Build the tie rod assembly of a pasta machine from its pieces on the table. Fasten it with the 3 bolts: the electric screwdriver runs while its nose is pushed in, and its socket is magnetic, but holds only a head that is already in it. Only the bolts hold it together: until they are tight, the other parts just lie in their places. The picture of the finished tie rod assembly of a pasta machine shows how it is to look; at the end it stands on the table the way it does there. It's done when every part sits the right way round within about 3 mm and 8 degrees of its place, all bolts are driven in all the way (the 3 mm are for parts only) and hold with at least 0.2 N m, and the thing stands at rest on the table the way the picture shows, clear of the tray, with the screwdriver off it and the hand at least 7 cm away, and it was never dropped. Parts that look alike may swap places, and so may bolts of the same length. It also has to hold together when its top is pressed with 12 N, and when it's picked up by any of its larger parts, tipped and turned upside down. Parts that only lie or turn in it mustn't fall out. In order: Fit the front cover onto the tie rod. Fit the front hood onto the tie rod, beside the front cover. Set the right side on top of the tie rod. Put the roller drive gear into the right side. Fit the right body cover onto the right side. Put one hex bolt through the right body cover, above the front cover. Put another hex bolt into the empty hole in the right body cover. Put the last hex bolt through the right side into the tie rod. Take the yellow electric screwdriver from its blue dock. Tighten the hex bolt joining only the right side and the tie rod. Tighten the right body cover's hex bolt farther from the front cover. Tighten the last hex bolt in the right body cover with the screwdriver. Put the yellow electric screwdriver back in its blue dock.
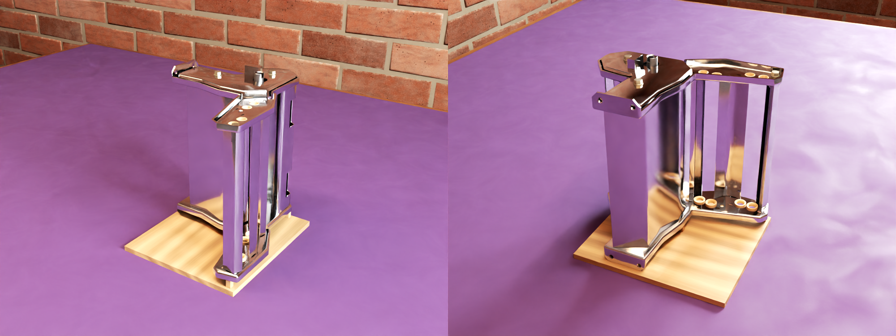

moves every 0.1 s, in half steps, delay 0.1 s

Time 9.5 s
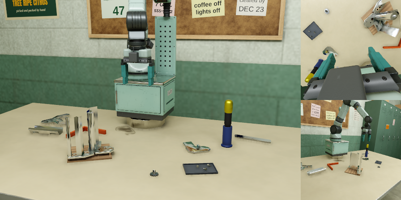C514 R483562559500600500407500536094e482455625

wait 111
R497500503500498500500
R493498510503492500500
R483498520507484501500
R464500529510474504500
R444506538513466504500
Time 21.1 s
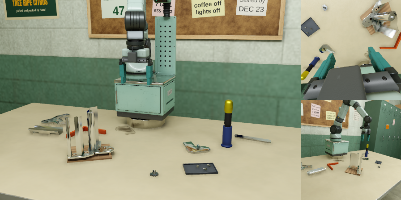C514 R480562562499600503404498527094e481455626

R429512536513464504500
R419520534511466506500
R415524533510470507500
R411526531508472506500
R412528527508474506500
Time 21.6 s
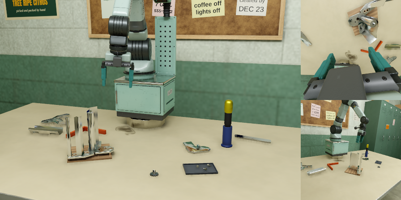C514 R459566571492599512400492496094e476455625

R412532527508476506500
R412536530507476507500
R415536533507478507500
R415534533506478506500
R418536533504478507500
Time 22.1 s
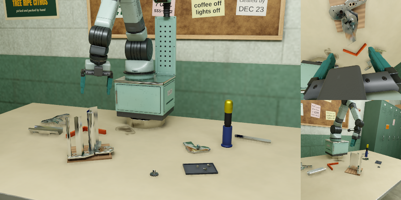C514 R436575579484597516404488474094e468458621

R420536536504478507500
R426536539506478509500
R423536542506478509500
R425538543504478507460
R426538547504478507460
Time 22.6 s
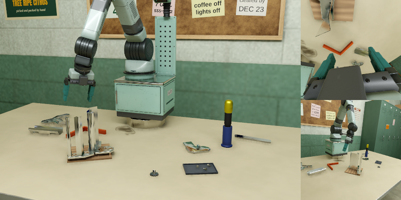C514 R415585589474595516413484454094e460462617

R430540551503478509460
R434542553503478509460
R437544556504476510460
R441546560504474510464
R444548566503472511500
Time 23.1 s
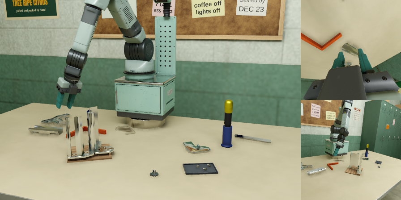C514 R397597603464593513426481436033e452468612

R451548567501472510500
R458546569501468513500e532620384
R467542563501466516500
R474540559500462517500
R484536549498462516500
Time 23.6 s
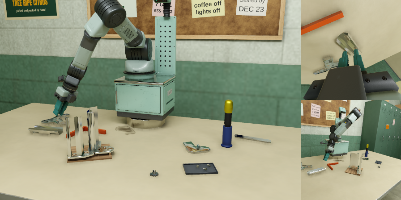C514 R386608620454589504447476419018e456494587

R494530540500468514500
R500518523500478511500
R501510510500486506500
hold
hold
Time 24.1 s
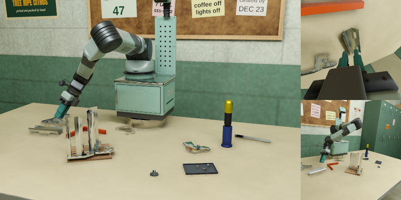C514 R385615628446584491472472408018e452518578

R500500500
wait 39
R500502500
R501508501500500503500
R503514503499500507500
R506526503497500508500
R506536503497500511500e514572486
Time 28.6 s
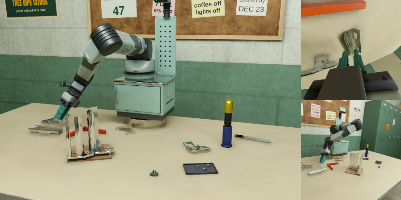C514 R385617629444582490472471409018e453522577

R504538501497500511500
R503536500498500510500
R500530497
R500524494
R500518494
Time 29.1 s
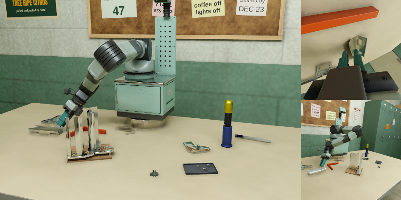C514 R386626629438577489475467409018e456537575

R500514494
hold
R500504497
R501502499
hold
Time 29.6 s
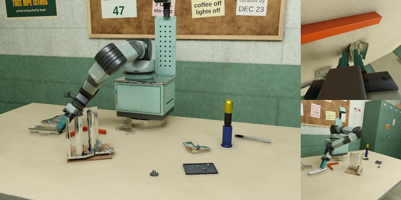C514 R386629628438577489475467409018e456540575

hold
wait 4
R500500500500500500482
hold
hold
hold
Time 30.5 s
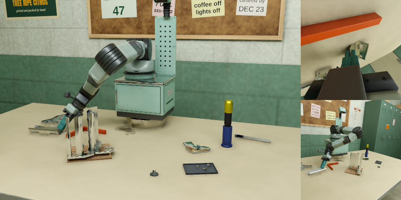C514 R386629628438577489475467409000e456540575

hold
hold
hold
R500500500500500500500
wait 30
R497496500499500496500
R496490501497500491500
R493478501495500480500
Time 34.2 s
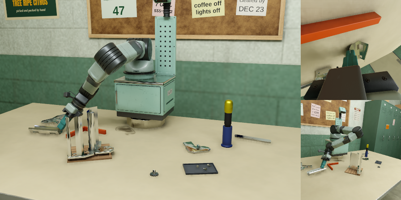C514 R385628628439578488474467409000e456539575

R489464503492500469500
R483452503488500459500
R477446505486500455500e411370578
R472442508486500452500
R466442511485500450500e425412590
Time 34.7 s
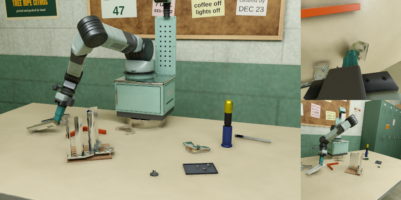C514 R382619628463591481465468412000e438513586

R462446512486498452500
R460450514486498452500
R463450511489500457500
R470448507492502466500
R485450490493500479500
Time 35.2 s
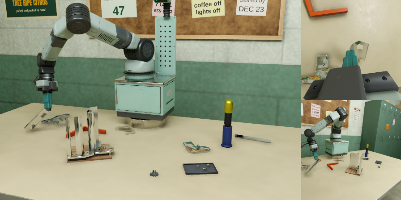C514 R372603631508595469452477415000e420500606

R496450470496500490500
R505452448e537476478
R514452431500502500500
R522454425
R531452425500502500500
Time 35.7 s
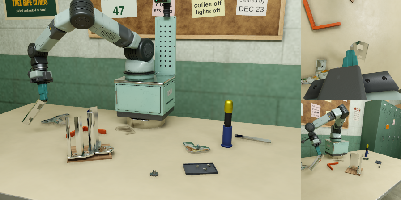C514 R373590619514594468450478416000e425495605

R536450425499502499500
R542450426497502497500
R546452430497502494500
R550448428497502491500e560470487
R552448430497504489500
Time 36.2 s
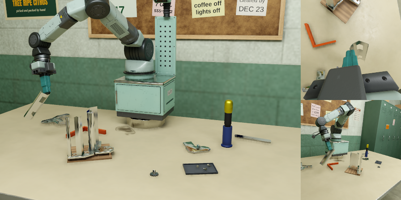C514 R384577600516593466447479418000e441485600

R556452434496502487500
R559452434494502489500
R560452436494502489500
R563454439496502487500
R561458443496502487500e551478503
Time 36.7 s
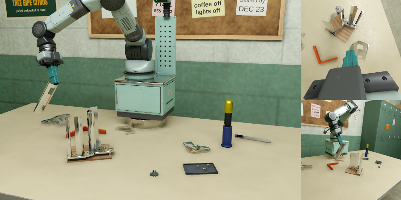C514 R399564582525589463443482420000e456477600

R566458441494502489500
R569460444494502489500
R576462446496502487500
R578466446496502487500
R581470446495502486500e549482513
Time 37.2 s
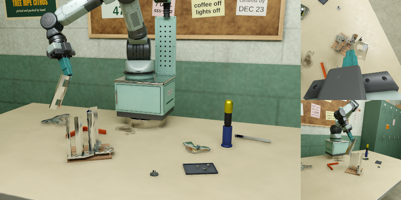C514 R415555569533585459440485421000e470470602

R583476447495502486500
R584482451495504486500
R587490454493504484500
R588502461492502483500e534494509
R585518470493502482500
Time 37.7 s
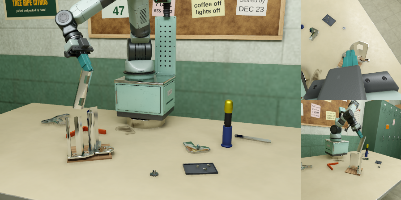C514 R440549554543577453436490424000e482466607

R575534480493504482500
R565550487492504483500
R550566496493504484500
R535578505493502484500e488542450
R521584513495502486500
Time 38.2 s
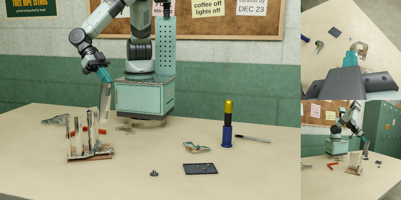C514 R458562550553566447432496426000e485469603

R510590519496502487500
R500588520494502489500e461568443
R494582517494502491500
R493566515497502494500
R494544511499502496500
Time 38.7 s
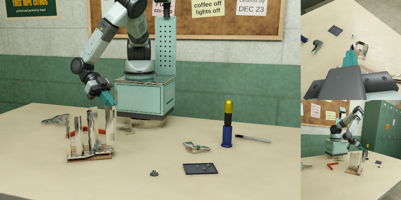C514 R459585555559558443431499428000e477485588

R496524507
hold
hold
R500500500
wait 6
R500498500499500499500
hold
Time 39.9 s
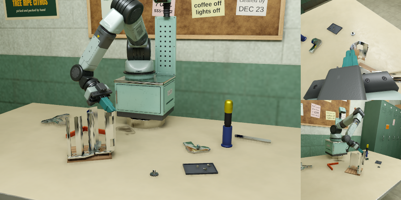C514 R458589556559557443430500428000e473491585

R500500500
hold
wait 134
R500500503501500501500
R497502506503500503500
R496504510506500506500
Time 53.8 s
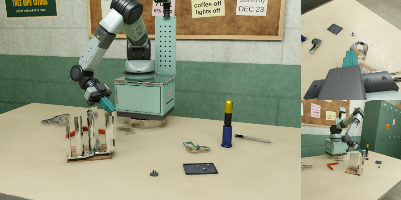C514 R458589556559556443430500428000e473491585

R494504514508500509500e517496500
R494504517508498509500
R493506518508498509500
R494506514507500507500
R496504510506500506500
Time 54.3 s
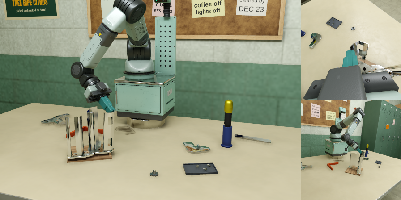C514 R457590560555564447431500428000e476490585

R499502504503500503500
hold
hold
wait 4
R500502500
R500504500
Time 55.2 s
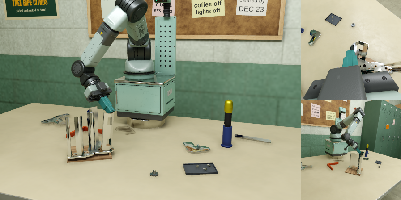C514 R456591561554567449431500428000e477489586

R500504500
R500504500
R500504500
R500504500
R500500500
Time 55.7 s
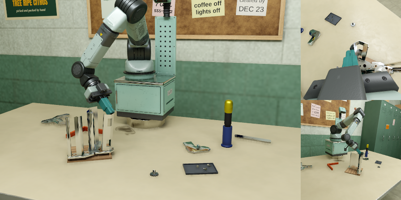C514 R456592561554567449431500428000e477490585

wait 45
R503500500
R504500501
R506502500
R506500500
R506500500
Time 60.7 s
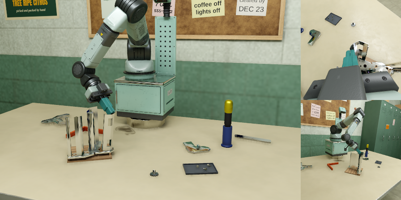C514 R457592561553567449431500428000e477490585

hold
R501500499500500500500
R500502497
R496500496
hold
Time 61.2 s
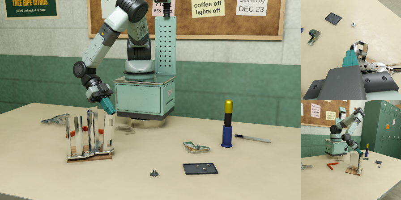C514 R457592561553568449431500428000e478489585

R500502497
hold
R504500499
R506500497
hold
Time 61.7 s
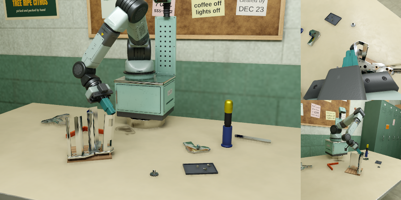C514 R458592561553568449431500428000e477489585

R503500500499500499500
R500500500497500497500
R497502500497500494500
R496500499497500494500
R497500500496500496500
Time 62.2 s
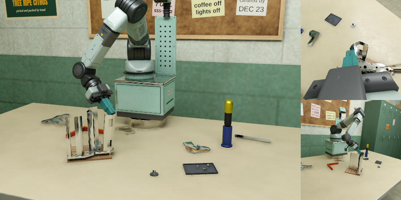C514 R457592561554566448431500428000e477490585

R497500500496500496500
R497500503496500496500
R497500503
R497500503497500497500
R497502503496500496500
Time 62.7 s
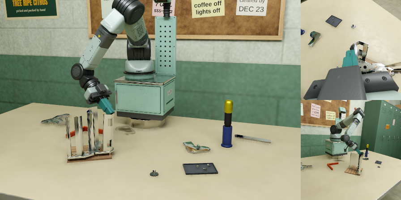C514 R456592561555564447431500428000e474491585

R497502503
R497502503497500497500
R497502503497500497500
R497500503497500497500
R497500503497500497500
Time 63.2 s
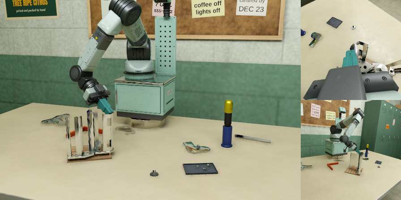C514 R455592562557561445431500428000e471492584

R497500503497500497500
R496500504497500497500
R496500504497500497500
hold
R497502503497500497500
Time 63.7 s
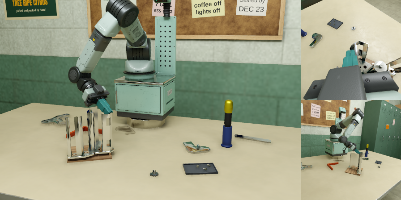C514 R454593563559558444431500428000e468493584

R496502504
R494502503499500499500
R494502503
hold
R497500503
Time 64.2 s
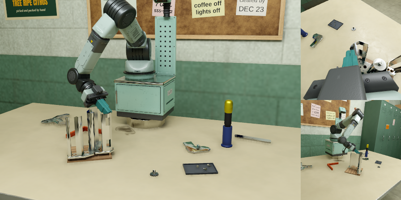C514 R454593564560556443431500428000e466495584

R499500504
hold
R500502500
hold
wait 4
Re307396655
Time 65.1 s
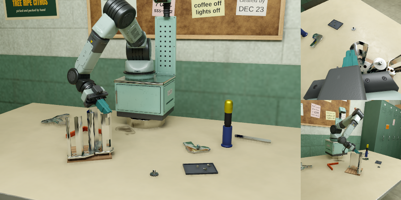C514 R454593564560556443431500428000e465495584

hold
R501496496
hold
R501494499
hold
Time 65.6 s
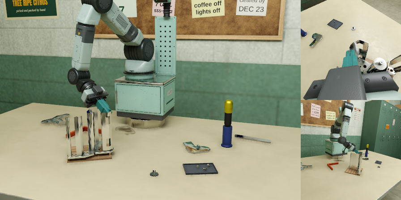C514 R454593564559557443431500428000e441482603

hold
hold
hold
R500500500
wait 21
R500500500500500500514
R500500500500500500512
hold
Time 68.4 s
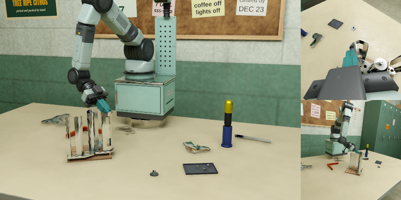C514 R454593564559557443431500428000e441482603

hold
hold
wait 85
R500500500500500500488
hold
hold
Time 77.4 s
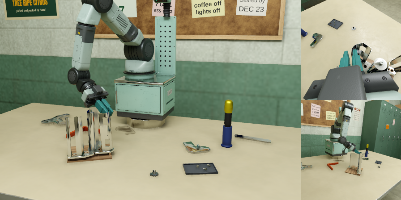C514 R454593564559557443431500428012e441482603

hold
hold
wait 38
R500498500
R500494500
R503492497503500503500
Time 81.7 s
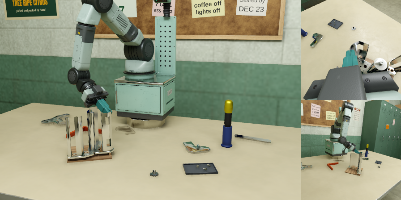C514 R454593564559557443431500428000e441481603

R506492494506500506500
R510492490508500509500
R511494489511500511500
R510496490508500511500
R507496493506500509500
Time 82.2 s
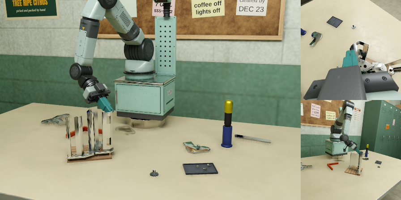C514 R456591562556564447431501428000e448477604

hold
R501498499501500501500
hold
hold
hold
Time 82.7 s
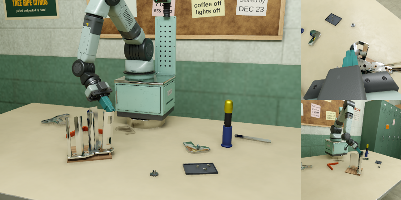C514 R457591561553567449431500428000e451475605

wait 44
R500502500
R501504499501500501500
R501504499
R501504499501500501500
R500504500
R500504500
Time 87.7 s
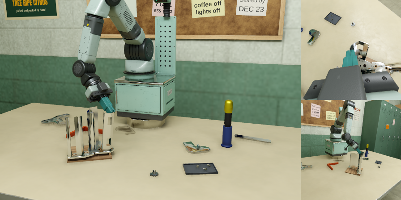C514 R457592561552569449431500428000e451475604

R500504500
R500504500
R500504500
R500504500
R500500500
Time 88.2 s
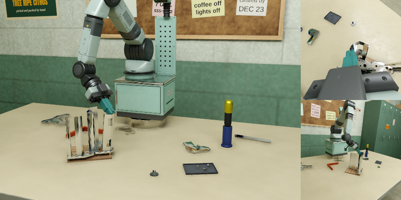C514 R457593561552569449431500428000e451476603

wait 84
R503500500
R504500501
R507500501
R506500500
R506500500
R503502500
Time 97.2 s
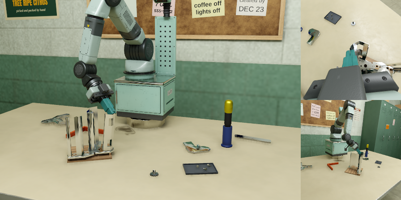C514 R458593561552569449430500428000e451476603

R501502499
R497502497
R496502496
hold
R500500497
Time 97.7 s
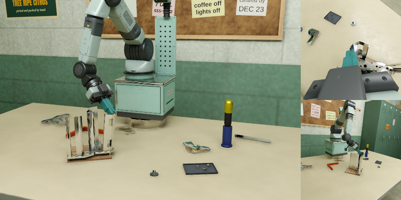C514 R457593561552569450431500428000e451476603

R503500497
R506500497
hold
R504500499
R503502500
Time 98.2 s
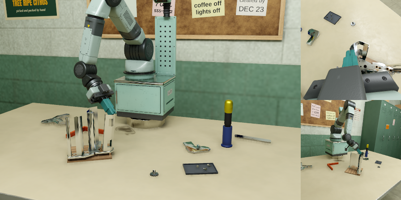C514 R458593560552569449430500428000e451476603

R500502500499500496500
R497500500497500494500
R497500500497500494500
R497500500496500496500
R497500500496500496500
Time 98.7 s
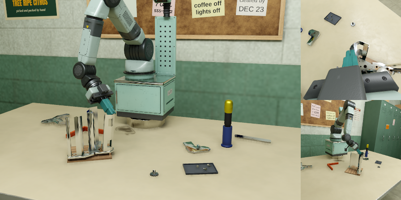C514 R457593561553568449430500428000e450476603

R499500501496500496500
R499500501496500496500
R497500503496500496500
R497500503496500496500
R497500503496500496500
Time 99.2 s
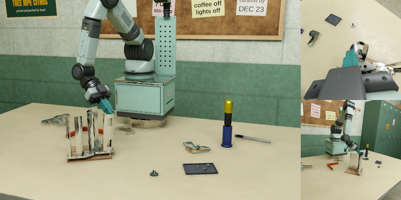C514 R457593562554565447430500428000e448477603

R497500503496500496500
R497500503496500496500
R499500501
R499500501497500497500
R497500503496500496500
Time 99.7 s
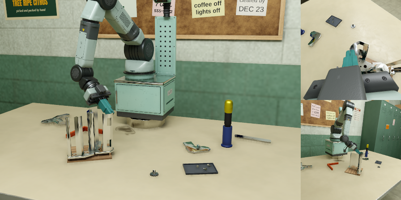C514 R456593562556563446430500428000e446479603

R497500503
R497502503499498496500
R497502503499498496500
R497502503496500496500
R497500503
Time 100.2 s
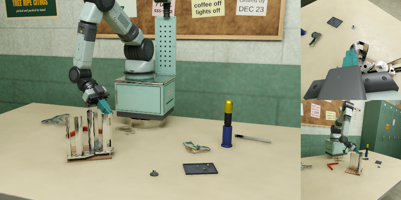C514 R455593563558560445431500428000e444480603

R497500503497500497500
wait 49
R500502500
hold
hold
R499502499
R497502500
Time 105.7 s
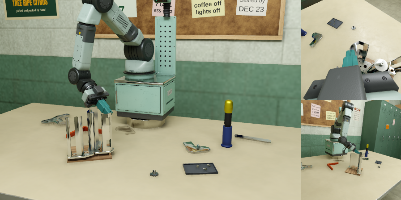C514 R454594564559558444431500428000e442481603

R497502503
hold
R499500504
R500500503
R501502499
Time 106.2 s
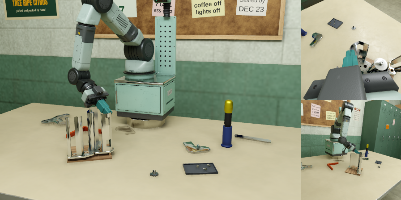C514 R454594564559557443431500428000e441482603

hold
hold
hold
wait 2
Re476496521
hold
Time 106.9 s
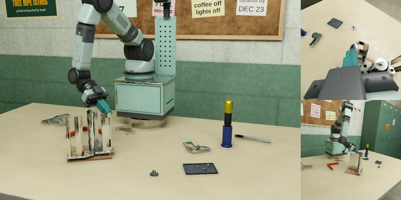C514 R454594564559558443431500428000e441481603

hold
hold
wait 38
R501502499501500501514
R501502499501500501512
hold
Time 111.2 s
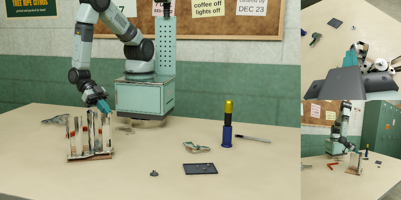C514 R454594564559558444431500428000e438481606

hold
hold
hold
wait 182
R499498501
R497494503
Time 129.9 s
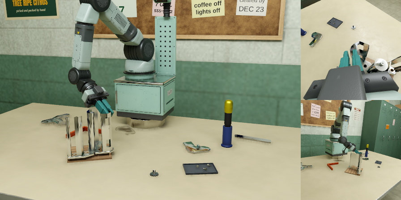C514 R454594564559558444431500428012e439481606

R494488506
R491478508
R489464511
R486450514
R486438508
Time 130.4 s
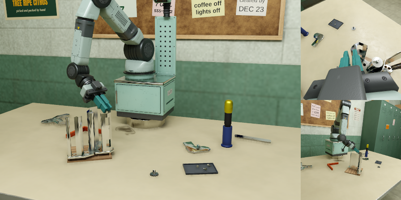C514 R452588566559558444431500428012e440477609

R489430497499502501500
R493436476497506506500
R496448448496510510500
R500468422496514513500
R504482407494518514500
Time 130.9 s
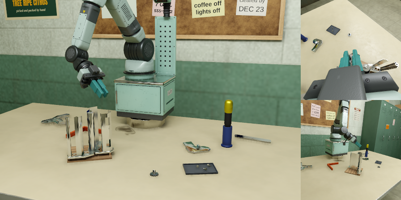C514 R450572559552560439427495432012e449465618

R510490401494520517500
R517490400494522517500
R525488403496524513500
R534488411497524511500
R545490417498524510500
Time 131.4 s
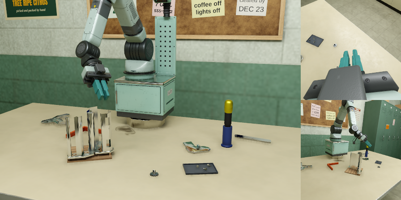C514 R454569533531563429417482448012e459464614

R555492424501526507500
R566494430504526504500
R574496441506526500500
R584498454509524497500
R589498469511522494500
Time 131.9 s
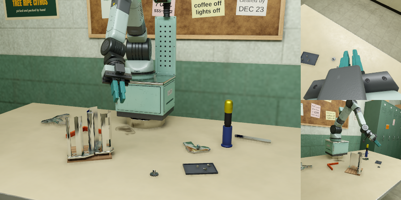C514 R471567515512566426408481467012e473465609

R591502481511518492500
R595506491513516490500
R598508500516514490500
R602510510516510490500
R599510515516508490500
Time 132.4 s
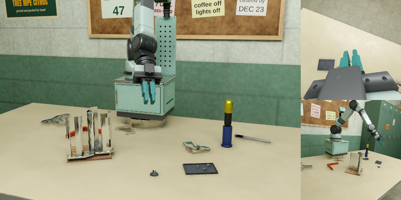C514 R496568512507574433402491480012e488465608

R599508521516504490500
R599508527517500492500
R599510532517496495500
R600512537516492496500
R596510541516488499500
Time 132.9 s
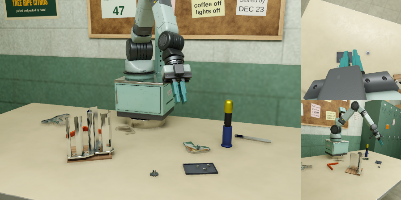C514 R523571519512583445402501480012e498466609

R591510545514484503500
R593510549514478506500e514506497
R591508553515476507500
R586506556515478507500
R586508559513476507500
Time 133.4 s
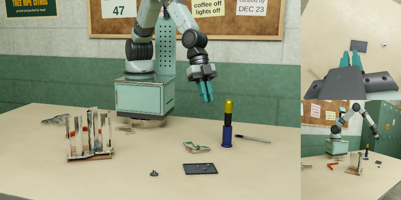C514 R547573532516590460407501464012e503468609

R583508565513476507500
R576506566513478507500
R576506572514476509500
R574504576513476510500
R571502579513476510500
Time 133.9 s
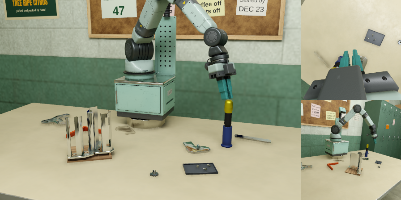C514 R568575550516595474417499445012e510469610

R566502579513476510500
R564504583513476510500
R563504587513476510500
R557504587511476511500
R550504585511476511500
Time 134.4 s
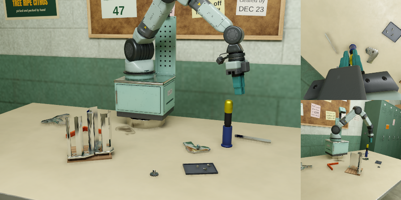C514 R584575570512598487430499429012e519472612

R547508588511476511500
R541516583510478513518
R536526577508478511500
R525546560507484507500
R516570543504488504500
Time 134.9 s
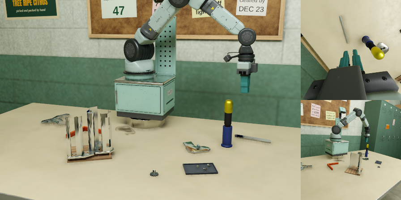C514 R596580594502600498448499415020e529476615

R508588526503494503500
R503596511501498501500
R499602501
R499602499
R499596499
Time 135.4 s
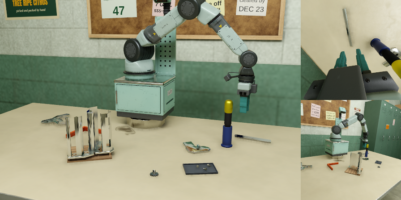C514 R598602599500600500451500413030e540488613

R500590500
R501574501
R501550499
R500528500
R500510500
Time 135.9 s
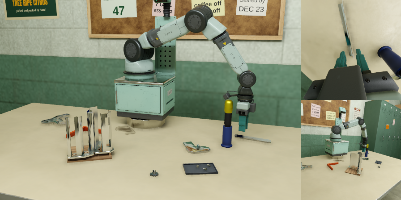C514 R598624599500600500451500413030e547502610

R500502500
hold
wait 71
R504502499500500500481
R513504493
R523508486
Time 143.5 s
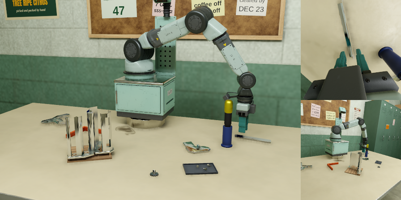C514 R598625599500600500451500413030e548503610

R531512478500498500500
R534514478
R530516482
R521518488
R510518493
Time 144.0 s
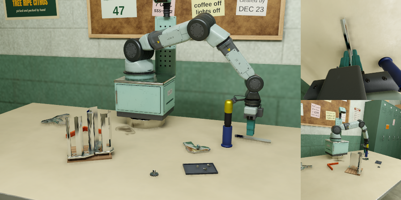C514 R606628594500600500452500412011e550511608

R501516499
R500512500500500500500
R499510499
R499510499
R499508499
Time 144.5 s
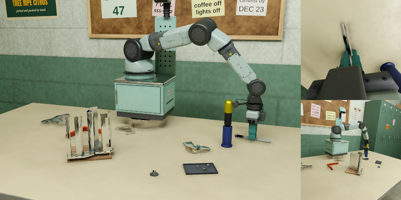C514 R607632593500600500452500412011e551515608

R499506499
hold
hold
R500500500500500500489
hold
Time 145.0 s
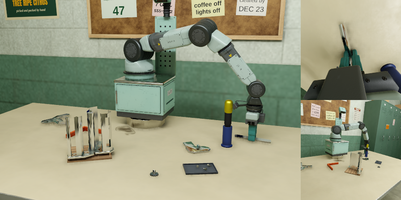C514 R607633593500600500452500412011e551516608

hold
hold
hold
hold
hold
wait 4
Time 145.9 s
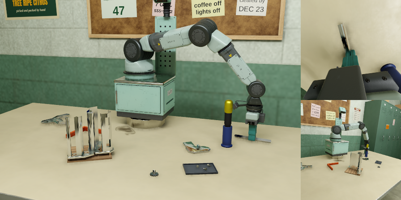C514 R607633593500600500452500412002e552516608

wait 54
R500498500
R500496500
R501490499
R501482499
R497466500
R491448503
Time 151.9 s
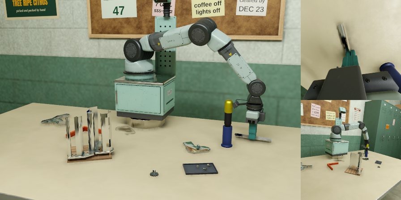C514 R607631592500600500452500412002e551515608

R486428505e473440498
R481414510
R479404510
R476400510
R474400505501502501500
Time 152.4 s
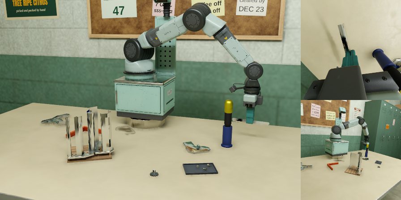C514 R603611594500600500452500412002e544498609

R475398500501508501500
R472404488499518501500
R464414474497530503500
R455428460497538503500
R448438444497540503500
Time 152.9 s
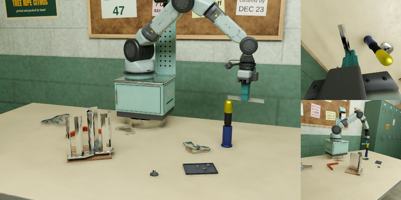C514 R595586592499600499441498419002e532480614

R440452436499538504500
R434462433499534504500
R430468434497530503500
R424472434497528503500
R423480441499526504500
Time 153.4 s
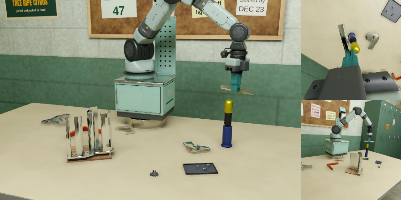C514 R579573576496600497418495443002e521472613

R417486444499526504500
R416488448497524503500
R413486448497522503500
R413488454500522503500
R410490457500522503500
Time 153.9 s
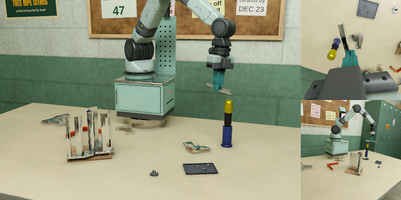C514 R557569561493600497407492463002e511468612

R409492458500522503500
R404494462500522503500
R399496465500522503500
R399498471499522504500
R398498476499522504500
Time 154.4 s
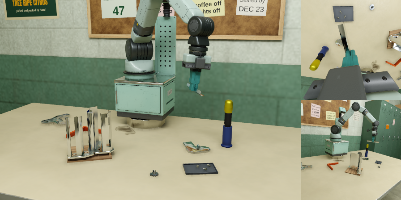C514 R532567550490599499402490483002e501466610

R393500482500524503500
R391500489500524503500
R393500493500522503500
R398502499500522503500
R395504504500522503500
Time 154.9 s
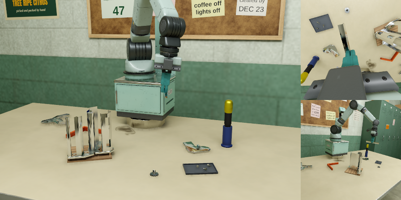C514 R504567546487599501401487504002e491463611

R398504513500522503500
R399504517500522503500
R404508521501522504500
R406510527501522504500
R408512534500524503500
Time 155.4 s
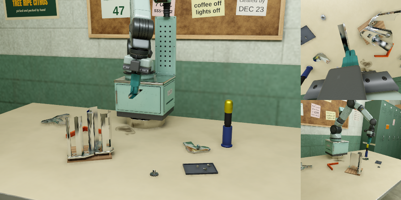C514 R477568549485599504404485524001e483462613

R409516539500524503500
R413518543503524503500
R417522547503524503500
R422524554500524503500
R424526560500526503500
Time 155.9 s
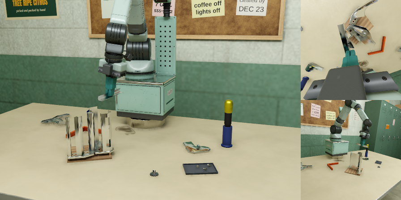C514 R453573560484598508412482545001e475461615

R431528564503526503500
R438532569503526503500
R441536574503528503500
R444540577503528503500
R450542577503528503500
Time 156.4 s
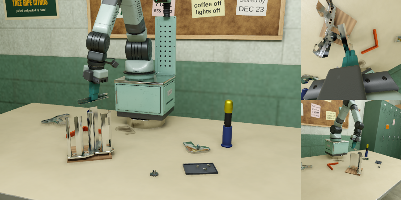C514 R436580575485598513424480562001e469461616

R452546583503530503500
R459548582503530503500
R465554582503530503500
R471560579503532503500
R478566578503534503500
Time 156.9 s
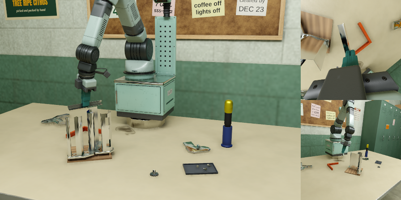C514 R423594599487597520446477581001e460465612

R485566573503532503500
R488568571504530501500
R491570562503530500500
R495572555503530500500
R497568545504526501500
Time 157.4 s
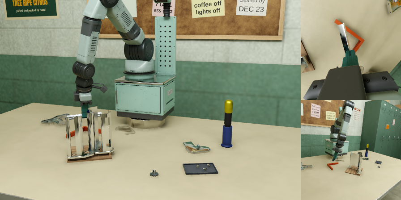C514 R419612618493596526473473593001e447477604

R498556530501518501500
R500540517500512500500
R500522506500506500500
R499510501
hold
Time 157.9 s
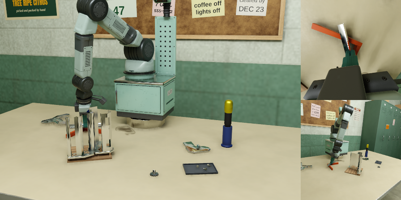C514 R418625625497596528488472595001e437490600

R500500500
hold
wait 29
R499500504
R497502508
R497504508
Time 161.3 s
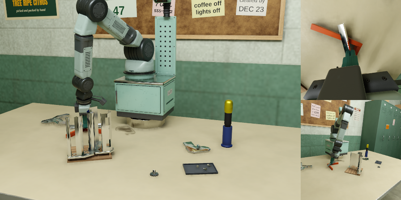C514 R418626626496596528488472595001e436490600

R499504504
R499504501
R499504501
R499506501
hold
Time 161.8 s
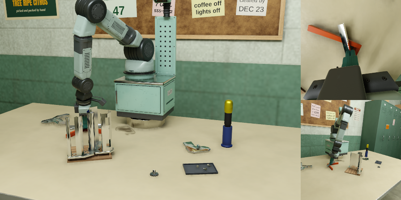C514 R417627627496596528488472595001e435491600

R500504500
R500500500
hold
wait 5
R501500501500500500514
R501500501500500500511
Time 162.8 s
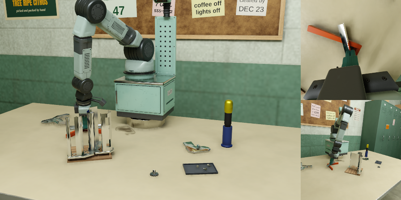C514 R417627627496596528488472595001e435491600

R500500500
hold
hold
R497498497500500497500
R492498497501502493500
R483498494503506483500
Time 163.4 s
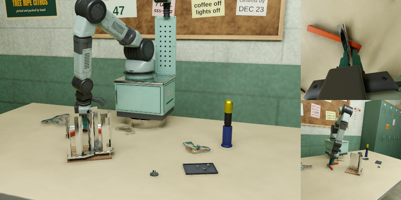C514 R417627627497596528488472595012e434491600

R475496494503508472500
R468494495505512462500
R468494495505512456500
R466494494505514453500
R469494494505514456500
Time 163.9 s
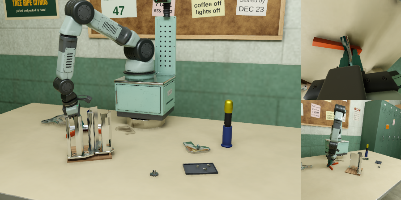C514 R410626625525592531488471595012e419494613

R470496495505512459500
R472498497505510462500
R472500497503510463500
R475500497505510465500
R479502498503510469500
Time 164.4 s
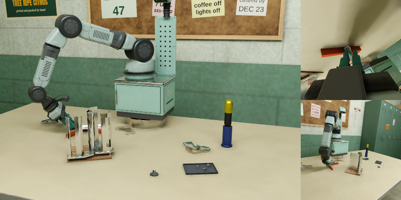C514 R402625624560574530488472595012e405510622

R483506500503508472500
R487510501503508477500
R491512503503506483500
R497510503503504489500
R501506501
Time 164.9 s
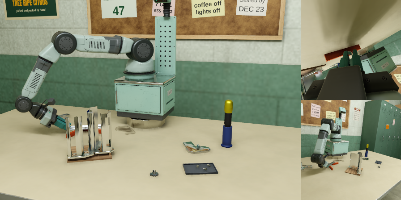C514 R398626624577557527488472595012e398527626

R504504501500500497500
R503502503499500499488
hold
hold
hold
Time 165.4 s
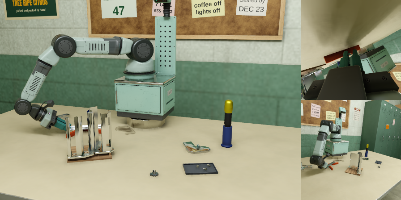C514 R398627624579555526488472595012e398530626

hold
hold
hold
hold
hold
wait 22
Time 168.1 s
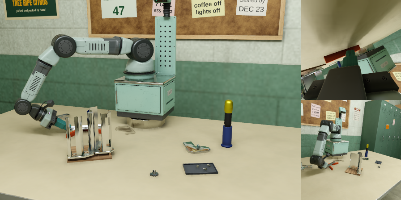C514 R398627624579555526488472595000e398530626

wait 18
R501494499
R501486499
R499472496500496503500
R497460491500490506500
R499446482498478510500
R499436470497468514500
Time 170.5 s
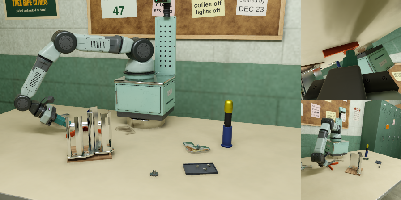C514 R398622623577557529485472595000e399524625

R496432456494458517500
R492436449491454520500
R489438440490450521500
R487442438488450520500
R488448433487450518500
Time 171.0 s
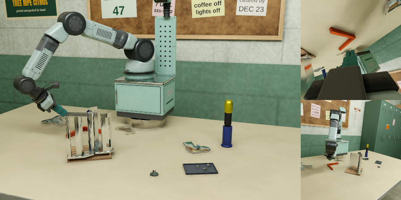C514 R397605612551570549455473585000e413503613

R488450428486450517500
R488454425484450515500
R485456425480450514500
R487462423480450511500
R488468422480452511500e531470498
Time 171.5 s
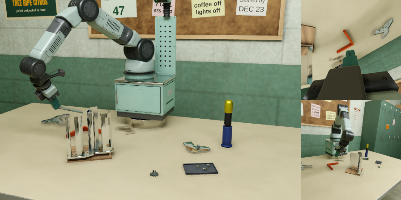C514 R393592593515583553425475561000e427490607

R490470418479452510500
R491470414476450507500
R495478415476450504500
R500482419477450503500
R505486419477450500500
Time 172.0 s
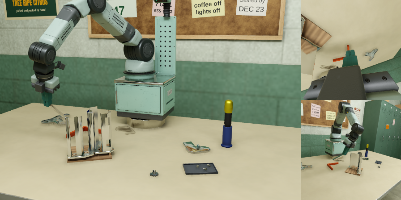C514 R391584571488593535406478526000e434483607

R509486424476452498500
R515490424476452495500
R519492428477452494500
R525494431477450491500
R528494437479450490500
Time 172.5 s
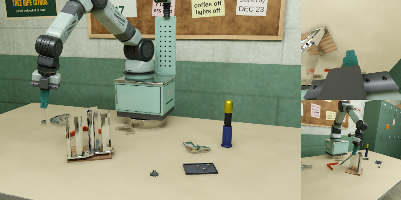C514 R394581550481598507403482486000e435481609

R533496442479450487500
R539498448480452486500
R543502455482452484500
R547502460485450481500
R548504469486450480500
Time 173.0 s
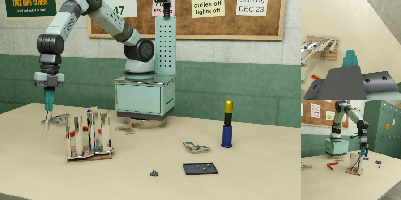C514 R403580536493599485415486450000e428483613

R553508477486450480500
R558508485489450477500
R561506494492450477500e456546512
R561508502495450477500
R562512509495450477500
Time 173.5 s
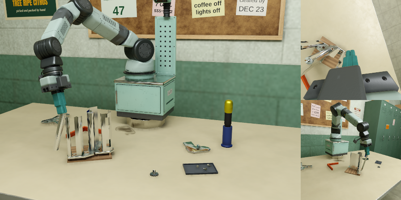C514 R418582530524594477447493416000e417492617

R561512519496452476500
R559514529500450475500
R553514535503454477500
R550512537503458480500
R538508530503468486500
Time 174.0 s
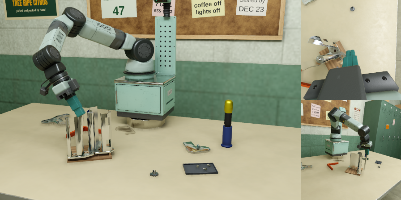C514 R434585535550586492488498401000e410505616

R524504521502478490500
R511502511
R504500504501498499500
R500500500501500499500
R500500500
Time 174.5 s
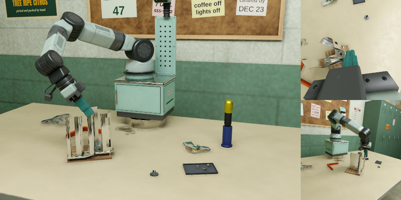C514 R440586540557582503505500400000e409509615

R500500500
hold
hold
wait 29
R500500503499500501500
R500502506500500503500
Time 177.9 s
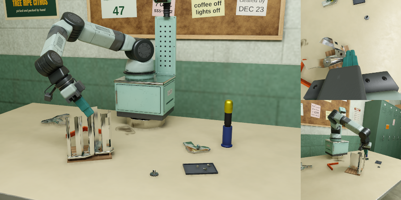C514 R440586540558582503505500400000e409509615

R501504510500500506500
R504506516499500507500
R503506520497500508500
R503504520497500508500
R503504520498500510500
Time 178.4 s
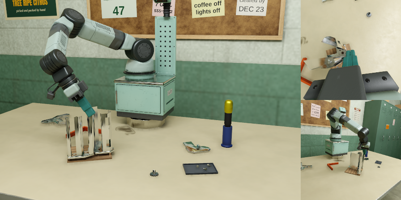C514 R440587544553585502505498400000e409505618

R503504520498500510500
R503504514499500507500
R501502507499500504500
R501502504
hold
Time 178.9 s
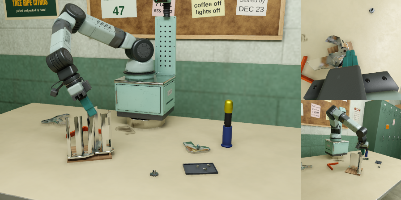C514 R441588548547588500506497400000e410500621

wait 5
R500502500
R500504500
R500506500
R500500500
hold
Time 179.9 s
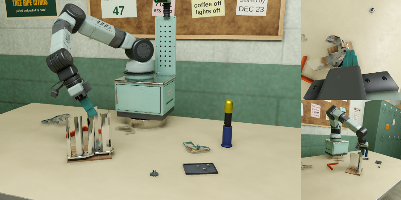C514 R441589548547588500505497400000e410500621

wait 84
R500500503
hold
R500500503
R500500503
R500500503
R501502504
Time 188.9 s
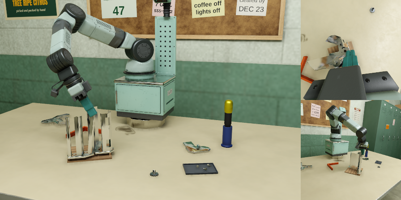C514 R441589548547588500505497400000e409500621

R500502506
hold
R500500503
R500500503
R500500503
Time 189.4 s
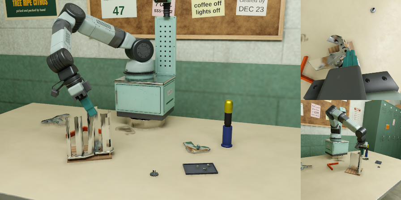C514 R441589549547588500505497400000e409500622

R499500504
R500500506
hold
R500502503
R500502503
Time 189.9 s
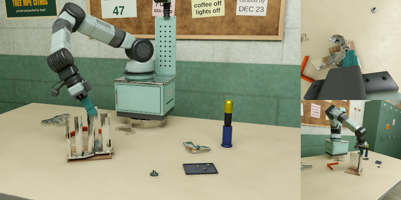C514 R441589550547588500505497400000e409499623

hold
R501500501
R503500500
R503502497
R501502496
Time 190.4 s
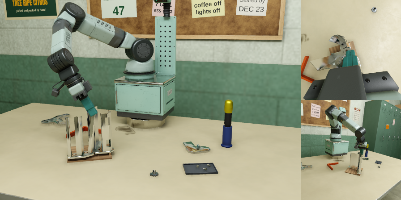C514 R441589551547588500505497400000e409499623

R501502496
R501500496
R503500497
R504500496
R503502494
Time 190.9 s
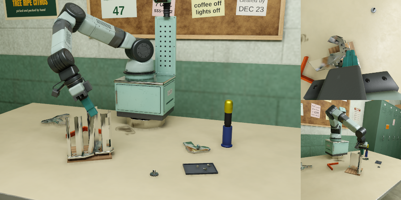C514 R442589550547588500505497400000e409499622

hold
R501500499
hold
R503502500
R504500501
R504500504
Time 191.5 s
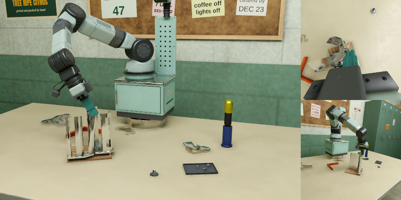C514 R442589549547588500505497400000e410499621

R504500504
R504500504
R504500504
hold
R499500501
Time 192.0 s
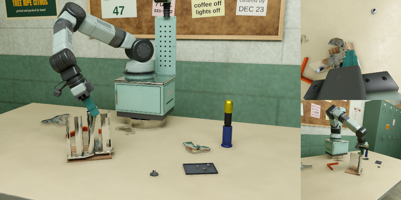C514 R443589550547588500505497400000e410499622

R496500499500500497500
R493502499500500494500
R493502499500500494500
R493502499501500496500
R493500499501500496500
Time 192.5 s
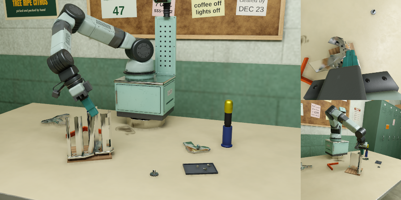C514 R442589550550587500505497400000e408501622

R493500499501500496500
R494500497
R494500497500500497500
R493500499501500496500
R493500499501500496500
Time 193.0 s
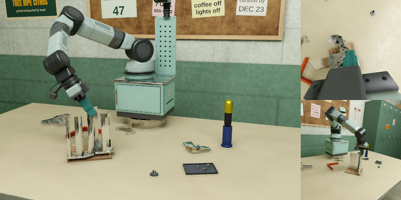C514 R440589549553585501505498400000e407503622

R492500497501500496500
R490500498501500496500
R490500498500500497500
R489502497500500497500
R489502497500500497500
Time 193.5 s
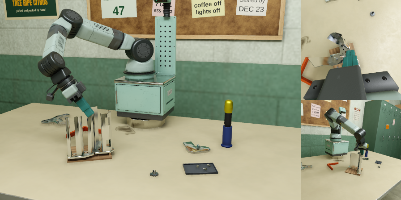C514 R438589549556583502505499400000e406506622

R490502498500500497500
R494500500500500497500
R497500500
hold
hold
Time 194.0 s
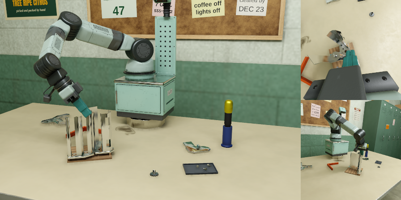C514 R436589548559581502505499400000e405508622

hold
Re533458476
hold
hold
hold
hold
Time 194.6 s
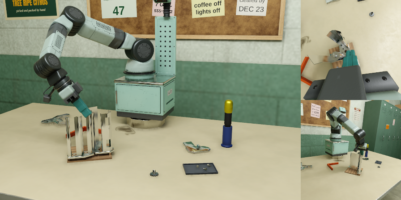C514 R436589548559581502505499400000e409503619

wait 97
R500502500
hold
R500502500500500503500
hold
R500502500500500506500
hold
R500502500499500504500
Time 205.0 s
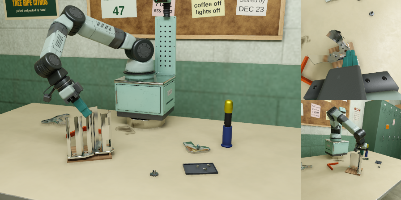C514 R436589548557582502505499400000e410502619

hold
hold
hold
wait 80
R500500500501500501514
R500500500501500501508
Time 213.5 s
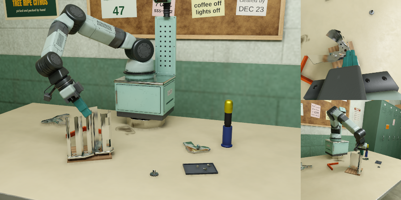C514 R436589548556583501505498400000e410501619

hold
hold
hold
hold
hold
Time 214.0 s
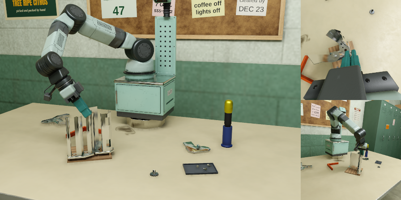C514 R436589548555583502505499400006e410501619

hold
hold
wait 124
R500500500500500500505
hold
hold
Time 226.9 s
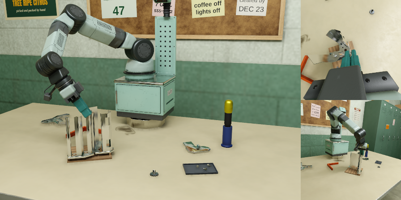C514 R436589548555583502505499400006e410501619

hold
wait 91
R500496500
R499488501
R496478501
R491470506
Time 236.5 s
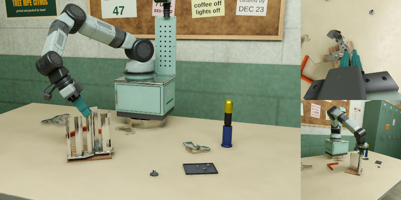C514 R436588548555583502505499400011e411500619

R486466511500498503500
R477474525500496508500
R466490545498492516500
R454510562497490520500
R448520573498488524500
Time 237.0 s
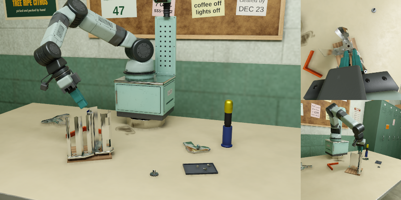C514 R431581554550587503508498400011e412493624

R444524583497486525500
R442526584497486525500
R441526583498488524500
R445526581497488523500
R445528584495488524500
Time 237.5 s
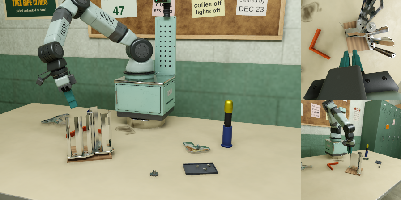C514 R418587573531595504519498402011e413484637

R447530583495488524500
R445530584494488523500
R445528584494488523500
R445528587494488523500
R445528584493488521500
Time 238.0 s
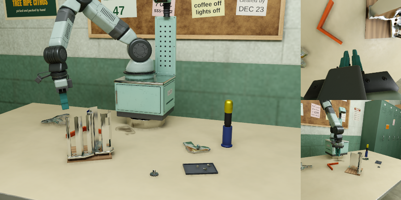C514 R401596598508600502531499405011e415477649

R447528580493488521540
R447528583491488523540
R448526584491488523540
R448526587491488523540
R451528587491488520540
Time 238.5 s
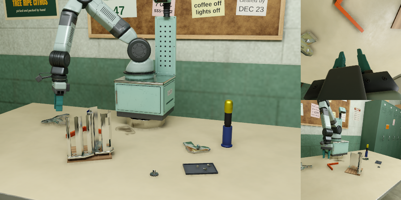C514 R387603620489599494542499409042e416474657

R457530587493486515537
R459530587496486510500
R459528584499486504500
R459530587500486503500
R465530584500484503500
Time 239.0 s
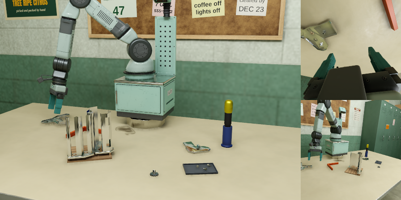C514 R376611641479597486552499415094e413477655

R471532582500482500500
R478530575500482500500
R482528565500484500500
R490520544500490500500
R495512524501494501500
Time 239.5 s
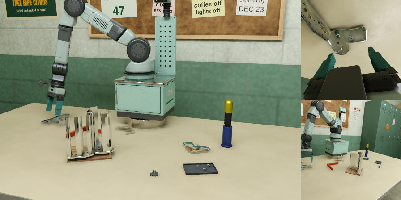C514 R368620663481597482566499425094e406486667

R498504510
hold
hold
hold
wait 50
R499506501
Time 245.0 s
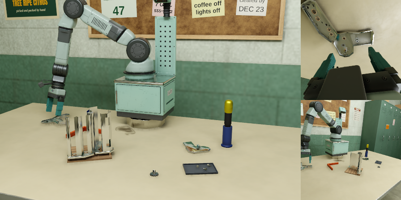C514 R368621666481597482568500426094e405488669

R497512503
R494522506
R493534510
R494536508501498499500
R496530507
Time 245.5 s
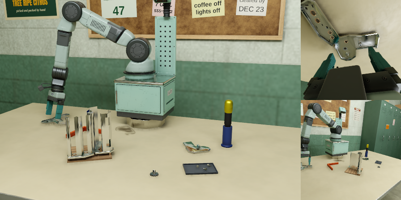C514 R366627668481597483568500426094e403492671

R497522503
R497516503
R499508501
R500504503
R500502500
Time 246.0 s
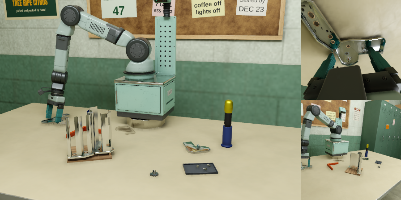C514 R366631669482597483568500427094e400497673

R500502500
hold
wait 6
R500500500500500500471
hold
hold
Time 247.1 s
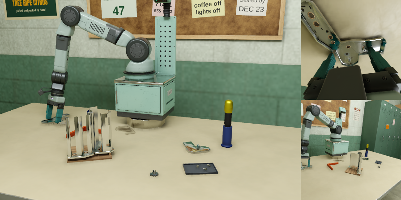C514 R366632669482597483568500427094e400497673

hold
hold
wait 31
R500498500
R500494500
R501486499500502500500
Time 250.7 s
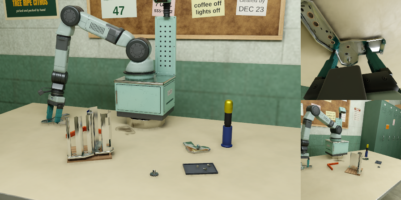C514 R366632669482597483568500427080e400497673

R501474496500506500500
R500466492500512500500
R502464482500524500500
R507468473500538500500
R509470466500548500500
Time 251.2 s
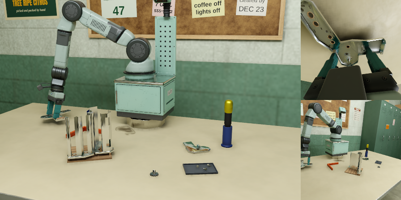C514 R366624666479597485558500418080e403491670

R510474462500552500500
R515474458500554500500
R516472456501554499500
R519470451501554499500
R520470446500554500500
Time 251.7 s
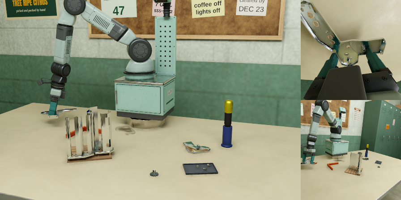C514 R370617655475597497512500401080e409483654

R522470445500554500500
R523470447500554500500
R525470442500554500500
R526470441501554499500
R529470441501554499500
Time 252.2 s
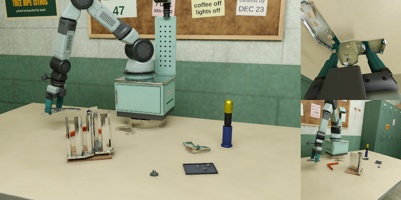C514 R376609641476597510462500408080e419477635

R533470440500556500500
R533472442500554500500
R535472441500554500500
R537472441500552500500e543492458
R539472437499554499500
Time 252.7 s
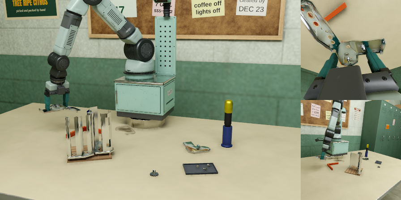C514 R385602625484597520421500439080e431473623

R540472438499554499500
R542472440500554500500
R542474443500552500500
R542474443500554500500
R542474445500556500500
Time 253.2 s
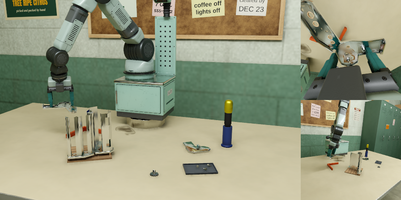C514 R396595609496597525401500484080e442472614

R543474447499554499500
R544474445499554499500
R543476447500554500500
R544478451500554500500
R544480454499554499500
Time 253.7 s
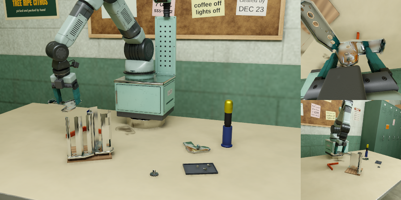C514 R408588594509597524406500535080e449471609

R543480455499556499500e527498488
R540482458500554500500
R540486458500554500500
R540486458500554500500
R534488461499554499500
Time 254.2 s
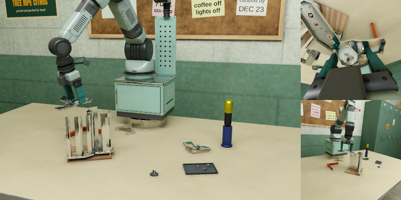C514 R419584583519597517436500577080e456471606

R533490465499554499500
R529492469500552500500
R524492473500546500500
R516494482500532500500
R510496487500520500500
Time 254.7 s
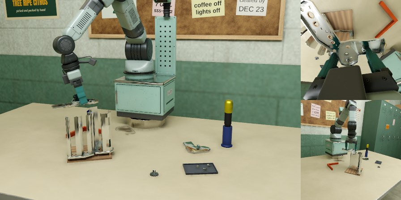C514 R427581574525597506476500597080e461470606

R506498494499510501500
R501498499
hold
hold
hold
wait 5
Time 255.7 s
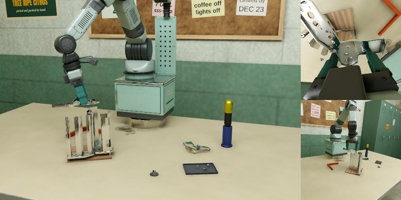C514 R428581573525597504482500598080e462469606

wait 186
R501498499
R506498494
R513500487
R524500479500500497500
R531500472
R536498468501500496500
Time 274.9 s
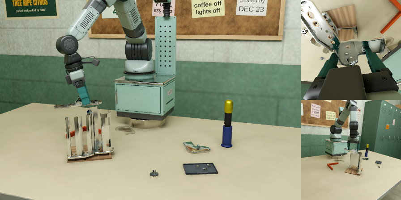C514 R431581570526596504482500598080e463469605

R537498469
R536498468500500497500
R531500472
R523506480500500497500
R514510489
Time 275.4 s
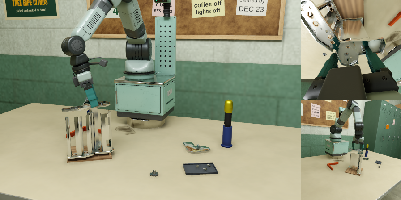C514 R441582562528596505482500598080e467471603

R507508496
hold
R500502500
hold
hold
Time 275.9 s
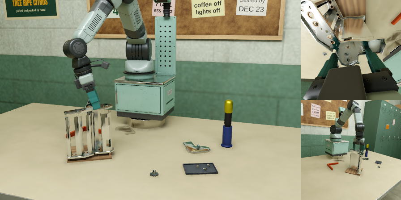C514 R442583561529596505482500598080e467472601

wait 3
R500500500
R500502500
R500504500
R500504500
R500504500
R500506500
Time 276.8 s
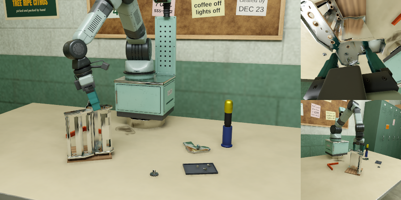C514 R442584561529596505483500598080e467472601

R500506500
R500506500
hold
hold
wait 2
Re490498504
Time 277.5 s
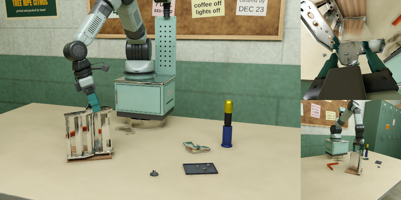C514 R442586561529596505483500598080e466473600

hold
R500500500
R500502500501500501500
hold
R499500499500502500500
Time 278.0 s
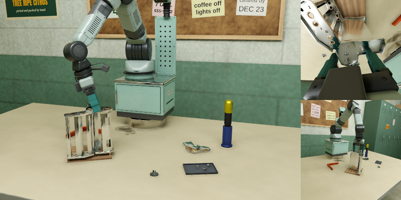C514 R442586561529596506482499598080e466473601

R499498499500504500500
R499500499
hold
R499502499499502499500
R499500499499500499500
hold
R500500500500498500500
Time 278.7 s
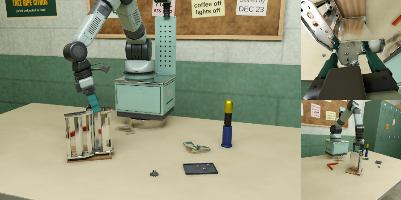C514 R442587561529596506482499598080e465473600

hold
R500500500500496500500
hold
R500500500500494500500
R500500500500496500500
R499500499500498500500
R499502499500500500500
hold
R499502499499498501500
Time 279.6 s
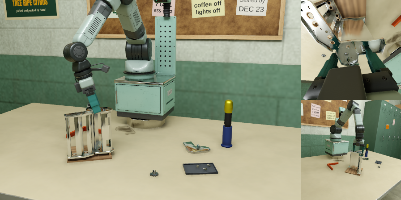C514 R442587562529596506482499598080e465473600

R499502499500498503500
R499500499500498503500
R499500499
hold
R499500499
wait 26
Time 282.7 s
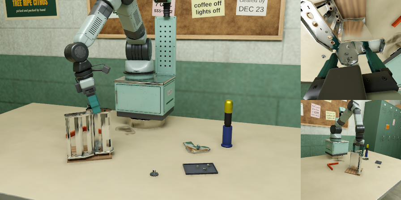C514 R442587562527596506482499598080e466473600

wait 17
R499502499499498501514
R499502499499498501510
hold
hold
hold
hold
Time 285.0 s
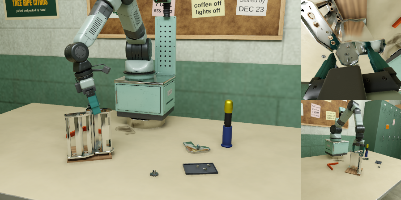C514 R442588561526596506481499598090e466473600

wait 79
R500496500
R500492500
R501484499
R504472496500496503500
R510460490500488506500
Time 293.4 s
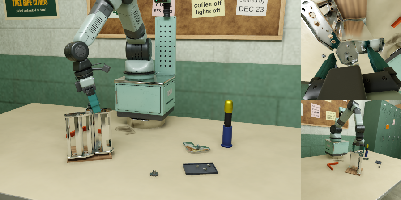C514 R442586561526596506481499598090e466472601

R519456482497478511500
R530458471494468514500
R544468460493462518500
R554484453491460520500
R564498448490460518500
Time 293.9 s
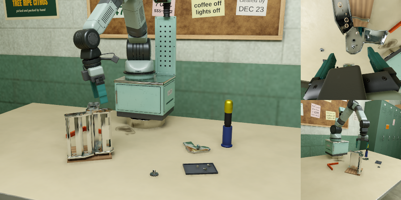C514 R448576555514599507459500591090e475467605

R570514449490462515500
R571528453490464515500
R571536456489466514500
R571544453489468511500
R570552451487470510460
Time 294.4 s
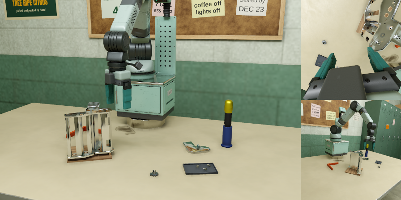C514 R466580542498600499431499572090e488469603

R564552454487470510460
R563554455487470510460
R560560458486470508460
R556566460486472505467
R550570460486472505500
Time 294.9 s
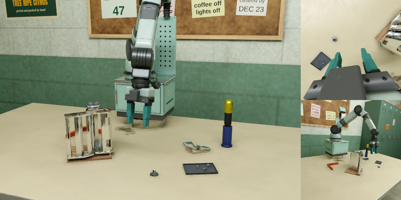C514 R482593531491599488415499552055e498479595

R546576461484470507500
R541580465484468507500
R531578469484468504500
R519574473486472503500
R507564476486476503500
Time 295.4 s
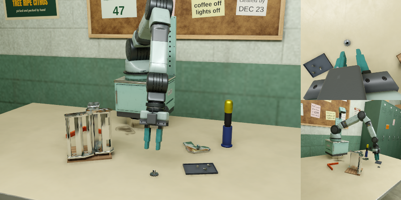C514 R496615520492595471403499524030e503493586

R504548482490482501500
R502528490494490500500
R500510497497496500500
hold
R500500500
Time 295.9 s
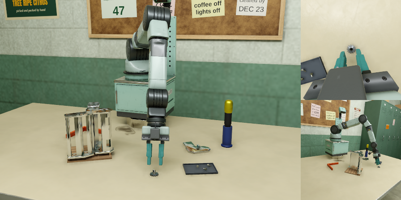C514 R497626516495593463401499510030e501502581

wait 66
R500500500500500500492
R499500499503500500500
R497500497507500499500
R497504494516500499500
R499506493524500496500
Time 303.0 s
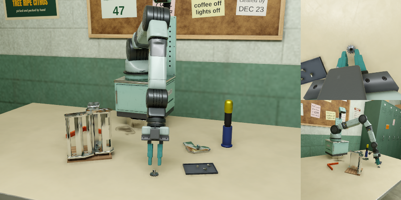C514 R497626516496594466401499510022e500502581

R500506492530500496500
R496506490533500496500
R496506493530500496500
R496508496527500496500
R501510496520498497500
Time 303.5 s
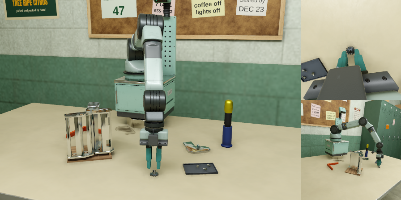C514 R496627514499600491401500511022e494510576

R500512497510500499500
R500514497
R500514500
R500510500
R500508500
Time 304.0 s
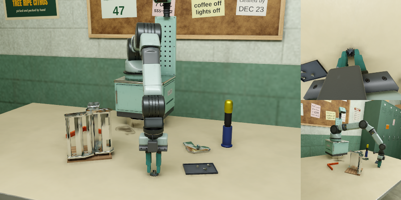C514 R496630513500600500401500510022e493517574

hold
hold
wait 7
R500500500500500500478
hold
hold
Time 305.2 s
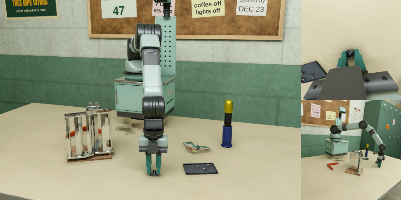C514 R496631513500600500401500510022e493518574

hold
hold
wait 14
R500498500
R500492500
R499482501500504500500
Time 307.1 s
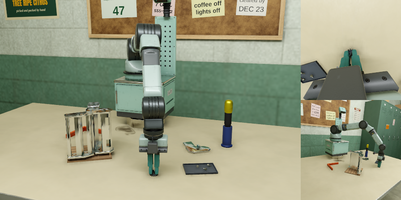C514 R496631513500600500401500510010e493518574

R496472501500510500500
R490464507500520500500
R484460513500534500500
R479458518500544500500
R473456524501550501500
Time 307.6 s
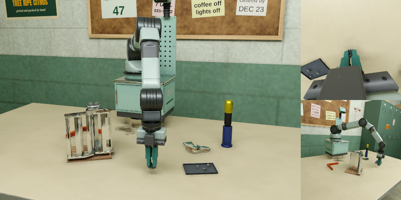C514 R494624515500600500403500525010e493511576

R469454528503552500500
R464450532501552499500
R460444533500554500500
R459442535500552500500
R457440536501552501500
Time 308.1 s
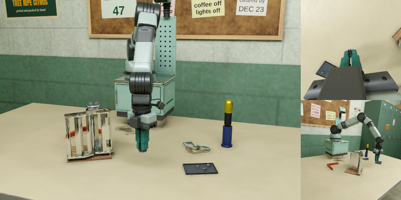C514 R485611522500600500426500567010e492496582

R457440536501552501500
R456440538500554500500e504450535
R453442540500554500500
R449442542501554499500
R450444540503552500500
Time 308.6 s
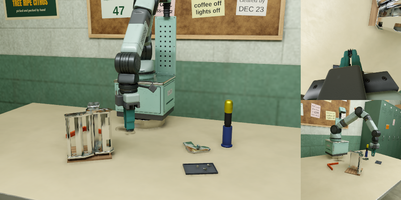C514 R474595532500600500467500594010e492482591

R451450539501552501500
R453452540500552500500
R454456539500552500500
R456458538501554501500
R459462535501552501500
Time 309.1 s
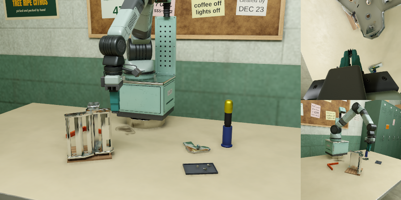C514 R461581543500600500515500599010e490472600

R460468533500552500500
R461476532500552500500
R464482532501552499500
R467492529501552499500
R467500526500554500500
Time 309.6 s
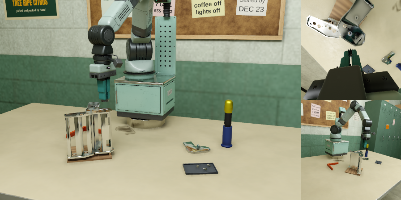C514 R450573552501600501560499580010e489467605

R473508521501552501500
R480518517501552501500
R484526513500550500500
R489532508499546501500
R493530507500538500500
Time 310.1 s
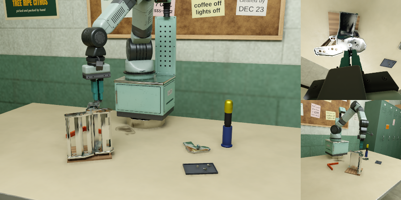C514 R444576557501600501589499546010e490469603

R497520503500524500500
R499510501500514500500
R499506501
R500502500
hold
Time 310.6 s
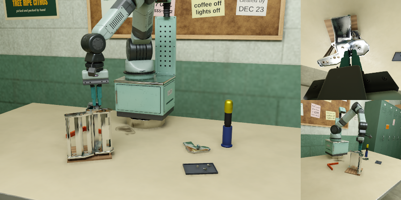C514 R443581559501600501598499522010e490472600

hold
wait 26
R500502500
R500506500
R499512501
R500516503
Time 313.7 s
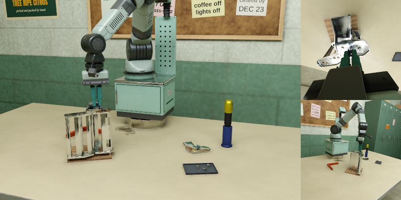C514 R443582558501600501597499522010e490472600

R501516501
R500512500
R500506500
hold
hold
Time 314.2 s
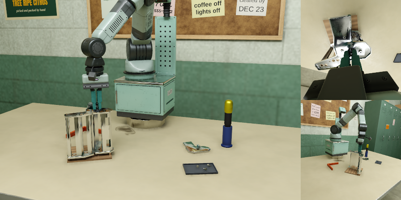C514 R443585559501600501597499522010e490474598

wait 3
R500502500
R500504500
R499504501
R497504500
R499504499
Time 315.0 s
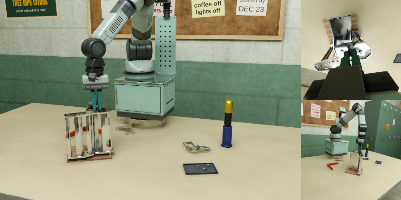C514 R443586559501600501597499522010e489474598

R500506500
R500500500
hold
hold
hold
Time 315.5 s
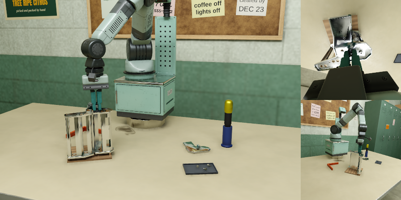C514 R442586559501600501597499522010e489474598

hold
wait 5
R500500500500500500514
hold
hold
hold
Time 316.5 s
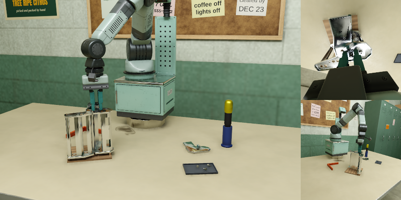C514 R442586559501600501597499522024e489474598

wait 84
R500494500
R500488500
R503480500500494500500
R506476500500484500500
R508476500500470500500
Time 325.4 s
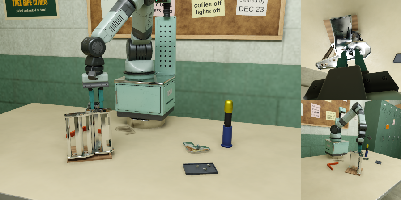C514 R443584559501600501597499524024e490473599

R514480500500458500500
R524486502500450500500
R531490500500448500500
R540496500500446500500
R549500502500444500500
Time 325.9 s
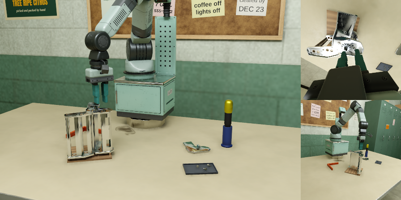C514 R447579559501600501581499558024e489468605

R558504502500444500500
R565508504500444500500
R572512505500444500500
R576514507500446500500
R582518507500446500500
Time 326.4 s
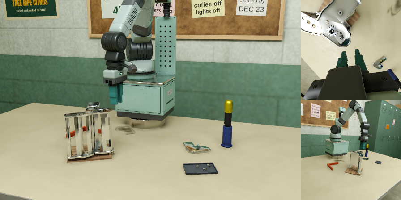C514 R463581560500600501541499591024e493465610

R586524508500444500500
R590526510500444500500
R590526512500446500500
R590528512501446499500
R590532512501444499500
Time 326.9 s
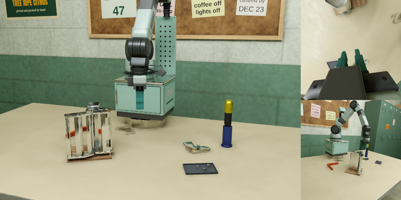C514 R486587562499600501491499600024e499464612

R590536515499444499500
R590540518499444499500
R589540517500446500500
R586538514500446500500
R582538515500444500500
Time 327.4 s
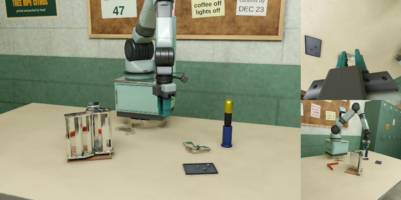C514 R510596566499600500443499582024e508469609

R576538518500444500500
R572540519499444499500
R565538518500446497500
R558538516501446499500
R551536515500446500500
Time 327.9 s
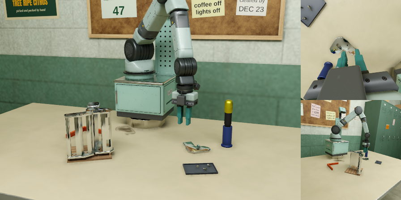C514 R530607571500600500410500543024e517476606

R542536512500446500500
R534536509500446500500
R525532506500448500500
R516526504499454499500
R508520503499464499500
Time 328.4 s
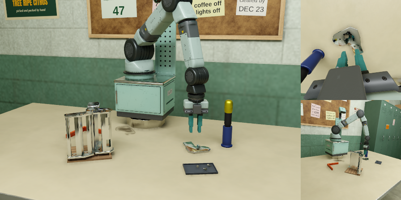C514 R541616574499600500400499495024e523483602

R504514501500478500500
R503506500500490500500
hold
hold
hold
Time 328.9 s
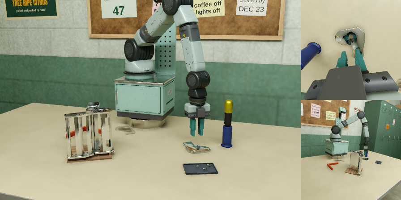C514 R542620574500600500403500476024e523486600

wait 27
R501504499
R501510496
R501520493
R504530490
R506534489
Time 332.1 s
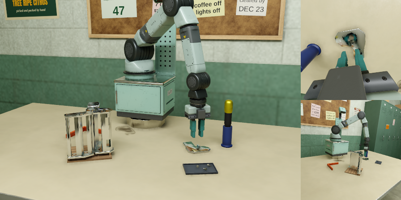C514 R542622573500600500403500476024e524488599

R506532489501502499500
R503524492
R501518496500500500500
R500516497
R500512497
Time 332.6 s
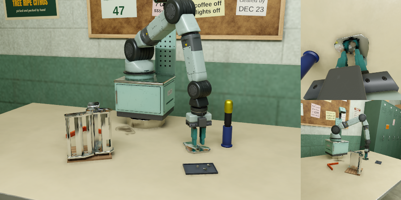C514 R543629571500600500403500477024e526494595

R499510499
hold
R500504500
hold
hold
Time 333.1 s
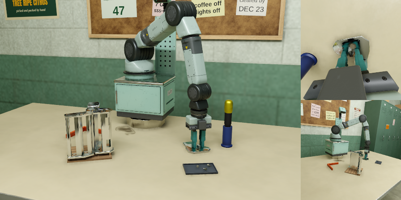C514 R543631571500600500403500477024e526496594

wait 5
R500500500500500500476
hold
hold
hold
hold
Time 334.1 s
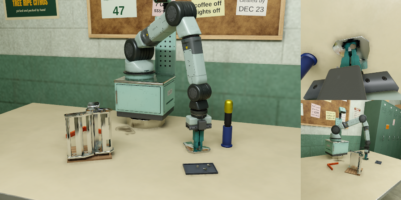C514 R543631571500600500403500477007e526496594

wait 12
R501494501
R500488503
R493474501
R483460497
R468450493
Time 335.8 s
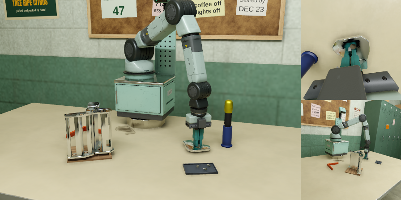C514 R543629571500600500403500477007e525494595

R451446490500502500500
R434444489
R424442488
R422444489501502501500
R422444492
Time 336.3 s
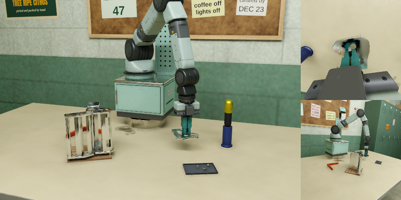C514 R529614569500600500403500478007e512481598

R421446493500502500500
R419444495
R422448495
R421448493
R418448493499502501500
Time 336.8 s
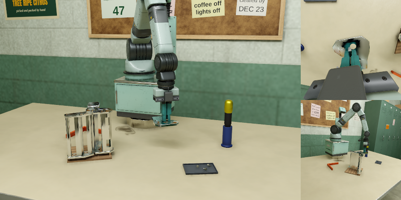C514 R508600567500600500402500479007e494469604

R419446492
R418448491500502500500
R417452492
R411454492500502500500
R414458492
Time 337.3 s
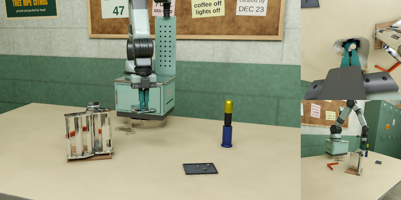C514 R486586565500600499402500480007e479461613

R410462490
R411468489500502503500
R410478485
R410488482
R417506481
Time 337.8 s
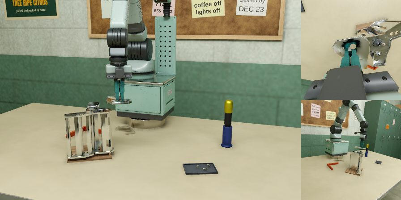C514 R462577562500600499402499482007e469459618

R430518479500500500500
R449522482
R470516487
R487508493
hold
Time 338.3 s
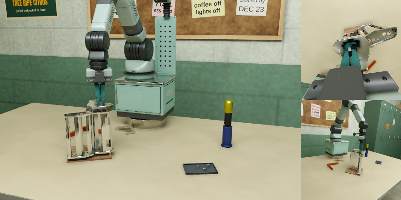C514 R446580557500600499402500482007e461464614

hold
hold
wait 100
R500500503
R498500510
R496500521501502499500
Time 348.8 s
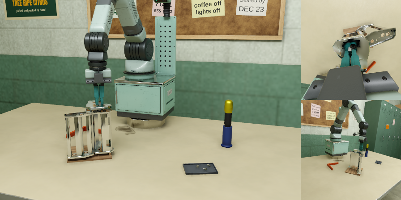C514 R445580557500600499402500482007e461464613

R494502534
R494504534
R495508524501502501500
R498512513
R500512506
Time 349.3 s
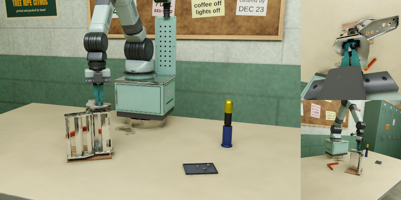C514 R444581564500600500401500483007e460462616

R500508503
hold
hold
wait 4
R500502500
R500504500
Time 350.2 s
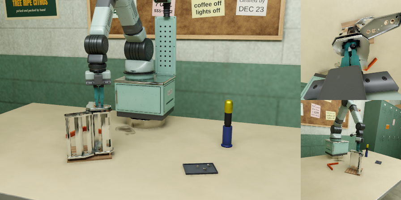C514 R444583564500600500401500483007e460463616

R501506499
R501508499
R500508500
R500498500
R500494500
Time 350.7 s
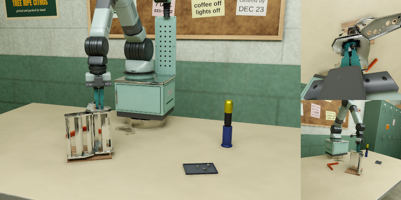C514 R444585564500600500401500483007e460464614

hold
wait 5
R500498500
R500496500
R500494497
R500494497
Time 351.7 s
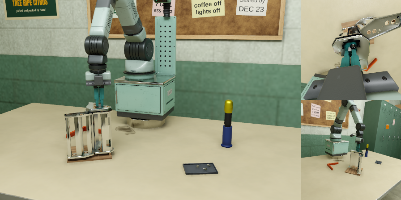C514 R444584564500600500401500483007e460463615

hold
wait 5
R500502500
R500504500
R500506500
R500506500
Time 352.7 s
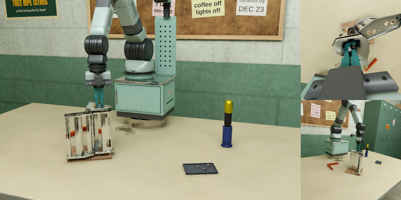C514 R444584564500600500401500483007e460463615

R500508500
R500508500
R500508500
R500500500
hold
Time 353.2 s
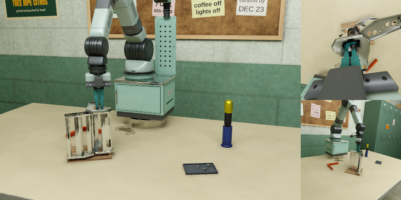C514 R444585564500600500401500483007e460464614

hold
hold
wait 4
R500500503
R501500504501498499500
hold
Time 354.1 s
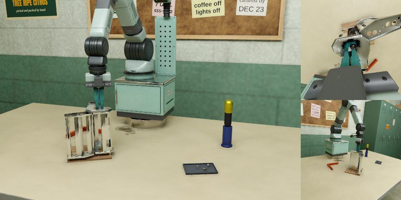C514 R444585564500600500401500483007e460464614

hold
R499502501
R497502500
R499502499
hold
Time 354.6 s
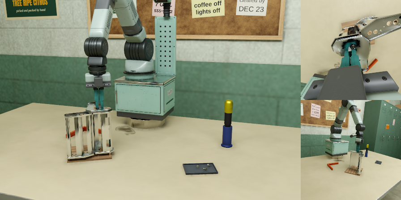C514 R444585564500600501402501482007e459464614

R500500497499502501500
R501500499
R503502500500502500500
R501502501
hold
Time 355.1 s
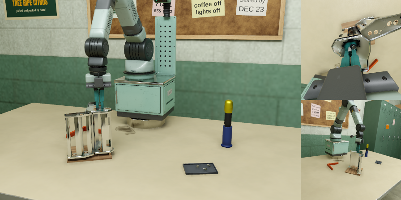C514 R444586564500600501401500484007e459464614

R500502503
R499502501
hold
R499500499
hold
R500500500
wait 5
R500500500499498499514
R500500500499498499508
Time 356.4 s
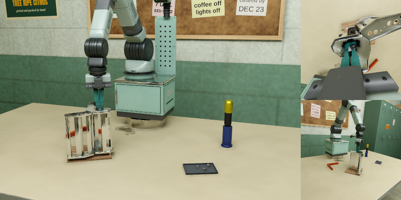C514 R444586564500600501401500484007e459464614

R500500500500500500500
hold
hold
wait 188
R500496500
R501492499
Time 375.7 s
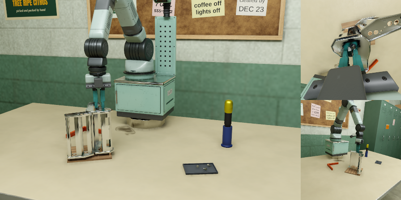C514 R444586564500600500401501483015e459464614

R501482499
R503470500500498500500
R511458494500494500500
R523452489500490500500
R543456481500486500500
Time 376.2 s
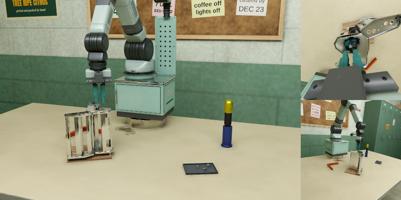C514 R445580564500600500402500481015e461462617

R558466474500484500500
R570484468500486500500
R575500463500488500500
R578516463500488500500
R582526461500488500500
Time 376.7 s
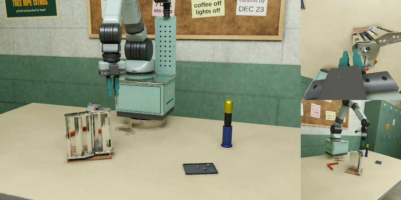C514 R461573557500600500405500469015e468460617

R582534461500490500500
R584540463500490500500
R582542461500490500500
R580542459499490499540
R575540460499492499540
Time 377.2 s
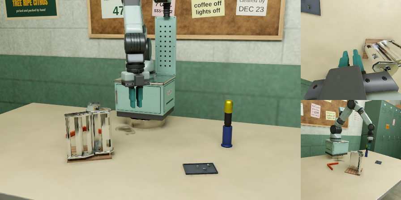C514 R483582546500600501408500460015e476467605

R577542461500492500540
R578546463500490500540
R574548464499490499540
R574548464499492499540
R580550461500492500500
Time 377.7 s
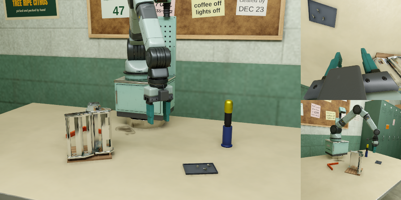C514 R503594536500600501412501452055e486479593

R581552463499490501500
R578554466497490500500
R575556466499490499500
R578558466500488500500
R573556468500488500500
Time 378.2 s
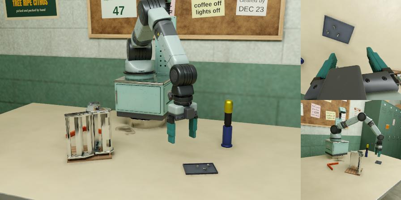C514 R524608527500600501417500445089e499496583

R564550471499488499500
R544538476499490499500
R527524485
R516512493
R506504497500498500500
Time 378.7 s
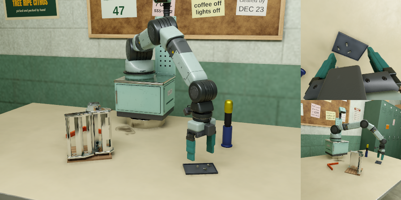C514 R539620520500600501422500437089e508513578

hold
hold
hold
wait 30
R506504506501496499500
R514508511504490499460
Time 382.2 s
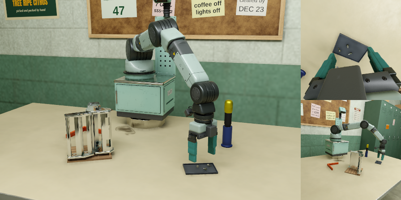C514 R539620520500600501423500437089e508514578

R524516519508482500460
R532524527513474499460
R532524527513474499500
R525518523510480499460
R515510513506488500469
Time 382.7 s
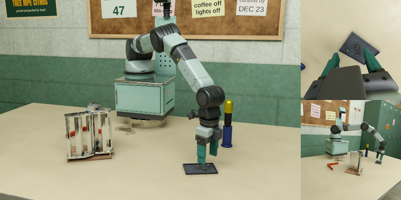C514 R546625525500600509435507425061e510520577

hold
hold
hold
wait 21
R500500500500500500485
R497502503
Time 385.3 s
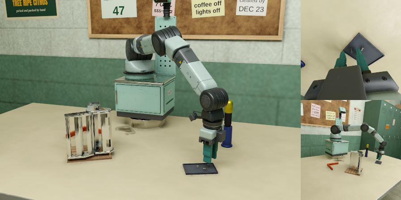C514 R548626527500599511439509422030e511522577

R494506506500502500500
R490508510
R486510511499504499500
R486512511
R490512510500502500500
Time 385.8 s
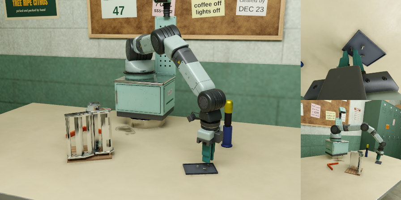C514 R546628529500599511437509423015e510521577

R494512508
R497512503
R499510501
R501508501
hold
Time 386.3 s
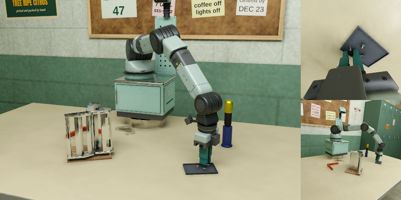C514 R544631530500599511437509423015e509521577

hold
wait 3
R500500500
R500504500
R500506500
R500506500
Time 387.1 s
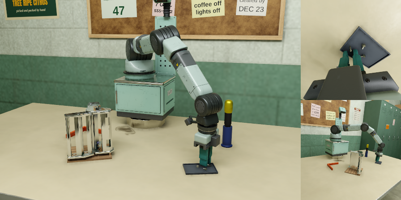C514 R544632530500599511437509423015e510522577

R500506500
R500500500
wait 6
R500500500500502500485
hold
hold
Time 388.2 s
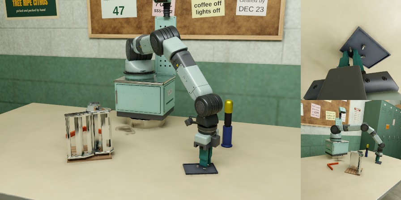C514 R544632530500599511436509423014e510522577

hold
hold
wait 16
R499494501
R499486501
R494474500501498501500
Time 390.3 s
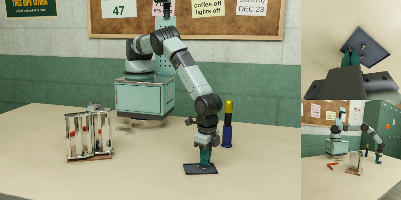C514 R544632530500599511436509424006e510522577

R484464504506498506500
R463458514508496511500
R440454522514492517500
R420452527517490523500
R408448531519490526500
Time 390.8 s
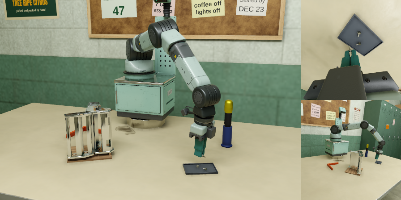C514 R537622533493598517438508422006e508514578

R406446530519490526500
R408444529519490526500
R408444529518490527500
R406442530518490527500
R408442529515490527500
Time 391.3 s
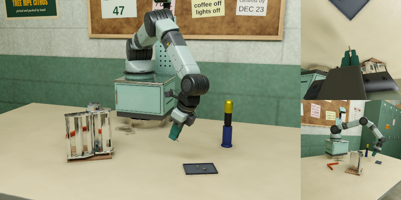C514 R512608541469590530444508418006e503504581

R408442529515490527500
R411442529515490527500
R409442530515490527500
R408442531515490530500
R406444530517490531500
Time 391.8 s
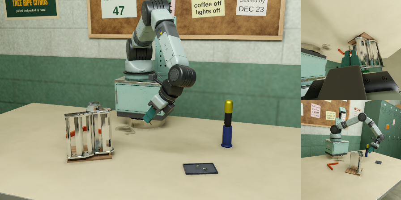C514 R488592548445575538450507414006e500494584

R406448530517488534500
R408450529517486537500
R416460526516486540500
R425470520515486541500
R440482513514484543500
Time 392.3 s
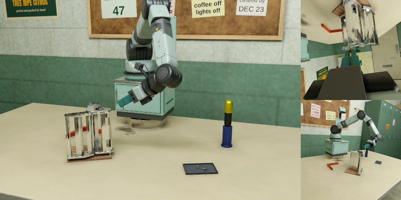C514 R463579556421548539458505410006e501490587

R457494508512486538500
R476502504510490530500
R490506501505494517500
R496504501503496509500
hold
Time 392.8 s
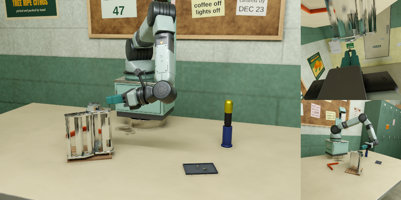C514 R453577558408520534466503406006e506498584

hold
hold
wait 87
R499502501
R493502501
R487504504
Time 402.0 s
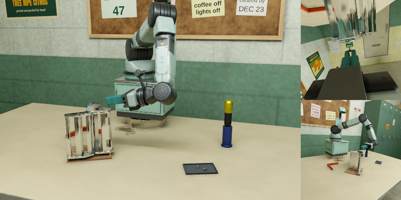C514 R453577558407518533467502406006e507499584

R482506507
R482508507
R483508505
R490506504
R496504501
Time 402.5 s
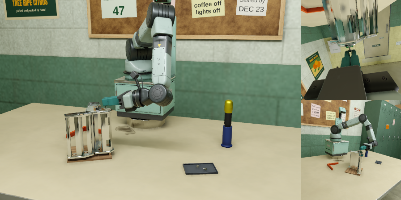C514 R449579560407518533467502406006e505499583

R500502500
hold
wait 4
R500502500
R500504500
R499506499
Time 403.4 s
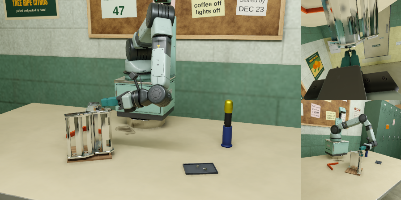C514 R448580560407518533467502406006e505500583

R500500500
hold
hold
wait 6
R500502500
hold
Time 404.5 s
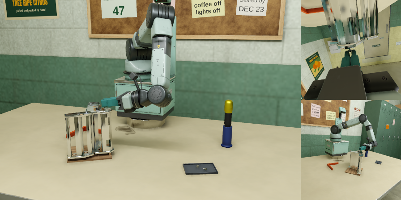C514 R448580560407518533467502406006e505500583

R500504500
R500502500
hold
R500500500
hold
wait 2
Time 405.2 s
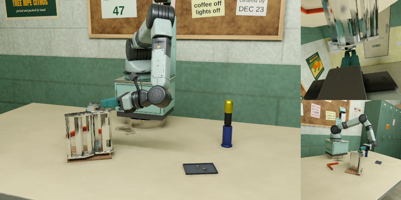C514 R448581560407518533467502406006e505500583

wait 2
R500502500
hold
R500502500
R500502500
hold
R500502500
hold
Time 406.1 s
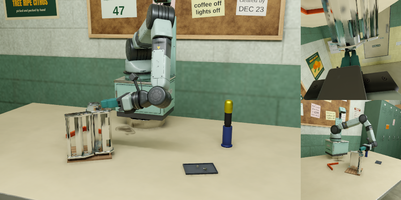C514 R448581560407518533467502406006e505501582

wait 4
R500500500500500500514
R500500500500500500509
hold
hold
hold
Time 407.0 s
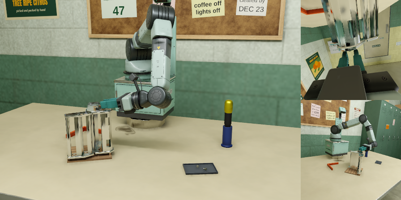C514 R448581560407518533467502406015e505501582

hold
hold
hold
hold
hold
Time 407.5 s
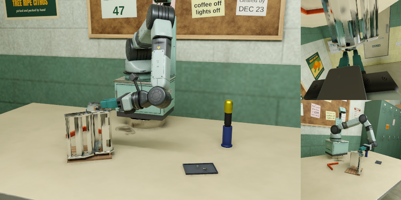C514 R448581560407518533467502406015e505501582

hold
hold
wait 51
R501500499
R506496497
R513492496
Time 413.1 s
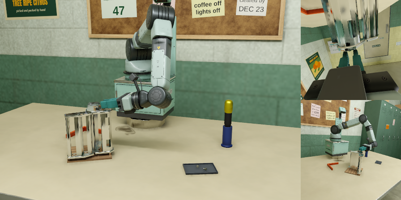C514 R448581560407518533467502406015e505501582

R521486493
R527484490500496497500
R536488485497488489500
R543496478496478482500
R551510472495470474500
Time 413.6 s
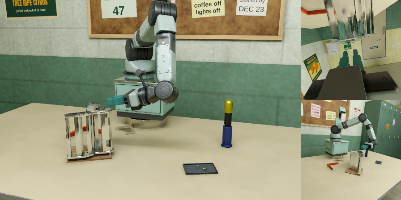C514 R454578558407521530470503405015e507497585

R558522468495464469500
R567530465496460465500
R571536467498458463500
R577544464500458463500
R582548461505458465535
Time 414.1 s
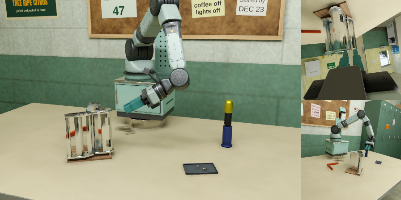C514 R472585549414551494508503400015e509487592

R587552460507458465500
R592550460509460463500
R595550463510460465500
R594550464515458466500
R594552467517458466500
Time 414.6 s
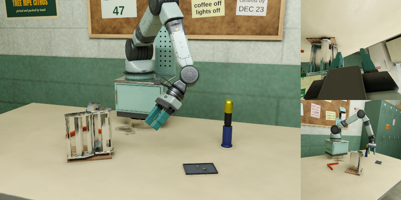C514 R497599539441576472545502411050e509485593

R591554470520460469500
R591556470522458471500
R582556470523458472500
R575556474526458475500
R572554480527460476500
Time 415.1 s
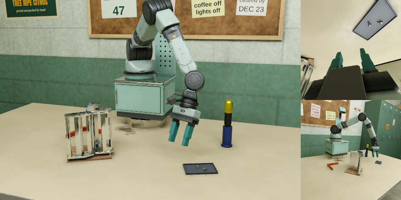C514 R520613531475593473576502435050e502493586

R568550484527460479500
R558544488527462482500
R543534492523470486500
R528522495516480490500
R514512497509490494500
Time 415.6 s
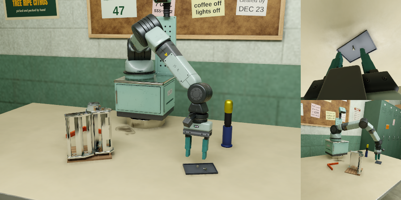C514 R536624527496600491593501463050e493512576

hold
hold
R500500500500500500500
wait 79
R500502500500500500465
R500504497
R499506493
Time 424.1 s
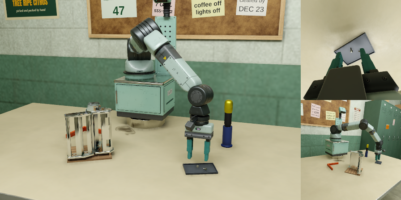C514 R537625527497600494594500465050e492516574

R496510487
R493512484500502500500
R493514484
R495512486500502500500
R496514490
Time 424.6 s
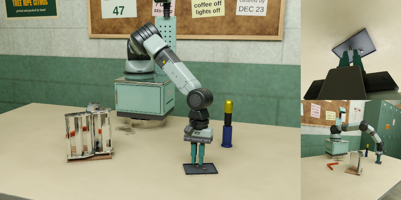C514 R536628524497600494593500464015e492520573

R499512493
R500512497
R500512497
R499510499
hold
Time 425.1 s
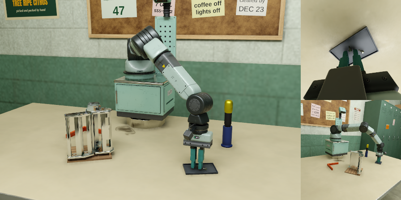C514 R535631522497600494593500464015e492523573

hold
R500500500
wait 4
R500502500
R500504500
R501506499
R501506499
R500500500
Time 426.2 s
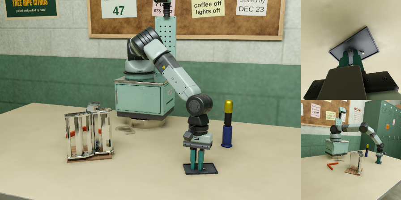C514 R535633522497600494593500464015e492524573

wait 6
R500500500500500500485
hold
hold
hold
hold
hold
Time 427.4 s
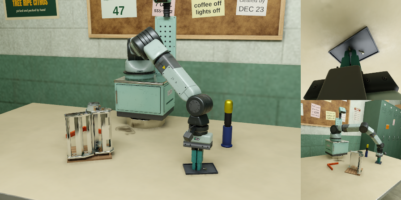C514 R535633522497600494593500464007e492524573

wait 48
R500498500
R500494500
R497484500
R493474501497502500500
R483466500491506503500
R467462498484512507500
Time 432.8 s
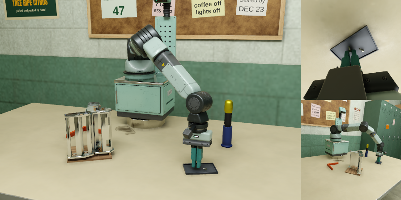C514 R535629522497600493593500464007e491521573

R451458498477518511500
R431454501469522517500
R416452506467524521500
R414448515467526521500
R413444520470526521500
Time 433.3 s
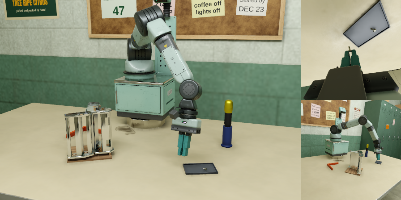C514 R522620522486596475587500451007e496501580

R416444526473522521500e543440547
R419446529474522522500
R420446533474522522500
R423448536477520522500
R422450540480520522500
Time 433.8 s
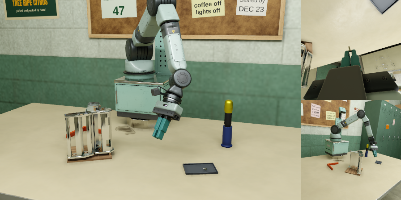C514 R498604529459580455573499432007e507485592

R422450546479522524500
R426452550479520524500
R427452554480520525500
R429450556481522527500
R433450557481524529500
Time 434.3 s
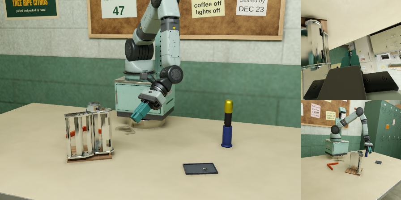C514 R477590542436559451560499420007e511479599

R434452559481524532500
R437456561484524532500
R434456567484524532500
R434462567487522530500
R436472566490518524500
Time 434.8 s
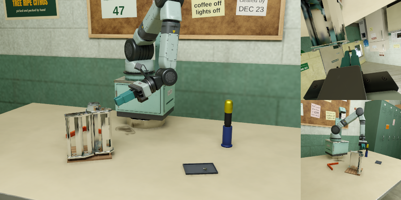C514 R459577558414531459543499409007e516480601

R440486556493512515500
R444504540497506508500
R453514523
R466520511
R482516504
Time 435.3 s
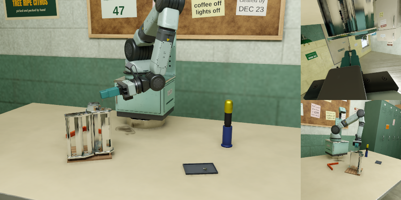C514 R444575570407517466534499406007e515485596

hold
hold
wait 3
R499500499
hold
R500500500
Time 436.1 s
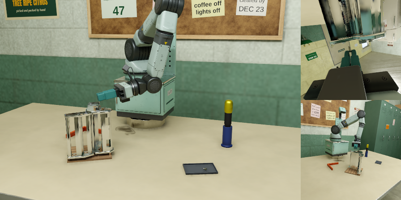C514 R441577571408517466534499406007e514487594

hold
hold
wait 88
R496500499
R490502496
R483504494
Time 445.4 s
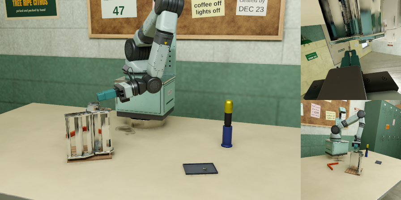C514 R441577571408517466534499406007e514487594

R479506496
R482506496
R487508496
R493506499
R497504500
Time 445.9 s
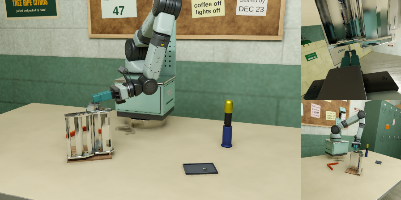C514 R437579569408517466534499406007e512489591

hold
hold
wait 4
R500502500
R500504500
R500506500
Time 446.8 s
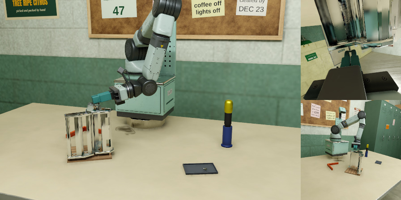C514 R437580569408517466534499406007e512490591

R499508501
R499508501
R501508501
R501506501
R501506501
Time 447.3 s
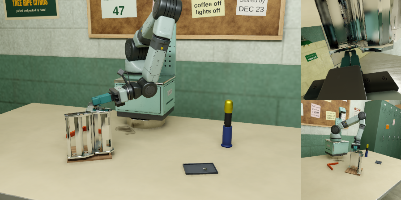C514 R437581569408517466534498406007e512492590

R500498500
hold
hold
hold
hold
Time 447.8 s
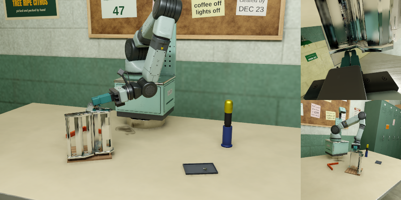C514 R436581569408517466534499406007e512492590

hold
R500500500500500500514
R501500501500502500508
hold
hold
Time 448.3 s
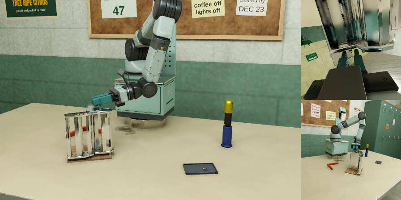C514 R437581570407517467533499406014e512492590

hold
hold
hold
hold
hold
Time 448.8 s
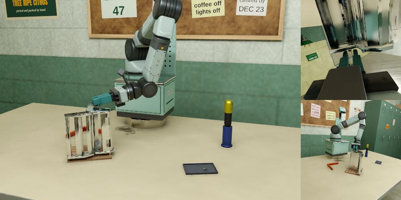C514 R437581570407517467533499406015e512492590

hold
hold
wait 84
R503498500
R508494503
R514488506
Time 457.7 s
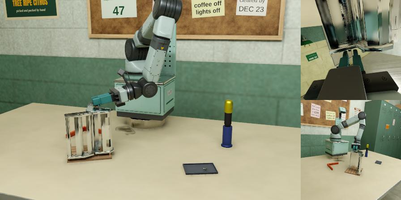C514 R437581570407517467533499406015e512492590

R520482509500502497500
R524474510500508497500
R524470510501520496500
R521468513501534493500
R518472513500544489500
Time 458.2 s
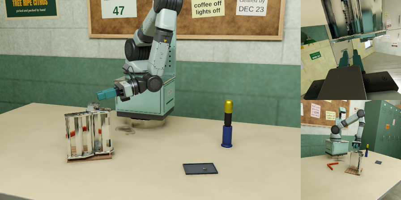C514 R442576572406519474527498404015e513484596

R517476512500550486500
R517480509502556484500
R520484506500556486500
R523490500497556486500
R525494497495556486500
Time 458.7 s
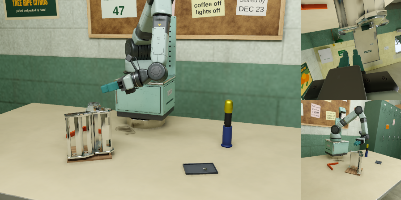C514 R447569575407531518481498402015e505477599

R527500493495554486500
R528502489493554487500
R530506485492554489500
R533508482490554490500
R537512478490556490500
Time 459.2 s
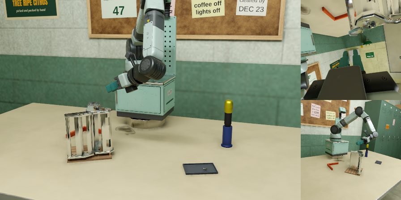C514 R454569573427543554440498420015e498482592

R540514475489554491500
R541518471487556493500
R544520468486556494500
R547524465487556496500
R549526464486554497500
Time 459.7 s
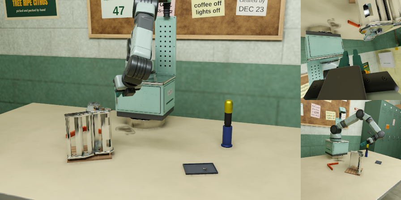C514 R466573565470556577407499464015e490491585

R550530462484556498500
R550532462486556500500
R551534461486556500500
R554534458486556503500
R556534457486556505500
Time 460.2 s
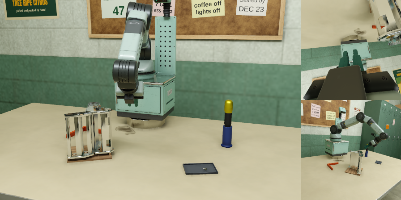C514 R479581555510566575401499514015e484499580

R556536457486556505500
R557540458484556507500
R558542460486556508500
R560542461489556511500
R558540463489556511500
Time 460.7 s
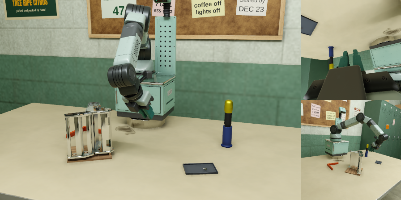C514 R495590543539575553420499560015e483500579

R560542461490556513500
R558542460490556513500e535492507
R557542464491556514500
R556540468494556514535
R556540471496556516500
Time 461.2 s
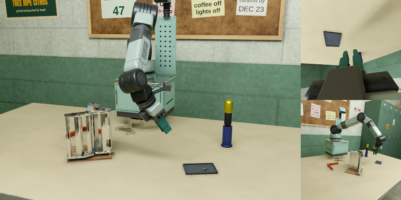C514 R510601533550584523460499591015e491498581

R554540472496554516500
R553540474497554514500
R547538477500554514500
R546536478501554516500
R544536479501554516500
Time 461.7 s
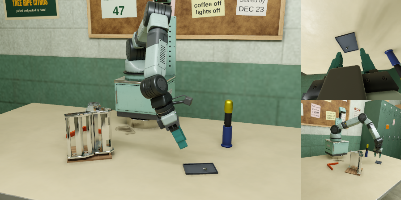C514 R525611526543590497510498600050e504499583

R543532484503554514500
R543530486505554514500
R540530489507554513500
R535528491507554513500
R530524493508550511500
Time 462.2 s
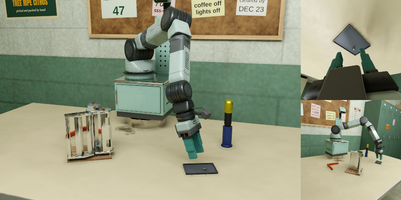C514 R536620522525595484556499583050e523505588

R525518497507544510500
R516512499504534507500
R511510500503520503500
R503506500501510501500
hold
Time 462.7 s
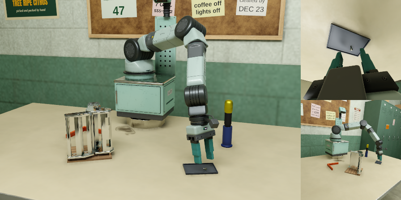C514 R542625521512598483581500558050e536515593

hold
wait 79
R501500499500500500465
R503502497501500501500
R504506493504502501500
R507512490504504501500
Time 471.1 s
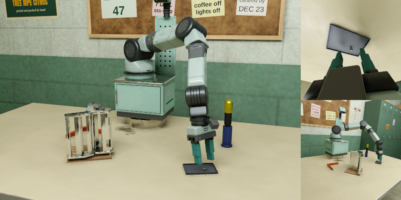C514 R542625520511598483582500557050e537515593

R507514487506504503500
R509512486506504503500
R510512487506504503500
R507512490503504503500
R504512496
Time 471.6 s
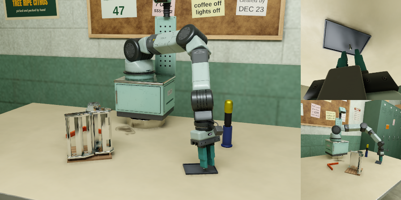C514 R544628517508599488584499554015e537524591

R503514500
R500510500500500500500
R500508500
hold
R500502500
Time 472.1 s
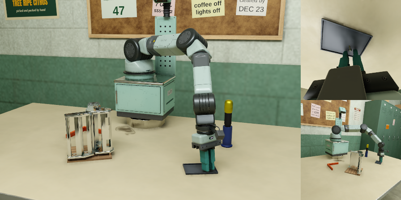C514 R544631517507599488585500553015e538527591

hold
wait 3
R500502500
R500504500
R500504500
R500504500
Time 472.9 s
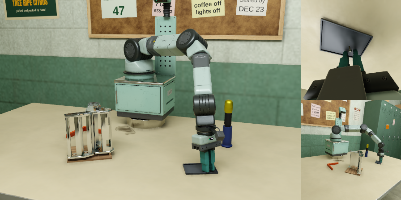C514 R544632517507599488585500553015e537527591

R500506500
R500500500
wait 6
R500500500500500500485
hold
hold
hold
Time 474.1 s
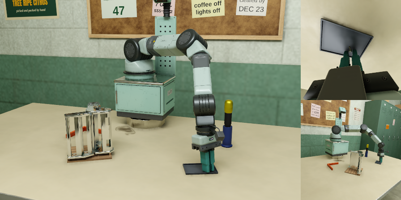C514 R544632517507599488585500553011e537527591

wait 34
R500498500
R499494499
R499482499
R494472500499500499500
R483462503493500496500
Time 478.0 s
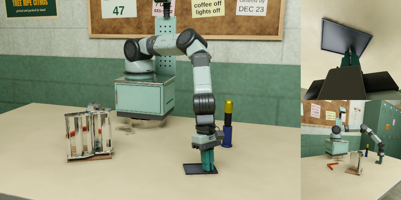C514 R544630517507599488585500553007e537526591

R466456505489498491500
R446452508483498488500
R432452513480498486500
R425452517479498487500
R422452517480498488500e395410490
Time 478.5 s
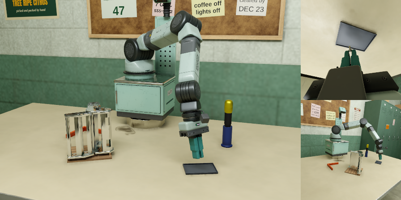C514 R533619518516596476584499554007e529506591

R421454516483496488500
R419456517483496488500e385436497
R418456519483498488500
R418456519485498490500
R418456516485496490500
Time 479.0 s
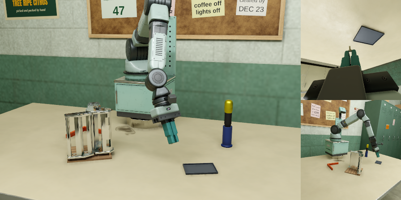C514 R512606523527588461583499555007e500486590

R418456516485496490500
R419456517486498489500
R416456517486498489500
R416460517486498491500
R416464517486498491500e450486512
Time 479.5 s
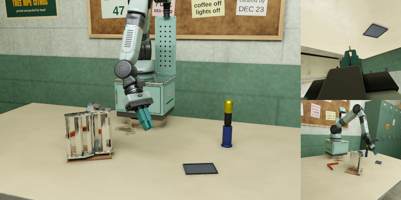C514 R490595528536579450582499557007e485477594

R413464520486498489500
R415462522486498489500
R413462523486498489500
R412464522486498489500
R413466520483498488500
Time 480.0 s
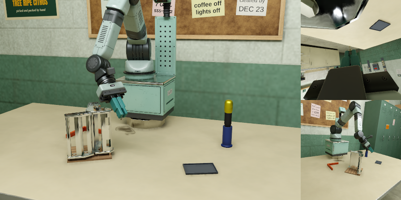C514 R467584533544568441581499559007e470474598

R413468520483498488500e441512508
R412470522483498486500
R415472522483498486500
R411476523480498486500
R409482524479496484500
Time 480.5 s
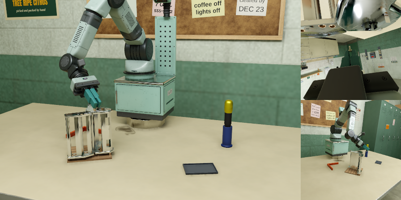C514 R444576539552553432580498560007e453477601

R408490523476496481500
R411500523475498480500e411568503
R422514520473498478500
R438526516472498477500
R460530511476498481500
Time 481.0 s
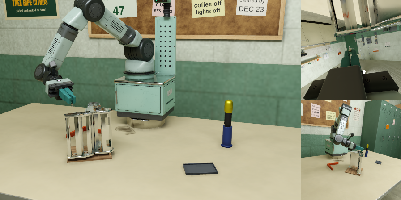C514 R421574545561528426578498563007e431492603

R477526505483498486500
R490516501490500493500
hold
hold
hold
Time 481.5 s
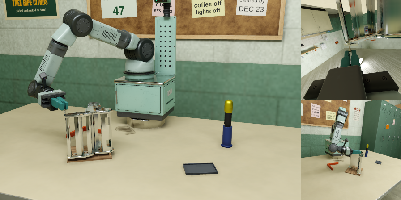C514 R415580546564511423577498564007e420505604

hold
hold
hold
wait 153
R500502497
R503502492
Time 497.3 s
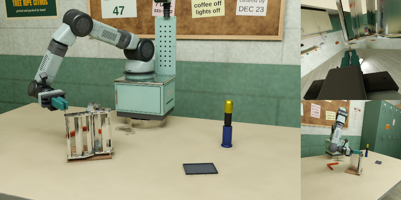C514 R415580546563511423577498564007e420505604

R507502485
R510502479
R509502480
R506502486
R503502492
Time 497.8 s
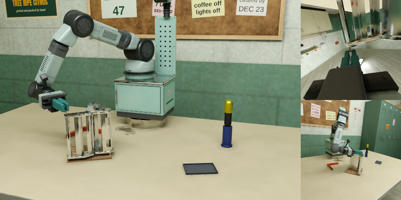C514 R417580542564511424577498564007e421505602

hold
hold
hold
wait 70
R501500501
R503502503
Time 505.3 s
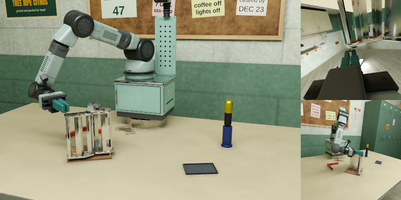C514 R417580541563511423577498564007e421506602

R501504501
hold
R500504500
hold
hold
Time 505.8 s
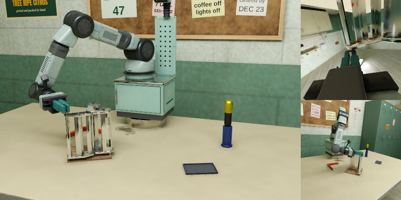C514 R417581541563511424577498564007e421506602

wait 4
R500502500
R500504500
R500506500
R500506500
R500508500
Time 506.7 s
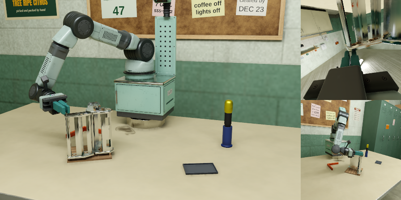C514 R417582541564511424577498564007e421507602

R500506500
R499506501
R499506501
R499506501
R500500500
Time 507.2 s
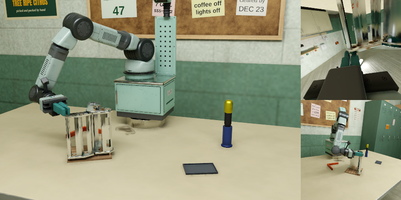C514 R417584542564510424577499564007e420508601

hold
hold
hold
hold
hold
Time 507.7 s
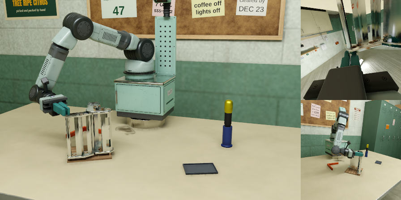C514 R417584542563511423577498564007e420508602

hold
hold
hold
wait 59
R500500500500500500514
R500500500500498500508
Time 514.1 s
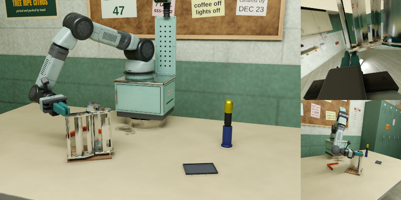C514 R417584542563511423577498564007e420508602

hold
R500500500500500500500
hold
R500500500
hold
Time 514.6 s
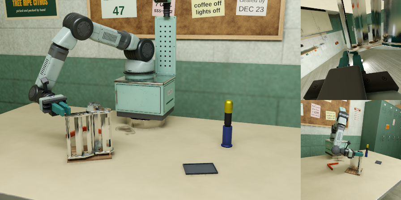C514 R417584541564511424577499564015e420508602

hold
hold
hold
hold
hold
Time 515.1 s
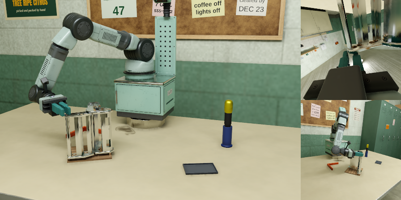C514 R417584541564511424577499564015e420508602

hold
hold
hold
hold
hold
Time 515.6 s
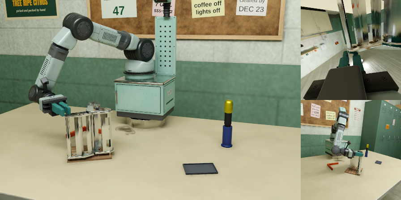C514 R417584541564511424577499564015e420508602

hold
hold
hold
hold
hold
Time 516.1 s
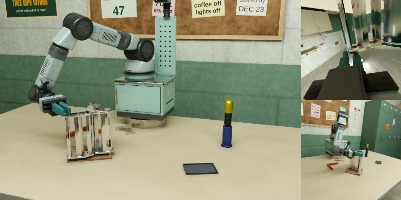C514 R417584541564511424577499564015e420508602

hold
hold
hold
hold
hold
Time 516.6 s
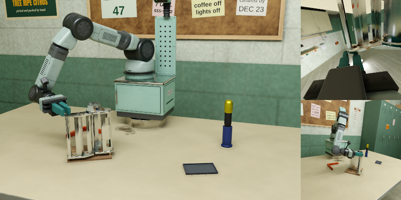C514 R417584541564511424577499564015e420508602

hold
hold
hold
hold
hold
hold
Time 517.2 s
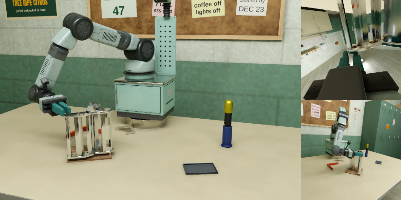C514 R417584541564511424577499564015e420508602

hold
hold
hold
hold
hold
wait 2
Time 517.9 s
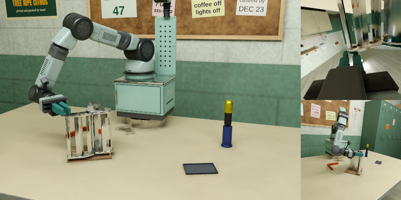C514 R417584541564511424577499564015e420508602

hold
hold
hold
hold
hold
hold
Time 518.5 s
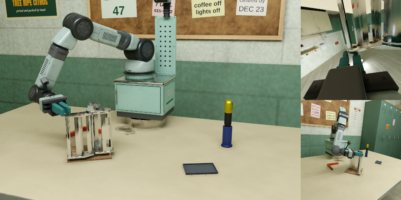C514 R417584541564511424577499564015e420508602

hold
hold
hold
hold
hold
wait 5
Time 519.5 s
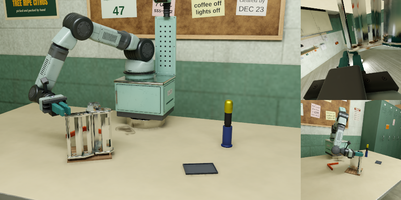C514 R417584541564511424577499564015e420508602

hold
hold
hold
hold
hold
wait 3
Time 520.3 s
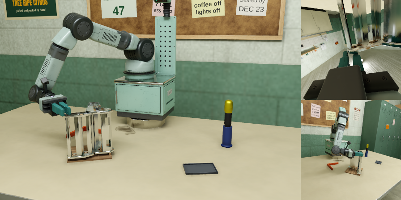C514 R417584541564511424577499564015e420508602

hold
hold
hold
hold
hold
hold
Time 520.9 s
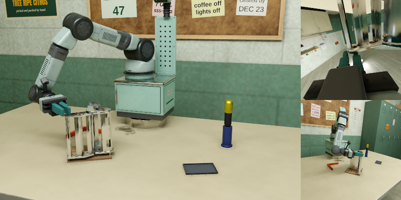C514 R417584541564511424577499564015e420508602

hold
hold
hold
hold
hold
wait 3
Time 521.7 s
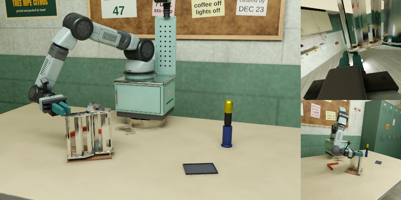C514 R417584541564511424577499564015e420508602

hold
R497498503
R493494507
R490490513
R490484518500496500500
R493480524501492501500
R507480530506482506500
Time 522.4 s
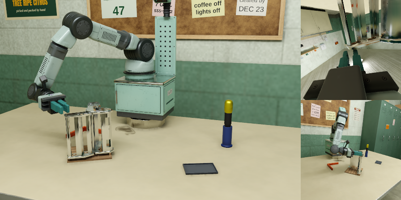C514 R416582543564511424577498564015e420507603

R522482534508470509500
R538486536508458511500e510484499
R549492536510450513500
R555494533510448516500e523484486
R560492530507448516500
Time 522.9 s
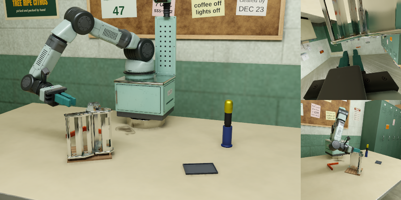C514 R422577553583521448554499584015e422502603

R568492529505448517500
R570492529505448517500
R575492528504448518500
R579490526501448518500
R582490524500448517500
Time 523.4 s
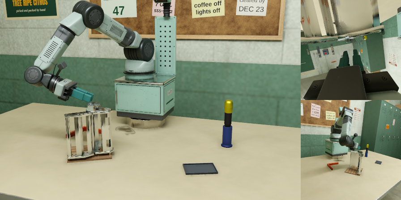C514 R440575561592537491510499600015e434496597

R583490522498448518500
R585492518497448517500
R583492517496448516500
R585492515494448517500
R585490515491450517500e591466498
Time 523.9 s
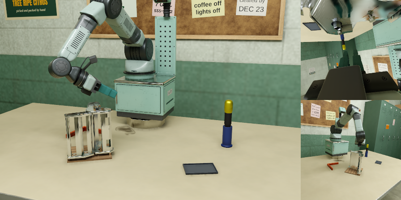C514 R460573566582550529467499595015e454486593

R586492514490448515500
R586494511489448514500
R588496507487450513500
R589496505486450511500
R593496504486448511500
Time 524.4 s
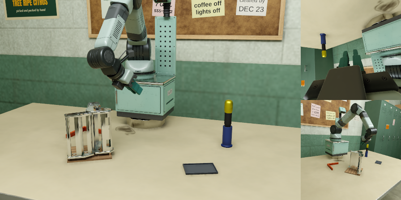C514 R483571570553564556428499569015e476478594

R589496502486450508500
R589496502484450507500
R585496504483450505500
R586496502482450504500
R586498500482450501500
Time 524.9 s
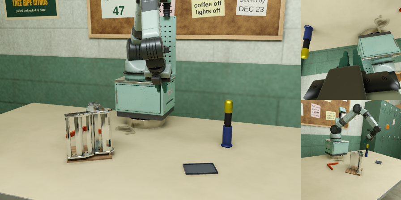C514 R509570571514577562403499523015e495474598

R588498498483448500500
R583502500482450498500
R581502500480450497500
R581498500482448496500
R574498498483450494500
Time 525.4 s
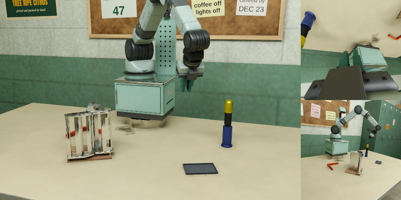C514 R532570571488587548403500477015e510474604

R574504501485450493540
R571506501485450490540
R566510502486448489540
R564510502486448489527
R558510502487450487500
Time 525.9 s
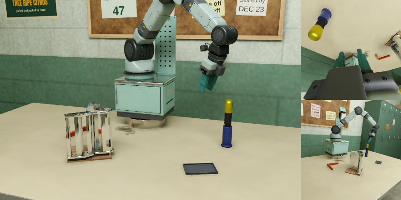C514 R551571571477594527424500435043e519474609

R554512503489450486500
R548514503490450484500
R544516508492450483500
R538516510493448482500
R530518510495450483500e496490510
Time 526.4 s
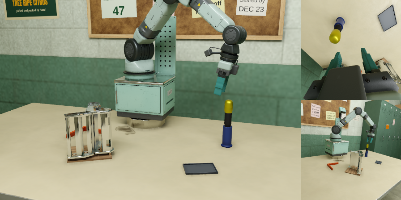C514 R565575572482598507462500407056e522473612

R525520512496450482500
R518518513499452482500
R511516514499456484500
R506512511500468489500
R504508507501478493500
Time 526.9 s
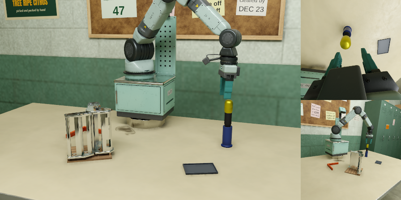C514 R571580576496600500506500400056e519471613

R501504501
hold
hold
hold
hold
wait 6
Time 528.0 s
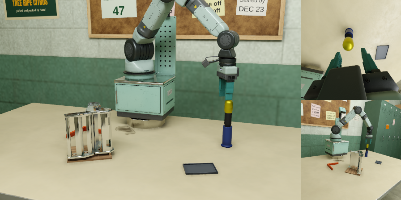C514 R571581577500600500515500401056e518471612

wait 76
R501502501
R506504503
R510510504
R515518507
R518528507
R513534504
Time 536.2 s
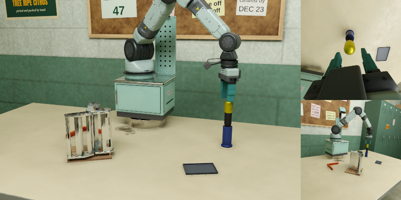C514 R573583578500600500515500401056e520473611

R508538503
R504542501
R500542500
R499540499
R500532500
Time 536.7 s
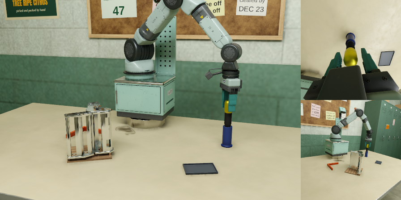C514 R575594578499600500515500401056e524478608

R501524501
R501514501
R500506500
hold
hold
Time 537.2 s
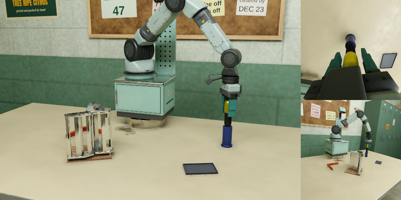C514 R575599578500600500515500401056e526481607

hold
R499500501500500500464
hold
R500500500
hold
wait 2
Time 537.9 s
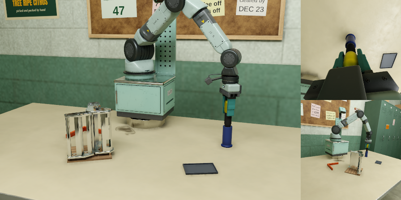C514 R575599578500600500515500401035e526481607

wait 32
R500494500
R501486499
R501472499
R500458500
R500442500
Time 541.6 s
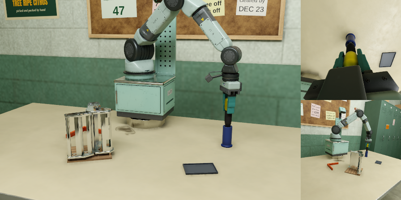C514 R575595578500600500515500401034e525480607

R499432499
R496424496
R489424497
R473432493500504500500
R453444487500506500500
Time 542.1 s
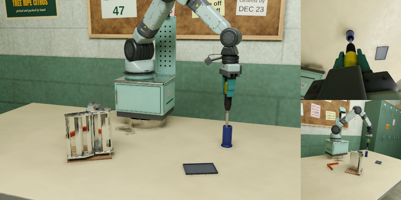C514 R573576578500600500515500401034e519471613

R434460484500508500500
R418470482500510500500
R411478481500510500500
R410480482500510500500
R404478482500510500500
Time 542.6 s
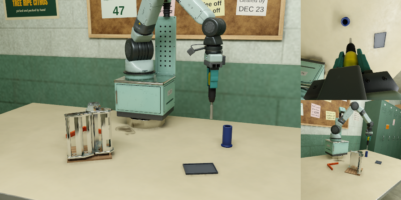C514 R554568573500600500507500400034e506462617

R407476482500508500500
R408476481500508500500
R407478482501508501500
R408480481501508501500
R410482479500508500500
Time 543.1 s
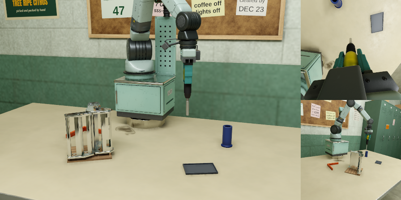C514 R529562568500600500499500400034e493456623

R408482478500508500500
R410482479499508501500
R407482479500508500500
R407482476500508500500
R404480476500508500500
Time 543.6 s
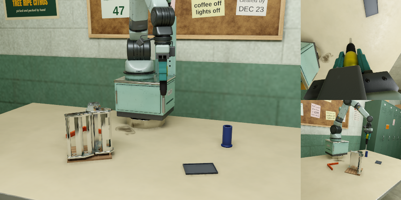C514 R504558562501600500492500400034e484454627

R406480478500506503500
R406480478499508501500
R408482478500508500500
R408486478500508500500
R407488479500508500500
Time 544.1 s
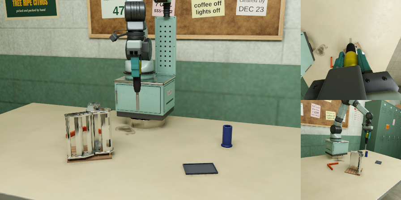C514 R479553556501600500485500401034e477454628

R406486478500508500500
R404486476500508500500e476512481
R406488475500508500500
R404488476499508501500
R404490479500508503500
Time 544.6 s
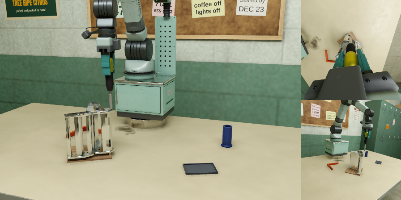C514 R454550550501600500477500403034e469457623

R403490480501510501500
R405492480500510500500
R410496482497510500500
R417496483499510501500
R425496484500510500500
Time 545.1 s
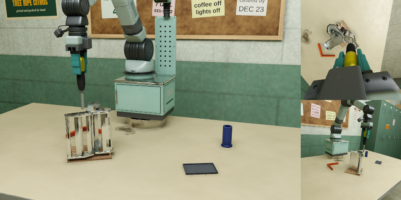C514 R429548545500600500469500405034e459462617

R449496488500506500500
R468498493500504500500
R482500496
hold
hold
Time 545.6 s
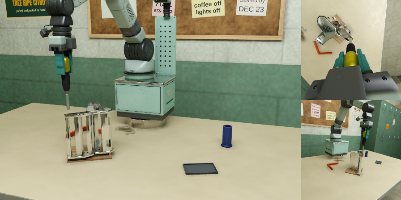C514 R418548542501600500465500407034e453467612

hold
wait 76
R499500499
R496502499
R493504501
R491506503
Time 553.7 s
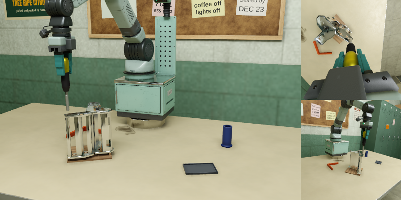C514 R418549542500600500465500406034e453467612

R493508501
R493508499
R494508500
R497508500
hold
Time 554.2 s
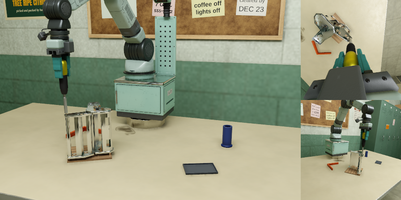C514 R416551542500600500465500406034e452468612

R500502500
hold
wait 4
R500500500
R500502500
hold
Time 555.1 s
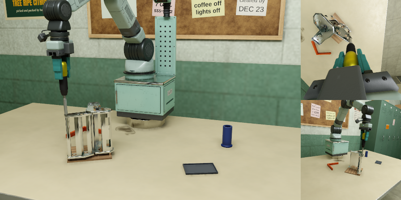C514 R416552542500600500465500406034e452469611

R500502500
R500502500
R500502500
R500502500
hold
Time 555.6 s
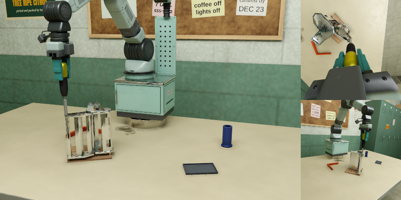C514 R416553542500600500465500406034e451469611

hold
hold
hold
R501502501
hold
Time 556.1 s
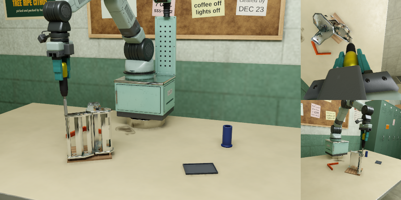C514 R416553542500600500465500406034e451469611

R500500503
R501500504
hold
R501500501
hold
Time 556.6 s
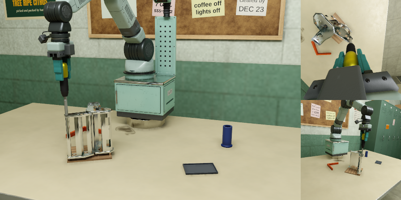C514 R416553543500600500465500406034e452468612

hold
hold
hold
hold
hold
Re483502508
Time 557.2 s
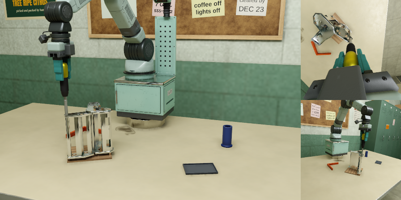C514 R416553543500600499465500406034e452468612

R500500503
R500506500
R500512497
R499514499
R499514499
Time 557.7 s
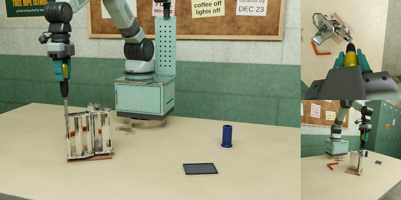C514 R416554543500600500465500406034e449469613

hold
hold
R500510500
R500512500
hold
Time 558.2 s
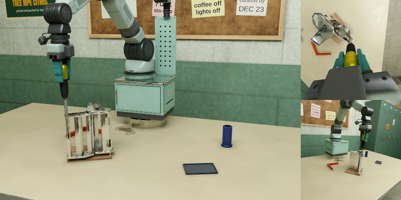C514 R416555543501600500465500406034e449469612

hold
R500512500
hold
R500512500
hold
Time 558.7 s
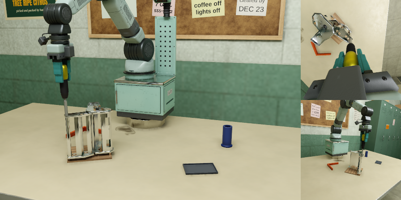C514 R416555542501600500465500406034e449469612

R500512500
hold
R500512500
hold
R500512500
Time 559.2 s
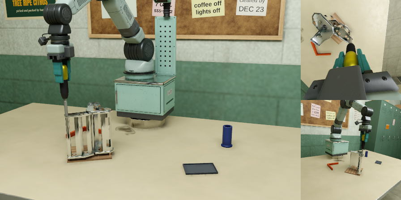C514 R416555542501600500465500406034e449469612

hold
R500512500
hold
R500512500
hold
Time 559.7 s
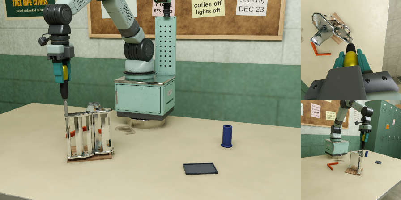C514 R416555542501600500465500406034e449469612

R500514500
hold
R500512500
hold
hold
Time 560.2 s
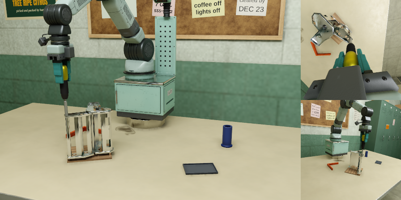C514 R416556542501600500465500406034e449469612

R500512500
hold
hold
hold
R499514501
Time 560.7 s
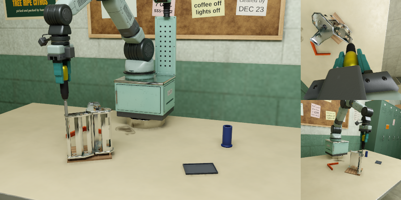C514 R416556542501600500465500406034e449469612

hold
R500512500
hold
hold
hold
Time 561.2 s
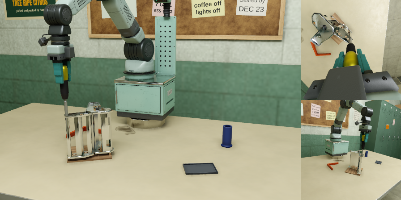C514 R416556542501600500465500406034e449469612

hold
hold
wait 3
Re476506510
hold
hold
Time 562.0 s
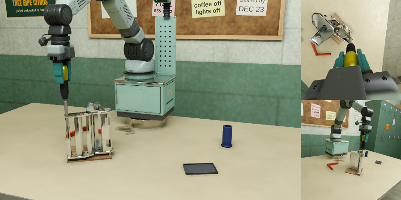C514 R417556542500600500465500406034e447470613

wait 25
R499510501
R499506501
R499502501
R501496501
R503490506
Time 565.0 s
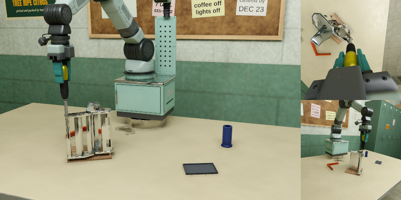C514 R416555543501600500465500406034e446470614

R513486516
R525478529
R545478549
R554482559
R561484569
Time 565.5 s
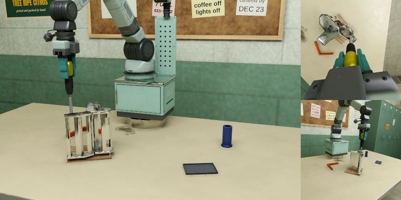C514 R421552548500600500465500406034e450464619

R564486571
R561486569
R553486560500500500500
R536488543
R522492526
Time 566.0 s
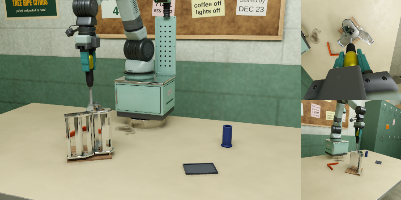C514 R437548566500600500465500407034e463453635

R510496510
hold
hold
R500498500
hold
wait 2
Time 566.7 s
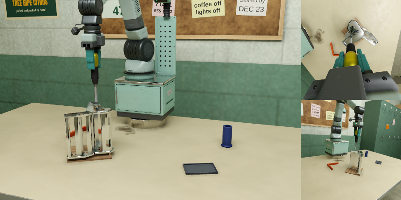C514 R440548570500600500465500407034e465452638

hold
R500500500497500500500
hold
R500498500500500500500
hold
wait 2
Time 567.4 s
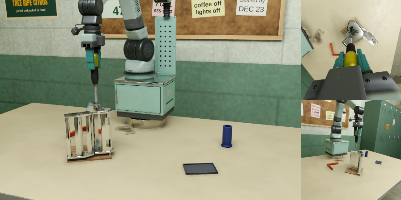C514 R440548570500600499464499407034e465452638

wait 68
R497500500
R494500500
R493502501
R491502503
R490504501
R492504500
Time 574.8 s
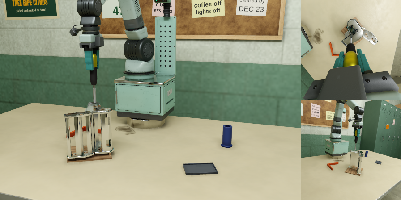C514 R438549570500600499465499407034e465452638

R494504500
R497506500
R500504500
hold
hold
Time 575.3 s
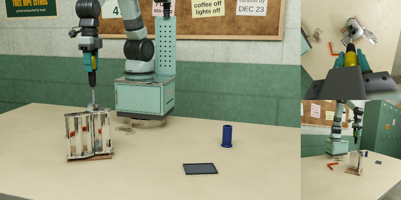C514 R437550570500600499464499407034e464452637

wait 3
R500502500
R500508500
R500512500
R501512501
hold
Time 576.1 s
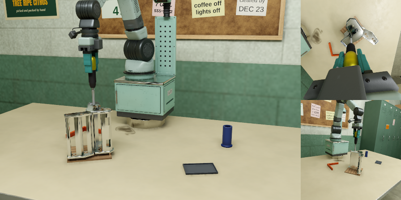C514 R437551570500600499464499407034e463452637

R501508501
R500508500
R501510499
hold
R500510500
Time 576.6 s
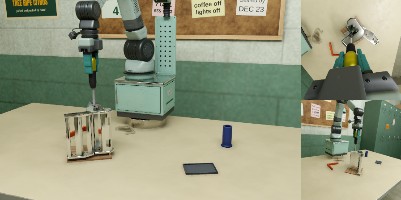C514 R438552570501600499465499406034e463453636

hold
hold
R500508500
R499510499
hold
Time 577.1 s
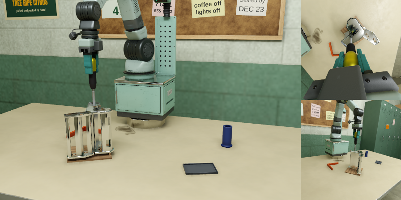C514 R438552570500600500465500407034e463453636

hold
R500510500
hold
hold
hold
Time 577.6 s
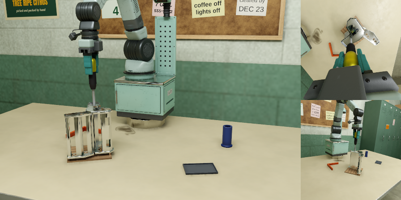C514 R438553570501600500465500406034e463453636

hold
R499510499
hold
hold
R500510500
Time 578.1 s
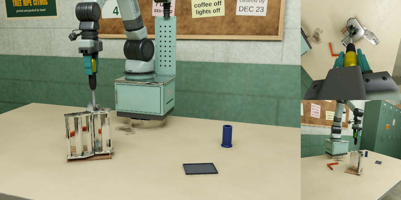C514 R438553570501600500465500406034e463453636

hold
hold
hold
R499510499
hold
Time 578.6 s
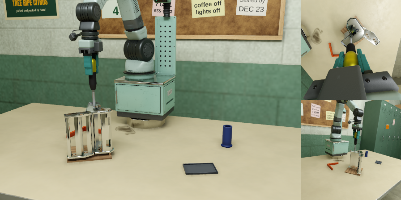C514 R438553570501600500465500406034e463453636

hold
R500510500
hold
hold
hold
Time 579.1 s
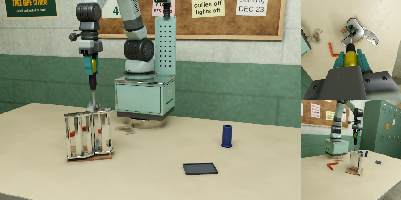C514 R438553570501600500465500406034e463453636

R499510499
hold
hold
R500510500
hold
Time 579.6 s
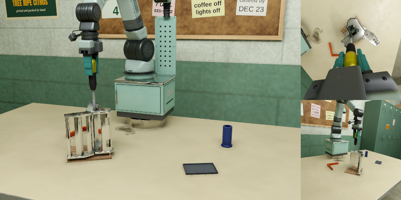C514 R438554570501600500465500406034e462453636

hold
hold
hold
hold
hold
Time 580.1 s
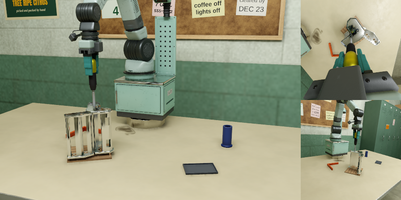C514 R438554570500600500465500406034e463453636

hold
hold
hold
hold
hold
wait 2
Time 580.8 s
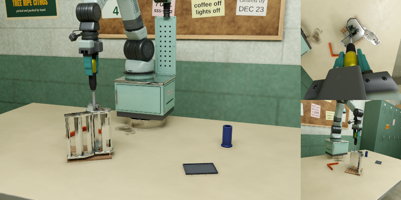C514 R438554570500600500465500406034e463453636

hold
hold
hold
hold
hold
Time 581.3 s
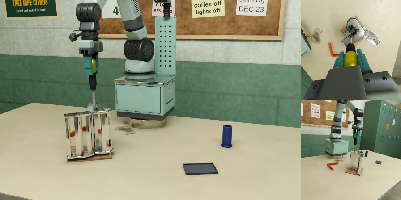C514 R438554570500600500465500406034e463453636

hold
hold
hold
hold
hold
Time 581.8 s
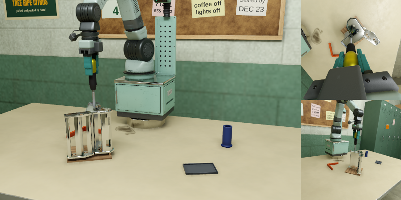C514 R438554570500600500465500406034e463453636

hold
hold
hold
hold
hold
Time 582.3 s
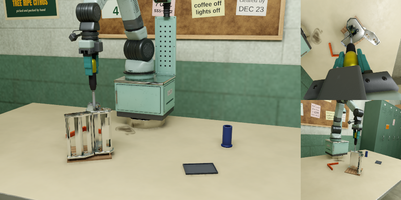C514 R438554570500600500465500406034e463453636

hold
hold
hold
hold
R499508499
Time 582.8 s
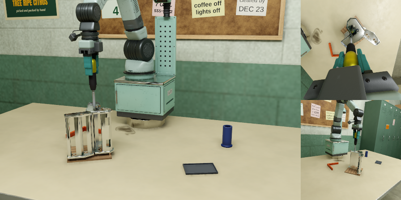C514 R438554570500600500465500406034e463453636

R500506497
R500504497
R500500497
R499494499
R503488497
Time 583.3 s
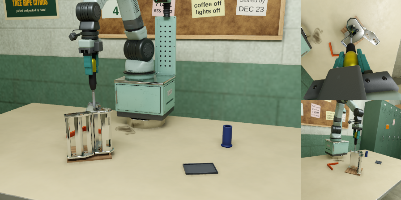C514 R438553570500600500465500407034e463453636

R507478493
R517466483
R530466473
R541472465
R543488464
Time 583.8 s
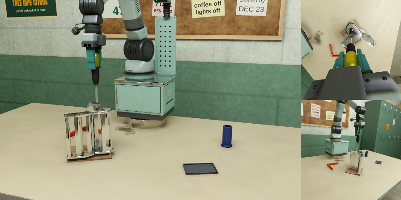C514 R442547566500600499465499407034e465452637

R540500467501500499500
R529506478
R517506486
R509502492
R503500497
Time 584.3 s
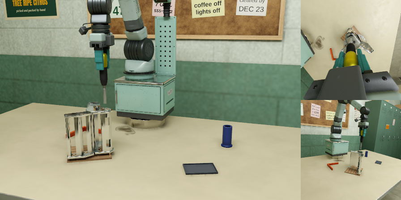C514 R450547559501600500464500407034e465454632

hold
hold
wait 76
R497500500
R494502500
R492506500
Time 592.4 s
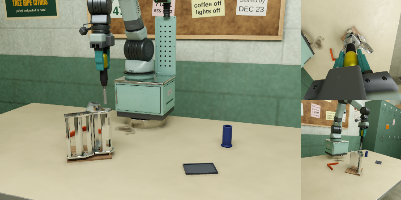C514 R450547559501600500464500407034e465454632

R492506500
R492506500
R493506501
R497506500
R500504500
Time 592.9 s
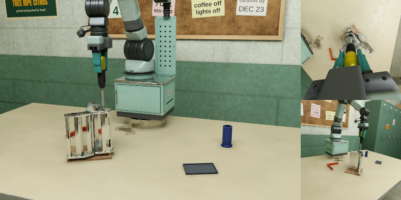C514 R448549559501600500464500407034e464454631

hold
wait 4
R500500500
hold
R500502500
R500502500
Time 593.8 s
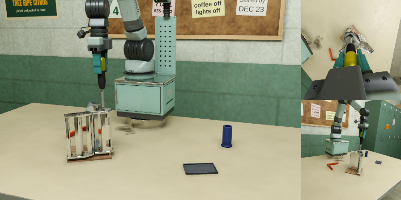C514 R448550559501600499464500407034e464454631

R500502500
R500502500
R500502500
R501502501
R501502501
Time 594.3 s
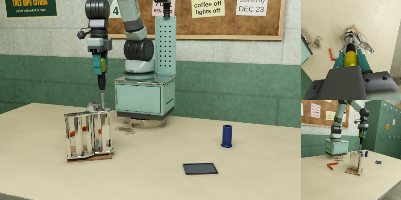C514 R448551559501600500464500407034e464455630

hold
R503502503
hold
R504500504
hold
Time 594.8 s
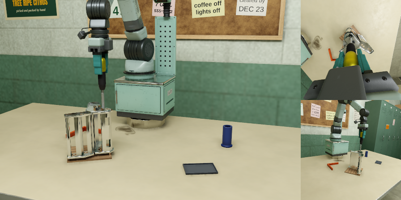C514 R448551559500600499464499407034e464454631

R506502503
R506502503
hold
R506502503
R506502503
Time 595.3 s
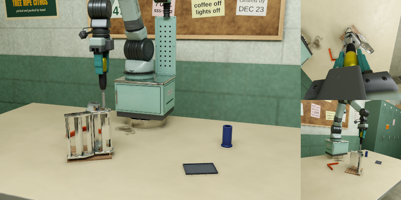C514 R449551560499600499464499407034e465454631

hold
R503502503
hold
hold
hold
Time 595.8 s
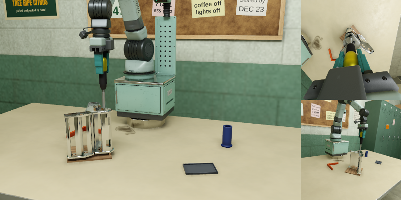C514 R449551560499600498464498407034e465454632

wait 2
R503500503
R503498503
R501494501
R500490500
R501488499
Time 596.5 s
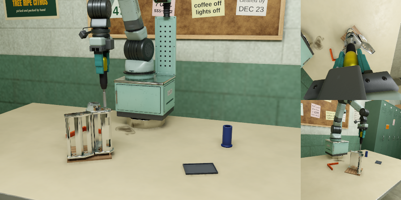C514 R450550561501600500464500407034e465454631

R504486496
R506484494
R506486494
R504490496
hold
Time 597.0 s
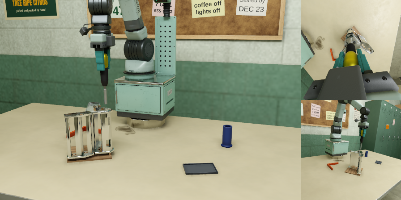C514 R451547560501600500464500407034e465453632

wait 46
R500500500
R496502501
R493504501
R492506500
R493506501
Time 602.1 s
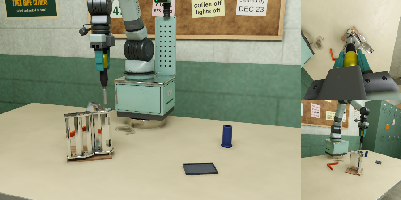C514 R450548559501600499464500407034e465454632

R493506501
R494506500
R497506500
hold
hold
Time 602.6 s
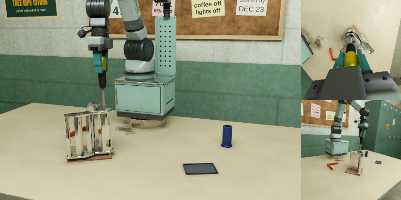C514 R449550560501600500464500407034e464454631

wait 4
R500502500
R500508500
R501512501
R501510501
R500512500
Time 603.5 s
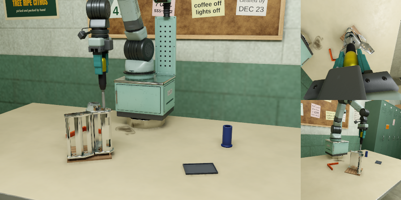C514 R449551560500600499464500407034e464454631

hold
hold
R501508499
hold
R500508500
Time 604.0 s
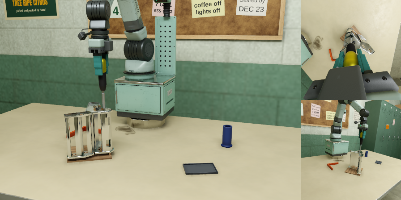C514 R449552560501600500464500407034e464455630

R500508500
R500508500
R500508500
R500510500
hold
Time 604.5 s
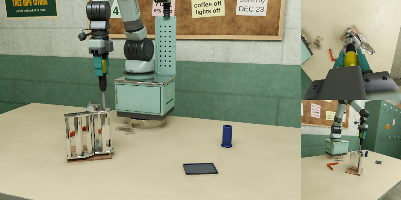C514 R449552560501600500464500407034e464455630

hold
R500508500
R500510500
hold
hold
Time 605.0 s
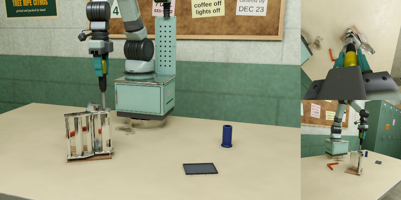C514 R449553560501600500464500407034e464455630

R500510500
R500510500
hold
R500510500
hold
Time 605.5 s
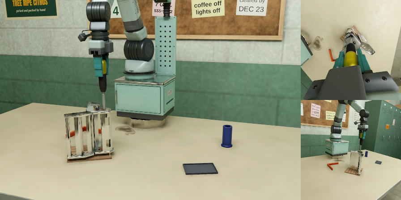C514 R449553560501600500464500407034e464455630

hold
R500510500
hold
hold
R500512500
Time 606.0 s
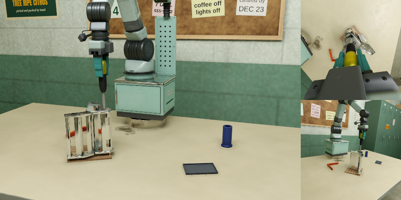C514 R449553560501600500465500406034e464455629

R500510500
hold
hold
R500510500
hold
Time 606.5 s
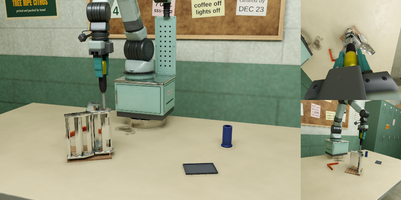C514 R449554560501600500464500407034e463455629

hold
R499510501
hold
hold
R500512500
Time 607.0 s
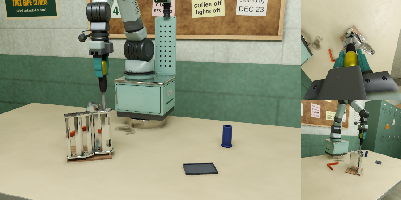C514 R449554560501600500465500406034e463455629

hold
hold
hold
hold
hold
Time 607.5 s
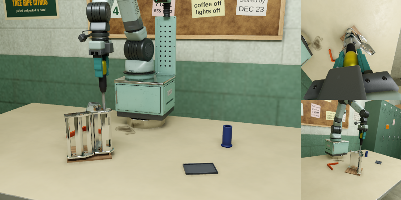C514 R449554560501600500465500407034e463455629

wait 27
R499510501
R499508501
R499504501
R500500500
R501494501
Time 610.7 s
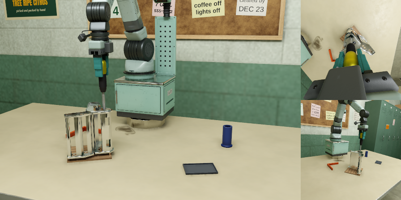C514 R449553560501600500465500406034e463455630

R507490501
R525488503500494500500
R545482503501488499500
R574490504501484496500
R585500501500482497500
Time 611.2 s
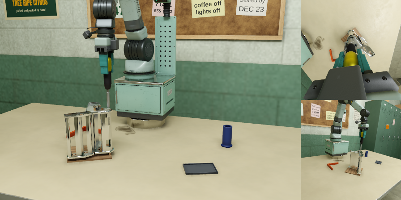C514 R455551560500600500470500405034e466454632

R593504501500480500500
R598506503500482500500
R600508505500482500500
R600510508501484499500
R596510507500484497500
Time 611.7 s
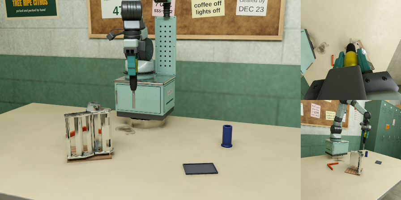C514 R481553561500600500486500401034e473453632

R592512508499486499500
R593512510500486500500
R597510511500486500500
R590510510500486500500
R592514511500486500500
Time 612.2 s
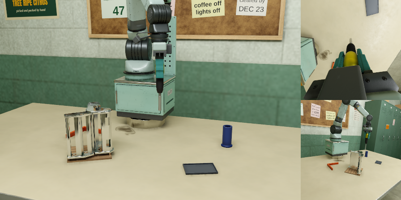C514 R506556564501600500499500400034e479453628

R590516512500486500500
R590516512499486499500
R590516515500486497500
R592518517501486499500
R597520520500486500500
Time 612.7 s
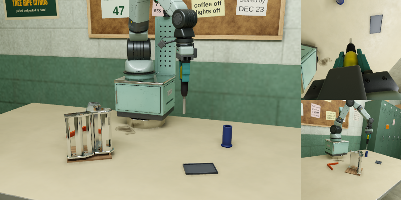C514 R530561568501600500513500401034e486457622

R599522521500486500500
R594522522500484500500
R593522524500484500500
R592524522499482499500
R589526522500482497500
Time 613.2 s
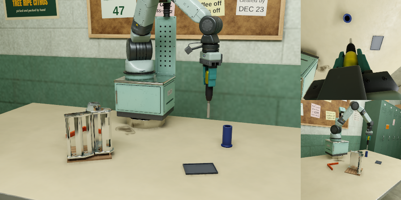C514 R556567574500600500526500404034e498463614

R582524521501482499500
R569520516500484500500
R549516513500488500500
R531512509499492499500
R514504503
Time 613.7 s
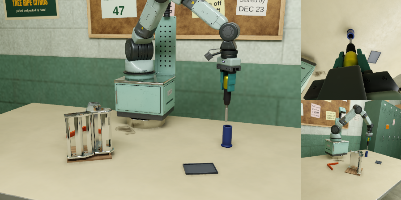C514 R574573578501600500540500408034e511471608

hold
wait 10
R500500500
R501502501
R501506501
R500512503
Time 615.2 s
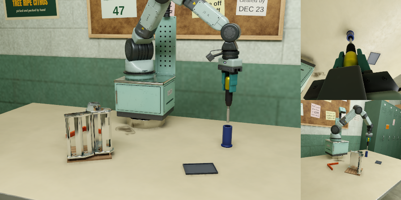C514 R575574578501600500541499409034e512471608

R500518503
R500524503
R501530501
R501536499
R500542500
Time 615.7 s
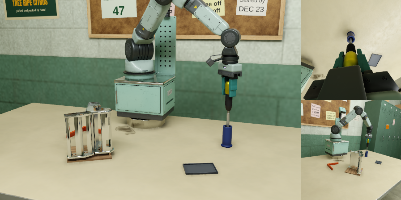C514 R575580579501600500541499409034e514474606

R499548501
R499548501
R499542499
R500532497
R501520499
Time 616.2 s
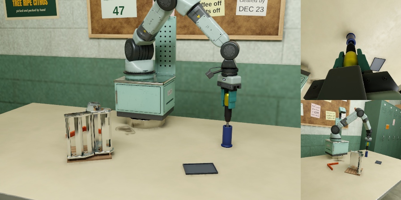C514 R575592579501600500541499409034e518479603

R500508500
hold
hold
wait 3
R500500500
R500504500
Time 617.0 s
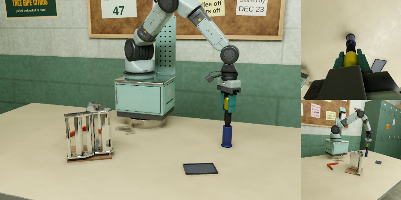C514 R575595579501600500541499409034e519481602

R500508500
R500508500
R500508500
R500508500
R500508500
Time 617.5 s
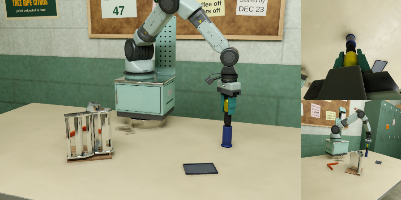C514 R575598579501600500541499409034e520482601

R500508500
R500506500
R499504501501500501500
R500498500500500500500
hold
hold
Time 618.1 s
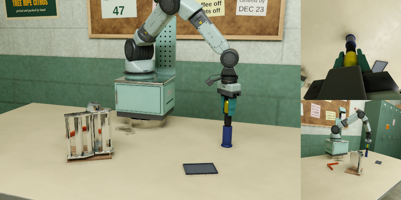C514 R575599579502600499541499409034e520483601

hold
hold
R500500500500500500526
hold
hold
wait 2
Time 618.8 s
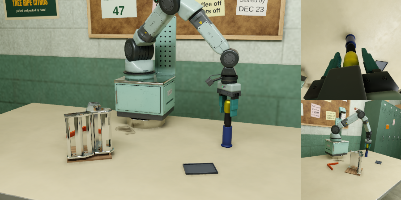C514 R575599579501600499541499409060e520483601

R500496500
R500490500
R500478500
R500466500
R500452500
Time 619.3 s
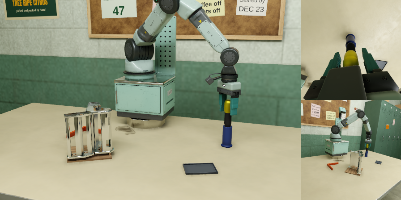C514 R575596579501600499541499409060e519482601

R500448500
R500446500
R500454500
R500464500
R500478500
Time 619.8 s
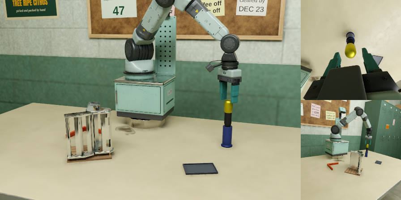C514 R575583579501600499541499409060e515475605

R500492500
R500498500
hold
hold
hold
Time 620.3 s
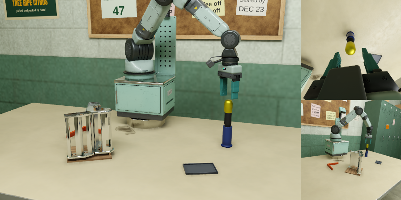C514 R575580579501600499541499409060e514474606

hold
hold
hold
hold
hold
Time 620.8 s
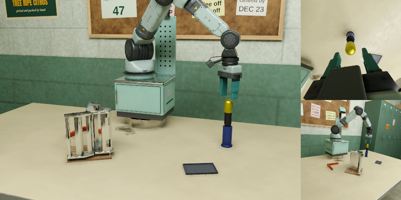C514 R575580579501600499541499409060e514474606

done
